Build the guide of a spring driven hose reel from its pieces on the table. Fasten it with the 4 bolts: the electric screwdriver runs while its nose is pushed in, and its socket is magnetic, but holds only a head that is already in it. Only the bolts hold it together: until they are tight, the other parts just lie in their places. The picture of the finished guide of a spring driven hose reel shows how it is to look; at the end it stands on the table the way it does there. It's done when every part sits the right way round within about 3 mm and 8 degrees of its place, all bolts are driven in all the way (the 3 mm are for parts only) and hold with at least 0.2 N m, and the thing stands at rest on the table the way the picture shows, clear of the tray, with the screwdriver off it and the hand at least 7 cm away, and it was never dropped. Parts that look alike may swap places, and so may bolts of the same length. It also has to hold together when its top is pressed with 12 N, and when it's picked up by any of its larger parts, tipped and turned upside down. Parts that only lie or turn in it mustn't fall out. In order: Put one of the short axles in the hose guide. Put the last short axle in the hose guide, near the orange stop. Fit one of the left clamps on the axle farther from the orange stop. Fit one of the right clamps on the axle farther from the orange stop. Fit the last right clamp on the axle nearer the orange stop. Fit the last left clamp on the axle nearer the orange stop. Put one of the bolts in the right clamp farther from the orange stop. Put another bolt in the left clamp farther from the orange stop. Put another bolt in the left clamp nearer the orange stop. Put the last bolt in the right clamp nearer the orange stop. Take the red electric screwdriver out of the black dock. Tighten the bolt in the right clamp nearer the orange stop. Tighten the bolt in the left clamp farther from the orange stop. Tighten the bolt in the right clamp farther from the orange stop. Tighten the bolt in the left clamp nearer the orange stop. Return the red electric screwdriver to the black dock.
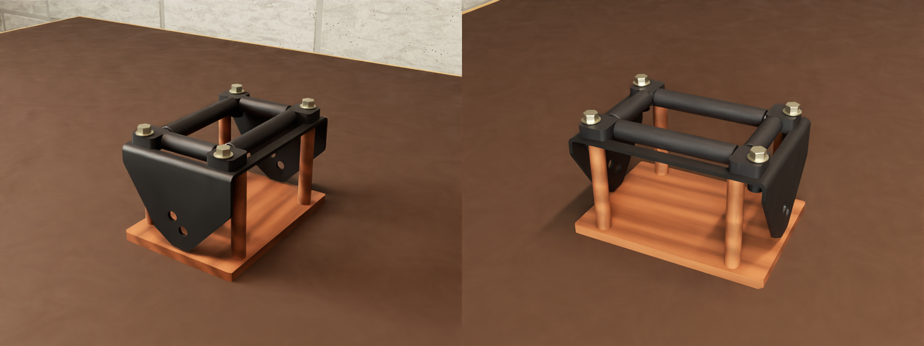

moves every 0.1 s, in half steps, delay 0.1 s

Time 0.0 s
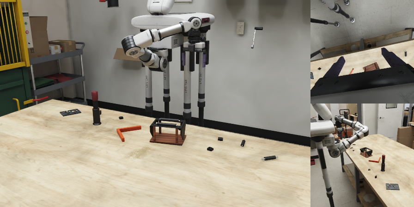C517 R550579681500600500586500450110e464548673

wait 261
B500502500
B501506500
B503512500
B505518500
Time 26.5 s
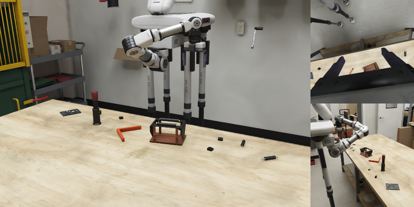C517 R552579679500600500586500450110e466548672

B506524500
B507529500
B508533500
B508537500
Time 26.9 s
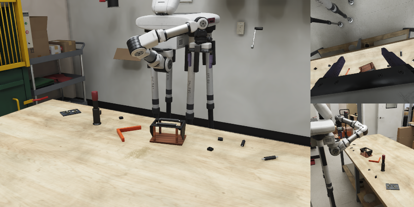C517 R559579672500600500586500450110e472548666

B509540500
B510541500
B510542500
B510542499
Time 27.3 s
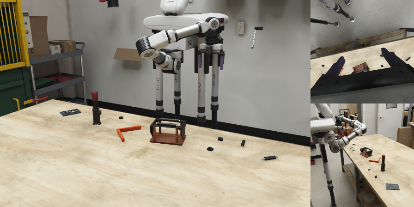C517 R574579658500600500586500450110e488548651

B510541499
B509539500
B508536500
B508532500
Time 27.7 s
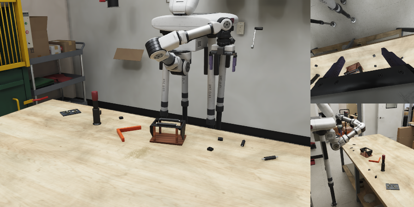C517 R586579646500600500586500449110e500548639

B507528500
B505524500
B504518500
B503512500
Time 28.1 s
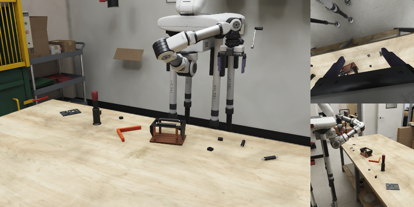C517 R593579639500600500586500449110e507548633

hold
hold
hold
hold
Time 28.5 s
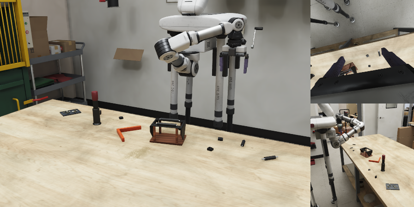C517 R595579638500600500586500449110e509548631

hold
hold
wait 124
R500500500500500500460
R497506495502506503460
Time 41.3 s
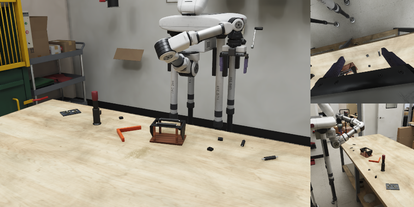C517 R595579638500600500586500449110e509548631

R494516487506516506460
R490528476509528511500
R485538464512540516500
R482546455513550522461
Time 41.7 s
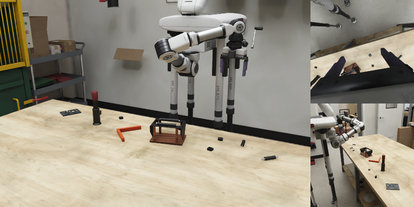C517 R594583635496600504580506440099e509548631

R479554450514556527500
R479560450513558529500
R481560449511558533500
R482558448508558537500
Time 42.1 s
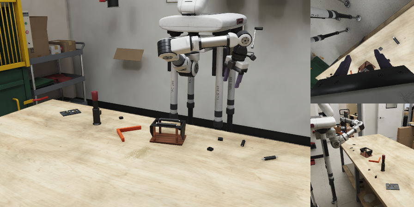C517 R589594625482596520547526416063e512548630

R481558449505556539500
R481560449502554541500
R479562450500552542500
R480566451499550545500
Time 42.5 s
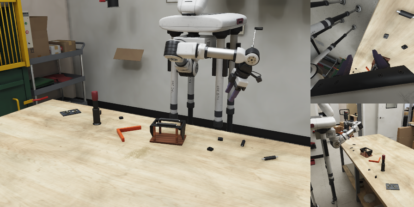C517 R585607614467587536500538407060e521549626

R480570451496548547500
R481576453494544548500
R480580456494540548500
R482586459494534544500e566550479
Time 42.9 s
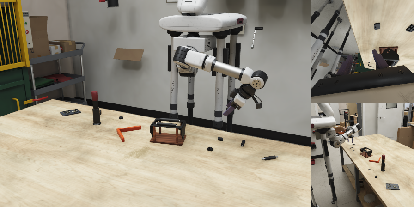C517 R581622604454574549455528415060e533557620

R484592463492530540500e571548485
R489588470492522533500e565552488
R492582475495516526500e555556490
R495566484496510516500
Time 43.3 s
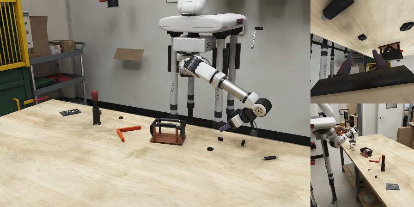C517 R577640596446561558431507428060e547569616

R499550494496504509500
R501530497
R502510499
hold
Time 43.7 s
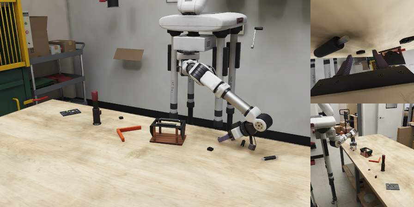C517 R577651594443557560427499431060e553577615

hold
hold
hold
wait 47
R502488499498500497500
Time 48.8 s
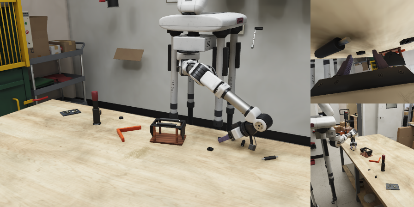C517 R577651594443557559427500431060e552577615

R505472497498498492500
R515472491489494478500
R531482486479488461500
R540490481472482449500e446434514
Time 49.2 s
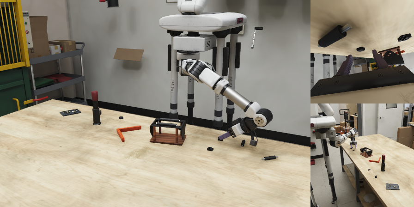C517 R579647592449567554430504429060e547569616

R546494479466478444500
R548496478463476443500e417462517
R549496477460474445500e410480517
R545498478461476451500
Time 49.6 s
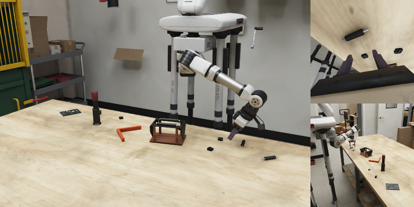C517 R588646589470591531444509418060e536561619

R540498481464478456500
R528510485472484470500
R515522491485490483500
R507522496493496492500
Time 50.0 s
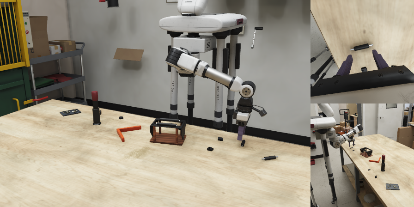C517 R596646585497600503460501409060e522558622

hold
hold
hold
hold
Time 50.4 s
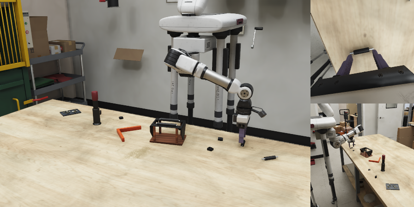C517 R597649584500600500461500408060e521559622

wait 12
R502504499
R503508501
R503512501
R501512502
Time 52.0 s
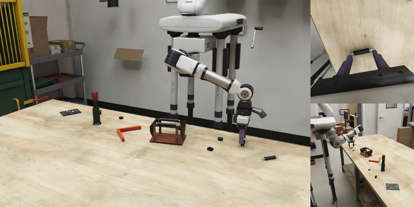C517 R597650584500600500461500408060e521560622

R500510500
R500508500
R500508500
R500508500
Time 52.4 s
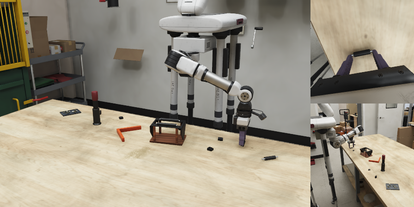C517 R597652584500600500461500408060e521561621

R500506500
R500500500
hold
hold
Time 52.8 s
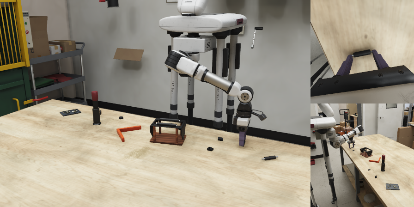C517 R597652584500600500461500408060e522561621

hold
hold
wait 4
R499502498
R503504498
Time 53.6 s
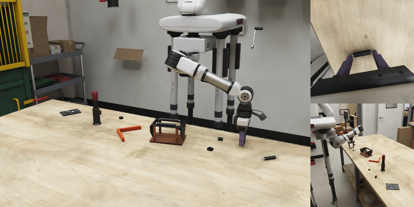C517 R597652584500600500461500408059e522561621

R510504494
R516504492
R518504491
R520504490
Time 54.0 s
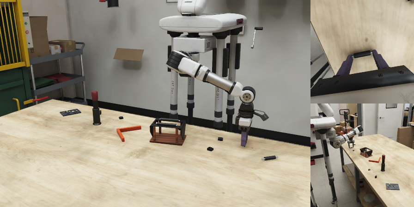C517 R600652583500600500461500408060e523562621

R520504490
R518504491
R518504491
R516504492
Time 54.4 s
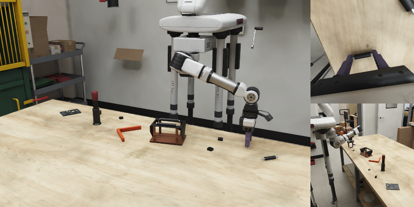C517 R604652581500600500461500408060e527563619

R509502495
R503500498
hold
R500500500500500500460
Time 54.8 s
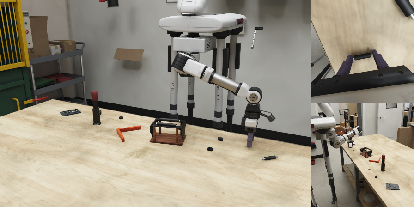C517 R605652580500600500461500408060e529564619

R500500500500500500460
R500500500500500500460
hold
R500500500500500500460
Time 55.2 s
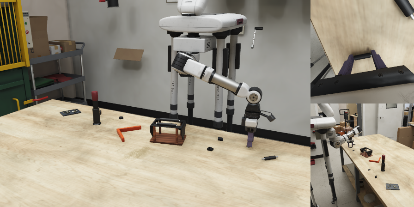C517 R605652580500600500461500408049e529564619

R500500500500500500490
R500500500500500500490
R500500500500500500490
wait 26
R498488501
R497470502
R488452503
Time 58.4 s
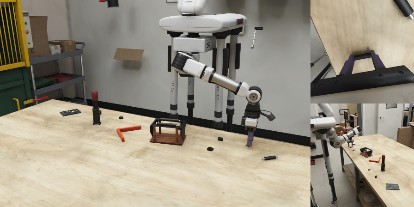C517 R605651581500600500461500408048e529563619

R478442506
R461434509501498502500e455478518
R448426510503496501500e437490519
R431432514502496499500e421502524
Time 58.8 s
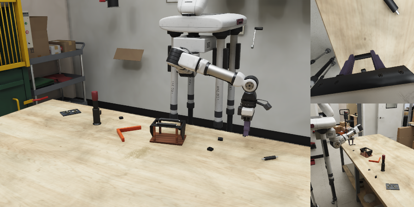C517 R599637582500600500462500407048e523558622

R419442516e416504532
R411458519501496502500e413514534
R406466519
R404476523501496502500
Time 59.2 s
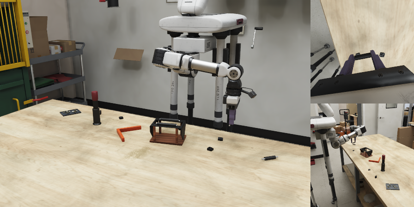C517 R582626586500600500465500406048e505558629

R403482526500496500500
R402488527502496499500
R401490525503496501500
R402492524501496502500
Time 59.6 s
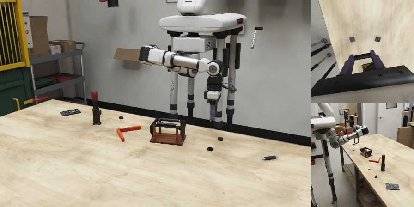C517 R561622591501600500467500405048e489557641

R402490524500496500500
R401492522500496500500
R402494520501496502500
R412504516501496502500
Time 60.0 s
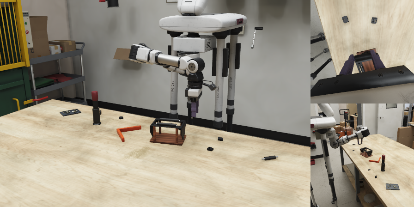C517 R540620596500600500470500404048e475557656

R425518515
R452530510
R479534503
R495524499
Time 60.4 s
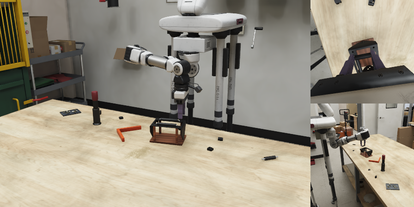C517 R526625599500600500472500404048e467560666

hold
hold
hold
R500500500
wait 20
R500502500500498500500
R500506500
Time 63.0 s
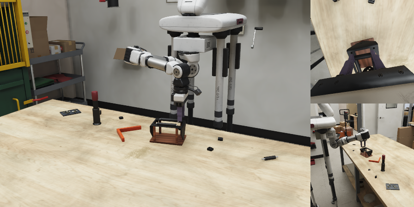C517 R526627599500600500472500404048e467561666

R502510499
R501512497
R499512498
R500510500
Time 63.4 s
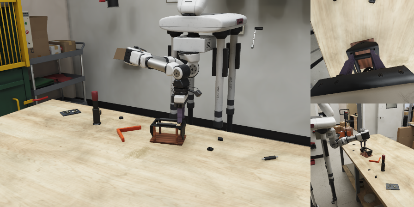C517 R526629598500600500473500404048e467562666

R498508501
R500508500
R500506500
R500506500
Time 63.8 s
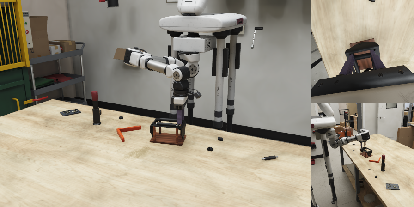C517 R526631598500600500473500404048e467563666

R500506500
hold
hold
hold
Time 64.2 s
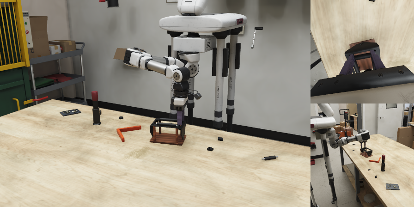C517 R526631598500600500472500404048e467563665

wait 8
R500502500502500499515
R500502500502500499508
hold
hold
hold
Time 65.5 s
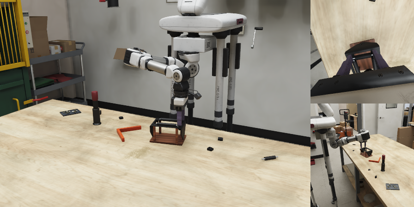C517 R526631598500600501472501404063e467563665

hold
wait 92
R500498500
R503484498500498500500
R509470492498496501504
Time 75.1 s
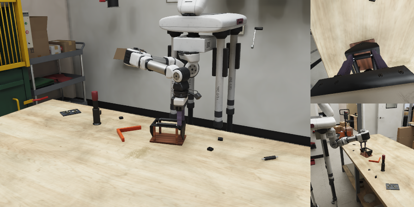C517 R526630598500600501473501404056e467563665

R529474475492486502500
R553486456485474507500
R573498442481466511500
R581502437479464512500
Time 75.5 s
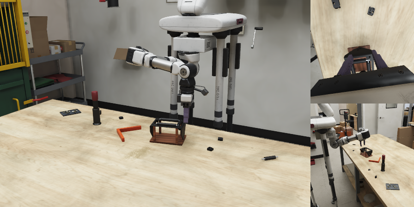C517 R534627591497600493486493401060e470561660

R583504433479464515500
R581504433477462516500
R583504436478462518500
R581506437479464520500
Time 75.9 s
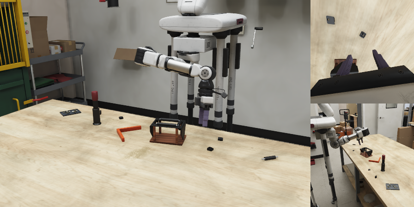C517 R554628576489596474518476405060e486559641

R583506436480464521500
R583504433481464523500
R585502432482466525500
R585502432482466525500
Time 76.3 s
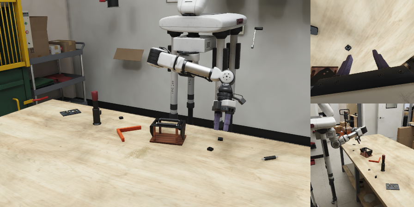C517 R569629563483590460543470415060e500558632

R582504434483466526500
R577508435483468529500
R579512434484470531500
R579516434484470531500
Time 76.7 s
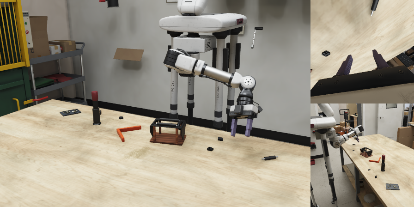C517 R586630549477580445568473432060e520560622

R580524435486472532500
R578534436486474532500
R576544440486476532500
R568554447488478531500
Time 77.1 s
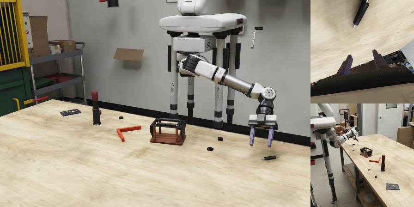C517 R606637534471567432586487451060e548569616

R559558455490480527500
R548558464491484524500
R528552476
R512542488497496507500
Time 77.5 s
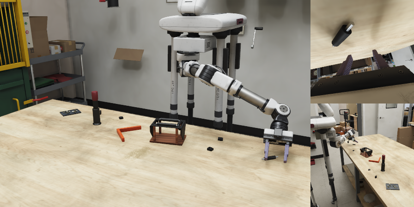C517 R616649526468558425592500461060e565581617

R500524496
hold
hold
hold
hold
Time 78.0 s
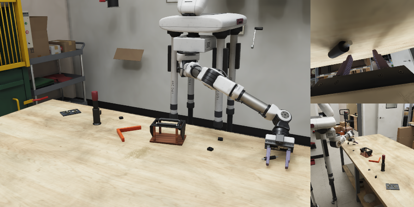C517 R616652526468557424592500462060e566583617

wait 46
R500494500502500499500
R501482502
R501474506510496501500
R501478518528488504500
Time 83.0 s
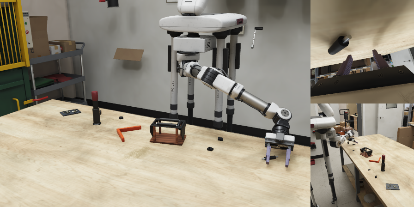C517 R616649526469558425593501462060e565582617

R498484527544482504500
R498490536553476503500
R500494539558472500500
R500496542559470497500
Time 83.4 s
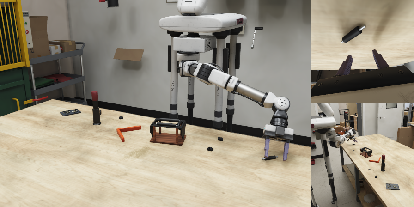C517 R616646533477580444597513479060e560577616

R500498542558468495500
R500498542557466494500
R502498541554466489500
R501500537547468488500
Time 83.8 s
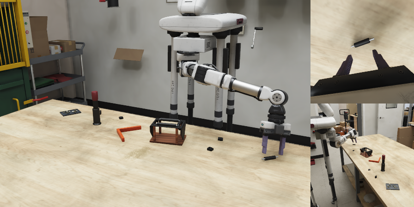C517 R617645543493598482599509512060e556579616

R499508529536474490500
R501518518522484494500
R500522507511494496500
R499514503
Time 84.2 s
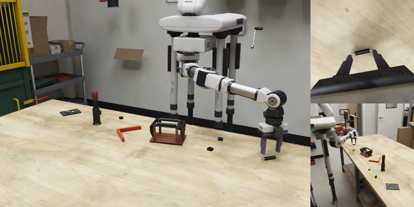C517 R617648547499600500597501525060e558582616

hold
hold
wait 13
R500502500
R500506500
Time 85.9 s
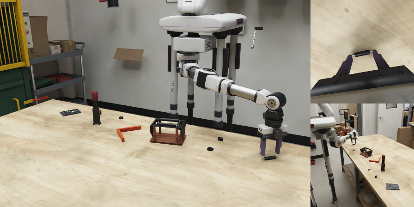C517 R616649547500600501597500525060e558584616

R500510500
R500512500
R500510500
R500510500
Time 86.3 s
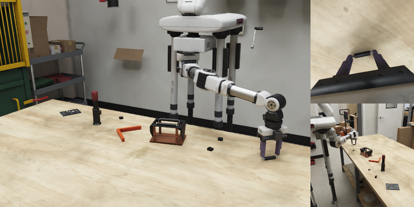C517 R616651547500600501597500525060e558584616

R500510500
R500510500
R500506500
hold
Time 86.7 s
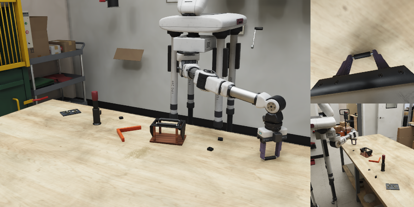C517 R616652547500600500597500525060e559585616

R500500500
hold
hold
hold
hold
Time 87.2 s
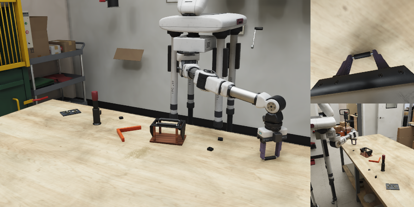C517 R616652547500600501597500525060e559585616

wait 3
R500502500
hold
R500504496
R503504489
R504504484
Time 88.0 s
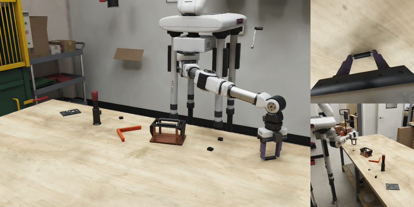C517 R617652546500600500597500525060e559586616

R504504484
R504504484
R506504482
R506504482
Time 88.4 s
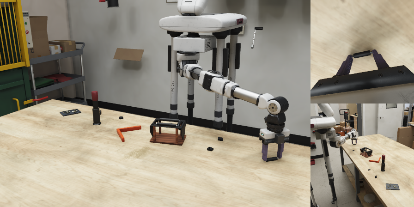C517 R617652543500600501597500525060e566587617

R505504485
R502502492
R501500497
hold
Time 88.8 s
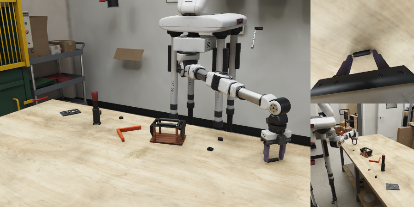C517 R618652540500600501597500525060e578589621

hold
R500500500500500500460
R500500500500500500460
R500500500500500500460
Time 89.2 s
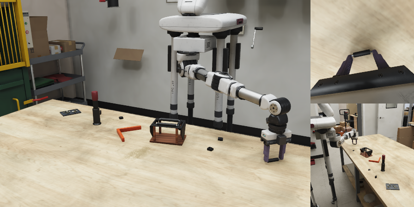C517 R618652540500600501597500525060e578589621

hold
hold
R500500500500500500460
R500500500500500500490
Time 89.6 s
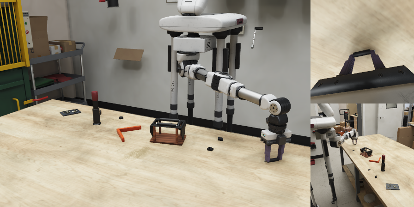C517 R618652540500600501597500525048e578589621

R500500500500500500490
R500500500500500500490
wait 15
R500500500500500500514
R500500500500500500512
hold
hold
hold
hold
hold
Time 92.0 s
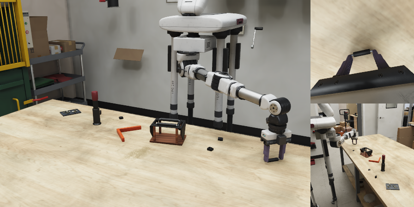C517 R618652540500600501597500525060e578589621

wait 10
R500498500
R502488499
R502478499
R500474507
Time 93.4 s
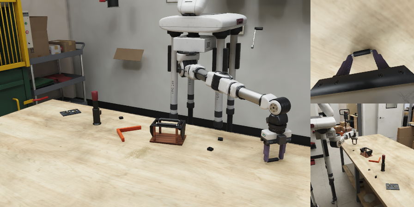C517 R618651540500600501597500525060e579589621

R494476518
R492492514e434492479
R498510508
R502516503
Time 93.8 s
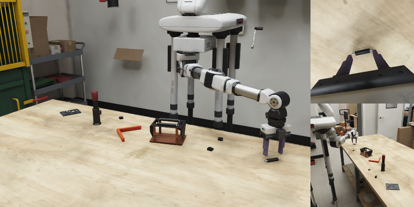C517 R617647542500600500597500525060e567585617

hold
hold
hold
hold
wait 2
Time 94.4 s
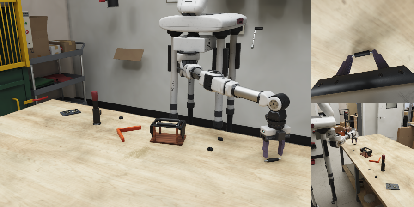C517 R618649543500600501597500525060e567587617

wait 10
R498502501
R498506501
R497510502
R498512501
R498512501
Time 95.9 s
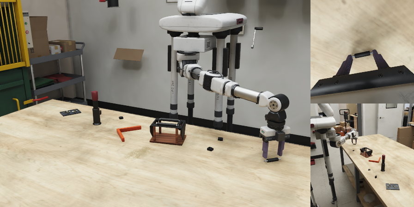C517 R617650543500600501597500525060e566587617

R500512500
R500510500
R500508500
R500506500
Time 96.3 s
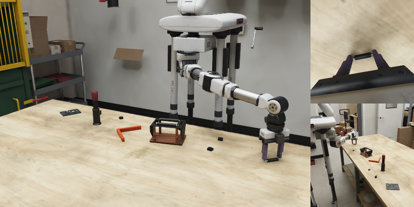C517 R617652543500600501597500525060e566588617

R500500500
hold
hold
hold
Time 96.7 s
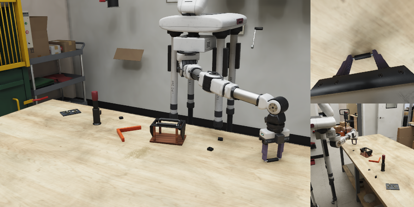C517 R617652543500600501597500525060e566588617

hold
hold
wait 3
R500502500
R500504500
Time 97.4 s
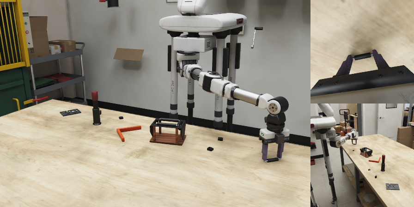C517 R617652543500600501597500525060e566588617

R501504497
R500504496
R500502496
R501500497
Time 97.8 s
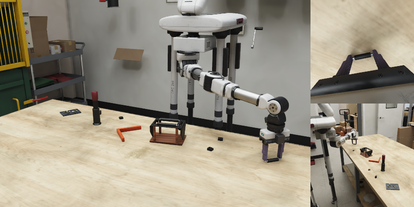C517 R617652543500600501597500525060e568588618

R500498500
hold
hold
R500500500500500500460
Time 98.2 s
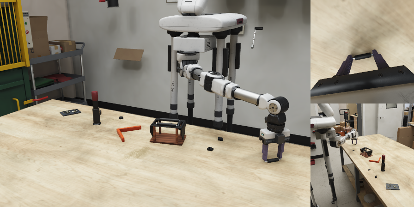C517 R617652543500600501597500525060e568588618

R500500500500500500460
R500500500500500500460
hold
R502500499500500500460
R500500500500500500490
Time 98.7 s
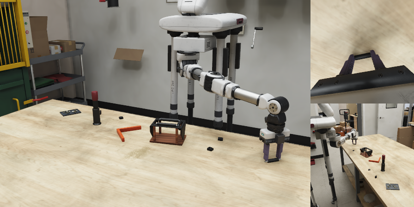C517 R617652543500600501597500525048e568588618

R500500500500500500490
R500500500500500500490
hold
hold
hold
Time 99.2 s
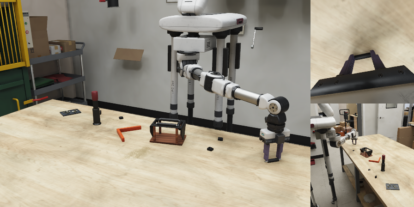C517 R617652543500600501597500525048e568588618

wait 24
R500498500
R498484501
R497466502500506500500
R485456509500524500500
R473454517500542500500
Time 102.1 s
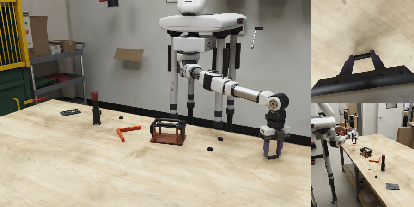C517 R617647543500600501598500522048e567586617

R459454520500558500500
R454458525502568499500
R452460525502572499500
R453460523502572499500
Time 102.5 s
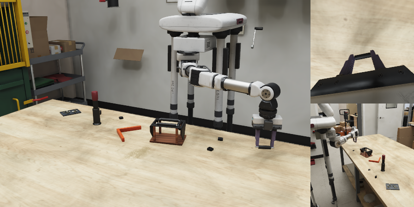C517 R607637548500600500596500471048e546578615

R452462525502572499500
R450466526500574500500
R448472527502574499500
R448476527502572499500
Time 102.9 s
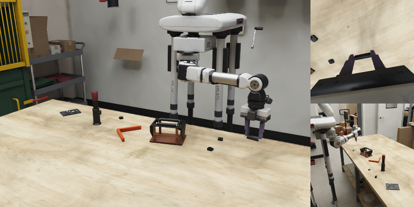C517 R598630553500600500572499431048e535574616

R446478526502572499500
R444480527502572499500
R443484530502574499500
R443488530502574499500
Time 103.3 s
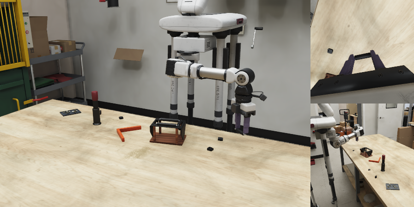C517 R585625560501600500520500402048e517568621

R441490531502572499500
R439494530502572499500
R437496531502572499500
R440496532502572499500
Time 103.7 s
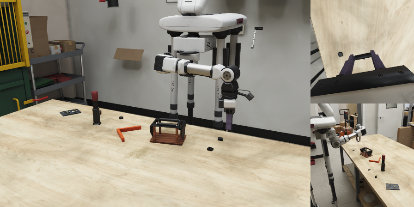C517 R573624565502600500473500404048e507565625

R441496533502572499500
R438496533503572501500
R435498532503572498500
R435498532503574498500
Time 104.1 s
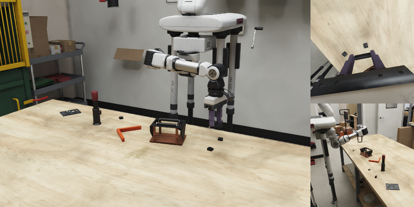C517 R560623572502600499428501431048e495561634

R436498534502574499500
R439498534503572501500e451498546
R439496534503572501500
R438496533503572498500
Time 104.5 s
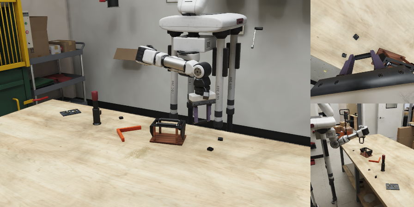C517 R547623580503600499402503478048e484558644

R436494534503572498500e455502553
R436494534502572499500e454518551
R438498533503572501500
R440498532504572500500
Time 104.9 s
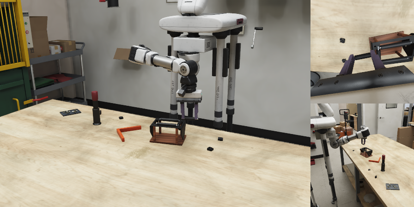C517 R533622587504600499405504532048e475558655

R440498532503572498500e470488555
R440498532502572499500e465512554
R439498530503572498500
R437498531504572500500e478498556
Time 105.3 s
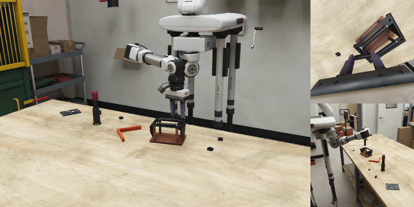C517 R519621595504600499440503580048e466558670

R437496531504572500500
R440496532503572498500e480502556
R437494531503572498500e478514556
R437498531503570501500
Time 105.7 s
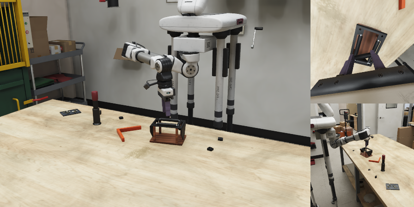C517 R507620601505600499483502599048e463557680

R446510530503564501500
R457522526502552499500
R474532516502530499500
R489536504502512499500e492518502
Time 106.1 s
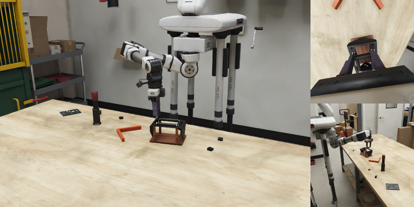C517 R496624607505600499527500596048e460558691

R499524498
hold
hold
hold
hold
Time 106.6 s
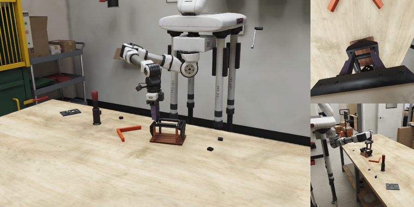C517 R496627606505600499528500596048e459560690

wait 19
R498504501
R497506502499500503500
R497508502
R498510501
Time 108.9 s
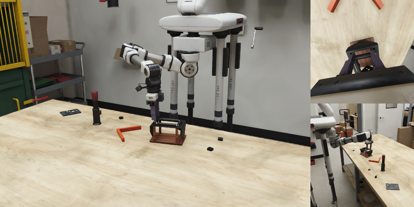C517 R496628607504600499528500596048e459560691

R500512500
R502510499
R502508499
R500506500
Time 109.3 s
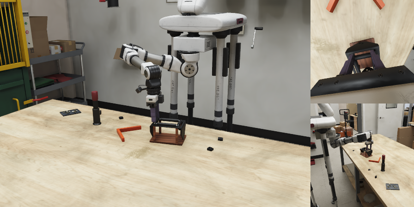C517 R496630607504600499528500596048e459560690

R500506500
hold
R500502500
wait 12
R500502500500500500514
R500502500500500500508
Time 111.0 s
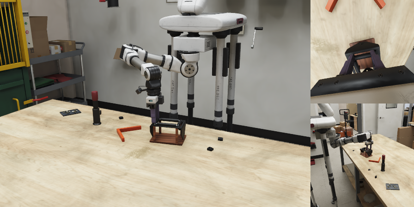C517 R496631607504600499528500596048e459561690

hold
hold
hold
hold
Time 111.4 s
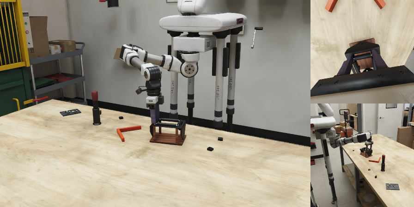C517 R496631607504600499528500596056e459561690

hold
hold
hold
hold
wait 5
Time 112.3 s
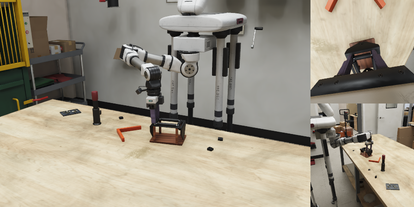C517 R496631607504600499528500596056e459561690

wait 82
R500498500
R501486502
R504470500501500502478
R522460489506504510500e515474467
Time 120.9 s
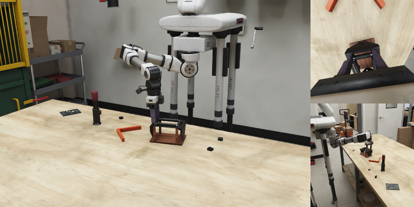C517 R496630607504600499528500596056e459560690

R542458477512506521500e524480427
R563466464516508530500
R575476454518510534500e567462368
R587484450519512535500
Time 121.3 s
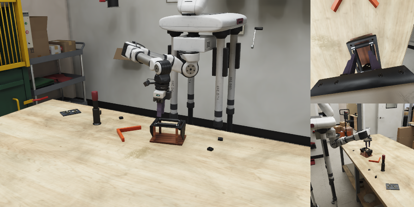C517 R506622601488599508533496594034e469553669

R590492448517510536500
R590494448515508536500
R589498451513508534500
R589504451515510533500
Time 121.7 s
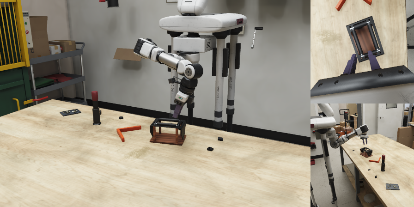C517 R522620591466592521540494591034e485549648

R591510450513508534500
R591522450512506532500e645530415
R586534453511506533500e656530429
R575552457509506530500
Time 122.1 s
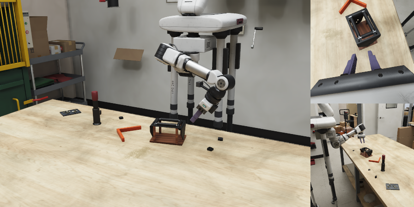C517 R542622581447578533548495588034e514554626

R563566462508504525500e628568457
R545574473507502519500
R529572482504500514500e577562484
R514562492
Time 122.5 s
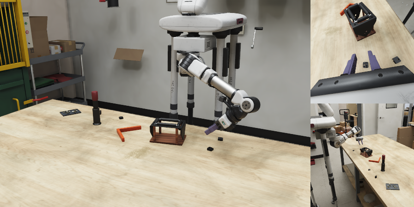C517 R555635573435564540552499586034e541567617

R505544497499500503500
R499524498
hold
hold
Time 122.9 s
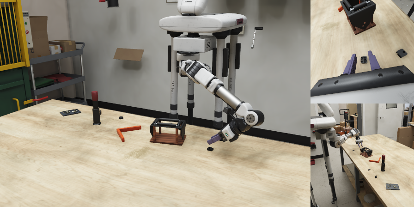C517 R557644572432561541552500585034e547575615

hold
hold
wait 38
R500502500500502500500
R498508501500508500500
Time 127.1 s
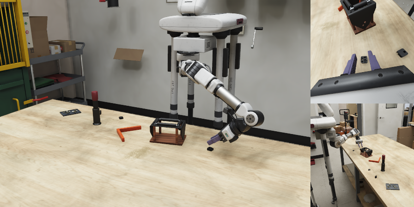C517 R557645572433561541552500585034e547575615

R498518501500516500500
R499526498501520502500e522530498
R499530498501520502500
R500528500
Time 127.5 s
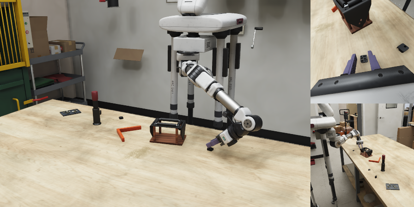C517 R557649571437561549562500579034e549579615

R498522501500504500500
R500512500
hold
hold
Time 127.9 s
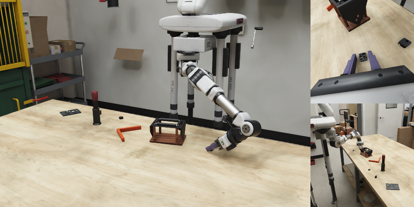C517 R557653572439561551565500576034e551583615

R500500500500500500466
hold
hold
hold
hold
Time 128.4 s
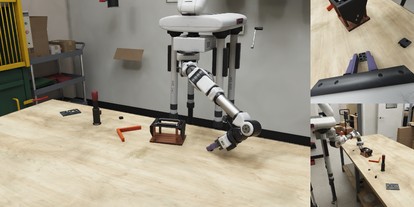C517 R557653572439561551565500576023e551583615

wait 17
R502490499501498497500
R502476499500498493500
R500476500500496477500e466454502
R500486500501492460500
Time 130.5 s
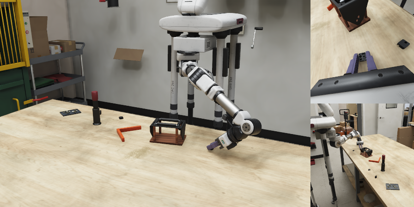C517 R557650571440562551564499577022e550581615

R500496500499486444500
R500500500498482436500
R497500499496480432500
R499502498495480433500
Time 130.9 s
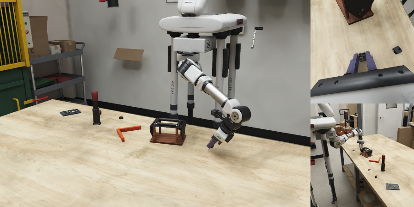C517 R557649572462581546551477583022e534570617

R500502500490478433500
R500500500487476436500
R500500500484476435500
R499502498482476436500
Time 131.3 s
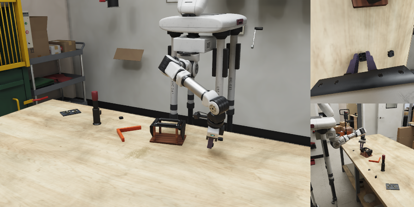C517 R557649572498593536522465591022e511568623

R499502498479476438500
R499500498474478438500
R500500500472480442500
R500500500473482448500
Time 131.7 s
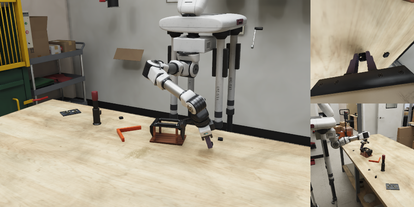C517 R557649571536590524491478597022e491576633

R502506499479486461500
R502514499487490475500
R500516500493496488500
R500516500497498495500
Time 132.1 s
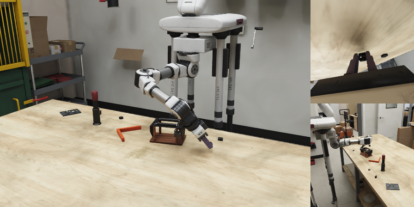C517 R557650571559579516476498597022e481588641

R501512502
R500510500
R498506501
hold
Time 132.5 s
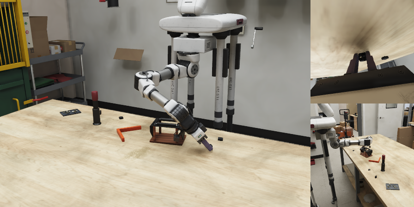C517 R557653571561578515475500597022e481591641

hold
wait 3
R500502500501500502515
R500502500501500502512
hold
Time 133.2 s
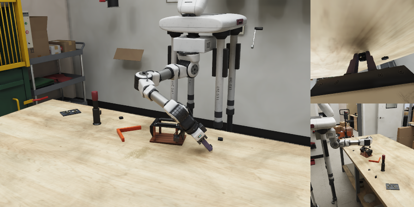C517 R557653571560578515476500597022e480591641

R500502500500500500500
hold
hold
hold
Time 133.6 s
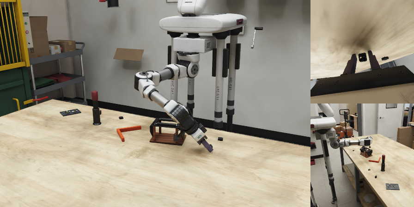C517 R557653571560578515476500597034e481591641

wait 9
R500488500
R500470500499500503500
R500462500495500519500
R503466501489500539500
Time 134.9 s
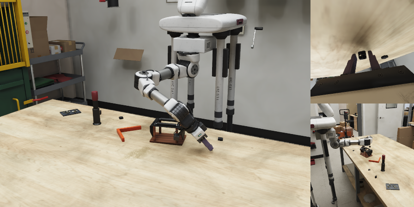C517 R557650571560579515476500597034e480589641

R505474501486500558500
R503480501485500568500e560384471
R503484501482500571500
R503486501481500572500e588418463
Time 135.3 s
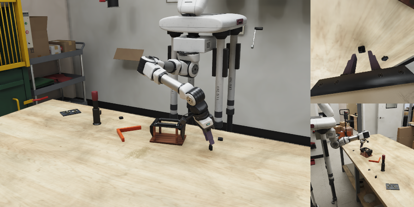C517 R557644571526596507476499597034e488567637

R503486501481500572500e586462460
R503484501482500574500e583498455
R503484501482500574500e594504455
R503484501482500574500
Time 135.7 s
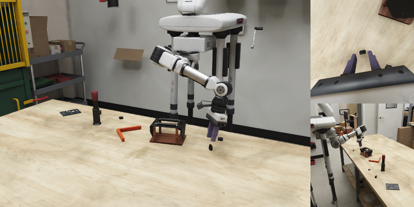C517 R558641572473596494476500597034e506557628

R503492501483500569500
R504506502484500563500
R502522503488500547500
R501532502496500524500
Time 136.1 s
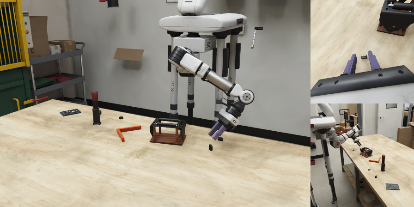C517 R559640572430570483476500597034e529557621

R500528500
hold
R501504502
hold
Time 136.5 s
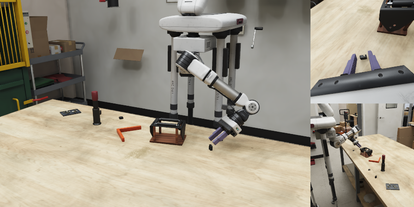C517 R559645572423561481476500597034e535562618

hold
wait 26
R499502498
R499516498497504502500
R499532498496506505500
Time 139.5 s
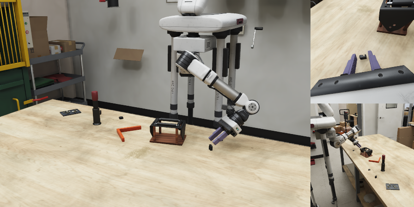C517 R559645572423562481476500597034e535562618

R501536497498506504500
R501532497
R500520500
hold
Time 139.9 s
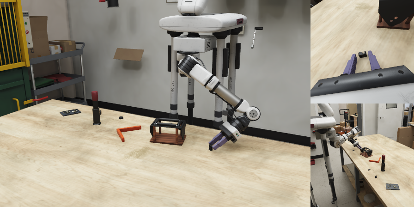C517 R559652571421559483480501598034e538568617

hold
R500500500498500501466
hold
R500500500500500500500
hold
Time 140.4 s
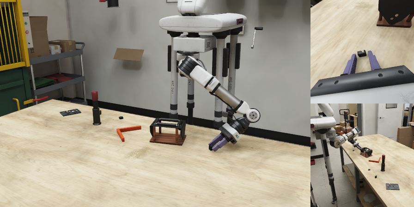C517 R559653572421559483480502598030e538568617

hold
hold
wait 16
R500490500503498498500
R500476500510496497500
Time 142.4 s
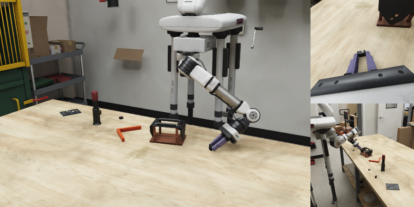C517 R559653572421559483480501598022e537568617

R498474501523492488500
R498488501541488480500
R498498501553482472500
R498500501559478467500
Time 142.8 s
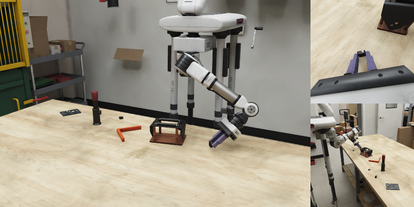C517 R559649572429570492472482594022e531565618

R498500501559474462500
R498502501558472460500
R498502501554470458500
R498502501550468456500
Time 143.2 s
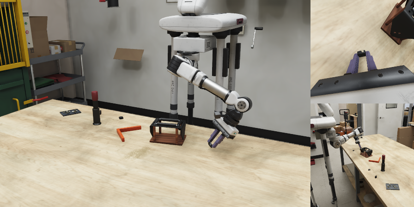C517 R558649572448585512450459576022e523568619

R498500501548468452500
R498500501547468450500
R498500501543468448500
R501502502540468446500
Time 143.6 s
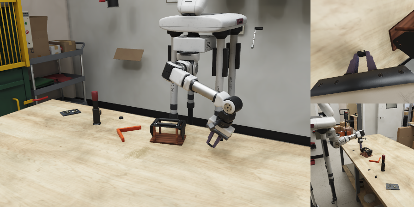C517 R558649572474590535421460545022e517576620

R501502502535470446500e502538496
R498502501532472448500
R498508501522478459500
R501518502513486471500
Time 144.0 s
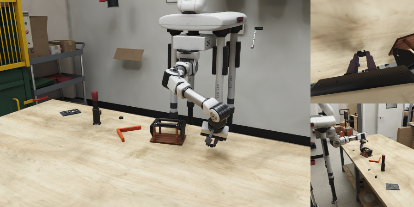C517 R558648572499583556402487518022e517584619

R500516500507494484500
R500512500
R500510500
R500508500
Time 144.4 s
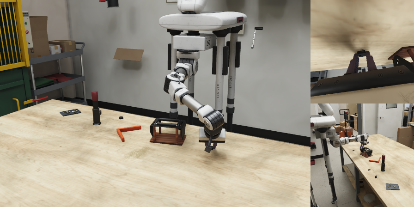C517 R558652573507579561401501511022e519590618

R500506500
hold
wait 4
R500502500500500500514
R500502500500498500512
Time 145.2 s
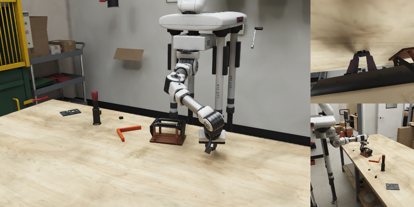C517 R558653573507579561401500511022e519590618

hold
hold
hold
hold
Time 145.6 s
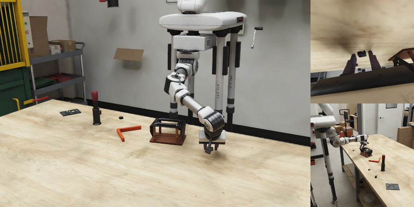C517 R558653573507579561401500510034e519590618

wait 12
R500498500
R499486498
R499470498497500499500e493466500
R500460500480502502500
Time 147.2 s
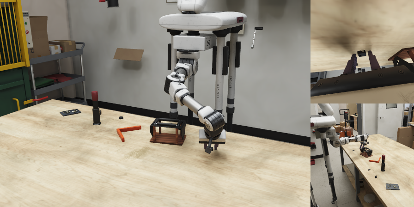C517 R558651572507579561401500510034e519587618

R500458504461502505500
R501462509445500505500
R500472512437500508500e404432553
R501488509439500507500
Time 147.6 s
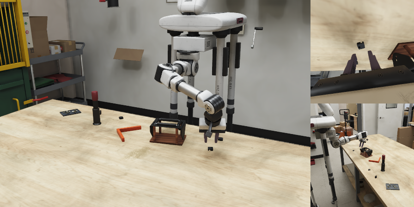C517 R558644573504592539401500511034e506575624

R502502508447500504500
R502520508464500503500
R500528504484500500500
R501522502
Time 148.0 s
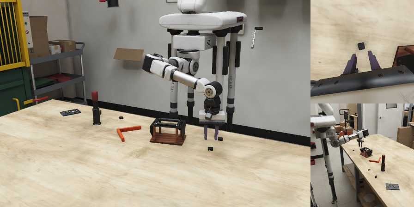C517 R558644575500600502401499511034e493566633

R500510500
hold
hold
hold
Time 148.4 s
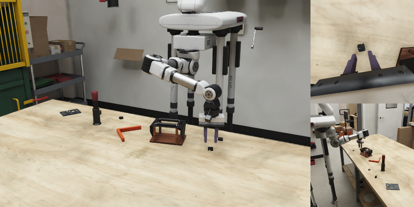C517 R558647575500600500401500511034e492568633

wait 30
R500502500
R500518500500498500500
R500534500
R500538500499498498500
R500532500
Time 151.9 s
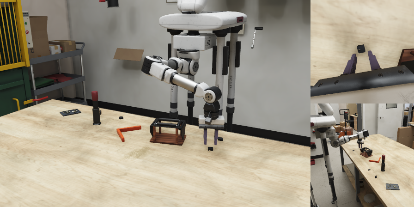C517 R558651575500600500401500510034e492571633

R500520500
hold
hold
R500500500500500500466
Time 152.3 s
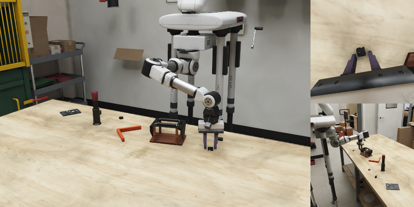C517 R558655575500600500400500510034e492572632

hold
hold
hold
hold
hold
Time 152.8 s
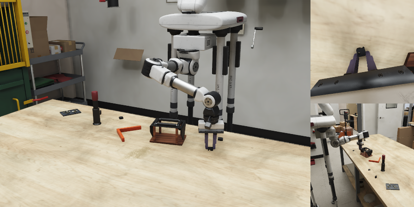C517 R558655575500600500400501510022e492572632

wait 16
R500496500
R502480499
R501460502
R495442508
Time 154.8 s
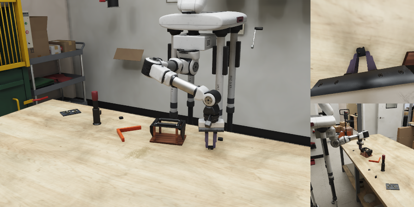C517 R558652575501600500400501510022e492571632

R491426512500502500500
R485414518
R481406523501504502500
R475404532501506502500e474454539
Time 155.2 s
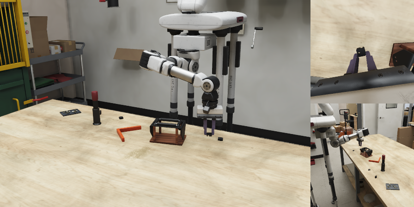C517 R556635578500600499401501511022e489563636

R468410540502506499500
R455430553502508499500e453484554
R446452565503510501500e442500563
R437476573501510502500
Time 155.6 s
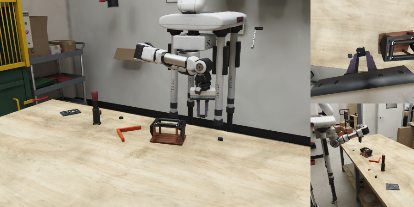C517 R548618588500600499401501517022e482555646

R433496578501510502500
R433514578503512501500
R439528569502510499500
R450546553502508499500
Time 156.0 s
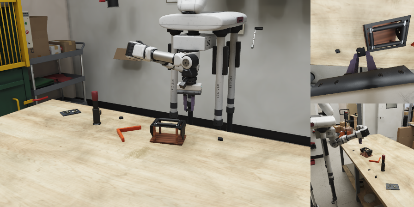C517 R533619606500600500403500525022e467555668

R466554537503506501500
R486550515e486526511
R498538504
hold
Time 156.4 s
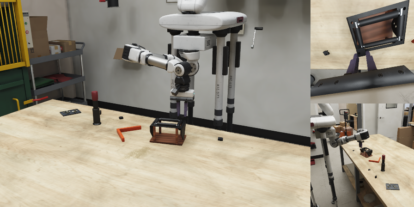C517 R529628610500600501404500528022e464559673

R500506500
hold
hold
hold
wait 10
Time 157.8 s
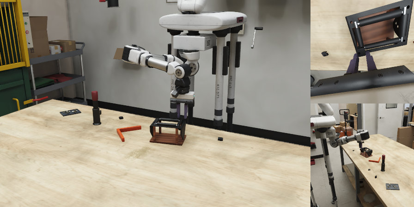C517 R529630611500600501404499527022e464560672

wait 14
R503500501
R503504501499500498500
R501506502
R498508501
R500508500
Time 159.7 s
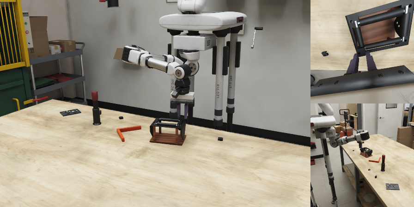C517 R529631611500600500404500527022e464561672

R500506500
R499506498
R499506498
R500506500
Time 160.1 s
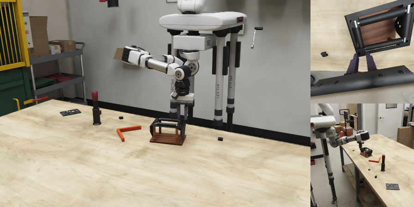C517 R529632611500600500404500527022e464561672

R500504500
hold
R499502498
hold
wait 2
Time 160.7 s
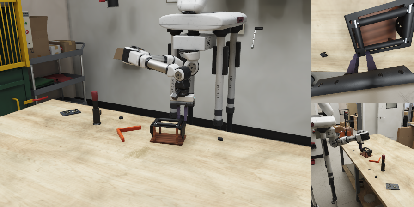C517 R529633610500600500404500527022e464562672

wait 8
R500502500500500500514
R500502500500500500508
hold
hold
hold
hold
hold
hold
hold
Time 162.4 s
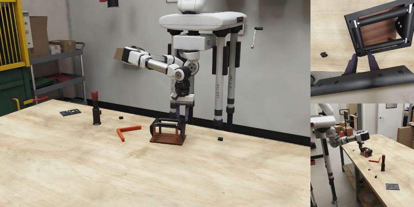C517 R529633610500600500404500527030e463562672

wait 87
R500500500
R502488499500498500500
R503470498500496500504
R516460495500480500500
R535458493500460500500
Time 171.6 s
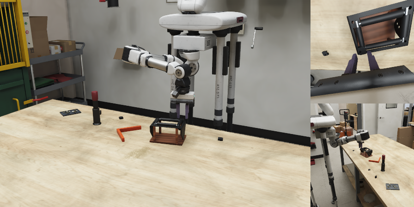C517 R529629610500600500403500525030e464560672

R554464486500442500500
R568474480500434500500
R576484480500430500500
R582492481500428500500
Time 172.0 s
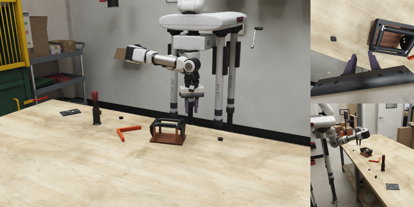C517 R541622607500600500402500482034e469559663

R583498478500428500500
R583504478500430500500
R582516476499430498500
R582530476499430498500
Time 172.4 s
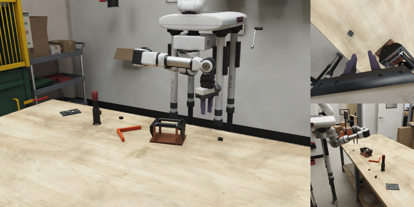C517 R561623602500600501429500429034e482562644

R575554481500436500500
R564574482500444500500
R548582487499458498500
R533578492497474499500e524550474
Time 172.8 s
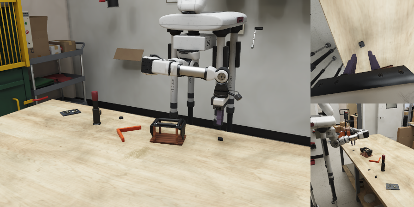C517 R574635598500600501461501408034e491569634

R517562497497486499500
R506544499
R502524499
R500510500
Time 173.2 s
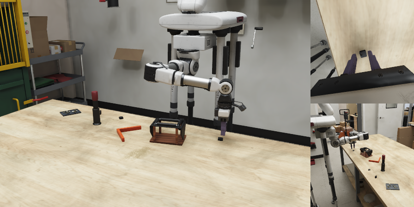C517 R577647597500600500470500405034e494577630

R500502500
hold
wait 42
R500506500500498500500
R503522501502494499500
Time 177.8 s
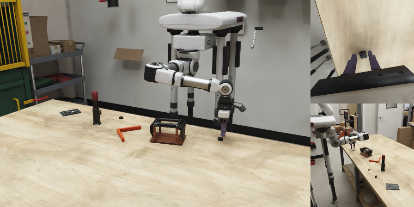C517 R577647597500600500469500405034e494577630

R503534501501492497500
R503534501499494498500
R501526502500496500500
hold
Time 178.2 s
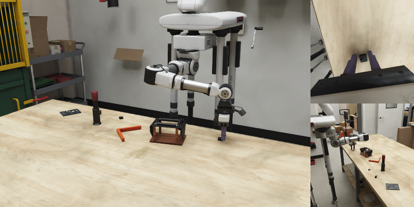C517 R578653597501600500474500404034e494581630

R500504500
R500500500500500500466
hold
hold
hold
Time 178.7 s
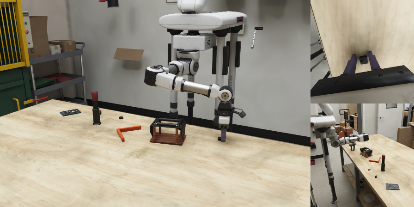C517 R578655597501600500475501403034e495581630

hold
hold
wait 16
R500496500
R498482501
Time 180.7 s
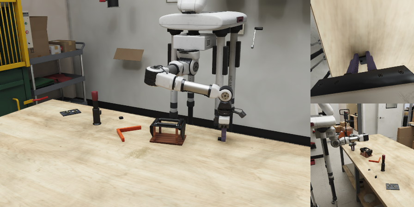C517 R578655597501600500475501403022e495581630

R496464500500504500500
R490444499500510500500
R485430498500518500500
R478416495500526500500
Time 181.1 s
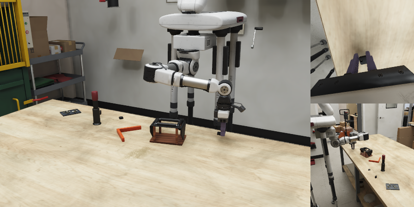C517 R576643597501600500468500405022e493575632

R470406493500532500500
R460404492501540502500
R449410489503548501500
R430426484501558502500
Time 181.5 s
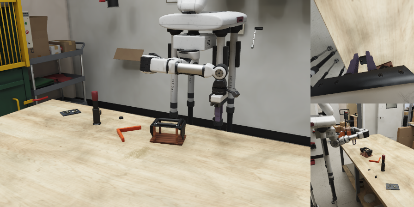C517 R568623595501600500442501419022e487564638

R414446482501566502500
R408468479500570500500
R405486478500570500500
R403500479501570502500
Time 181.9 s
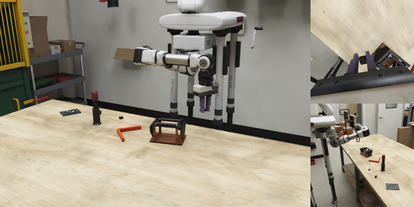C517 R551616592501600500413501451022e481559646

R403508479501572502500e468500543
R407518481499572503500
R412526483498568501500
R428540485498556501500
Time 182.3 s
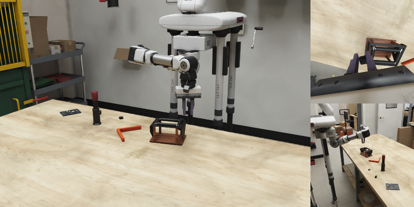C517 R531618588500600500400500503022e473559656

R448552487500542500500
R473548493501522502500
R492536498501508502500
R500518500
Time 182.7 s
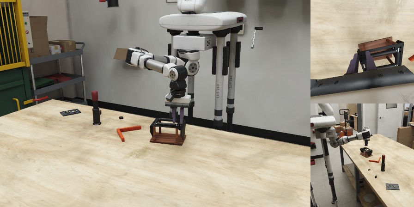C517 R521628586500600501404499528022e470562659

hold
hold
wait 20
R500504500
R501506497
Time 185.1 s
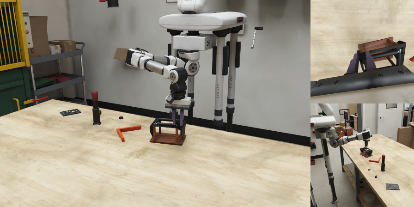C517 R522629586499600501404499528022e470563659

R501508497
R500508500
R500508500
R500508500
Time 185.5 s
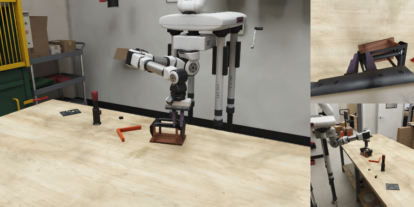C517 R522631586499600501404499528022e470563658

R500506500
R500506500
hold
R497504499
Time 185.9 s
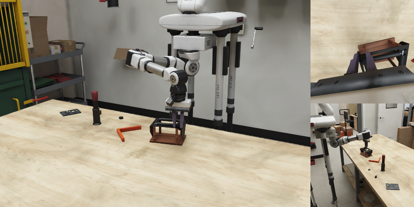C517 R522632586499600501404499528022e470564658

R497504499
R497504499498500501500
R499504498
hold
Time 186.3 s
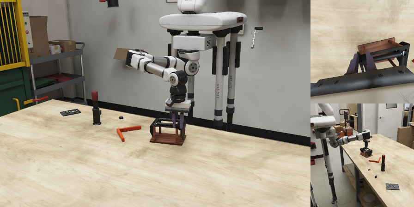C517 R522633586499600501404499528022e470564658

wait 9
R499500498500500500515
R499500498500500500508
hold
hold
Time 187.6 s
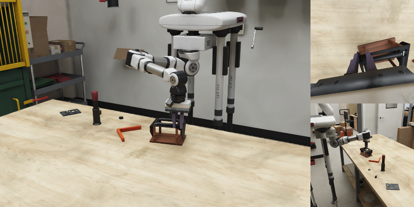C517 R521633586499600501404499529030e470564658

hold
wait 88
R499490503
R498474504500502500504
R487466517500516500500
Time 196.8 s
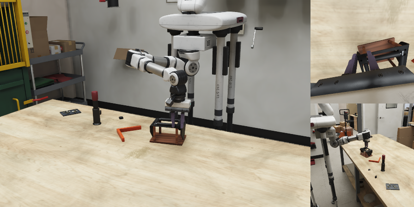C517 R521631586499600501404499529030e470564659

R472468535500536500500
R456474555500554500500
R445476568500564500500
R438480575500568500500
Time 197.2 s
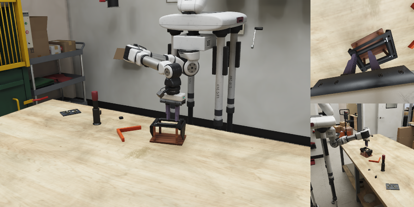C517 R514625595499600500417499556034e466559667

R434482577500566500500
R433488578500564500500e472506601
R433494578500562500500e472526601
R433500578500560500500
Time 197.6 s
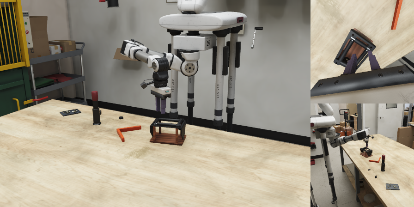C517 R499621613499600500458500591034e459557694

R434500580500558500500
R435500581502556499500
R434502580502556499500
R433502578500556500500
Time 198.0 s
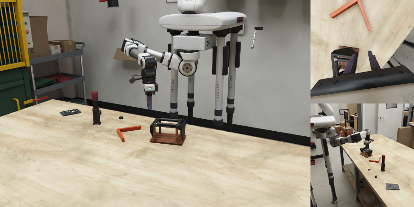C517 R486622628500600500494500600034e459555712

R433500578500556500500e520498595
R434500577500556500500
R434504577502556499500
R433510578503556501500
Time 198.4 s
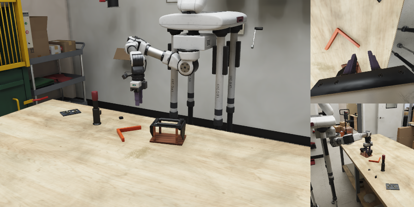C517 R472622645500600499536501593034e464554733

R432516576501556502500
R435526574500556500500
R436538572500556500500
R440548567500552500500e522522548
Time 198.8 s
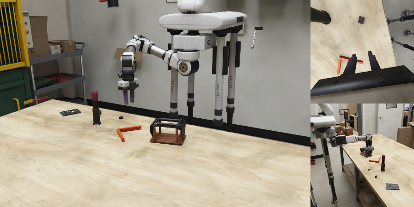C517 R456627663500600500574500567034e472555751

R445556564500550500500
R455562553500542500500
R467564541501532502500
R482556525501520502500
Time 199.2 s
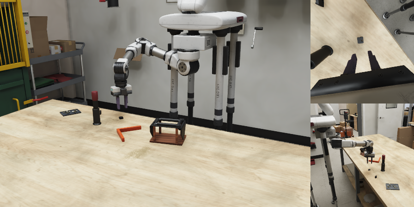C517 R446640675500600500591500541034e475561758

R491544512
R498528504
R500512500
hold
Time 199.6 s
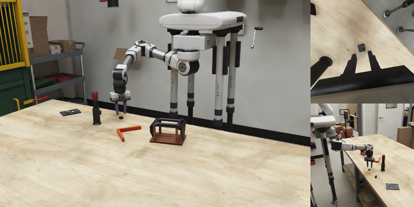C517 R445647676500600500593500537034e475563758

hold
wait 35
R500504500
R500518500502504499500
R502532499501506497500
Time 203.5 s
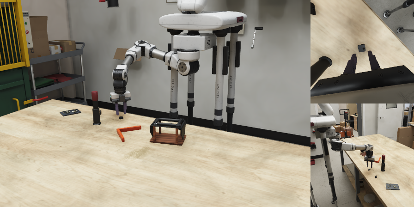C517 R445648676500600501593500537034e474564758

R501534497
R502530499500502500500
R502516499
hold
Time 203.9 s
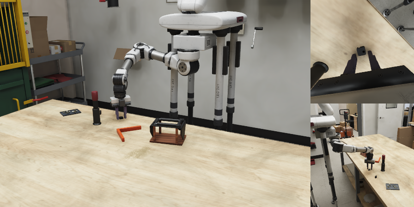C517 R446654676501600501594499535034e473567757

R500500500
R498500501500500500466
hold
R500500500
hold
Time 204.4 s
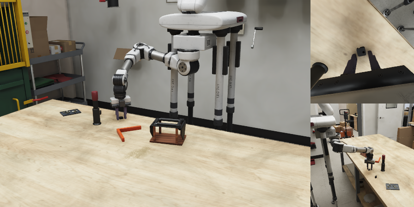C517 R445654676501600501594499535033e473567757

hold
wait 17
R500494500
R502480499
R507462496500494500500
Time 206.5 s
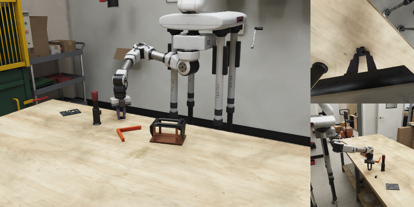C517 R445654676501600501594499535022e473567757

R514444485500478500500
R523432472500460500500e501474490
R534426463500444500500
R544430457499432498500
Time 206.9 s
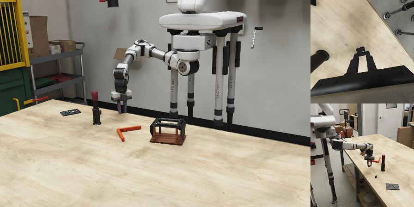C517 R448643673500600501587499549022e474562756

R548440452499428498500
R552454450500428500500
R554468446500428500500
R556476445500428500500
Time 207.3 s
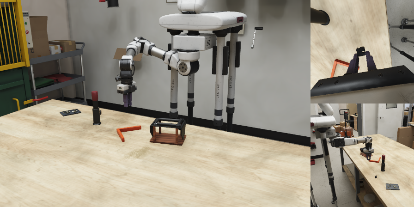C517 R458630663500600501552499586022e472557751

R556482443499428498500e469510449
R557486440499428498500
R553492437500428500500
R553494437500428500500
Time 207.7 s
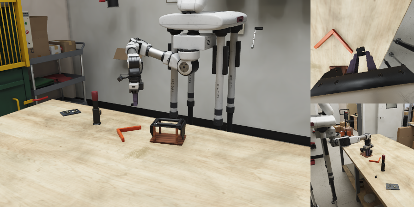C517 R470625651500600500500500600022e465558740

R554492439500428500500
R557490440499428498500
R559492439499428498500
R561494438500428500500
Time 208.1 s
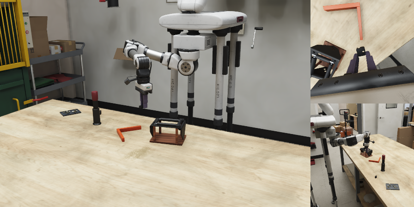C517 R482624638500600501449499586022e460559724

R559494439498428501500e488514414
R555496441498432501500
R547508446499440498500
R537522457500452500500
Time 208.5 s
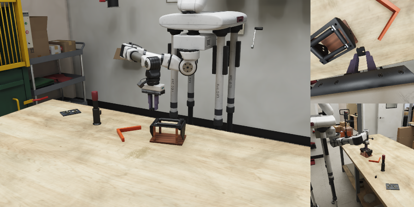C517 R495623625499600500412499548022e457562706

R522532478500474500500
R506530494
R500518500
hold
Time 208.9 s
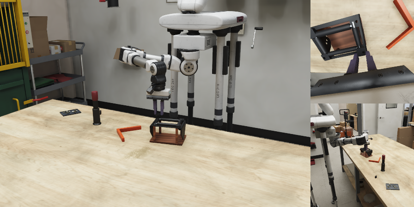C517 R500628619500600501404499527022e456565697

hold
hold
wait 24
R498502501
R498504501500498500500
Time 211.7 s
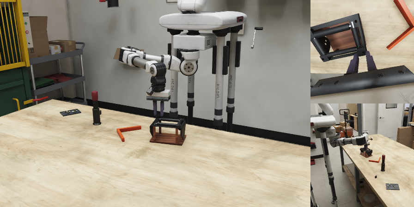C517 R500629619500600500404499528022e456565697

R501508502
R501510502
R500508500
R500508500
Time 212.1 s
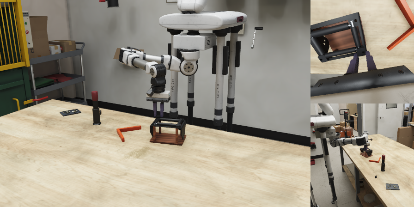C517 R500631619500600501404499527022e456566698

R502506499
R502506499
R503504498
R503504498
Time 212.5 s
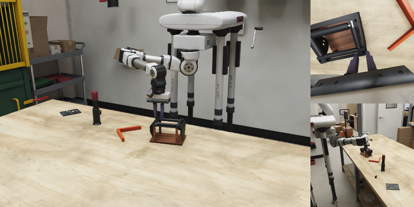C517 R500632619500600501404499527022e456567697

R502504499
hold
hold
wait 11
R500502500502500499514
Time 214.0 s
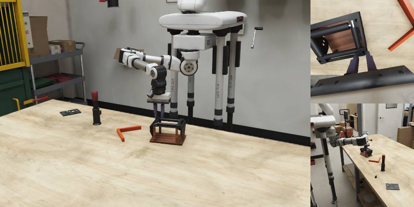C517 R500633619499600500404499527022e456567697

R500502500502500499508
hold
hold
hold
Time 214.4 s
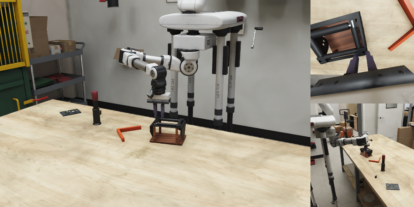C517 R500633619500600501404500527030e456567697

hold
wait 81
R500494500
R498480501499502498500
R490464506499504498504
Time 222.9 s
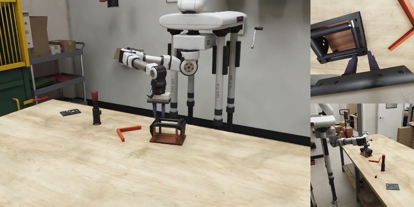C517 R500632619500600501404500527030e456567697

R472456519500512496500
R455452534500522493500
R440454548501530490500e504496584
R432458557503534489500
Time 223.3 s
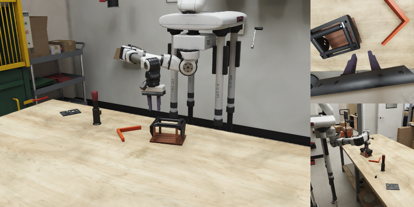C517 R493622624504600500408504538034e456564705

R428464562503534489500
R425472562503534489500
R424482564505532490500
R423488565505530490500
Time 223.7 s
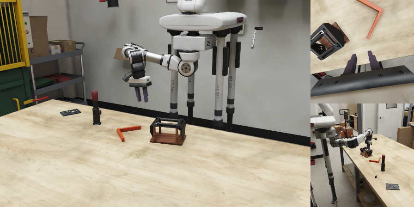C517 R478615637513599500421510560034e459564725

R422492568505530490500
R419494567506530491500
R419496567506528491500
R418500566506528491500
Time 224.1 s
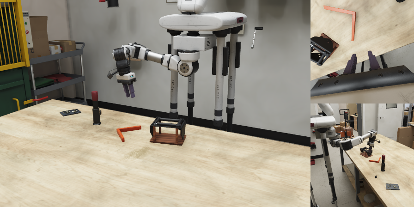C517 R461613652520598500437513577034e463565739

R419502567508528490500e513512534
R420504569508528490500
R419508567508528490500e512484521
R418512566509528492500e511474510
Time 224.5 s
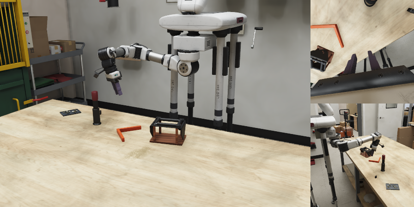C517 R443614666528596500455513589034e466567747

R420518565509528492500
R422528564509528492500
R427536561509526492500
R430546559509526492500
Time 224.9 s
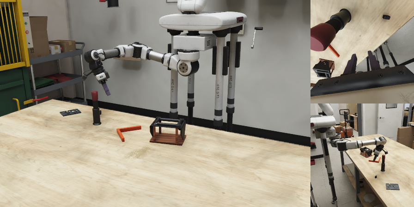C517 R425620682535594499478509597034e467567747

R434556554511524491500
R437560547510522494500
R445562540509518495500
R457558533507514496500
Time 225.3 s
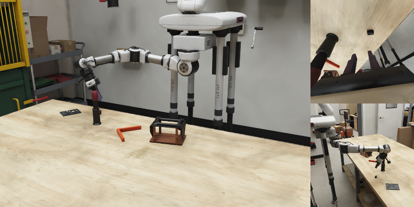C517 R413630692540592499493504600034e464572744

R470546523507510496500
R480532517504508500500
R490516506503504501500
hold
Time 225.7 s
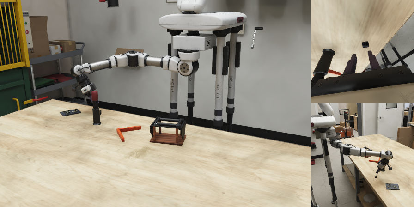C517 R407639697543591499501500600034e461577740

hold
hold
hold
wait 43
R501502502500500507500
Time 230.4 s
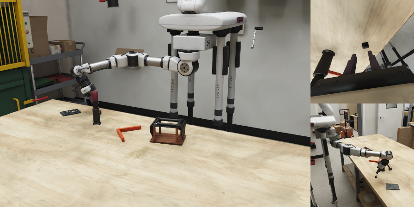C517 R407639696542591500501500600034e461578739

R503502501500500519500
R504502502502500534500
R505504504501502548500
R504504507503502559500
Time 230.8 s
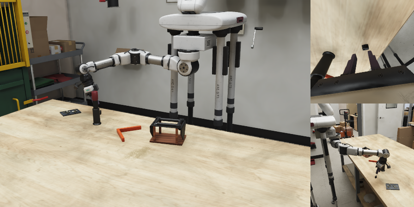C517 R408640697520598501501499600034e467573751

R504504507503502566500
R506504506502502569500
R509506506500502570500e563478565
R510506505502502569500
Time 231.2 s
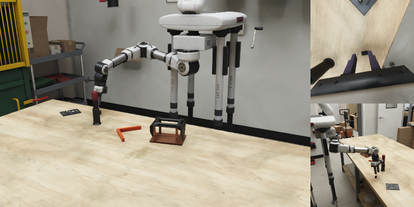C517 R408641699470595504504498600034e481566766

R510506505502500569500e544510546
R508506505500500566500
R507506503498500559500
R504510502499500545500
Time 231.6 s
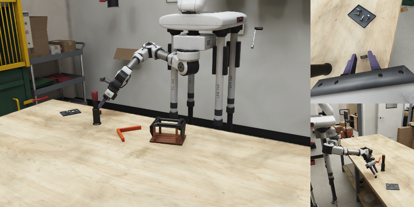C517 R411642700430571504506499600034e488572775

R503518501500500528500
R501516502501502513500
hold
hold
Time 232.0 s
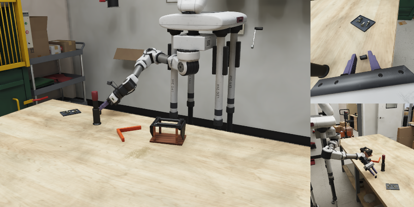C517 R411645700421562505506500600034e489579776

hold
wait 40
R499512498499498503500
R499528498500498507500e500526500
R499536498500498507500
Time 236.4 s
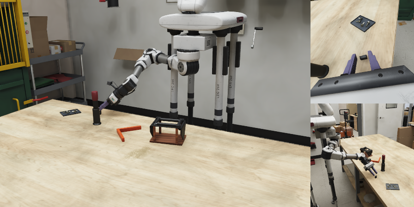C517 R411646700421561505506500600034e489580776

R501532497e487494489
R500522500499498503500e461412458
R499512503e461404456
R499504503500500500500
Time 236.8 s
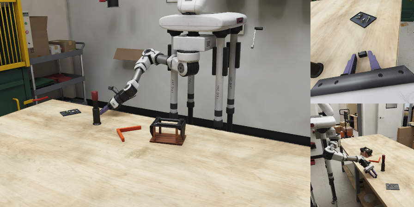C517 R411653700419558503504501600034e485576773

hold
R501502502500502500466
hold
hold
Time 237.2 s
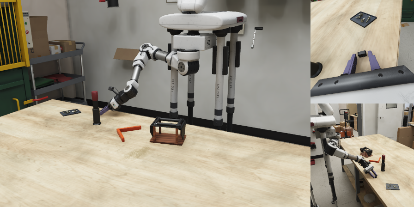C517 R411653700418557503504501600034e483570770

hold
hold
hold
hold
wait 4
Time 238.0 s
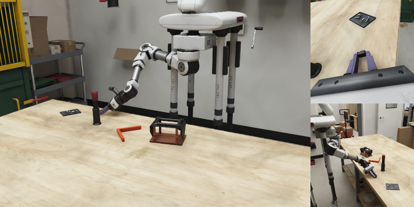C517 R411653700418557504505500600023e483570770

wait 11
R501494497500498496500
R501480497503498493500
R498476501511496484500
R500486500521494469500e490434468
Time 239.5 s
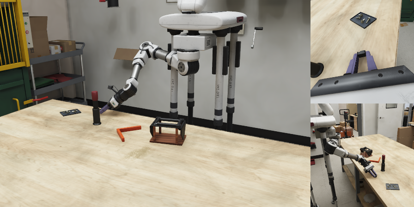C517 R411650700420560504504498600023e483568770

R498494501527490456500e488450468
R499500498531488446500e484480474
R500500500530484442500e477490470
R502500499528482441500e469502465
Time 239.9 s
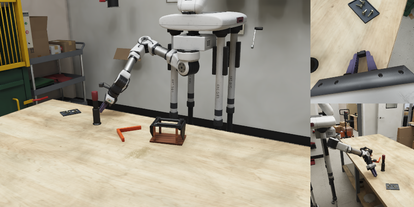C517 R411649700444582513492479597023e481558764

R500498500525482441500e463516462
R501504502523480437500
R500502500521478438500
R502500499518478438500
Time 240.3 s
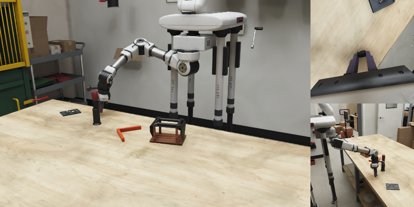C517 R410649700482595524467471590023e473560755

R502500499516480437500
R500502500513480436500
R501502502510480440500
R501502502507482446500
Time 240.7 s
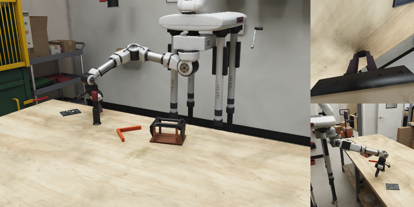C517 R411649700526590535440487579023e461569736

R499504503506488459500
R499514503504492472500
R498518501502496485500
R498516501
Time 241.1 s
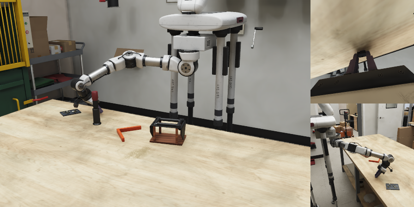C517 R411651700543581539434499575023e457576727

R500510500
R500508500
hold
hold
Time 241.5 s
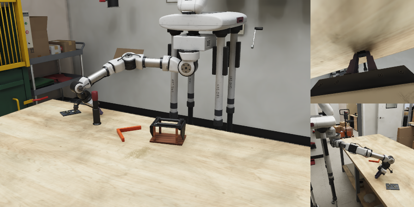C517 R411653700544581539434500575023e457578725

hold
hold
hold
hold
R500502500500500500514
R500502500500500500511
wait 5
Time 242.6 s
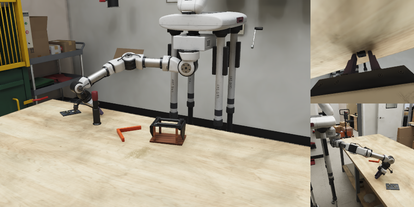C517 R411653701544581539434500575034e457578725

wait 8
R500500500
R500486500498498501500
R500470500496496500500
R498464501487484498500
R498470504475468497500
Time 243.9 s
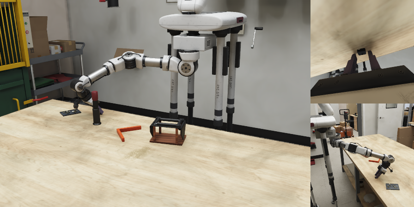C517 R411650700543582539433500574034e457576726

R498478504466456497500
R497486502463448497500
R494488501462444499500
R495490503463442501500
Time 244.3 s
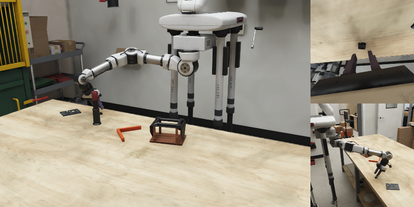C517 R410645701533590530412518543034e461571738

R498490504464440503500
R498490504467438504500
R497488502471438506500
R497488502472438508500
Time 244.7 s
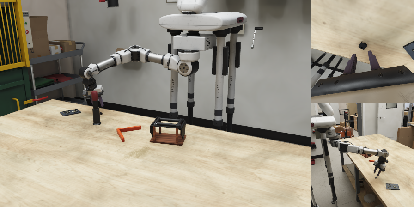C517 R409643702521596519402521501034e466570746

R497490502473436509500
R495492503475436513500
R495504503480442514500
R497518502486452511500
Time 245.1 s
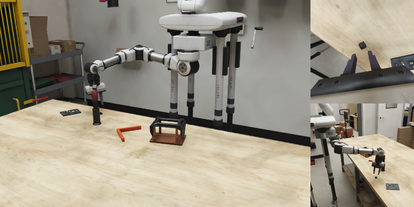C517 R408641702505600505415507449034e473571759

R500528500491470508500
R500532500
R500522500
R499510498500500500500
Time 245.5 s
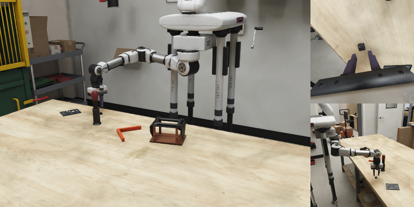C517 R408646702500600500425500434034e475575762

hold
hold
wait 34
R500508500
R501522502499502498500
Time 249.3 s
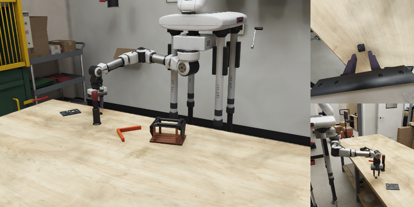C517 R408647702500600500425500434034e475575761

R499534503
R498536501
R500528500
hold
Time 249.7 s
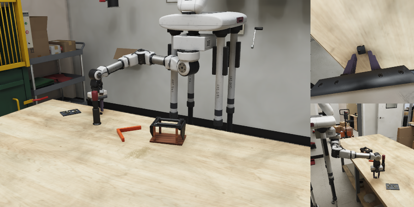C517 R408653703501600500425500434034e474578761

hold
R498500501500502500466
hold
R500500500500500500500
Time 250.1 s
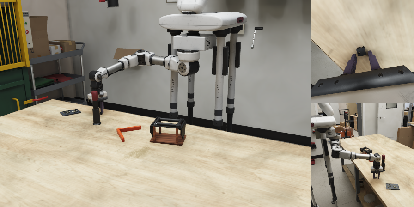C517 R408655703501600499424500435034e474579761

hold
hold
hold
hold
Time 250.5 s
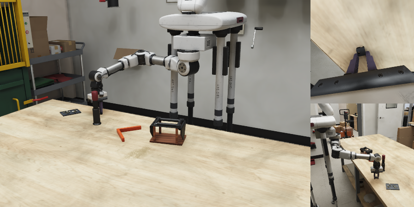C517 R408655703501600499424500435022e474579761

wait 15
R500498500
R502484499
R503466498500498500500
R512450488500490500500
R519438474500482500500
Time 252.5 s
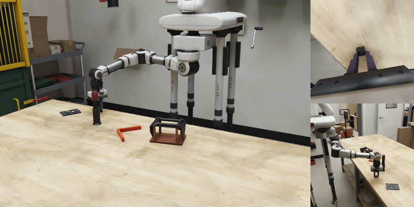C517 R408650702501600500425500434022e474577762

R529428459500472500500
R537420449500466500500
R541420447500462500500
R544426445499460498500
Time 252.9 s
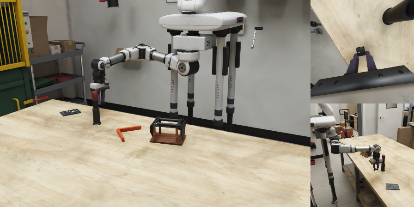C517 R415634693500600500441500419022e475569761

R548434441499458498500
R553440433500456500500
R558452425500456500500
R559466420500456500500
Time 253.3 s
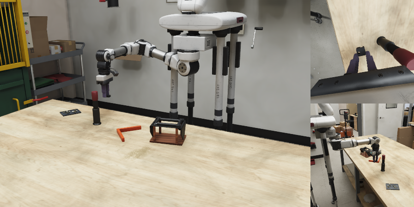C517 R425620680500600499470499405022e474562757

R563478418500456500500
R567486417500456500500
R569492416499456498500
R567496413499456498500
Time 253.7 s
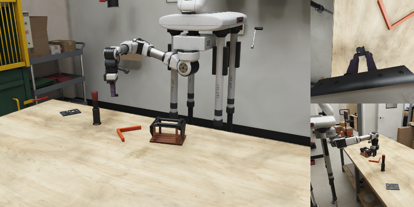C517 R441615660500600500506500400022e468559746

R567498413500456500500
R569498416500456500500
R568498419500456500500
R570498418500456500500e478494425
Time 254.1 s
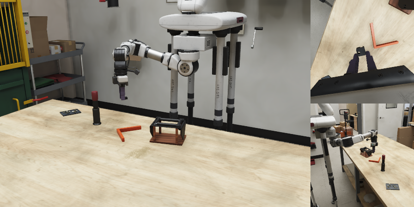C517 R455615642500600500538500408022e462559732

R568500415500456500500
R565502414500456500500
R563506415499456498500
R565508419497456499500
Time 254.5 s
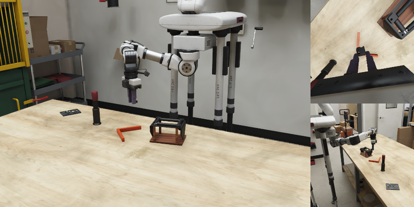C517 R468615626500600501563500422022e459559718

R567512417498456501500
R569514416500456500500
R566516416500454500500
R561522419498456501500
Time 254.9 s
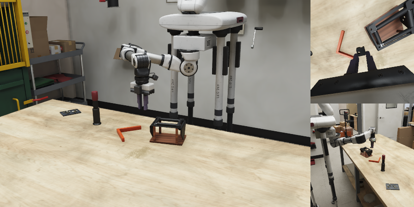C517 R482618608500600501585500447022e458561697

R555532432498462501500
R545542447500468500500
R526546470499482498500
R508540490497494499500
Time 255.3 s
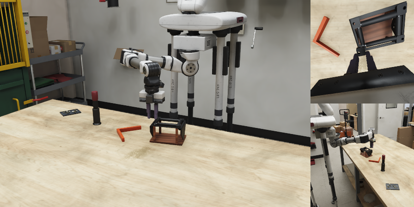C517 R493625594500600501596500472022e460566679

R501524502
R498508501500500500500
R500500500
hold
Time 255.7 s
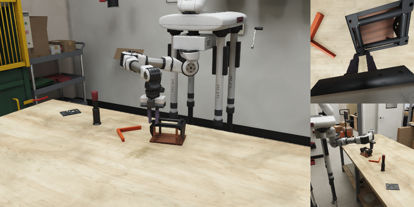C517 R493630594500600500596500473022e460569678

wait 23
R497502499
R497504499
R497508499
R498508501
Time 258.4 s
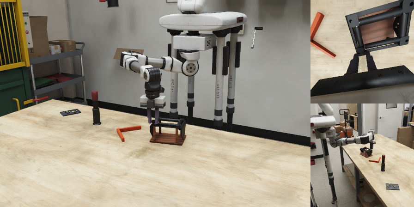C517 R493630594500600500596500473022e460569678

R500508500
R500506500
R502506499
hold
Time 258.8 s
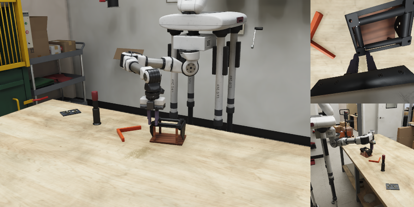C517 R493632594500600500596500473022e460570678

R502504499
R502504499
R500504500
R500504500
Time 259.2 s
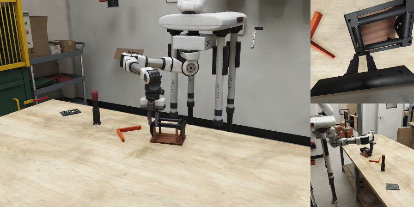C517 R493632594500600500596500472022e460570678

hold
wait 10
R500500500500500500514
R500500500500500500508
hold
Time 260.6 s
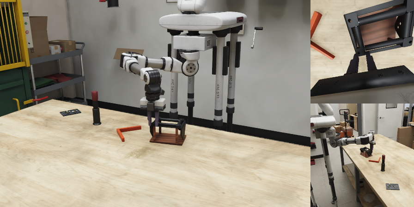C517 R493633594500600500596500473025e460570678

hold
hold
hold
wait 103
R500490500
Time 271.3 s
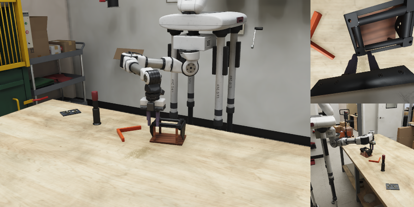C517 R493633594500600500596500473030e460570678

R501476502
R501462502
R502454499
R501458497
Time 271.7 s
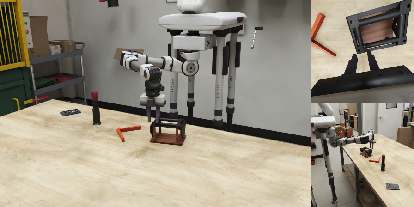C517 R493625594500600500596500473030e460567678

R502468499
R500482500
hold
R500500500
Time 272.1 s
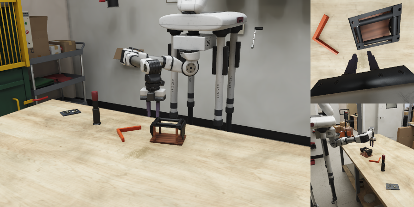C517 R493621594500600500596500473030e461565678

hold
R500500500
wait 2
B500497500
B500492500
B500486500
B500480500
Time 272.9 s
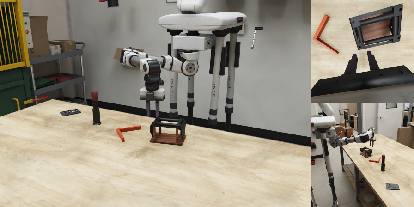C517 R492621594500600500596500473030e459564679

B500474500
B500469500
B500465500
B500462500
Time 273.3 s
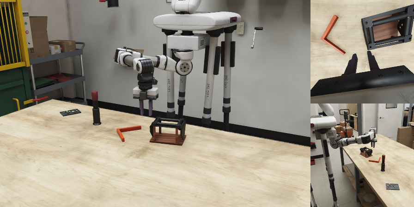C517 R483621600500600500596500473030e450564684

B499460500
B499459500
B500458500
B500458500
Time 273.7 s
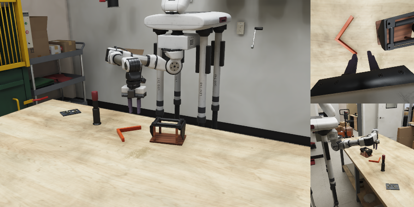C517 R469621609500600500596500473030e436565693

B500459500
B500462500
B500465500
B500469500
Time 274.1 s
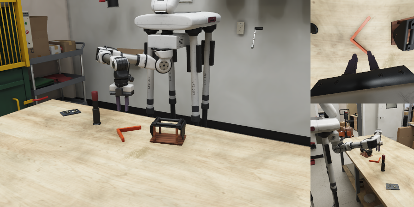C517 R453621617500600500596500473030e421565702

B500473500
B500479500
B500485500
B500491500
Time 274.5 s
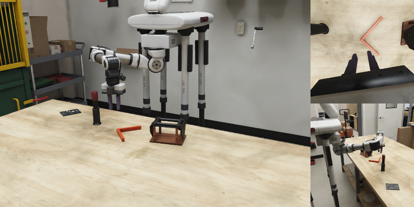C517 R443621623500600500596500473030e411565708

hold
hold
hold
hold
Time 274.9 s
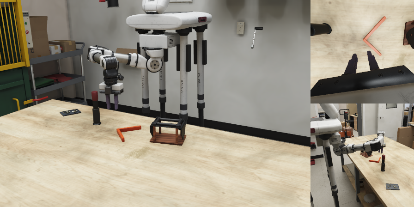C517 R441621624500600500596500473030e409565709

hold
hold
hold
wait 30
R496494505500502500489
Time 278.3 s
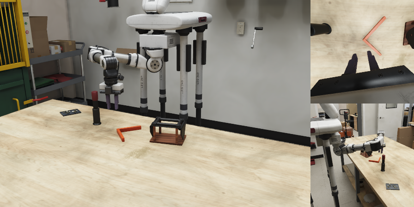C517 R441621624500600500596500473030e409565709

R487482513500506500500
R474466523500510500500
R462450537500516500500
R451440551500520500500
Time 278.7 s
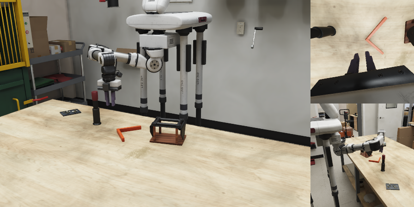C517 R437616628500600500594500467019e408563712

R445438559500524500500
R438444563500526500500
R431452567502526499500
R428462570502528499500
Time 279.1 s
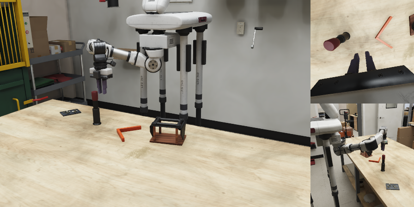C517 R423602643501600500586499449019e407556731

R423470570500528500500
R424478572500526500500
R423488574501526502500
R422498575503526501500
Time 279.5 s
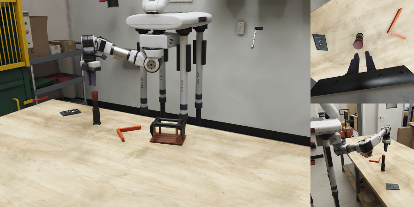C517 R409597656501600499576499434019e407555744

R421502578502524499500e512502570
R423502582500524500500
R425502580500526500500
R425506578500526500500
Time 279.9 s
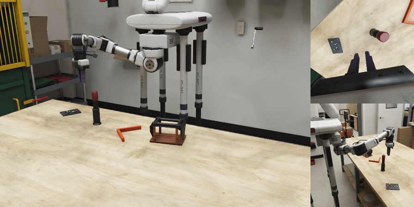C517 R392598673501600499562499421019e410556759

R425514573501526502500
R425524573501524502500
R427536572500524500500
R432552569500522500500
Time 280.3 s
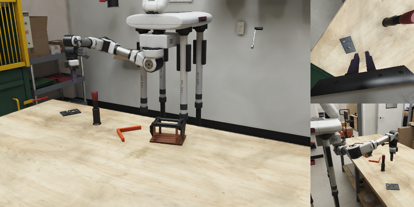C517 R377601690500600499546499411019e413559770

R440564560501520502500
R447574551501520502500
R450584549500518500500
R454586544500516500500
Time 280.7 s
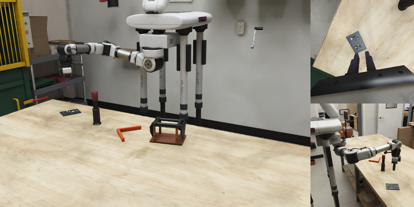C517 R364616702500600499532499405019e414566776

R462582534501512502500
R476570522501508502500
R490554511
R498534504
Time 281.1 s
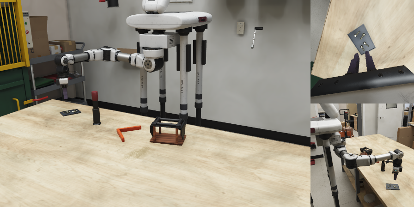C517 R357632709501600500525500403019e414575779

R500514500
hold
hold
R500500500
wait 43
R500494500499502498500
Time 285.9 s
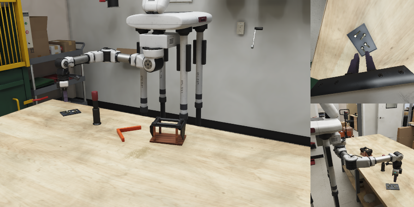C517 R357635709500600500525500403019e414577779

R500480500499504498500
R504470502497510495500
R510478505488526484500
R517496509480542475500
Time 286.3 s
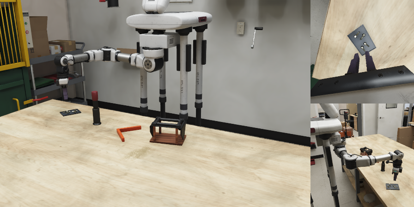C517 R358631709503600497519497402019e414576779

R521512511478552467500
R523518512479556461500
R523520512482556455500
R522520510484556451500
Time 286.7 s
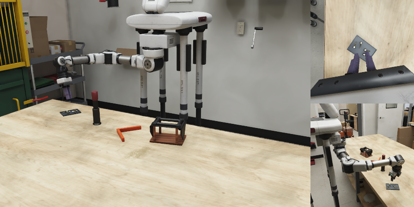C517 R362633712524594477477482404019e416582784

R523520512488554449500
R522522513491548450500
R520532509494542452500
R516540507497532460500
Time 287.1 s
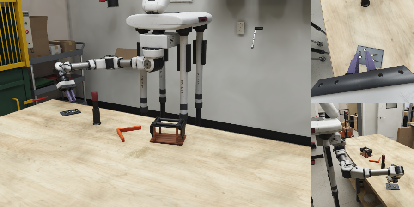C517 R367638714543579456438491422019e418592786

R509542504498518478500
R505536501499506491500
R503520501
R500506500
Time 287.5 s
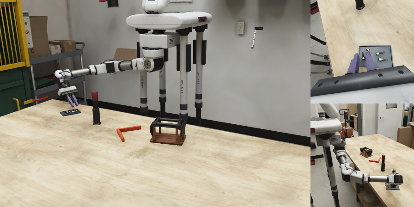C517 R369646715550571450429500430019e420599786

hold
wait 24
R500502500
R499508503
R499512503
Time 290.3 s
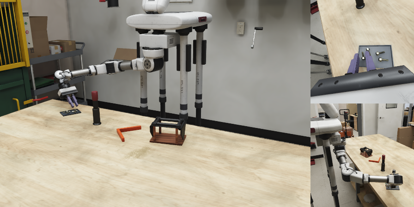C517 R369646715549571450429500430019e420600786

R499512503
R499510503500498500500
R498510501
R499510498
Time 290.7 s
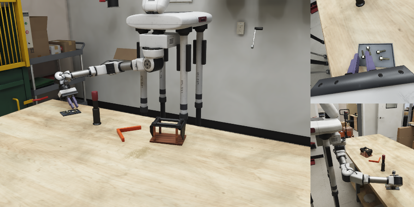C517 R369649715550571450429500429019e419601786

R502508496
R506508494e501496502
R506508494
R503506498
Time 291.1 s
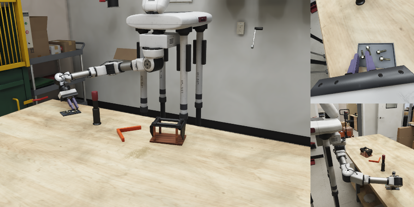C517 R369651714550571450429500429019e419601786

R502506499
hold
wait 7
R500502500500500500481
hold
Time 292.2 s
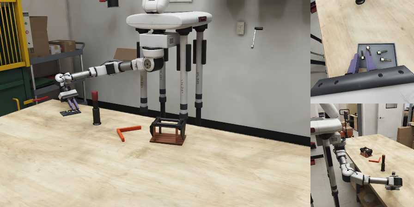C517 R370652714550571451429500429019e420601786

hold
R499502498
hold
hold
hold
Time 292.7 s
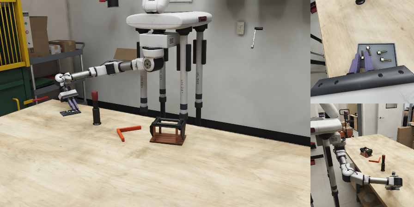C517 R370652714550571451429500429013e419601785

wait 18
R500496500
R502480499
R508460493502500503500
R523450479503498510500
R541448464504496514500
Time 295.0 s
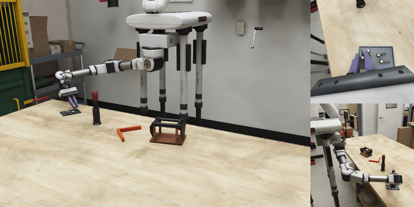C517 R371646713549573451429500429013e420599787

R560448452506496517500
R571446448508496521500
R577446442509494523500
R578448439508494521500
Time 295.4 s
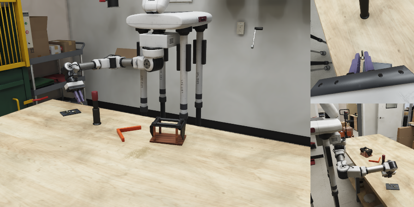C517 R384635703539582457432494427013e423592792

R577452435508494521500
R578458436508494521500e489442486
R580466435511494522500
R583474436510494520500
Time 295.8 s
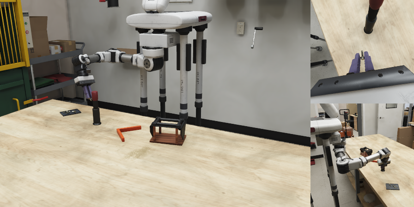C517 R400625689526590465437488423013e422581792

R585482435510492520500
R586486434509492518500
R586490434509494518500
R585494432509494518500e473436413
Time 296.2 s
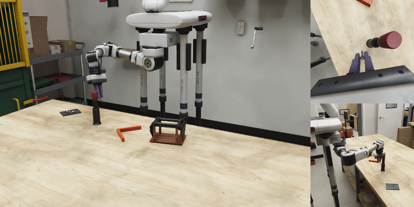C517 R419621675514595473443485419013e417568782

R585494432510494520500
R585494432510494517500e476448383
R584494430510494517500e470478369
R583498429510494517500e470506354
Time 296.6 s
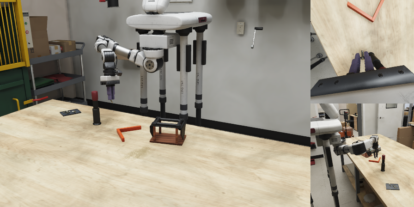C517 R439620658500598482450485415013e409555753

R581498430509492518500e485500348
R583496433510492517500e499502344
R586494434510494517500e518498340
R588494433510494517500e535496341
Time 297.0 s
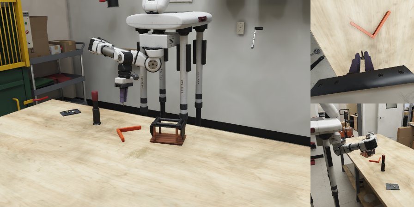C517 R455619645490599489455485412013e407555729

R588496433511494519500e549506344
R588496433513494518500
R587498431512494516500
R586496429512492516500
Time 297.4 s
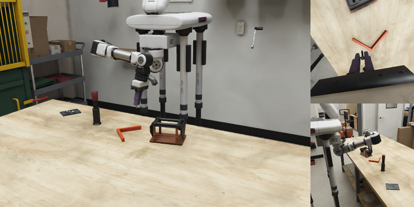C517 R473618630477597497461488409013e417555695

R584496430512492516500
R585494432512494516500
R588494433512494516500
R588494433512494516500e624502416
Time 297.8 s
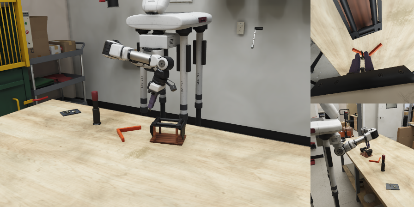C517 R492617616466594506466493406013e438553670

R587494431512494516500
R585494432512492516500
R582498431512492516500
R576502433512494516500e650520463
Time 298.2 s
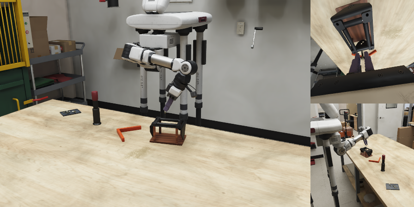C517 R510616601454588513471500404013e466555654

R567516441511494514500e647522477
R555526452509496511500e624530488
R530534472
R509534488
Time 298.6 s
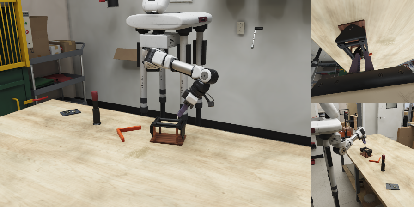C517 R524620590446582519473505404013e496561648

R498522497
hold
R498500501500498500500
hold
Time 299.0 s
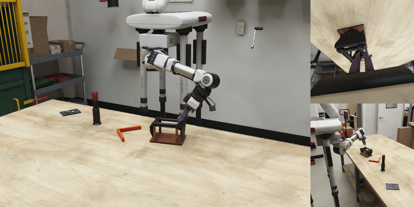C517 R524623589446582519474505404013e499564647

R499500498500500500500
R500500500
hold
hold
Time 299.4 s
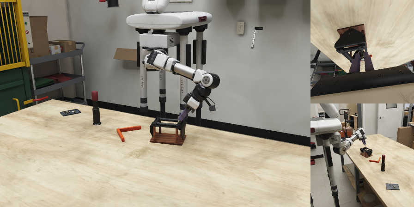C517 R524623589446582518474505403013e499564647

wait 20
R501502497
R502504496494500501500
R506506494489500502500
R504506495491500501500
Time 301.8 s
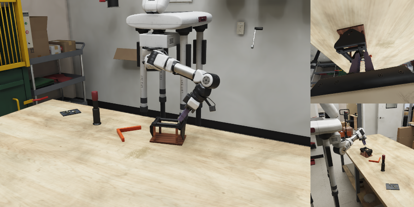C517 R524624589445582517474503403013e499564647

R502508499
R500508500
hold
R503504501
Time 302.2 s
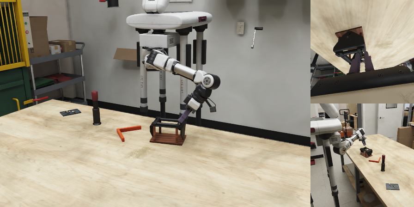C517 R525625588445582514474499403013e498564647

hold
R500504500
R500504500
R500506500
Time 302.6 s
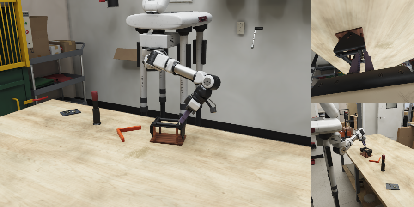C517 R525626588445582514474499403013e498564647

R500508500
R500500500
hold
R500500500500500500500
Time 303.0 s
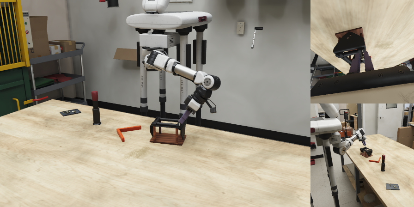C517 R525626588445582514474499403013e499564647

hold
hold
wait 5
R500498500
hold
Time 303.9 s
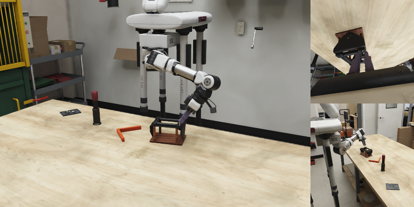C517 R525626588445582514474499403013e499564647

R500498500
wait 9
R500502500
R500504500
R500506500
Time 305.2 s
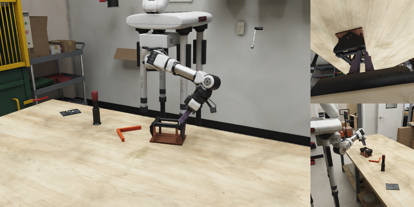C517 R525626588445582514474499403013e499564647

R500508500
R500510500
R500500500
hold
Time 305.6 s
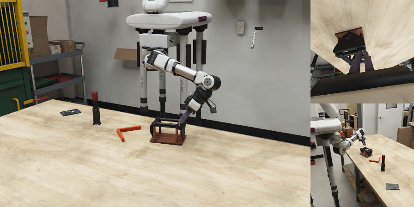C517 R525626588444582514474499403013e499565647

hold
hold
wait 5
R500498500
hold
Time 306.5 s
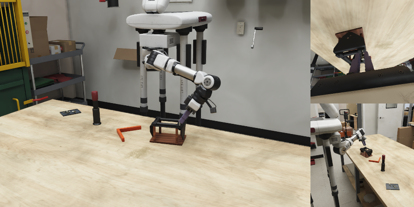C517 R525626588445582514474499403013e499564647

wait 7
R500498500
hold
R500500500
R500504500
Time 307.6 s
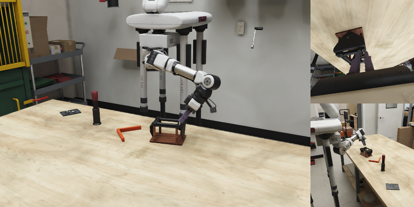C517 R525626588445582514474499403013e499564647

R500506500
R500506500
R500508500
R500510500
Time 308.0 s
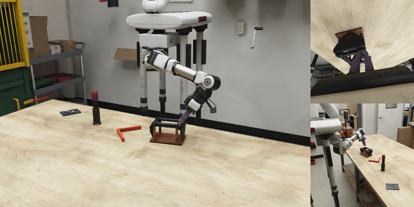C517 R525626588444582514474499403013e499564647

R500500500
hold
hold
hold
hold
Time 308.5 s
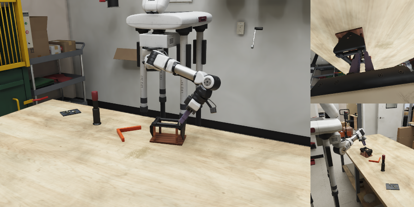C517 R525626588445582514474499403013e499564647

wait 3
R500498500
R500488500
R500482500
R500486500
hold
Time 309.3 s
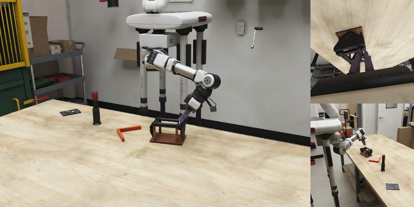C517 R525624588445582514474499403013e498563648

hold
hold
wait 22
R500502500502500499500
R501504502508500498500
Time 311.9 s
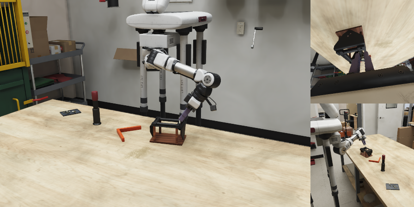C517 R525624588445582514474500403013e499563648

R501506502511500498500
R500508500
R499508498
R500506500
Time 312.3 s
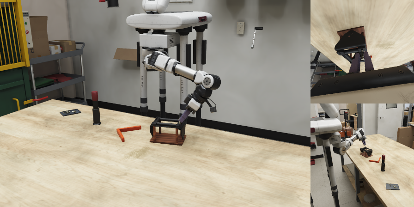C517 R525625589446582518474504403013e500565647

R500506500
hold
R500502500
R500502500
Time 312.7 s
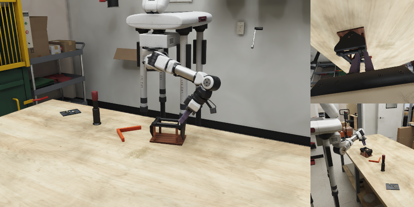C517 R525626589446582518474504403013e500566647

R500504500
R500506500
R500508500
R500508500
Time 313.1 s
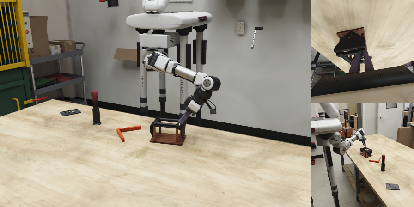C517 R525627589446582518474504403013e500566647

R500506500
R501506497
hold
R500506500
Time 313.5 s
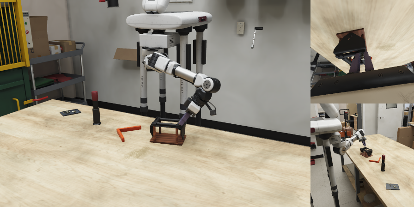C517 R525628588446582518474504403013e500567647

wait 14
R500500500500500500514
R500500500500500500507
hold
hold
hold
hold
hold
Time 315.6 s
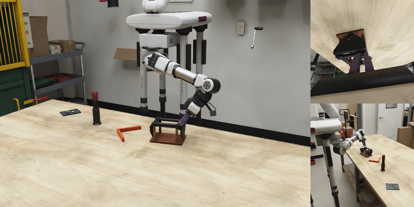C517 R525629588446582518474504403013e500568647

hold
hold
hold
hold
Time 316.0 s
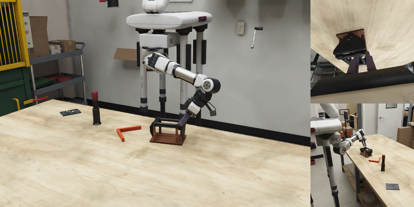C517 R525629588446582518474504403020e500568647

hold
hold
hold
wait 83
R503486501
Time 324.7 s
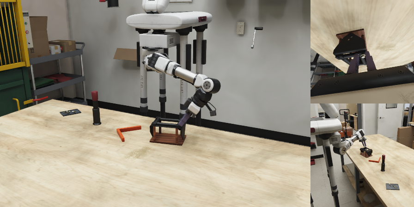C517 R525629588446582518474504403020e500568647

R504470500497502499503
R488454507490514499500
R465446519483528499500
R439444527475542497496
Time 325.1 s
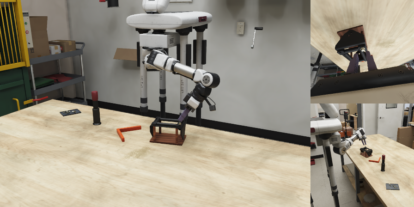C517 R524622589447583518468500405023e499564647

R428444532470550497500
R420444537468556498500
R420444541470558497500
R419448547473556498500
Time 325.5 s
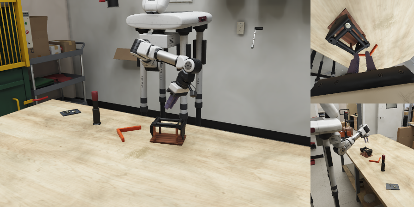C517 R508610597455588517436481426019e478550653

R415456549475556501500e407454554
R413466553479554503500e404476553
R412476556480552502500e403492556
R411486558481550504500e408496560
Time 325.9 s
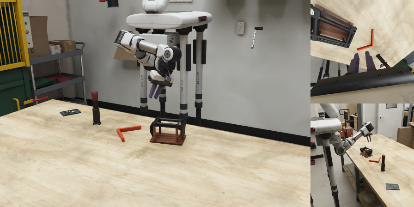C517 R490601608461591517413470461019e457540664

R412490560484548508500e413502562
R412494560485546509500
R412498563485544509500e424506567
R410500564485542509500e427510572
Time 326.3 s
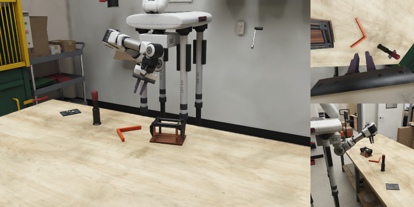C517 R472599620462591518408462497019e439539678

R410502564486542508500
R413500562486544508500
R416496562486544508500e449506578
R415498565486542511500e447518579
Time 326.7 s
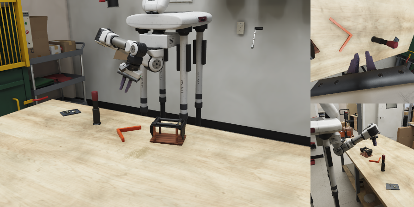C517 R453599634463591519415458531019e426539695

R414502566486542511500
R414502563486542511500
R416500562486542511500
R415500561486542511500
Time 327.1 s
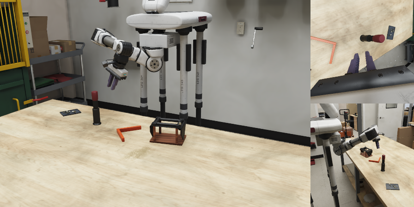C517 R435599648462590521432457560019e416540713

R414500559485542509500
R415500561485542509500
R413498562486542511500e495504580
R414502563487542513500e485532577
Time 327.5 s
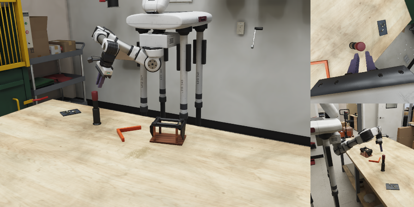C517 R416599661462590523458462582019e414539732

R417510567485542514500e484540575
R419520567486542515500
R422528568488542519500
R427540565489540521500
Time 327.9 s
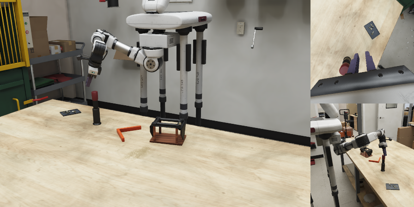C517 R399602675460588525490468594019e412544748

R431548563489540521500
R437558562488538523500e500526542
R446566561489536525500
R451572558492534526500
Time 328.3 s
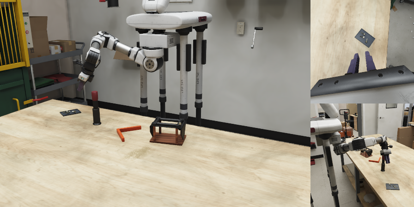C517 R384613689455584531522477595019e413548759

R453576557492532526500
R454580556490530527500
R456578555489530528500
R462576546491526524500e492534510
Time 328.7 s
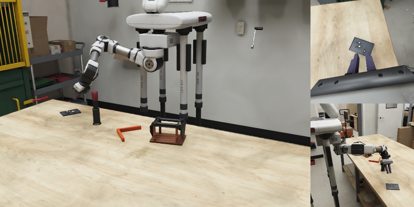C517 R374630701447576537548490587019e412556764

R470572535493518519500
R484560519497510511500
R494546506
R499526498
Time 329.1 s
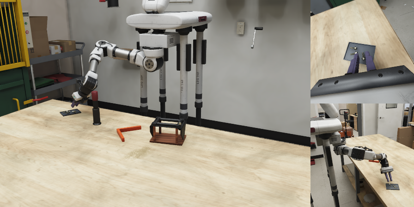C517 R369644708444571541559500581019e410564766

hold
hold
hold
hold
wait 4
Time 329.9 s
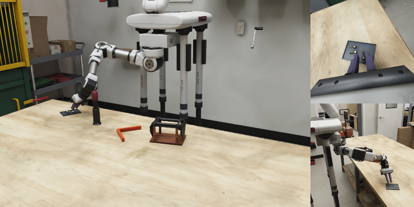C517 R369646707443571541558499581019e409566765

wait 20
R500502500
R502506499498500501500
R503508498
R503510498
R503510498
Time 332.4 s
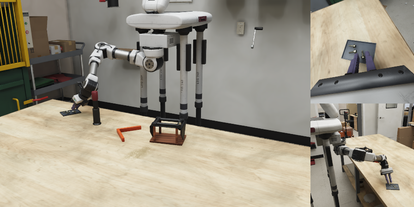C517 R369648707443571541558500581019e409566765

R503512498
R503512498
R502510499
R497508502
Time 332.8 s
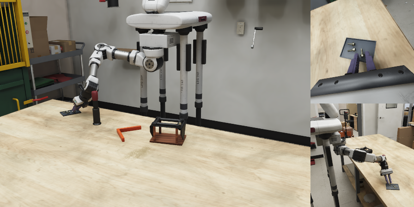C517 R370650707443571541558500581019e408568764

R495508503
R493508504
R495508503
R497506502
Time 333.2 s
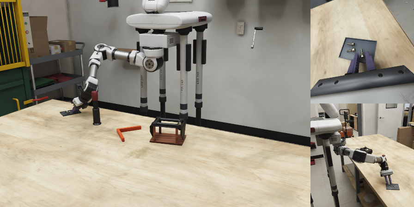C517 R369652707443571541558500581019e408569764

R498504501
R500504500
R500504500
R500500500
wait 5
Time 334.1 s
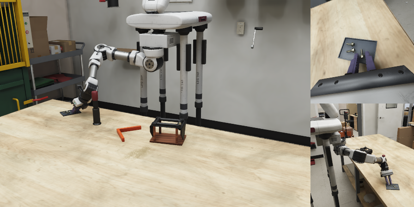C517 R369652708443571541558500581019e408570764

hold
hold
R500500500500500500481
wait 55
R500494500
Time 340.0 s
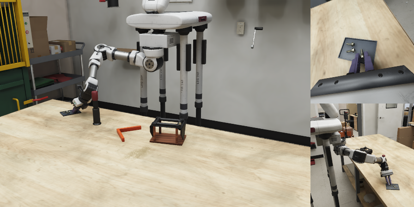C517 R369652708443571541558500581013e408570764

R502476499502498499500
R510458494504492495500
R524444486510482489500
R538436474516470483500
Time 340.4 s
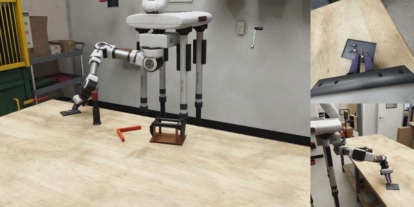C517 R370646707443572540555497584013e409566765

R551428465522458478500
R560424459524450474500
R565424461526446473500e514462503
R570428460527444475500e510478505
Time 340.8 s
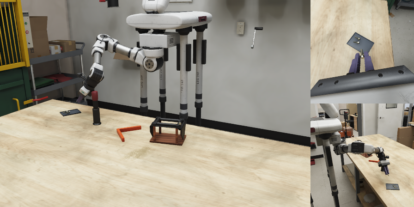C517 R381630699443576533523476594013e412553763

R570434458525442476500
R575438454526442477500e502488487
R579444450527440479500e491500477
R584456445527438479500
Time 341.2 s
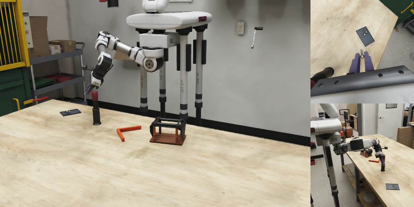C517 R397616690445580524478458588013e414549763

R589464442526436482500
R593474441526436484500
R593486441524438486500
R591494442525438487500
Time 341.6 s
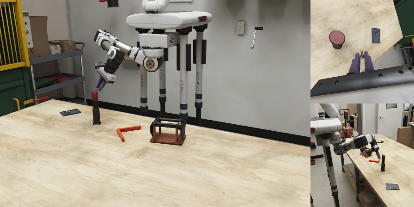C517 R416609678446583514436449558013e412545753

R591498442523438488500
R592500444523438491500
R591500445521438492500e500502411
R591500445522438494500
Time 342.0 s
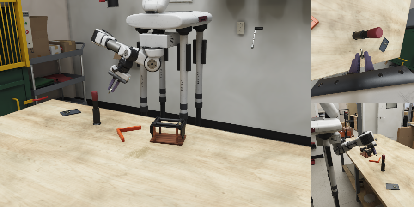C517 R438608664448586503415448508013e412543731

R592502444523438495500
R594502443522438498500
R594502443521438499500
R593500446519436500500
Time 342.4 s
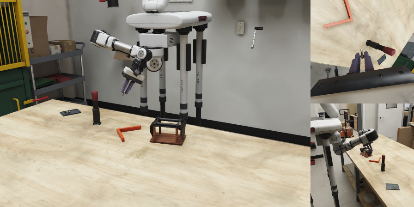C517 R456609653450587495419452466013e415543714

R592500447520436502500
R590502448519438505500e544508410
R591502442519438507500
R593502441519436507500
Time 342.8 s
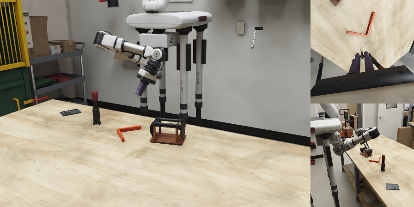C517 R475609642452587485446458427013e423543694

R596502442520436509500
R597506444519436512500
R596508442517434513500
R595510440517434516500
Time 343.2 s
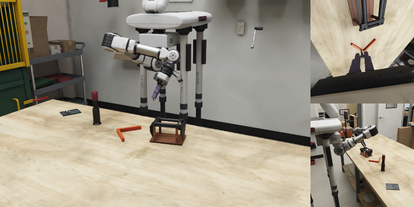C517 R496610629455586476490468406013e437544676

R592512440518434517500
R592514440516434518500
R592516440517434520500
R586520446515438521500
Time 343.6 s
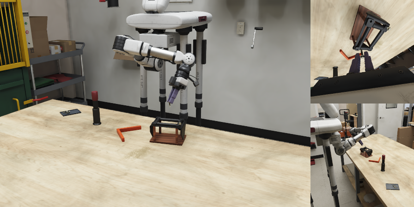C517 R516613616458584466540483410013e454546663

R573530454512448521500
R550538467508462514500
R525540483504480507500
R507532496501492502500
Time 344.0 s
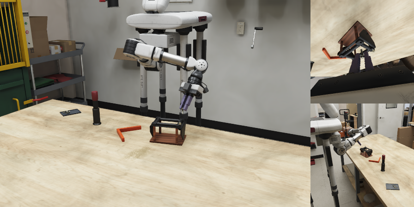C517 R530619608460582459569498428013e468550655

R500518500
hold
hold
hold
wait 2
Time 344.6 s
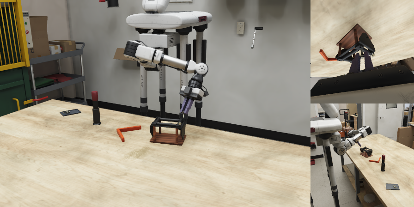C517 R530623608460582458570498429013e469552654

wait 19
R499502498
R497504499501500502500
R497508499
R497508499
R497506499e498510497
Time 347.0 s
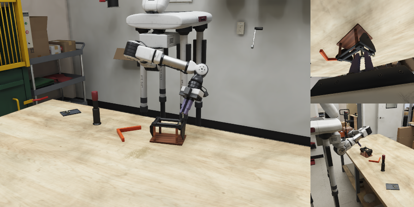C517 R529624607459582459570499429013e469552654

R500504500
R500504500
R500504500
R499504498
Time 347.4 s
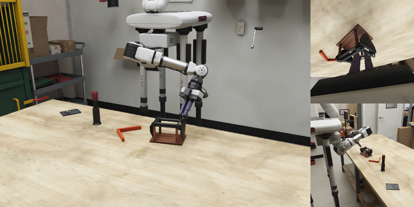C517 R529625607459582459570499429013e469554653

R499504498
R500506500
R501506502
R501510502
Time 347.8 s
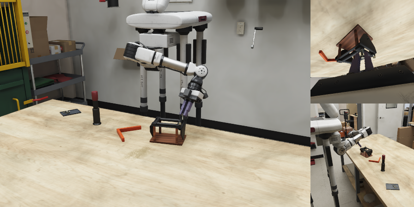C517 R529625607459581459570499429013e469554653

R500500500
R498502501
hold
hold
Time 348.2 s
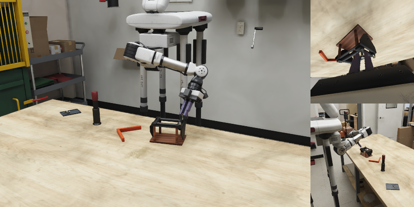C517 R529625607459581459570499429013e468554653

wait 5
R498500501
hold
hold
hold
hold
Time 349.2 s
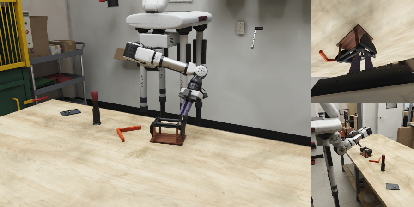C517 R529625607459582459570499429013e468554653

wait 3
R503498501
R503496501
hold
R502500499
R500504500
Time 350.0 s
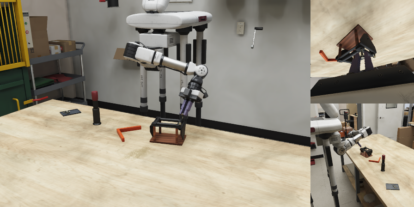C517 R529625608459582459570499429013e469554653

R500506500
R500506500
R500506500
R500506500
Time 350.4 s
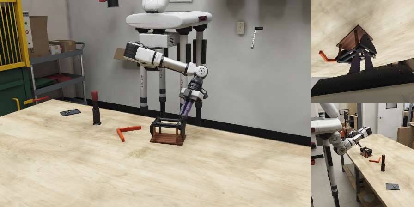C517 R529626607459582459570499429013e469554653

R500506500
R502506499
R502506499
R500506500
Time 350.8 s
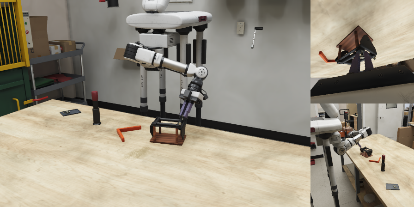C517 R529627607459582459570499429013e469555653

R500506500
R500506500
R500506500
hold
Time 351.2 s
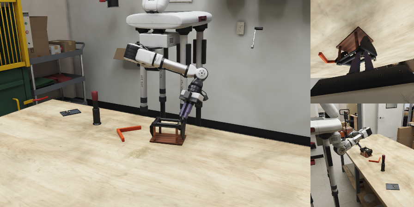C517 R529628607459582459570499429013e469556653

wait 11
R500500500500500500514
R500500500500500500507
hold
hold
hold
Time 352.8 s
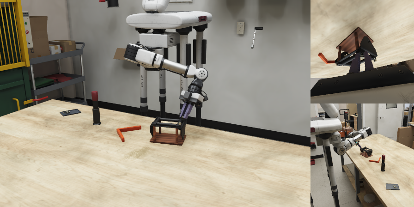C517 R529629607459582459570499429013e469556653

hold
hold
hold
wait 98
R504492502
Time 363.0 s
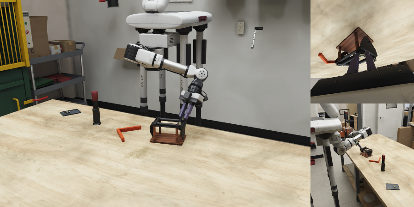C517 R529629607459582459570499429020e469556653

R505480504
R506474506
R506474506
R505482504
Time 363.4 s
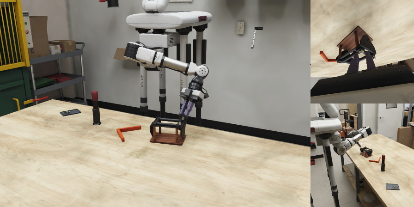C517 R530625608459582459570499429020e469554653

hold
R500498500
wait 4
R500494500
R500480500e502482499
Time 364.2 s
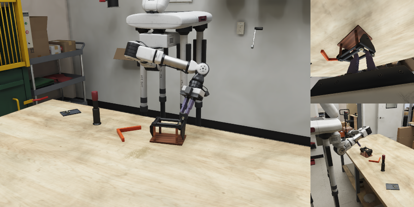C517 R531623609459582459570499429020e470553653

R500464500e502466499
R500452500e502452499
R500446500e502444499
R500440500e501438497
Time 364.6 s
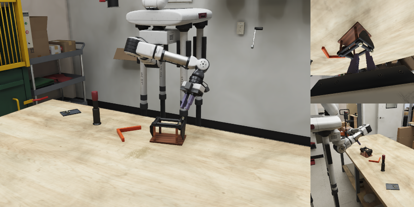C517 R531616609459582459570499429020e470546654

R500438500e500436496
R500442500e500440493
R500450500e499446491
R500462500e499458491
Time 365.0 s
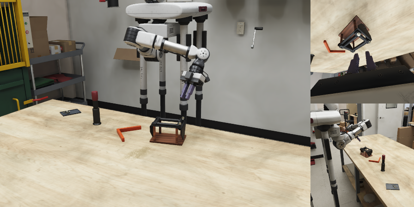C517 R531603609459582459570499429020e470533655

R500478500e498474489
hold
hold
hold
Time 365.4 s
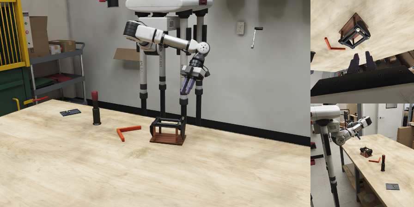C517 R531598609459582459570499429020e470528654

hold
hold
hold
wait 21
B493500500
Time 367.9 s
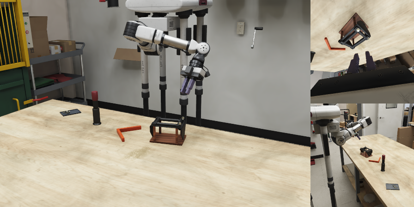C517 R531598609459582459570499429020e470528654

B479500500
B466500500
R503494505 B464500499
B474500499
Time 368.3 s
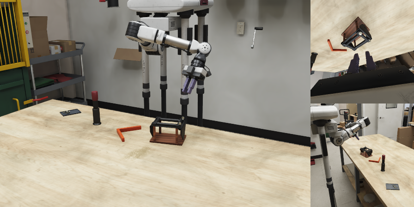C517 R534598615459582459570499429020e473528660

hold
hold
hold
hold
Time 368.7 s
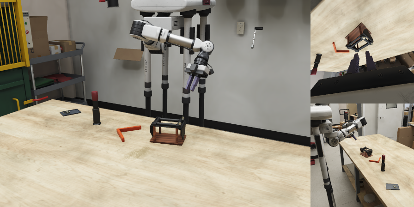C517 R538598621459582459570499429020e477528666

hold
hold
hold
hold
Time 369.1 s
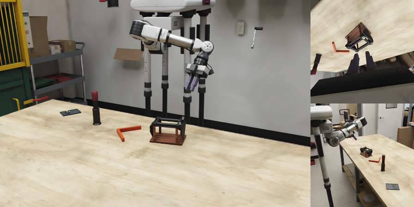C517 R537598621459582459570499429020e476528666

hold
hold
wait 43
R500500500500500500497
R488498503498506497500
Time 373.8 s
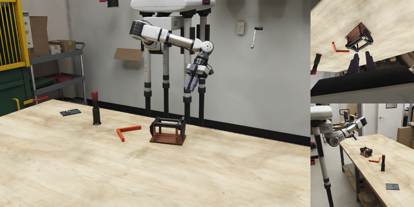C517 R538598621459582459570499429020e476528666

R469494507496516489507
R444490513493528481500
R423486516491538473500
R407486521489546470500
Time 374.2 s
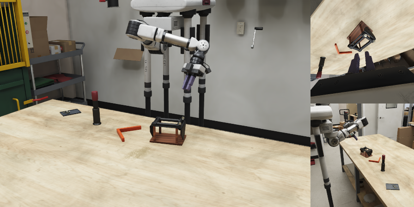C517 R531596622461583461561491421017e469527669

R399486526488552468500
R397486530489554470500
R398488532491550473500
R398490536491548477500e410510580
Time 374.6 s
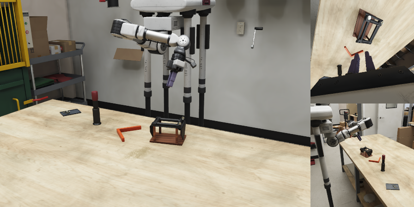C517 R510593627468588466525473407017e447526681

R398492536488546479500
R400494539487544482500
R400496544488542484500
R401498546489540486500
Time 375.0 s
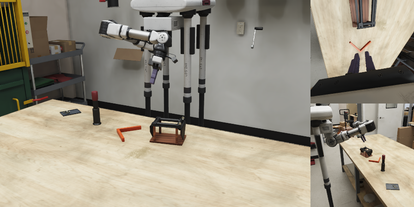C517 R489591635471590468488464408017e429528700

R402500547488538488500
R403502549488538488500
R403502549488538488500e458528612
R402502547488536488500
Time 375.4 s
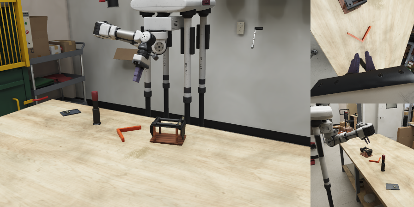C517 R468591646471590468458458419017e417531723

R401502546487536489500
R401502546487538489500
R400500544487538487500
R400500544487536487500
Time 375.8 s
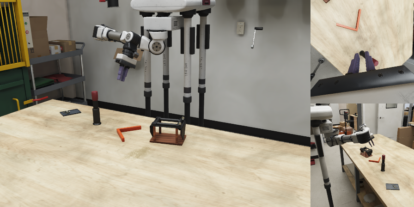C517 R447592656470590468435456438017e412538748

R401500546487536487500
R404500546486538488500
R404502546486538488500
R403502545488538488500
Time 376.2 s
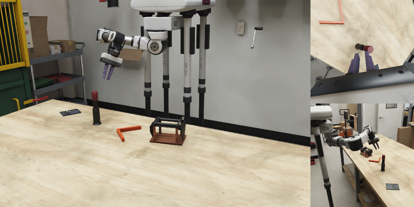C517 R426592666470590467417459463017e413545770

R403502545488536488500
R402508547486536488500
R403516549484538489500e524548558
R406528550482538490500
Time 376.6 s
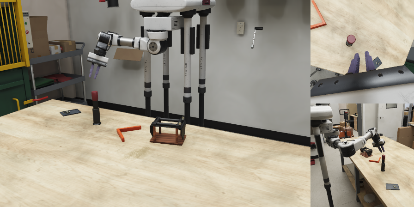C517 R405593676470589466407465492017e418552785

R411538549480536491500
R418550550479536492500
R426562547479534492500
R435572544478530495500
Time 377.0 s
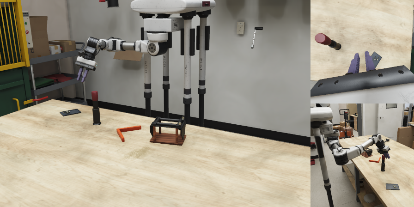C517 R384602688466586461407475526017e425568798

R444578543476528496500
R451582543476528496500
R452582541476528496500
R450584537475526497500
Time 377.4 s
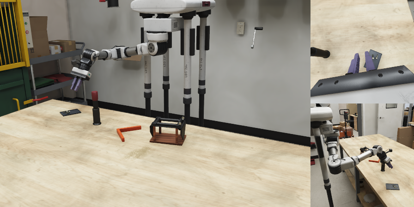C517 R372619697461580455414485548017e434585805

R450586537474524495500
R457584533478520495500
R465580528484516496500
R477566516490510499500
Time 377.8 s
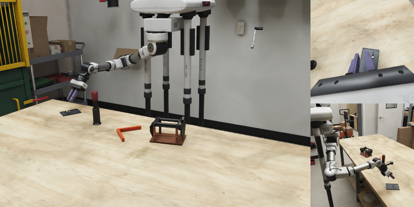C517 R363635704456574449422497562017e442597807

R490550506e519524489
R497528502
hold
hold
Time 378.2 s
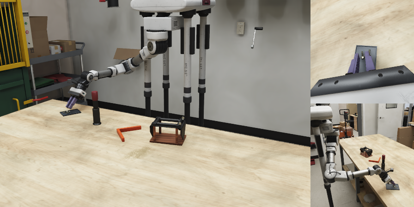C517 R360647706454572447424500566017e446603805

hold
R500500500
hold
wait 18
R502504499
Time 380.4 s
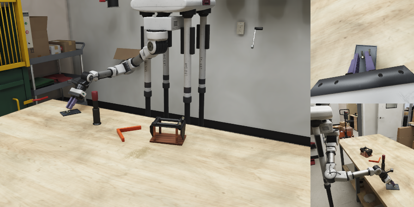C517 R360647706454572448425500566017e446603805

R503510501
R503512501
R502512499500498500500
R502512499
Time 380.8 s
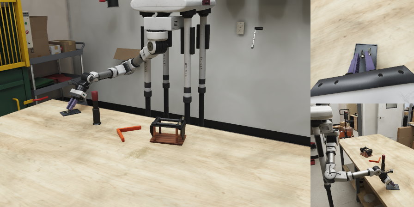C517 R361648706454572448424500566017e447604805

R502512499498498501500
R502510499
R499508498
R496508498
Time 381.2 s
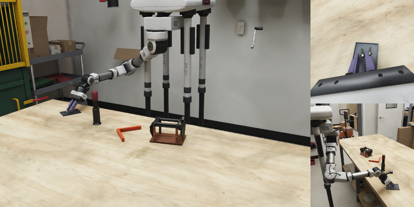C517 R361651706455571447424500565017e447605805

R497508495
R497508495
R498506497
R499506498
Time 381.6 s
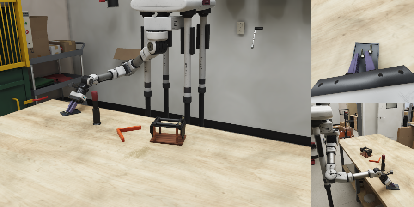C517 R360652705455571446424500565017e447606804

R500500500
hold
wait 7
R499500498500500500483
hold
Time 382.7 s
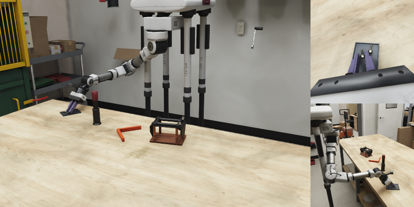C517 R360652705455571446424500565017e447606804

hold
hold
hold
hold
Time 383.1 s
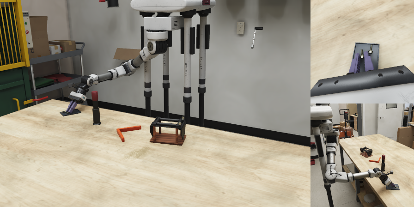C517 R360652705455571446424500565013e447606803

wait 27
R500488500
R501470497
R509450492501500495500
R518436484504500491500
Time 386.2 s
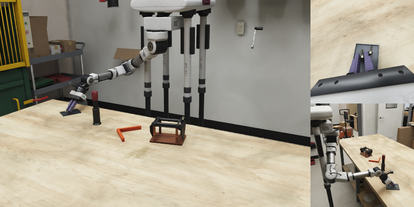C517 R360649704454571447424500565013e446605804

R529424475505502490500
R540416466506504487500
R546412463507504484500
R547410462509502483500
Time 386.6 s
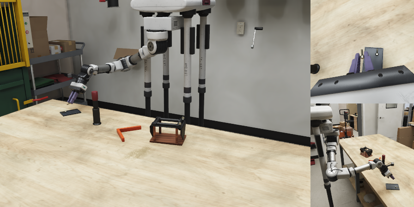C517 R366634700459576450425504566013e440597804

R547410462509502483500
R547410462507504481500
R550412458507504481500
R553416456509504483500
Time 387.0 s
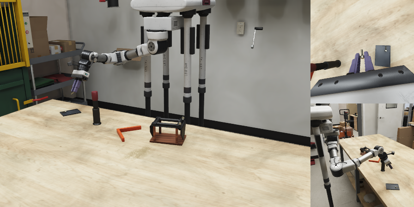C517 R377612691469584456428510569013e427581797

R560426452510504482500
R567438448511504479500
R573452442512506477500
R577462437513506478500
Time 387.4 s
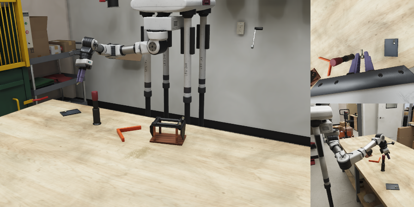C517 R391597680480591463432514572013e418569784

R582472431513506478500
R587484431513506478500
R589494430513506478500
R587498431512506481500
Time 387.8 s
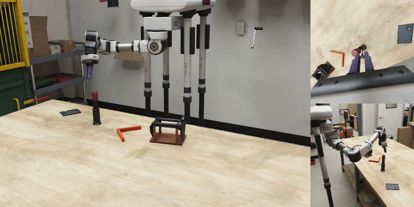C517 R406592667492596472438517576013e412562770

R588500433512506481500
R588500433514506480500
R587502431513506478500
R583502429514506480500
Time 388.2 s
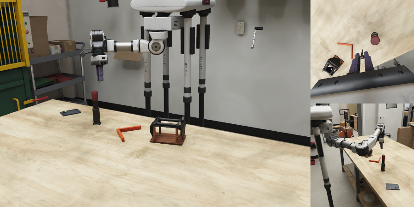C517 R425591653505598481444518581013e409558750

R583502429514506480500e512502397
R582504431514506480500
R583506429514506480500
R584504426515506482500
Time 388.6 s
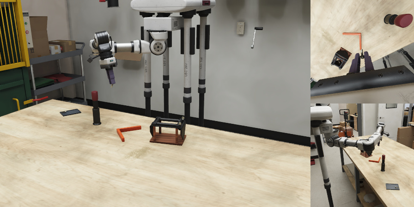C517 R443592637520598491450518585013e412558728

R586510429515506482500
R585516432515506482500
R583526436515508482500
R579534438515508482500
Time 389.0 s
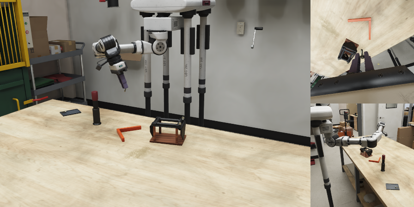C517 R461594622533594502456514589013e419558707

R576544440513506483500
R571552440514504485500
R570558441514504485500
R568562443514506485500
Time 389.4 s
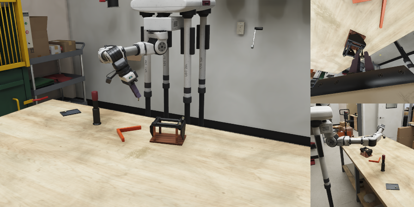C517 R478603609545589510462509592013e430564690

R559564450513506487500
R546564463510504489500
R529558478
R513546490502502499500
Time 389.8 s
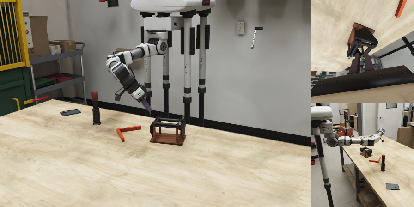C517 R490617599554582518465503594013e444571677

R503528498
hold
hold
hold
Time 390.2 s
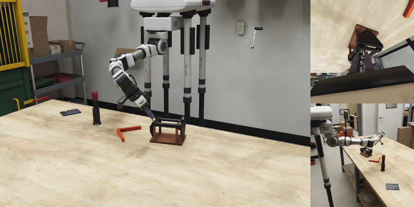C517 R492623597555582518466502594013e447574676

R499500498
hold
R500500500
hold
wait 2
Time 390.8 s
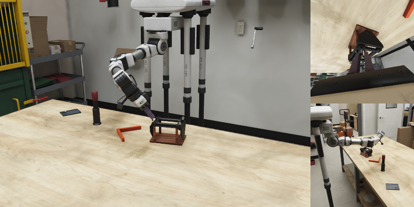C517 R492623597554582518466502594013e447574676

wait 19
R501502502
R503504501498500501500
R503506501
R501508502
R501508502
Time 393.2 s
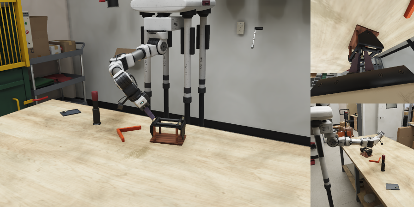C517 R492624597554582517466503594013e446574677

R501506502
hold
R500502500
R502504499
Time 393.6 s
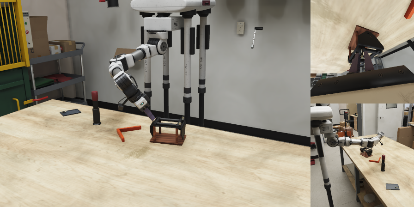C517 R492625598554582517466503594013e446575677

R502504499
R500504500
R500506500
R498508501
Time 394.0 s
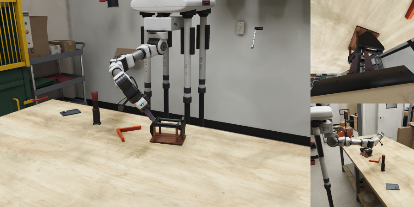C517 R493626598554582517466502594013e446575677

R499506503
R501506502
R500506500
R502506499
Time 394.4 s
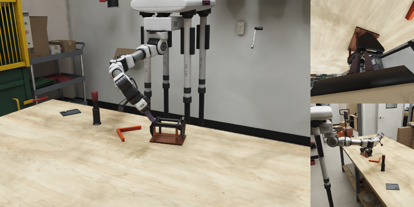C517 R492628598554582517466502594013e446576677

R502504499
R500504500
R500504500
hold
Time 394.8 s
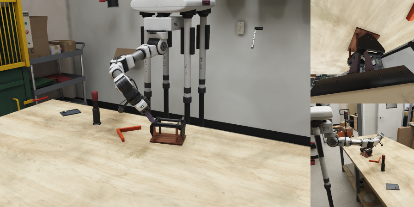C517 R493629598554582517466502594013e446577677

hold
hold
hold
hold
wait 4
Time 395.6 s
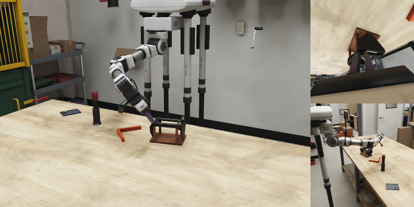C517 R493629598554582517466503594013e446577677

hold
hold
hold
R500500500500500500514
R500500500500500500507
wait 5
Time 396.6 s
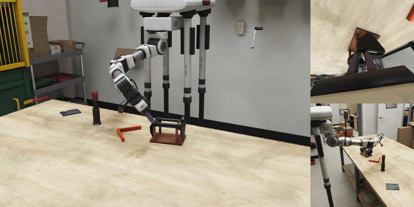C517 R493629598554582517466503594020e446577677

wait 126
R500498500
R496486500
R488470500498500501503
R474454511496498505500e478484513
R462448526495498510500
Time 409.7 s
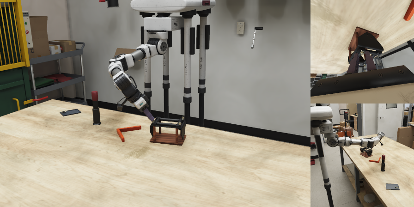C517 R491625598553583517466503594020e446575677

R448444541493498516500
R438442552491498520496
R431442556489498521500
R429446557487498522500
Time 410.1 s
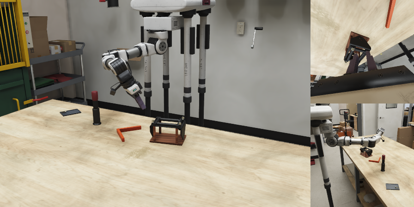C517 R479612607543590512464505593023e434569686

R426452559488498523500
R425458562490498522500
R422466564492498521500
R420472565492498521500
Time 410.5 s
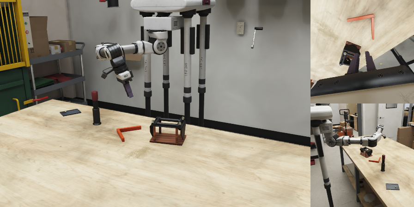C517 R463602620527596504462507592019e422560701

R418480566490498522500
R419488567489498521500e466488586
R419494567491496520500
R418500566493496519500
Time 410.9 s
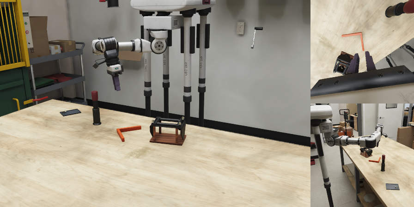C517 R444598636509599495459508591019e412555724

R418504566494498520500
R418500566492498521500
R418500569491498520500
R416500570491498520500e498504597
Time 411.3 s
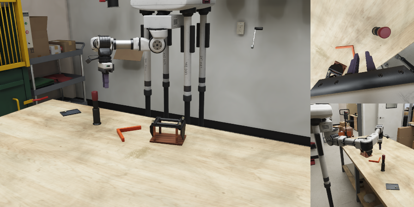C517 R426599651495599489456508590019e409553744

R416498570492498521500
R416496570492500521500
R418496569491500520500
R419500570491498520500
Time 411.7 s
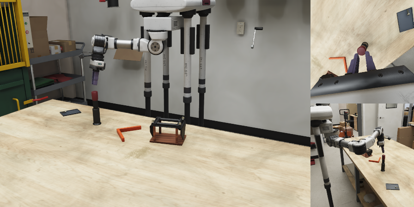C517 R410598664482597483455507589019e410554760

R418506569492498521500
R418512569492498521500
R421522566494498520500
R422530564494498520500
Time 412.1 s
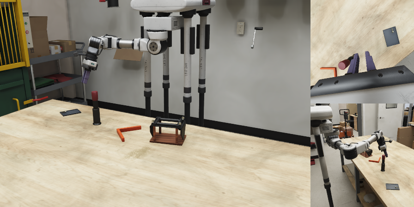C517 R393600679468592477452506588019e415556780

R425542562493500519500
R427550558491500520500
R433560555493498519500
R436568553494498518500
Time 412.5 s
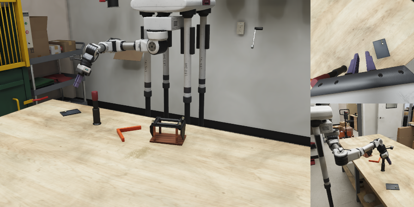C517 R377610691455585471451504587019e423563795

R440574548494500518500
R445578545493500516500
R446582542493498516500
R446584542495500515500
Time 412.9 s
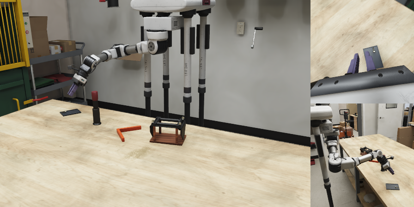C517 R365626702446578467450502587019e430575803

R455580534496500512500
R468574524496500509500
R482560516
R494544509499500503500
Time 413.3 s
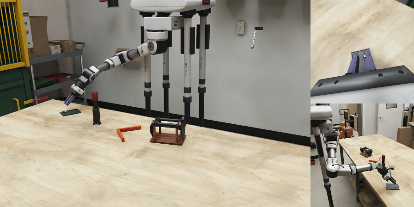C517 R356643708440572465450500586019e436587806

R499524503
hold
hold
hold
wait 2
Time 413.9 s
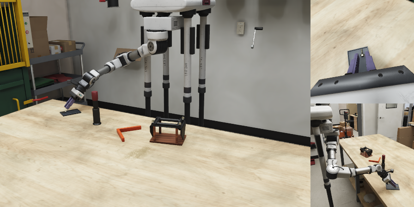C517 R356647709440572465449500586019e438591805

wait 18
R502502499
R502506499500502500500
R502508499500504500500
R502510499500504500500
R503510498500504500500
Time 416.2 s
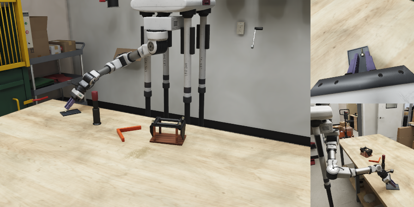C517 R356648709439572466451500587019e438592805

R504512500499504498500
R503512498502504499500
R499510498502502499500
R496508498
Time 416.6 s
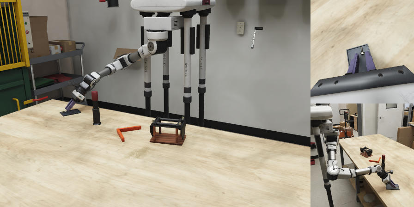C517 R357650709439572468453500588019e439594804

R493506497
R493506497
R495506499
R498504501
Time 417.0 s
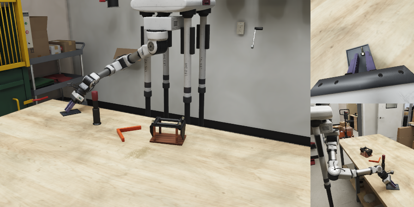C517 R356652708439572468453500588019e438595803

R500504500
R500504500
hold
R500504500
R500500500
hold
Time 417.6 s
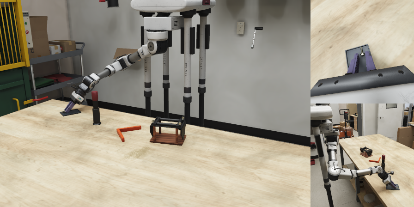C517 R355652708439572468453500588019e438595802

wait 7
R500500500500500500481
hold
hold
hold
hold
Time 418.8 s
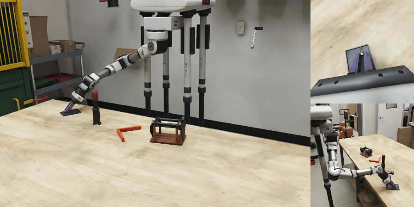C517 R355652708439572468453500588010e438595802

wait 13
R500502500500500500514
R500502500500500500510
hold
hold
hold
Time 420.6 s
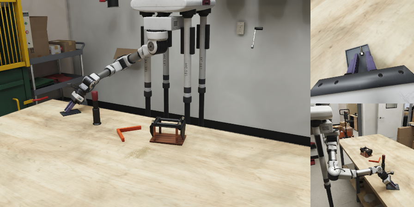C517 R355652708439572468453500588024e438596803

hold
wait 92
R500500500
R499498498
R498496497
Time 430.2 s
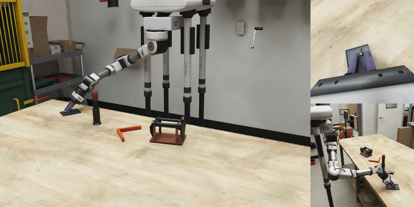C517 R355652708439572468453500588020e438595803

R495496496
R492498495
R492500495
hold
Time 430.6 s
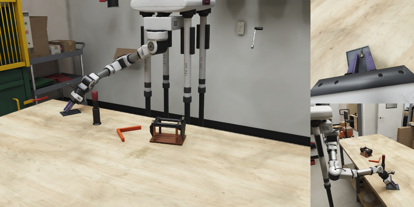C517 R354652707439572468453500588020e437595802

R499502498
R501504497
hold
R500504500
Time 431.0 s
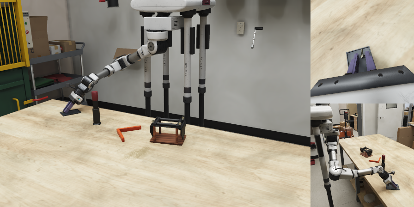C517 R354652706439572468453500588020e437595801

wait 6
R498502501500500500480
hold
hold
R500502500
hold
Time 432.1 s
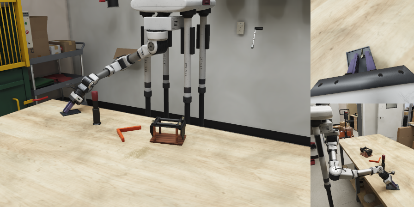C517 R354652706439572468453500588014e437596801

hold
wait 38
R502486499
R503468498502500499500
R511444491503500498500
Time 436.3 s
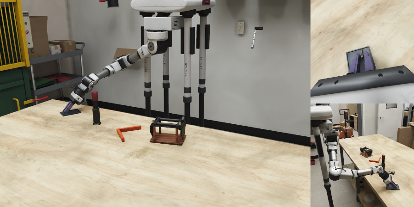C517 R354652706439572468453500588013e437595801

R523428484507498496500
R537418476511498491500e467438496
R545412470513496490500
R549410466514496489500
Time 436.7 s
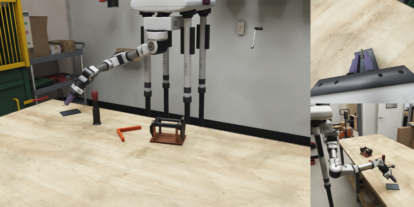C517 R359637703441575471453497588013e433586802

R549410466514496489500
R548408467514496489500
R549408468513496487500
R555414464515496486500
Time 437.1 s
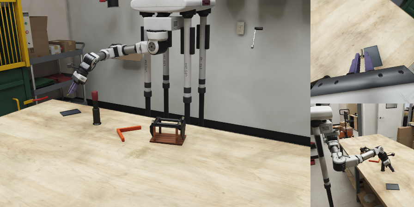C517 R369618696448582477450492586013e425572797

R562424460517496485500
R571430455517494485500
R576436452517494485500
R583448448518494484500
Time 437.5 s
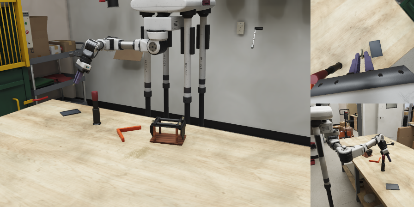C517 R384599687459590486445487582013e416555782

R586462446519494481500
R589478446517494482500
R592488447517494482500e486456415
R593496446517492482500e493444411
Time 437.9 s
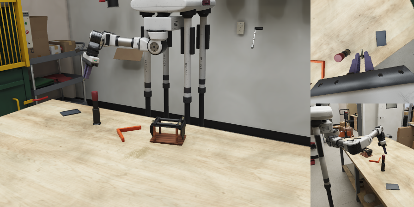C517 R403592676470595497439484578013e412546764

R594500443517492482500
R593502441516494481500e502456403
R592502440516494481500
R590498441515494482500
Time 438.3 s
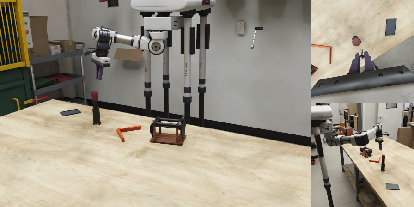C517 R420592665482598507434482573013e411539749

R590500441515492482500
R591500442515492482500e520498401
R594502443515494482500e531480404
R595502445515494482500
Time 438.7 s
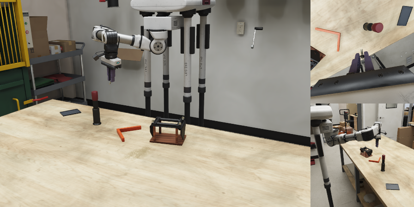C517 R440592652494598518428484567013e414537727

R592504444514494480500
R591512445514494480500
R591520445514494480500e541524410
R590530443514492480500e550510413
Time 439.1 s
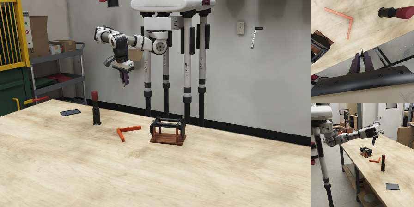C517 R460593640507596529423487562013e422538707

R587538443512494481500
R582544443512494481500
R580552447512494481500
R578556451510494482500
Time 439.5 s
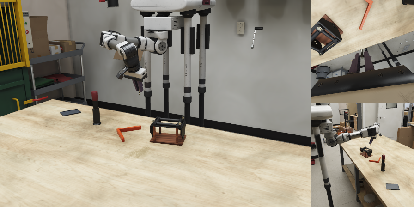C517 R478600628519590539418492557013e433543688

R574560453510496482500
R562564460509496483500
R549566468506498487500
R527556483
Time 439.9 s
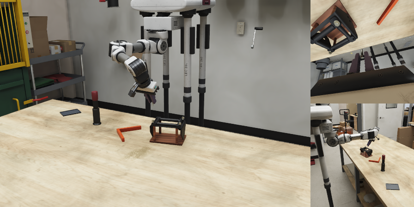C517 R495615617529583548415499553013e449559673

R510544494499500498500
R502524499
R500508500
hold
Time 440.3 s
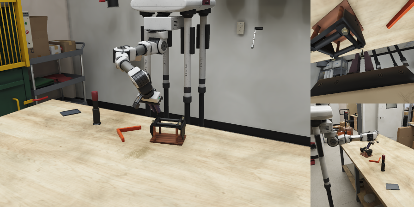C517 R498623616531582548415501553013e451562672

hold
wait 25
R500502500
R500506500
R501508502499500498500
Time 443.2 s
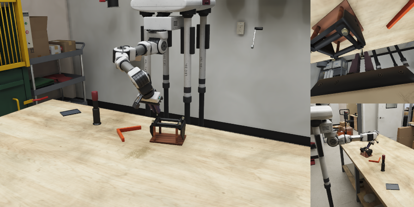C517 R498623616531582548415501553013e450562672

R501508502
R500508500
R500508500
R500506500
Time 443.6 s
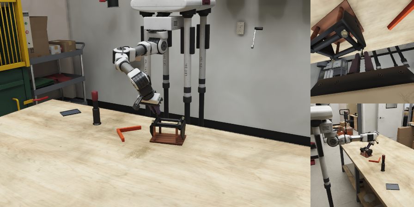C517 R498625616532582548415502553013e450563672

hold
R500502500
R500504500
R500506500
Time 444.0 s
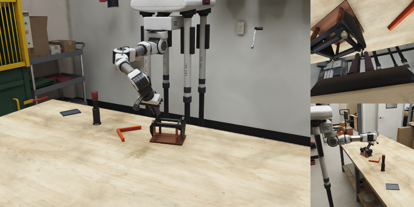C517 R498626616532582548415502553013e450564672

R500506500
R500506500
R500506500
R500506500
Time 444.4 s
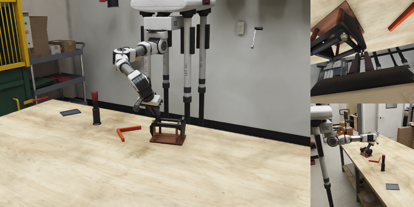C517 R498627616532582548415502553013e450564672

R498506501
R498506501
R500506500
R502506499
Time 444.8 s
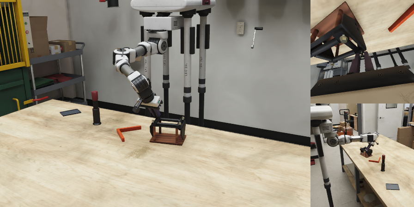C517 R498628616532582548415502553013e450565672

R500506500
R500504500
hold
hold
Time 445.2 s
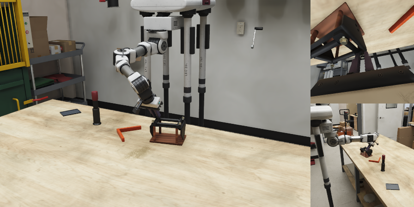C517 R498629616532582548415502553013e451565672

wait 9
R500500500500500500515
R500500500500500500507
hold
hold
hold
hold
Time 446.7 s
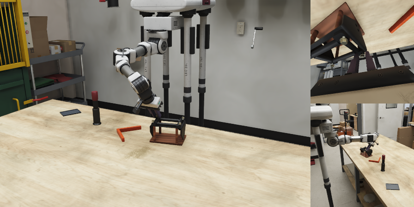C517 R498629616532582548415502553020e451565672

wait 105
R499490498
R495472496500500500530
R485454498498500501500
R471442506495500503500
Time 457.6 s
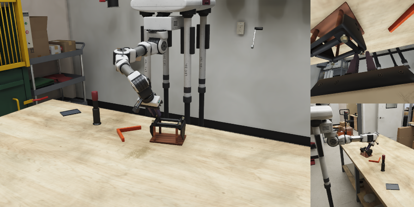C517 R497626616532582548415502553020e450564672

R455432518491500505500
R444426527488500507500
R435428535487500510500
R427436542487500510500
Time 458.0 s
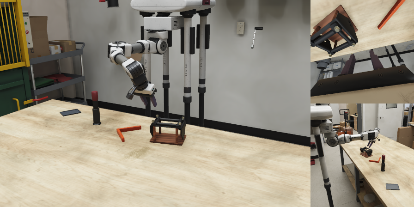C517 R487611620528587541415502553050e438551682

R419450547486500508500
R413464550486500508500
R412474551486500511500
R410482552486500511500
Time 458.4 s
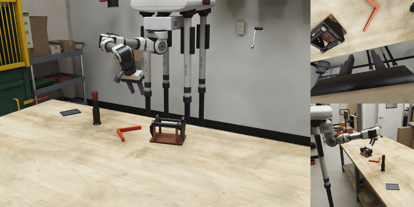C517 R472601629522592533415502553050e428544694

R409486550486500508500
R407490551486500508500
R405490552486498511500
R405492552486500511500
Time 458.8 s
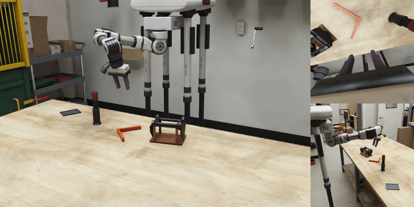C517 R452598640515596522415501553050e418539713

R405490552487500510500
R403490549487500510500
R403490549485500509500
R407492551485500509500
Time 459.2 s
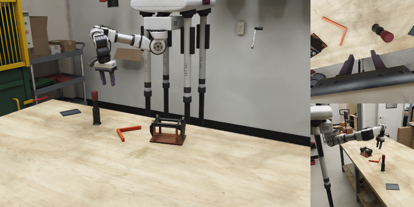C517 R432596651508599512415500553050e413537733

R415502549487500510500
R427518542489500509500
R451530527
R478534513497500502500
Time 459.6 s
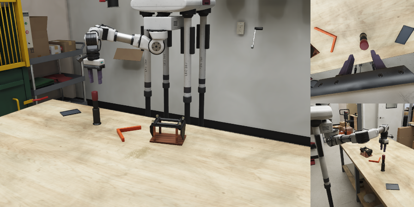C517 R414597661501600502415500553050e412537750

R495526503
R500512500
hold
hold
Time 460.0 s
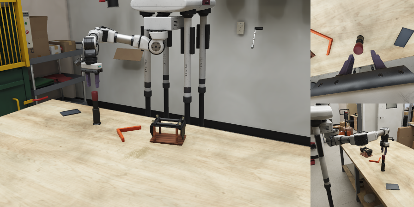C517 R411602663500600500415500553050e411540753

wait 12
R500502500
R503512493
R508524486
R509538483
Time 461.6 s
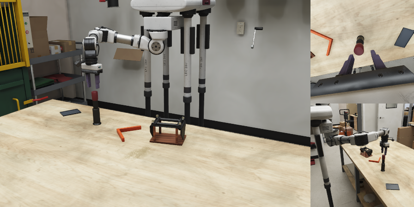C517 R412604661500600500415500553050e411541751

R506550487
R501558495
R499558498
R500550500
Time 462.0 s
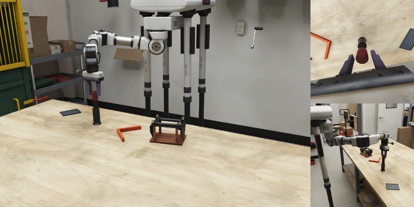C517 R412614660500600500415500553050e410545749

R500536500
R500520500
hold
hold
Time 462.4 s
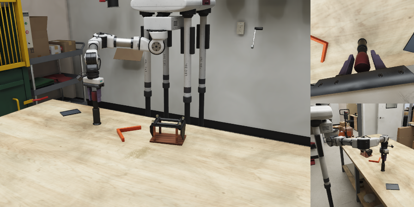C517 R412621660500600500415500553050e410549749

R500498500500500500460
R500498500500500500460
R500500500500500500460
hold
R500500500500500500461
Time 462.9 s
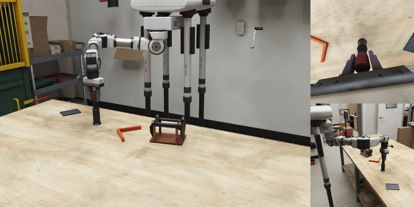C517 R412621660500600500415500553034e410549749

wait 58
R500498500
R500484500
R499464498
R502442499
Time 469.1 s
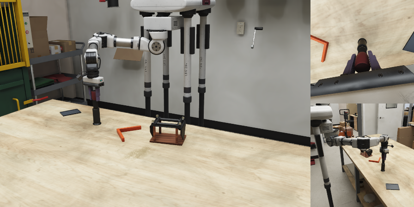C517 R412618660500600500415500553034e410547749

R504428500
R508424498e504470500
R510424494
R517428490
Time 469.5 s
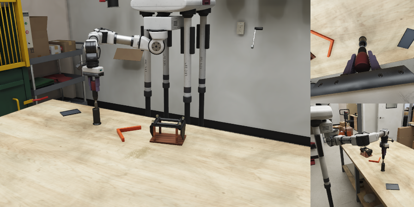C517 R413604659500600500415500553034e411542749

R528430485
R550438474
R566450467
R583466459
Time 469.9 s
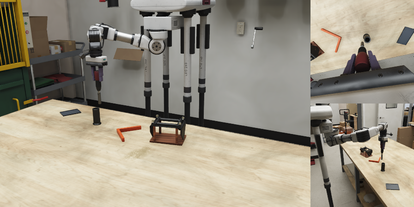C517 R421590655500600500415500553034e412535746

R592476456
R596484454
R595488452
R596492449
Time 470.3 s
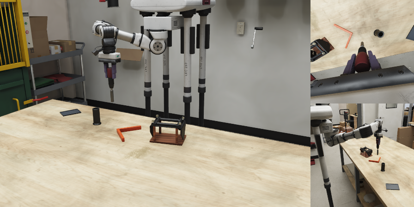C517 R441586645500600500415500553034e415530734

R597492448
R597494448
R597496448500500500500
R598496450
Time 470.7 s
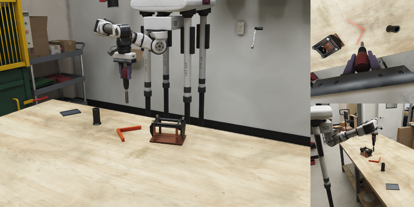C517 R461585634500600501415500553034e420527717

R597496451
R588498452
R578504455
R551516469
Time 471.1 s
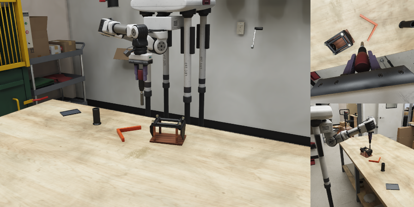C517 R481585624500600501415499553034e430526700

R524526486
R505520497
R501508502
hold
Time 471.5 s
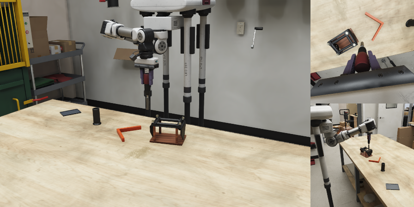C517 R486589621500600501415500553034e434528694

hold
hold
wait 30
R510500497
R523502491
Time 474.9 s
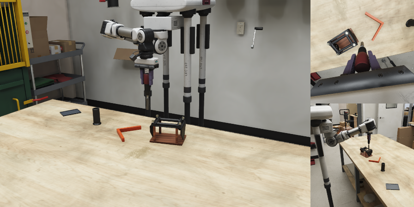C517 R487589620500600501415500553034e434528693

R542506484
R557510478
R550516482
R529522490
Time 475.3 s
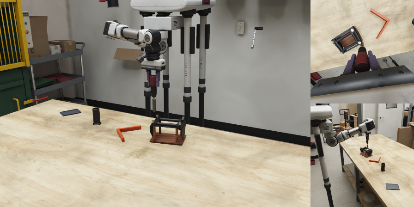C517 R496591617500600501415500553034e438529688

R510518497
R502506499
hold
hold
hold
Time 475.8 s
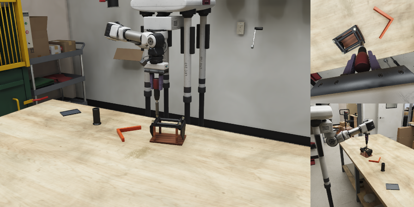C517 R498594616500600501415500553034e440530685

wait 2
R502500499
R501504497
R501508497
R502510499
R500498500
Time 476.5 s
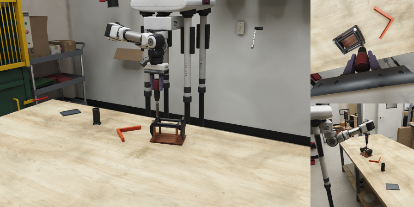C517 R498595616500600501415499553034e441531685

hold
hold
hold
hold
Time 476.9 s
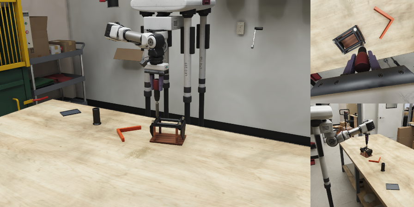C517 R498595615500600501415500553034e441531685

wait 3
R500500500
R499504503
R499508503
R498510501
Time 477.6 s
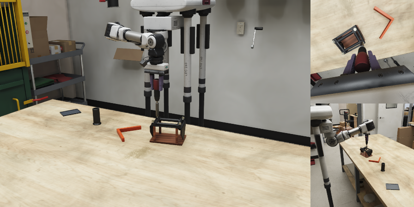C517 R498595616500600501415500553034e441531685

R498510501
hold
R500508500
R500510500
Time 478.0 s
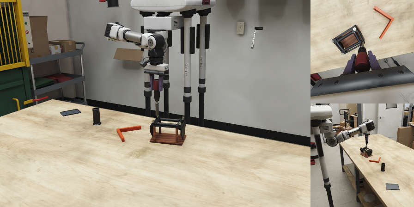C517 R498596616500600501415500553034e440531685

hold
R497508502
R497508502
R499506503
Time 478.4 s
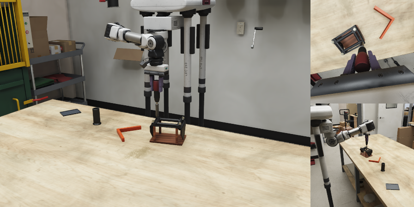C517 R498597616500600500415500553034e440531685

hold
R498508501
R498508501
hold
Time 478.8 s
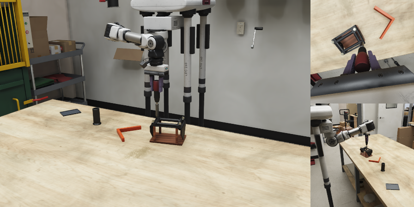C517 R498597616500600500415500553034e440531685

hold
hold
hold
Re504490500
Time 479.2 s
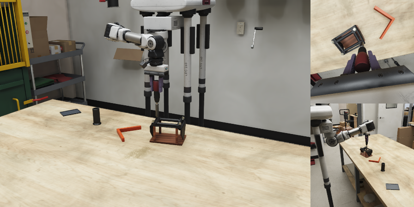C517 R498597616500600500415500553034e440531685

hold
hold
R500508500
hold
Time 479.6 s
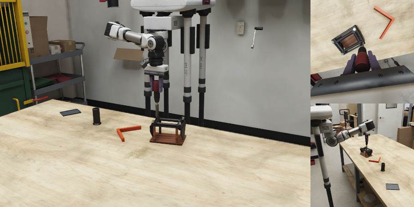C517 R498597616500600500415500553034e440530686

R500508500
R498510501
hold
hold
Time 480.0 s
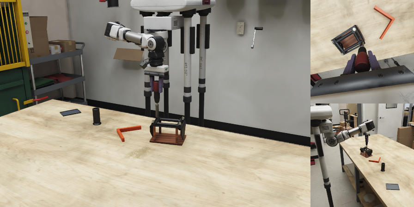C517 R498598616500600500415500553034e440530685

R500508500
hold
R498510501
hold
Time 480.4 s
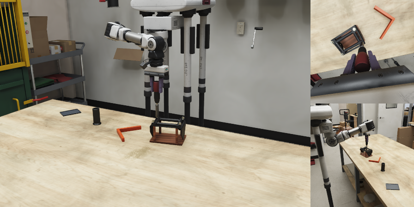C517 R498598616500600500415500553034e440530685

hold
hold
hold
hold
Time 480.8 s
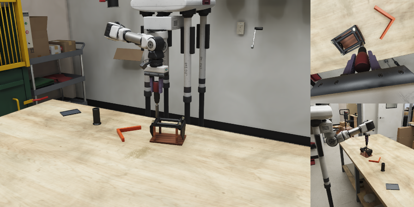C517 R498598616500600500415500553034e440530685

Re504494500
hold
R500506500
R500508500
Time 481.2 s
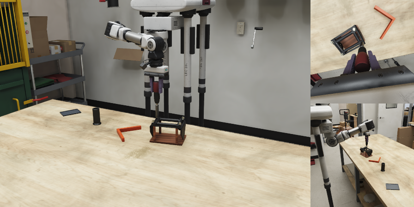C517 R498598616500600500415500553034e441529685

R500510500
R500510500
hold
R500510500
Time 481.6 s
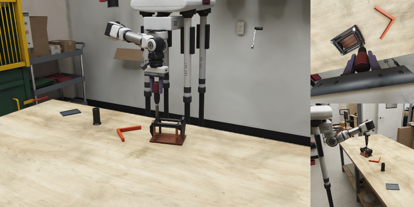C517 R498599616500600500415500553034e441530685

hold
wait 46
R500506500
R500492500
R502476499
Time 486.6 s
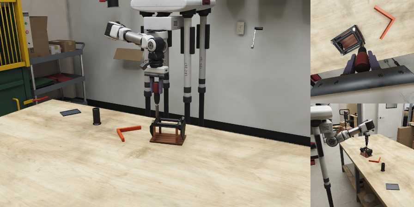C517 R498598616500600500415500553034e441529685

R512462497e504502495
R529450494
R552464490
R572480484
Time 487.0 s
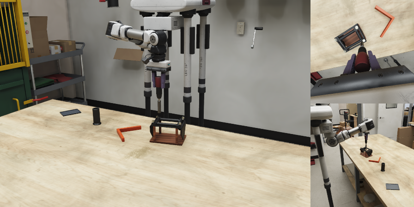C517 R502591615500600501415500553034e442529684

R587494485
R588498484e557508456
R582498485
R572498487
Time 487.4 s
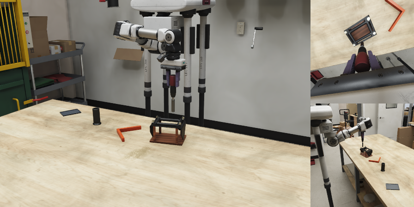C517 R522590611500600501415499553034e457529673

R555498490
R536498494
R518498499
hold
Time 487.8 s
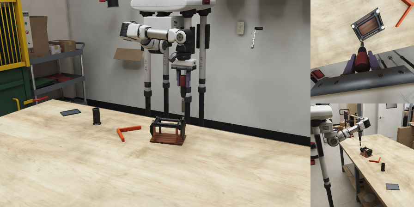C517 R530590610500600501415499553034e463529670

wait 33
R499500498
R498504497
R498508497
R498510497
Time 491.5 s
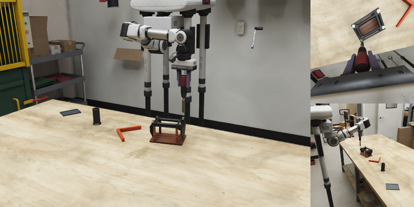C517 R530590609500600501415500553034e463530670

R499508494
R499508494
R498508497
R496510498
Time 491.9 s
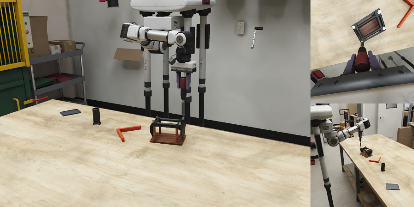C517 R530592608500600501415500553034e463531669

R495508496
R498506497
R502506499
R502506499
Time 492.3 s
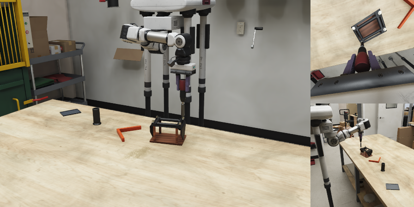C517 R529594608500600501415500553034e463532669

R500508500
R500498500
hold
hold
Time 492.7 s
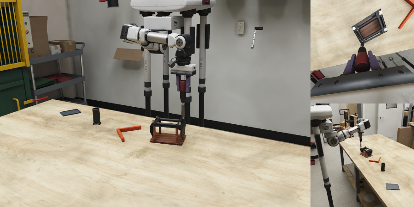C517 R529595607500600500415500553034e463532669

hold
hold
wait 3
R500500500
R501506497
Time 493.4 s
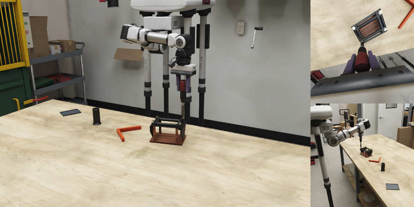C517 R529595607500600501415500553034e463532669

R500510496
R501512497
hold
R500510500
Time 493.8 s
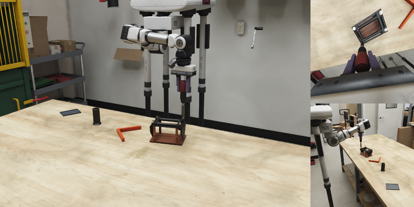C517 R529596607500600500415500553034e464533669

hold
hold
R502510499
hold
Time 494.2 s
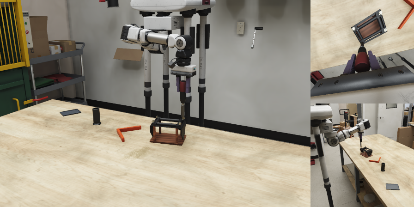C517 R529596607499600501415499553034e464533668

hold
R499506498
R501506497
R501508497
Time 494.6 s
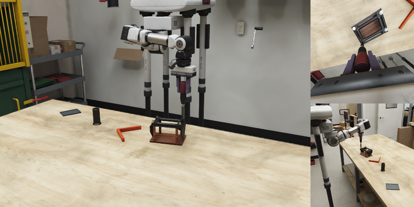C517 R529597607500600501415499553034e464534668

R501510497
hold
hold
R499506498
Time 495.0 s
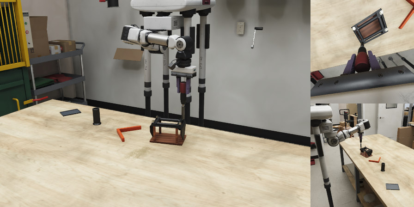C517 R529597607499600501415499553034e464534668

hold
Re499494503
hold
R500508500
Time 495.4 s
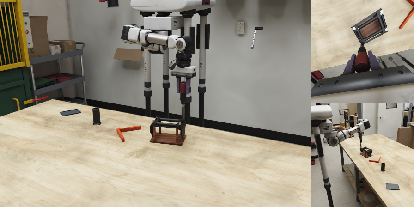C517 R529597607500600502415499553034e464533668

hold
R499508498
R499510498
hold
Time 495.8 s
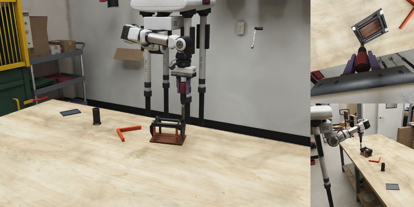C517 R529597607500600501415499553034e464533668

hold
hold
R499510498
hold
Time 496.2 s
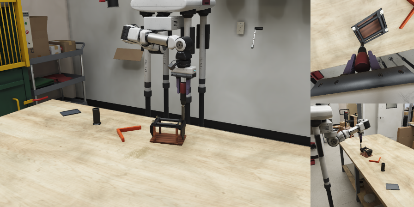C517 R529598607500600501415499553034e464533668

R499510498
hold
hold
hold
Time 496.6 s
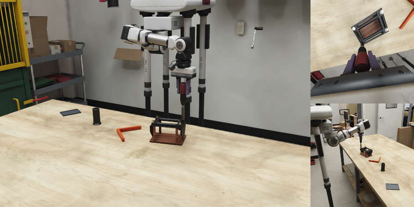C517 R529598607500600501415499553034e464533668

hold
hold
hold
hold
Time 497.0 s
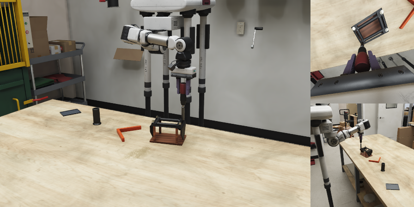C517 R529598607500600501415499553034e464533668

R500508500
R498510501
R498510501
R499510498
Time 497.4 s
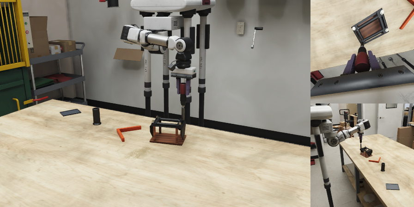C517 R529599607500600500415500552034e464533668

R499512498
hold
hold
hold
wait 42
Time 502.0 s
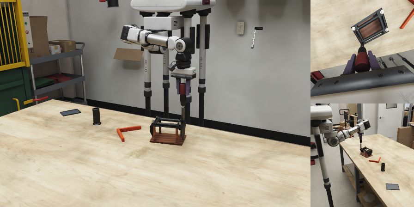C517 R529599607500600501415500553034e464534668

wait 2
R499506498
R499492498
R499474494
R498458480
R493448462
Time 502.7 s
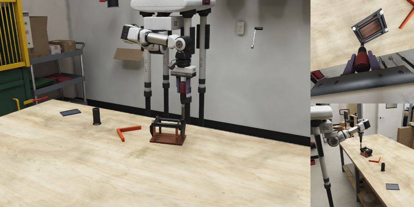C517 R529596606500600502415499553034e464533669

R489464446
R487484436
R486494443
R490496460
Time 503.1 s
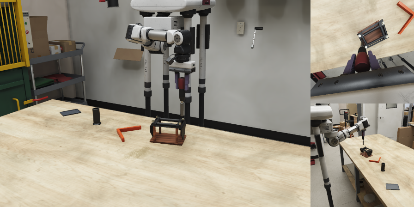C517 R527589594500600501415499553034e471532666

hold
R500498496
hold
hold
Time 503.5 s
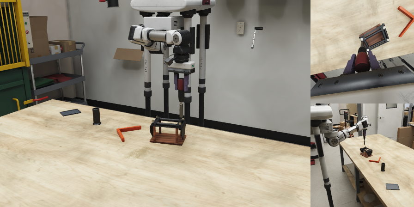C517 R526589591500600501415499553034e474533665

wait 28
R499500498
R498504497
R497508495
R497508495
R497508495
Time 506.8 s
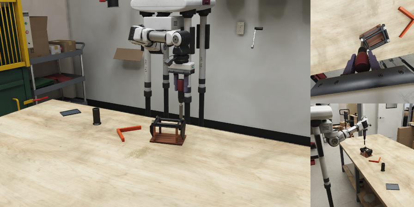C517 R525590590500600501415500553034e474534664

R497508495
R497508495
R496506493
R496506493
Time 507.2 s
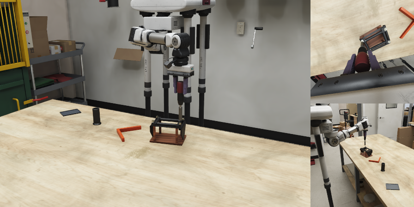C517 R525592589500600501415500553034e475535664

R499506494
R500506496
R499506498
R500508500
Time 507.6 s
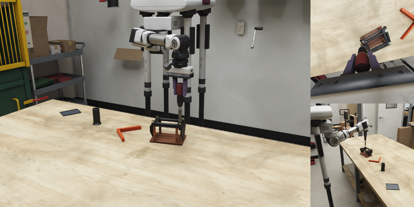C517 R524594587500600501415499553034e476537663

R501510502
R501508502
R500498500
hold
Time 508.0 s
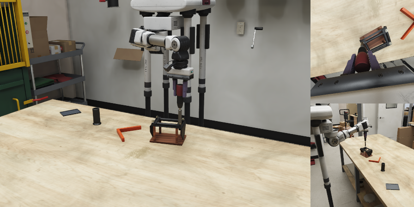C517 R524595588500600501415499553034e476537663

hold
R500498500
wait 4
R501500502
R500506504
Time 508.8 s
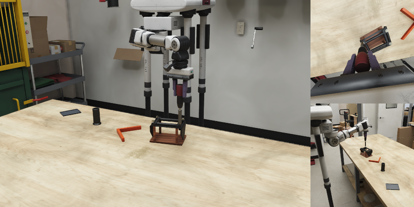C517 R524595587500600501415500553034e475537663

R499510505
R499512503
R499512503
hold
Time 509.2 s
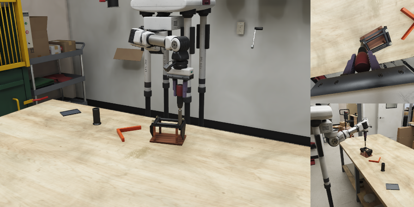C517 R524596588500600500415500553034e475537663

hold
R502510503
R501512502
hold
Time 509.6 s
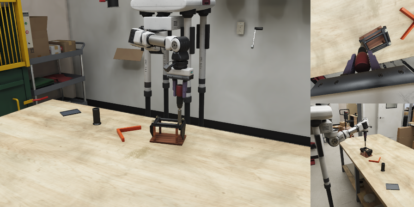C517 R524596588500600501415499553034e475537663

R499510503
R499510503
R499512503
hold
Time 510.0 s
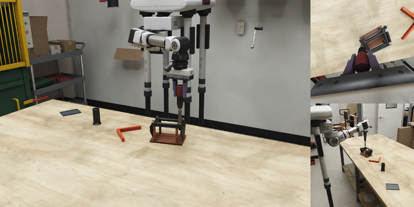C517 R524596589500600500415500553034e474537664

hold
hold
hold
hold
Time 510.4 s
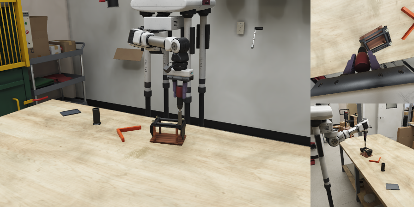C517 R524597589500600500415500553034e474537664

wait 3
R500506500
R500508500
R500512500
hold
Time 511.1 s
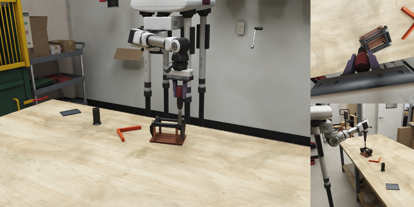C517 R524597589500600500415500553034e474538664

R498510501
R498510501
R500512500
R500512500
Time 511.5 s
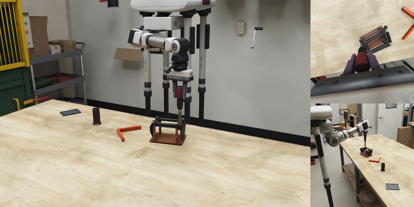C517 R524598589500600500415500553034e474538664

hold
hold
R498512501
hold
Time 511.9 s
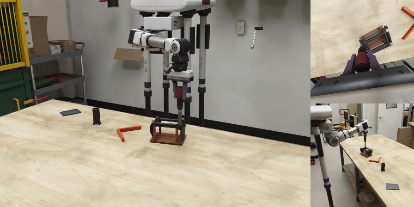C517 R524598589500600500415500553034e474538663

R500512500
hold
R500512500
hold
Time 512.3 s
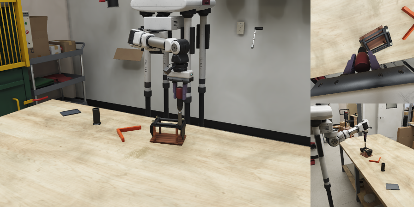C517 R524599589500600500415500553034e474538663

R498512501
hold
R500512500
R500512500
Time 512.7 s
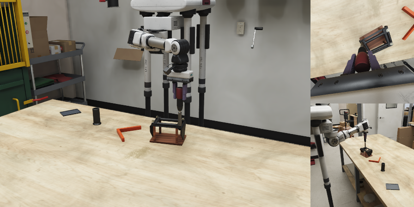C517 R524599589500600500415500553034e473538663

hold
hold
hold
hold
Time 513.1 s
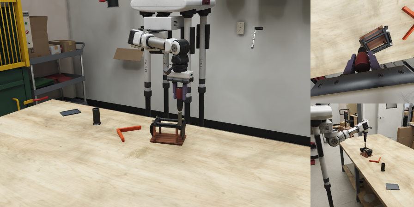C517 R524599589500600500415500553034e474539663

hold
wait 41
R500510500
R498496501
R497480502
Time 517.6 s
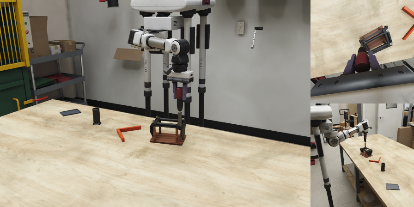C517 R524599589500600500415500553034e474539663

R488464503
R476448507
R454456516
R436480525
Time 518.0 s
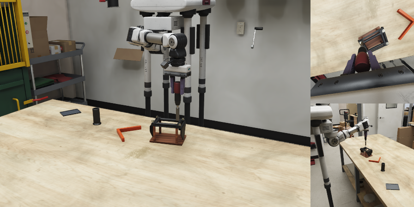C517 R520591590500600500415500553034e472535665

R421494531
R417496536
R422496533
R432500527
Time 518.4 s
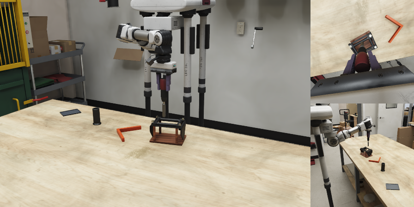C517 R504590596500600500415500553034e458532672

R450500518
R465498512
R481496507
hold
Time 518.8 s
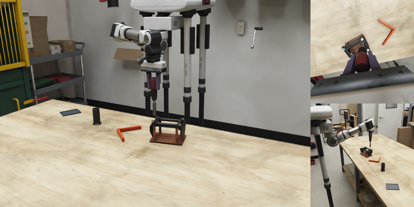C517 R494590600500600501415500553034e449531678

hold
hold
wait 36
R499502498
R499506494
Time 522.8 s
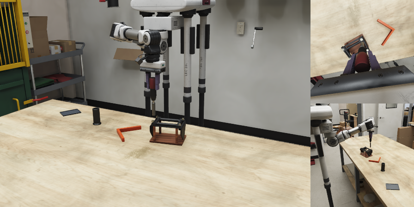C517 R494590600500600501415500553034e449531678

R499508494
R499508494
R499508494
R499508494
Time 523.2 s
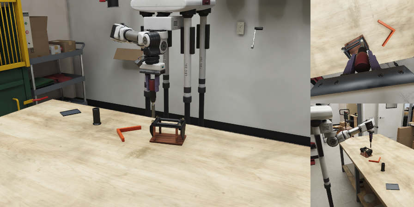C517 R493592599500600501415500553034e449532678

R499506494
R498506492
R499506494
R498506497
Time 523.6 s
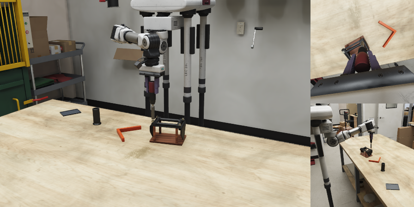C517 R493594597500600501415500553034e450533677

R500506500
R500508500
R500510500
R499506503
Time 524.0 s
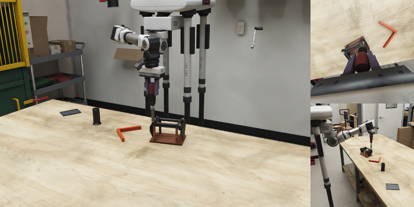C517 R493595597500600501415500553034e450534676

R500498500
hold
hold
hold
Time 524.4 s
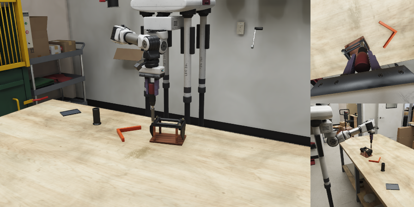C517 R493595597500600501415500553034e450534676

hold
hold
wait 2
R498502501
R499508503
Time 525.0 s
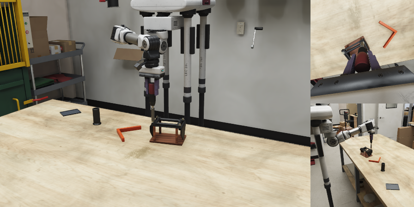C517 R493595597500600501415500553034e450534676

R499512503
hold
hold
R500510500
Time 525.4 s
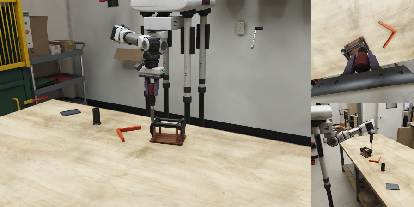C517 R492596598500600501415499553034e450534676

hold
hold
R501510502
hold
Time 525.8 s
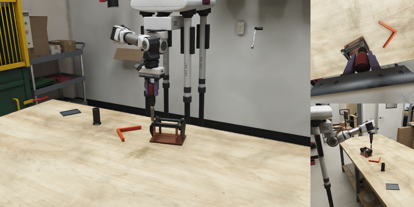C517 R492596598500600500415500553034e449534676

hold
R501506502
R501508502
R500508500
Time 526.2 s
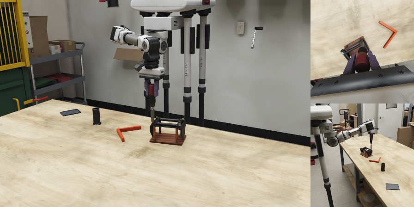C517 R492597598500600500415500553034e449535677

R500508500
hold
hold
hold
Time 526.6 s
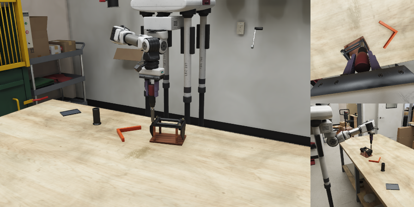C517 R492597598500600500415500553034e449535677

hold
hold
hold
R500508500
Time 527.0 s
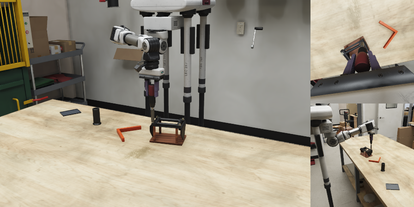C517 R492597598500600500415500553034e449535677

R500510500
hold
R500510500
hold
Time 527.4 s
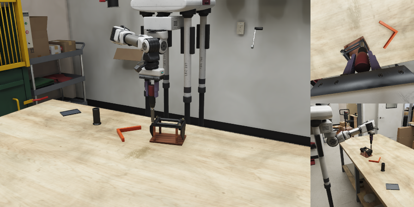C517 R492598598500600500415500553034e449535677

R500510500
R500512500
hold
hold
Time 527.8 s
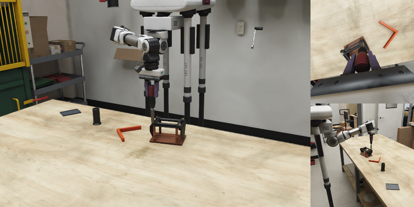C517 R492598598500600500415500553034e449535676

R500510500
hold
R500512500
hold
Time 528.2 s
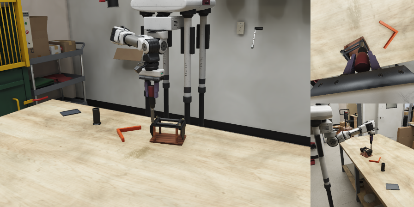C517 R492598598500600500415500553034e449536676

hold
R500510500
R500512500
hold
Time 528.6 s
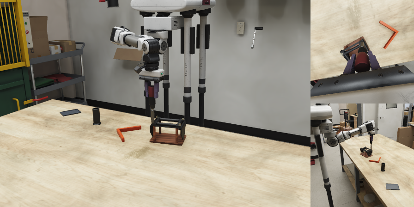C517 R492599598500600500415500553034e449536676

hold
hold
R500512500
hold
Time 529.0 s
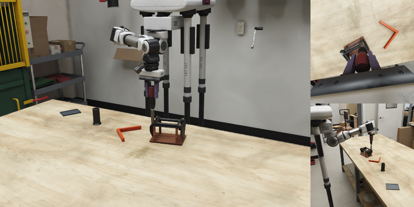C517 R492599598500600500415500553034e449536676

hold
hold
hold
hold
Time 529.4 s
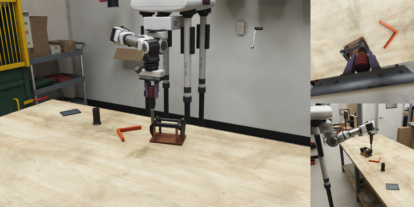C517 R492599598500600500415500553034e449536676

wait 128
R501508502
R501494502
R498476504
R485462514
R469452526
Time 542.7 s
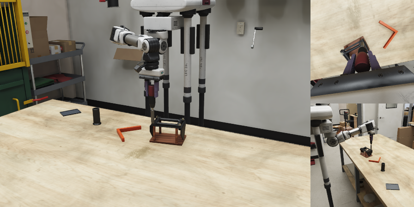C517 R492597598500600500415500553034e449535677

R449468543
R432488550
R420500558
R420500560
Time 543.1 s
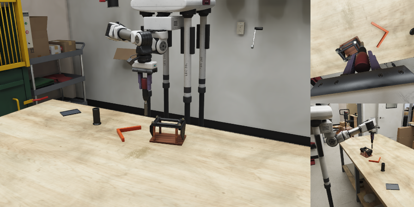C517 R482591606500600500415500553034e440530686

R421498562
R420498560
R415500561
R412502563
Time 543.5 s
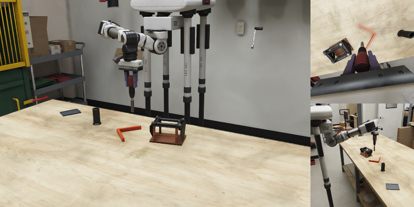C517 R465591619500600500415500553034e428529701

R414502563
R416502562
R418502561
R417502564
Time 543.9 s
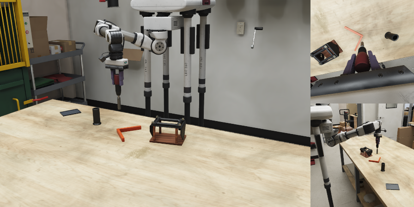C517 R447591632500600500415500553034e420528718

R420500565
R422498564
R420496565
R423498565
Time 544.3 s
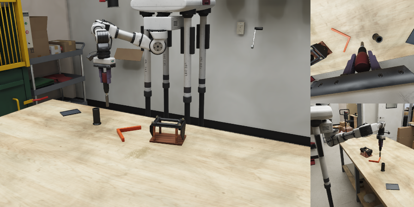C517 R429592646500600500415500553034e415529735

R430506561
R441514550
R464524529
R485528509
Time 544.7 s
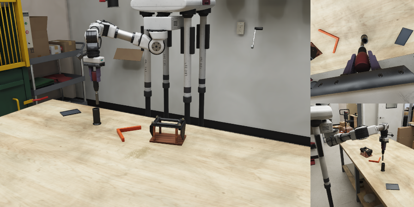C517 R414593659500600500415500553034e414530749

hold
R502504499
hold
hold
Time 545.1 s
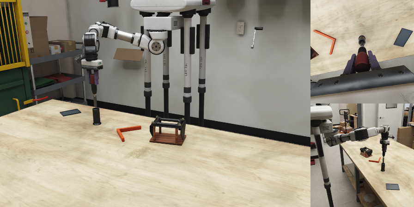C517 R412597660500600500415500553034e413532750

R500498500
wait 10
R500506500
R501522497
R501540497
R499554498
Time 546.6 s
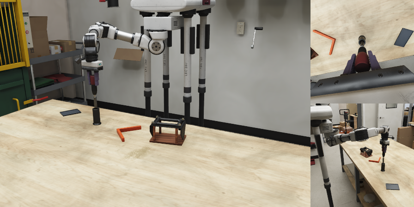C517 R412599660500600501415500553034e413533750

R500560500
R501560502
R501556502
R501546502
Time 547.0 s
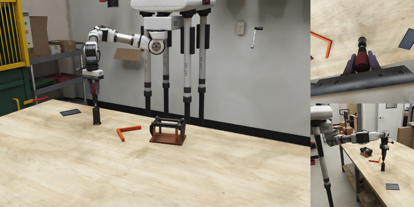C517 R412612660500600501415500553034e411539749

R501532502
R501514502
R502502499
hold
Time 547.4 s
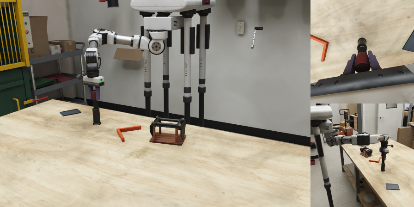C517 R413619660500600500415500553034e411543748

hold
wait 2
R500500500
R499502498
R499506498
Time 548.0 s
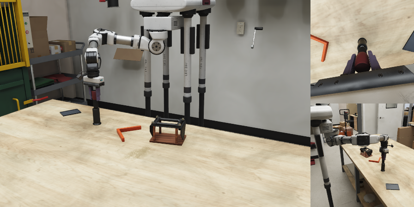C517 R413620660500600501415500553034e411543748

R500508500
R501506502
R501502502
hold
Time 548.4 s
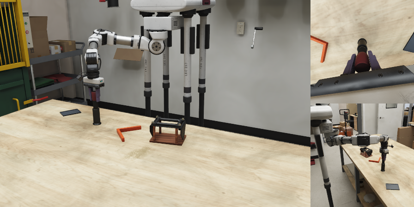C517 R412621660500600500415500553034e410544748

R500498500
hold
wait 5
R501500502500500500515
hold
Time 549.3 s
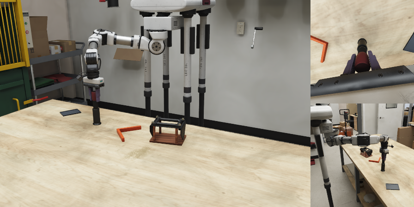C517 R412621660500600500415500553034e410544748

hold
hold
hold
hold
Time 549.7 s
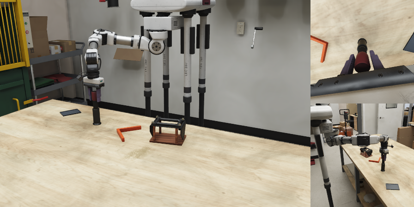C517 R413621660500600500415500553049e410544748

hold
R500490500
R500476500
R500458500
R499444503
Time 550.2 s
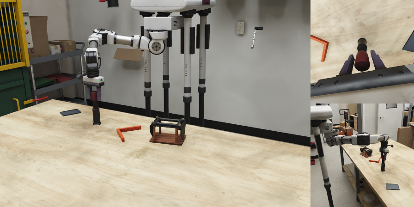C517 R413619660500600500415500553049e411542748

R499436503
R500434500
R500444500
R500460500
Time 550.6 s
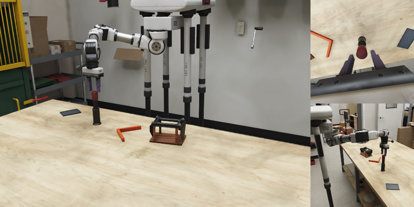C517 R412606660500600500415500553049e412536749

R498478501
R500492500
R499498498
hold
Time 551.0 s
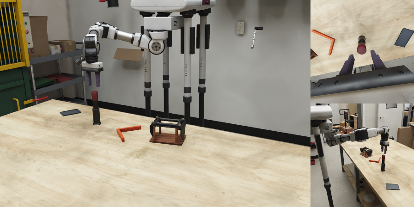C517 R412600660500600500415500553049e413533750

hold
hold
hold
hold
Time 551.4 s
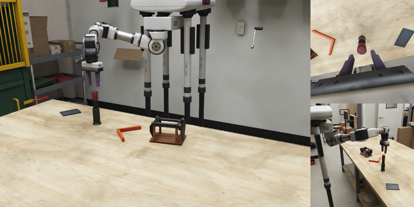C517 R412600660500600500415500553049e413533750

hold
hold
hold
hold
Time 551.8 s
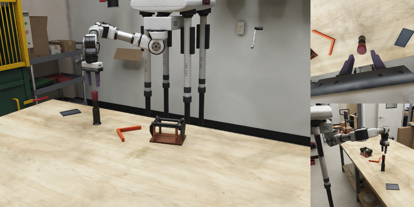C517 R412600660500600500415500553049e413533750

done
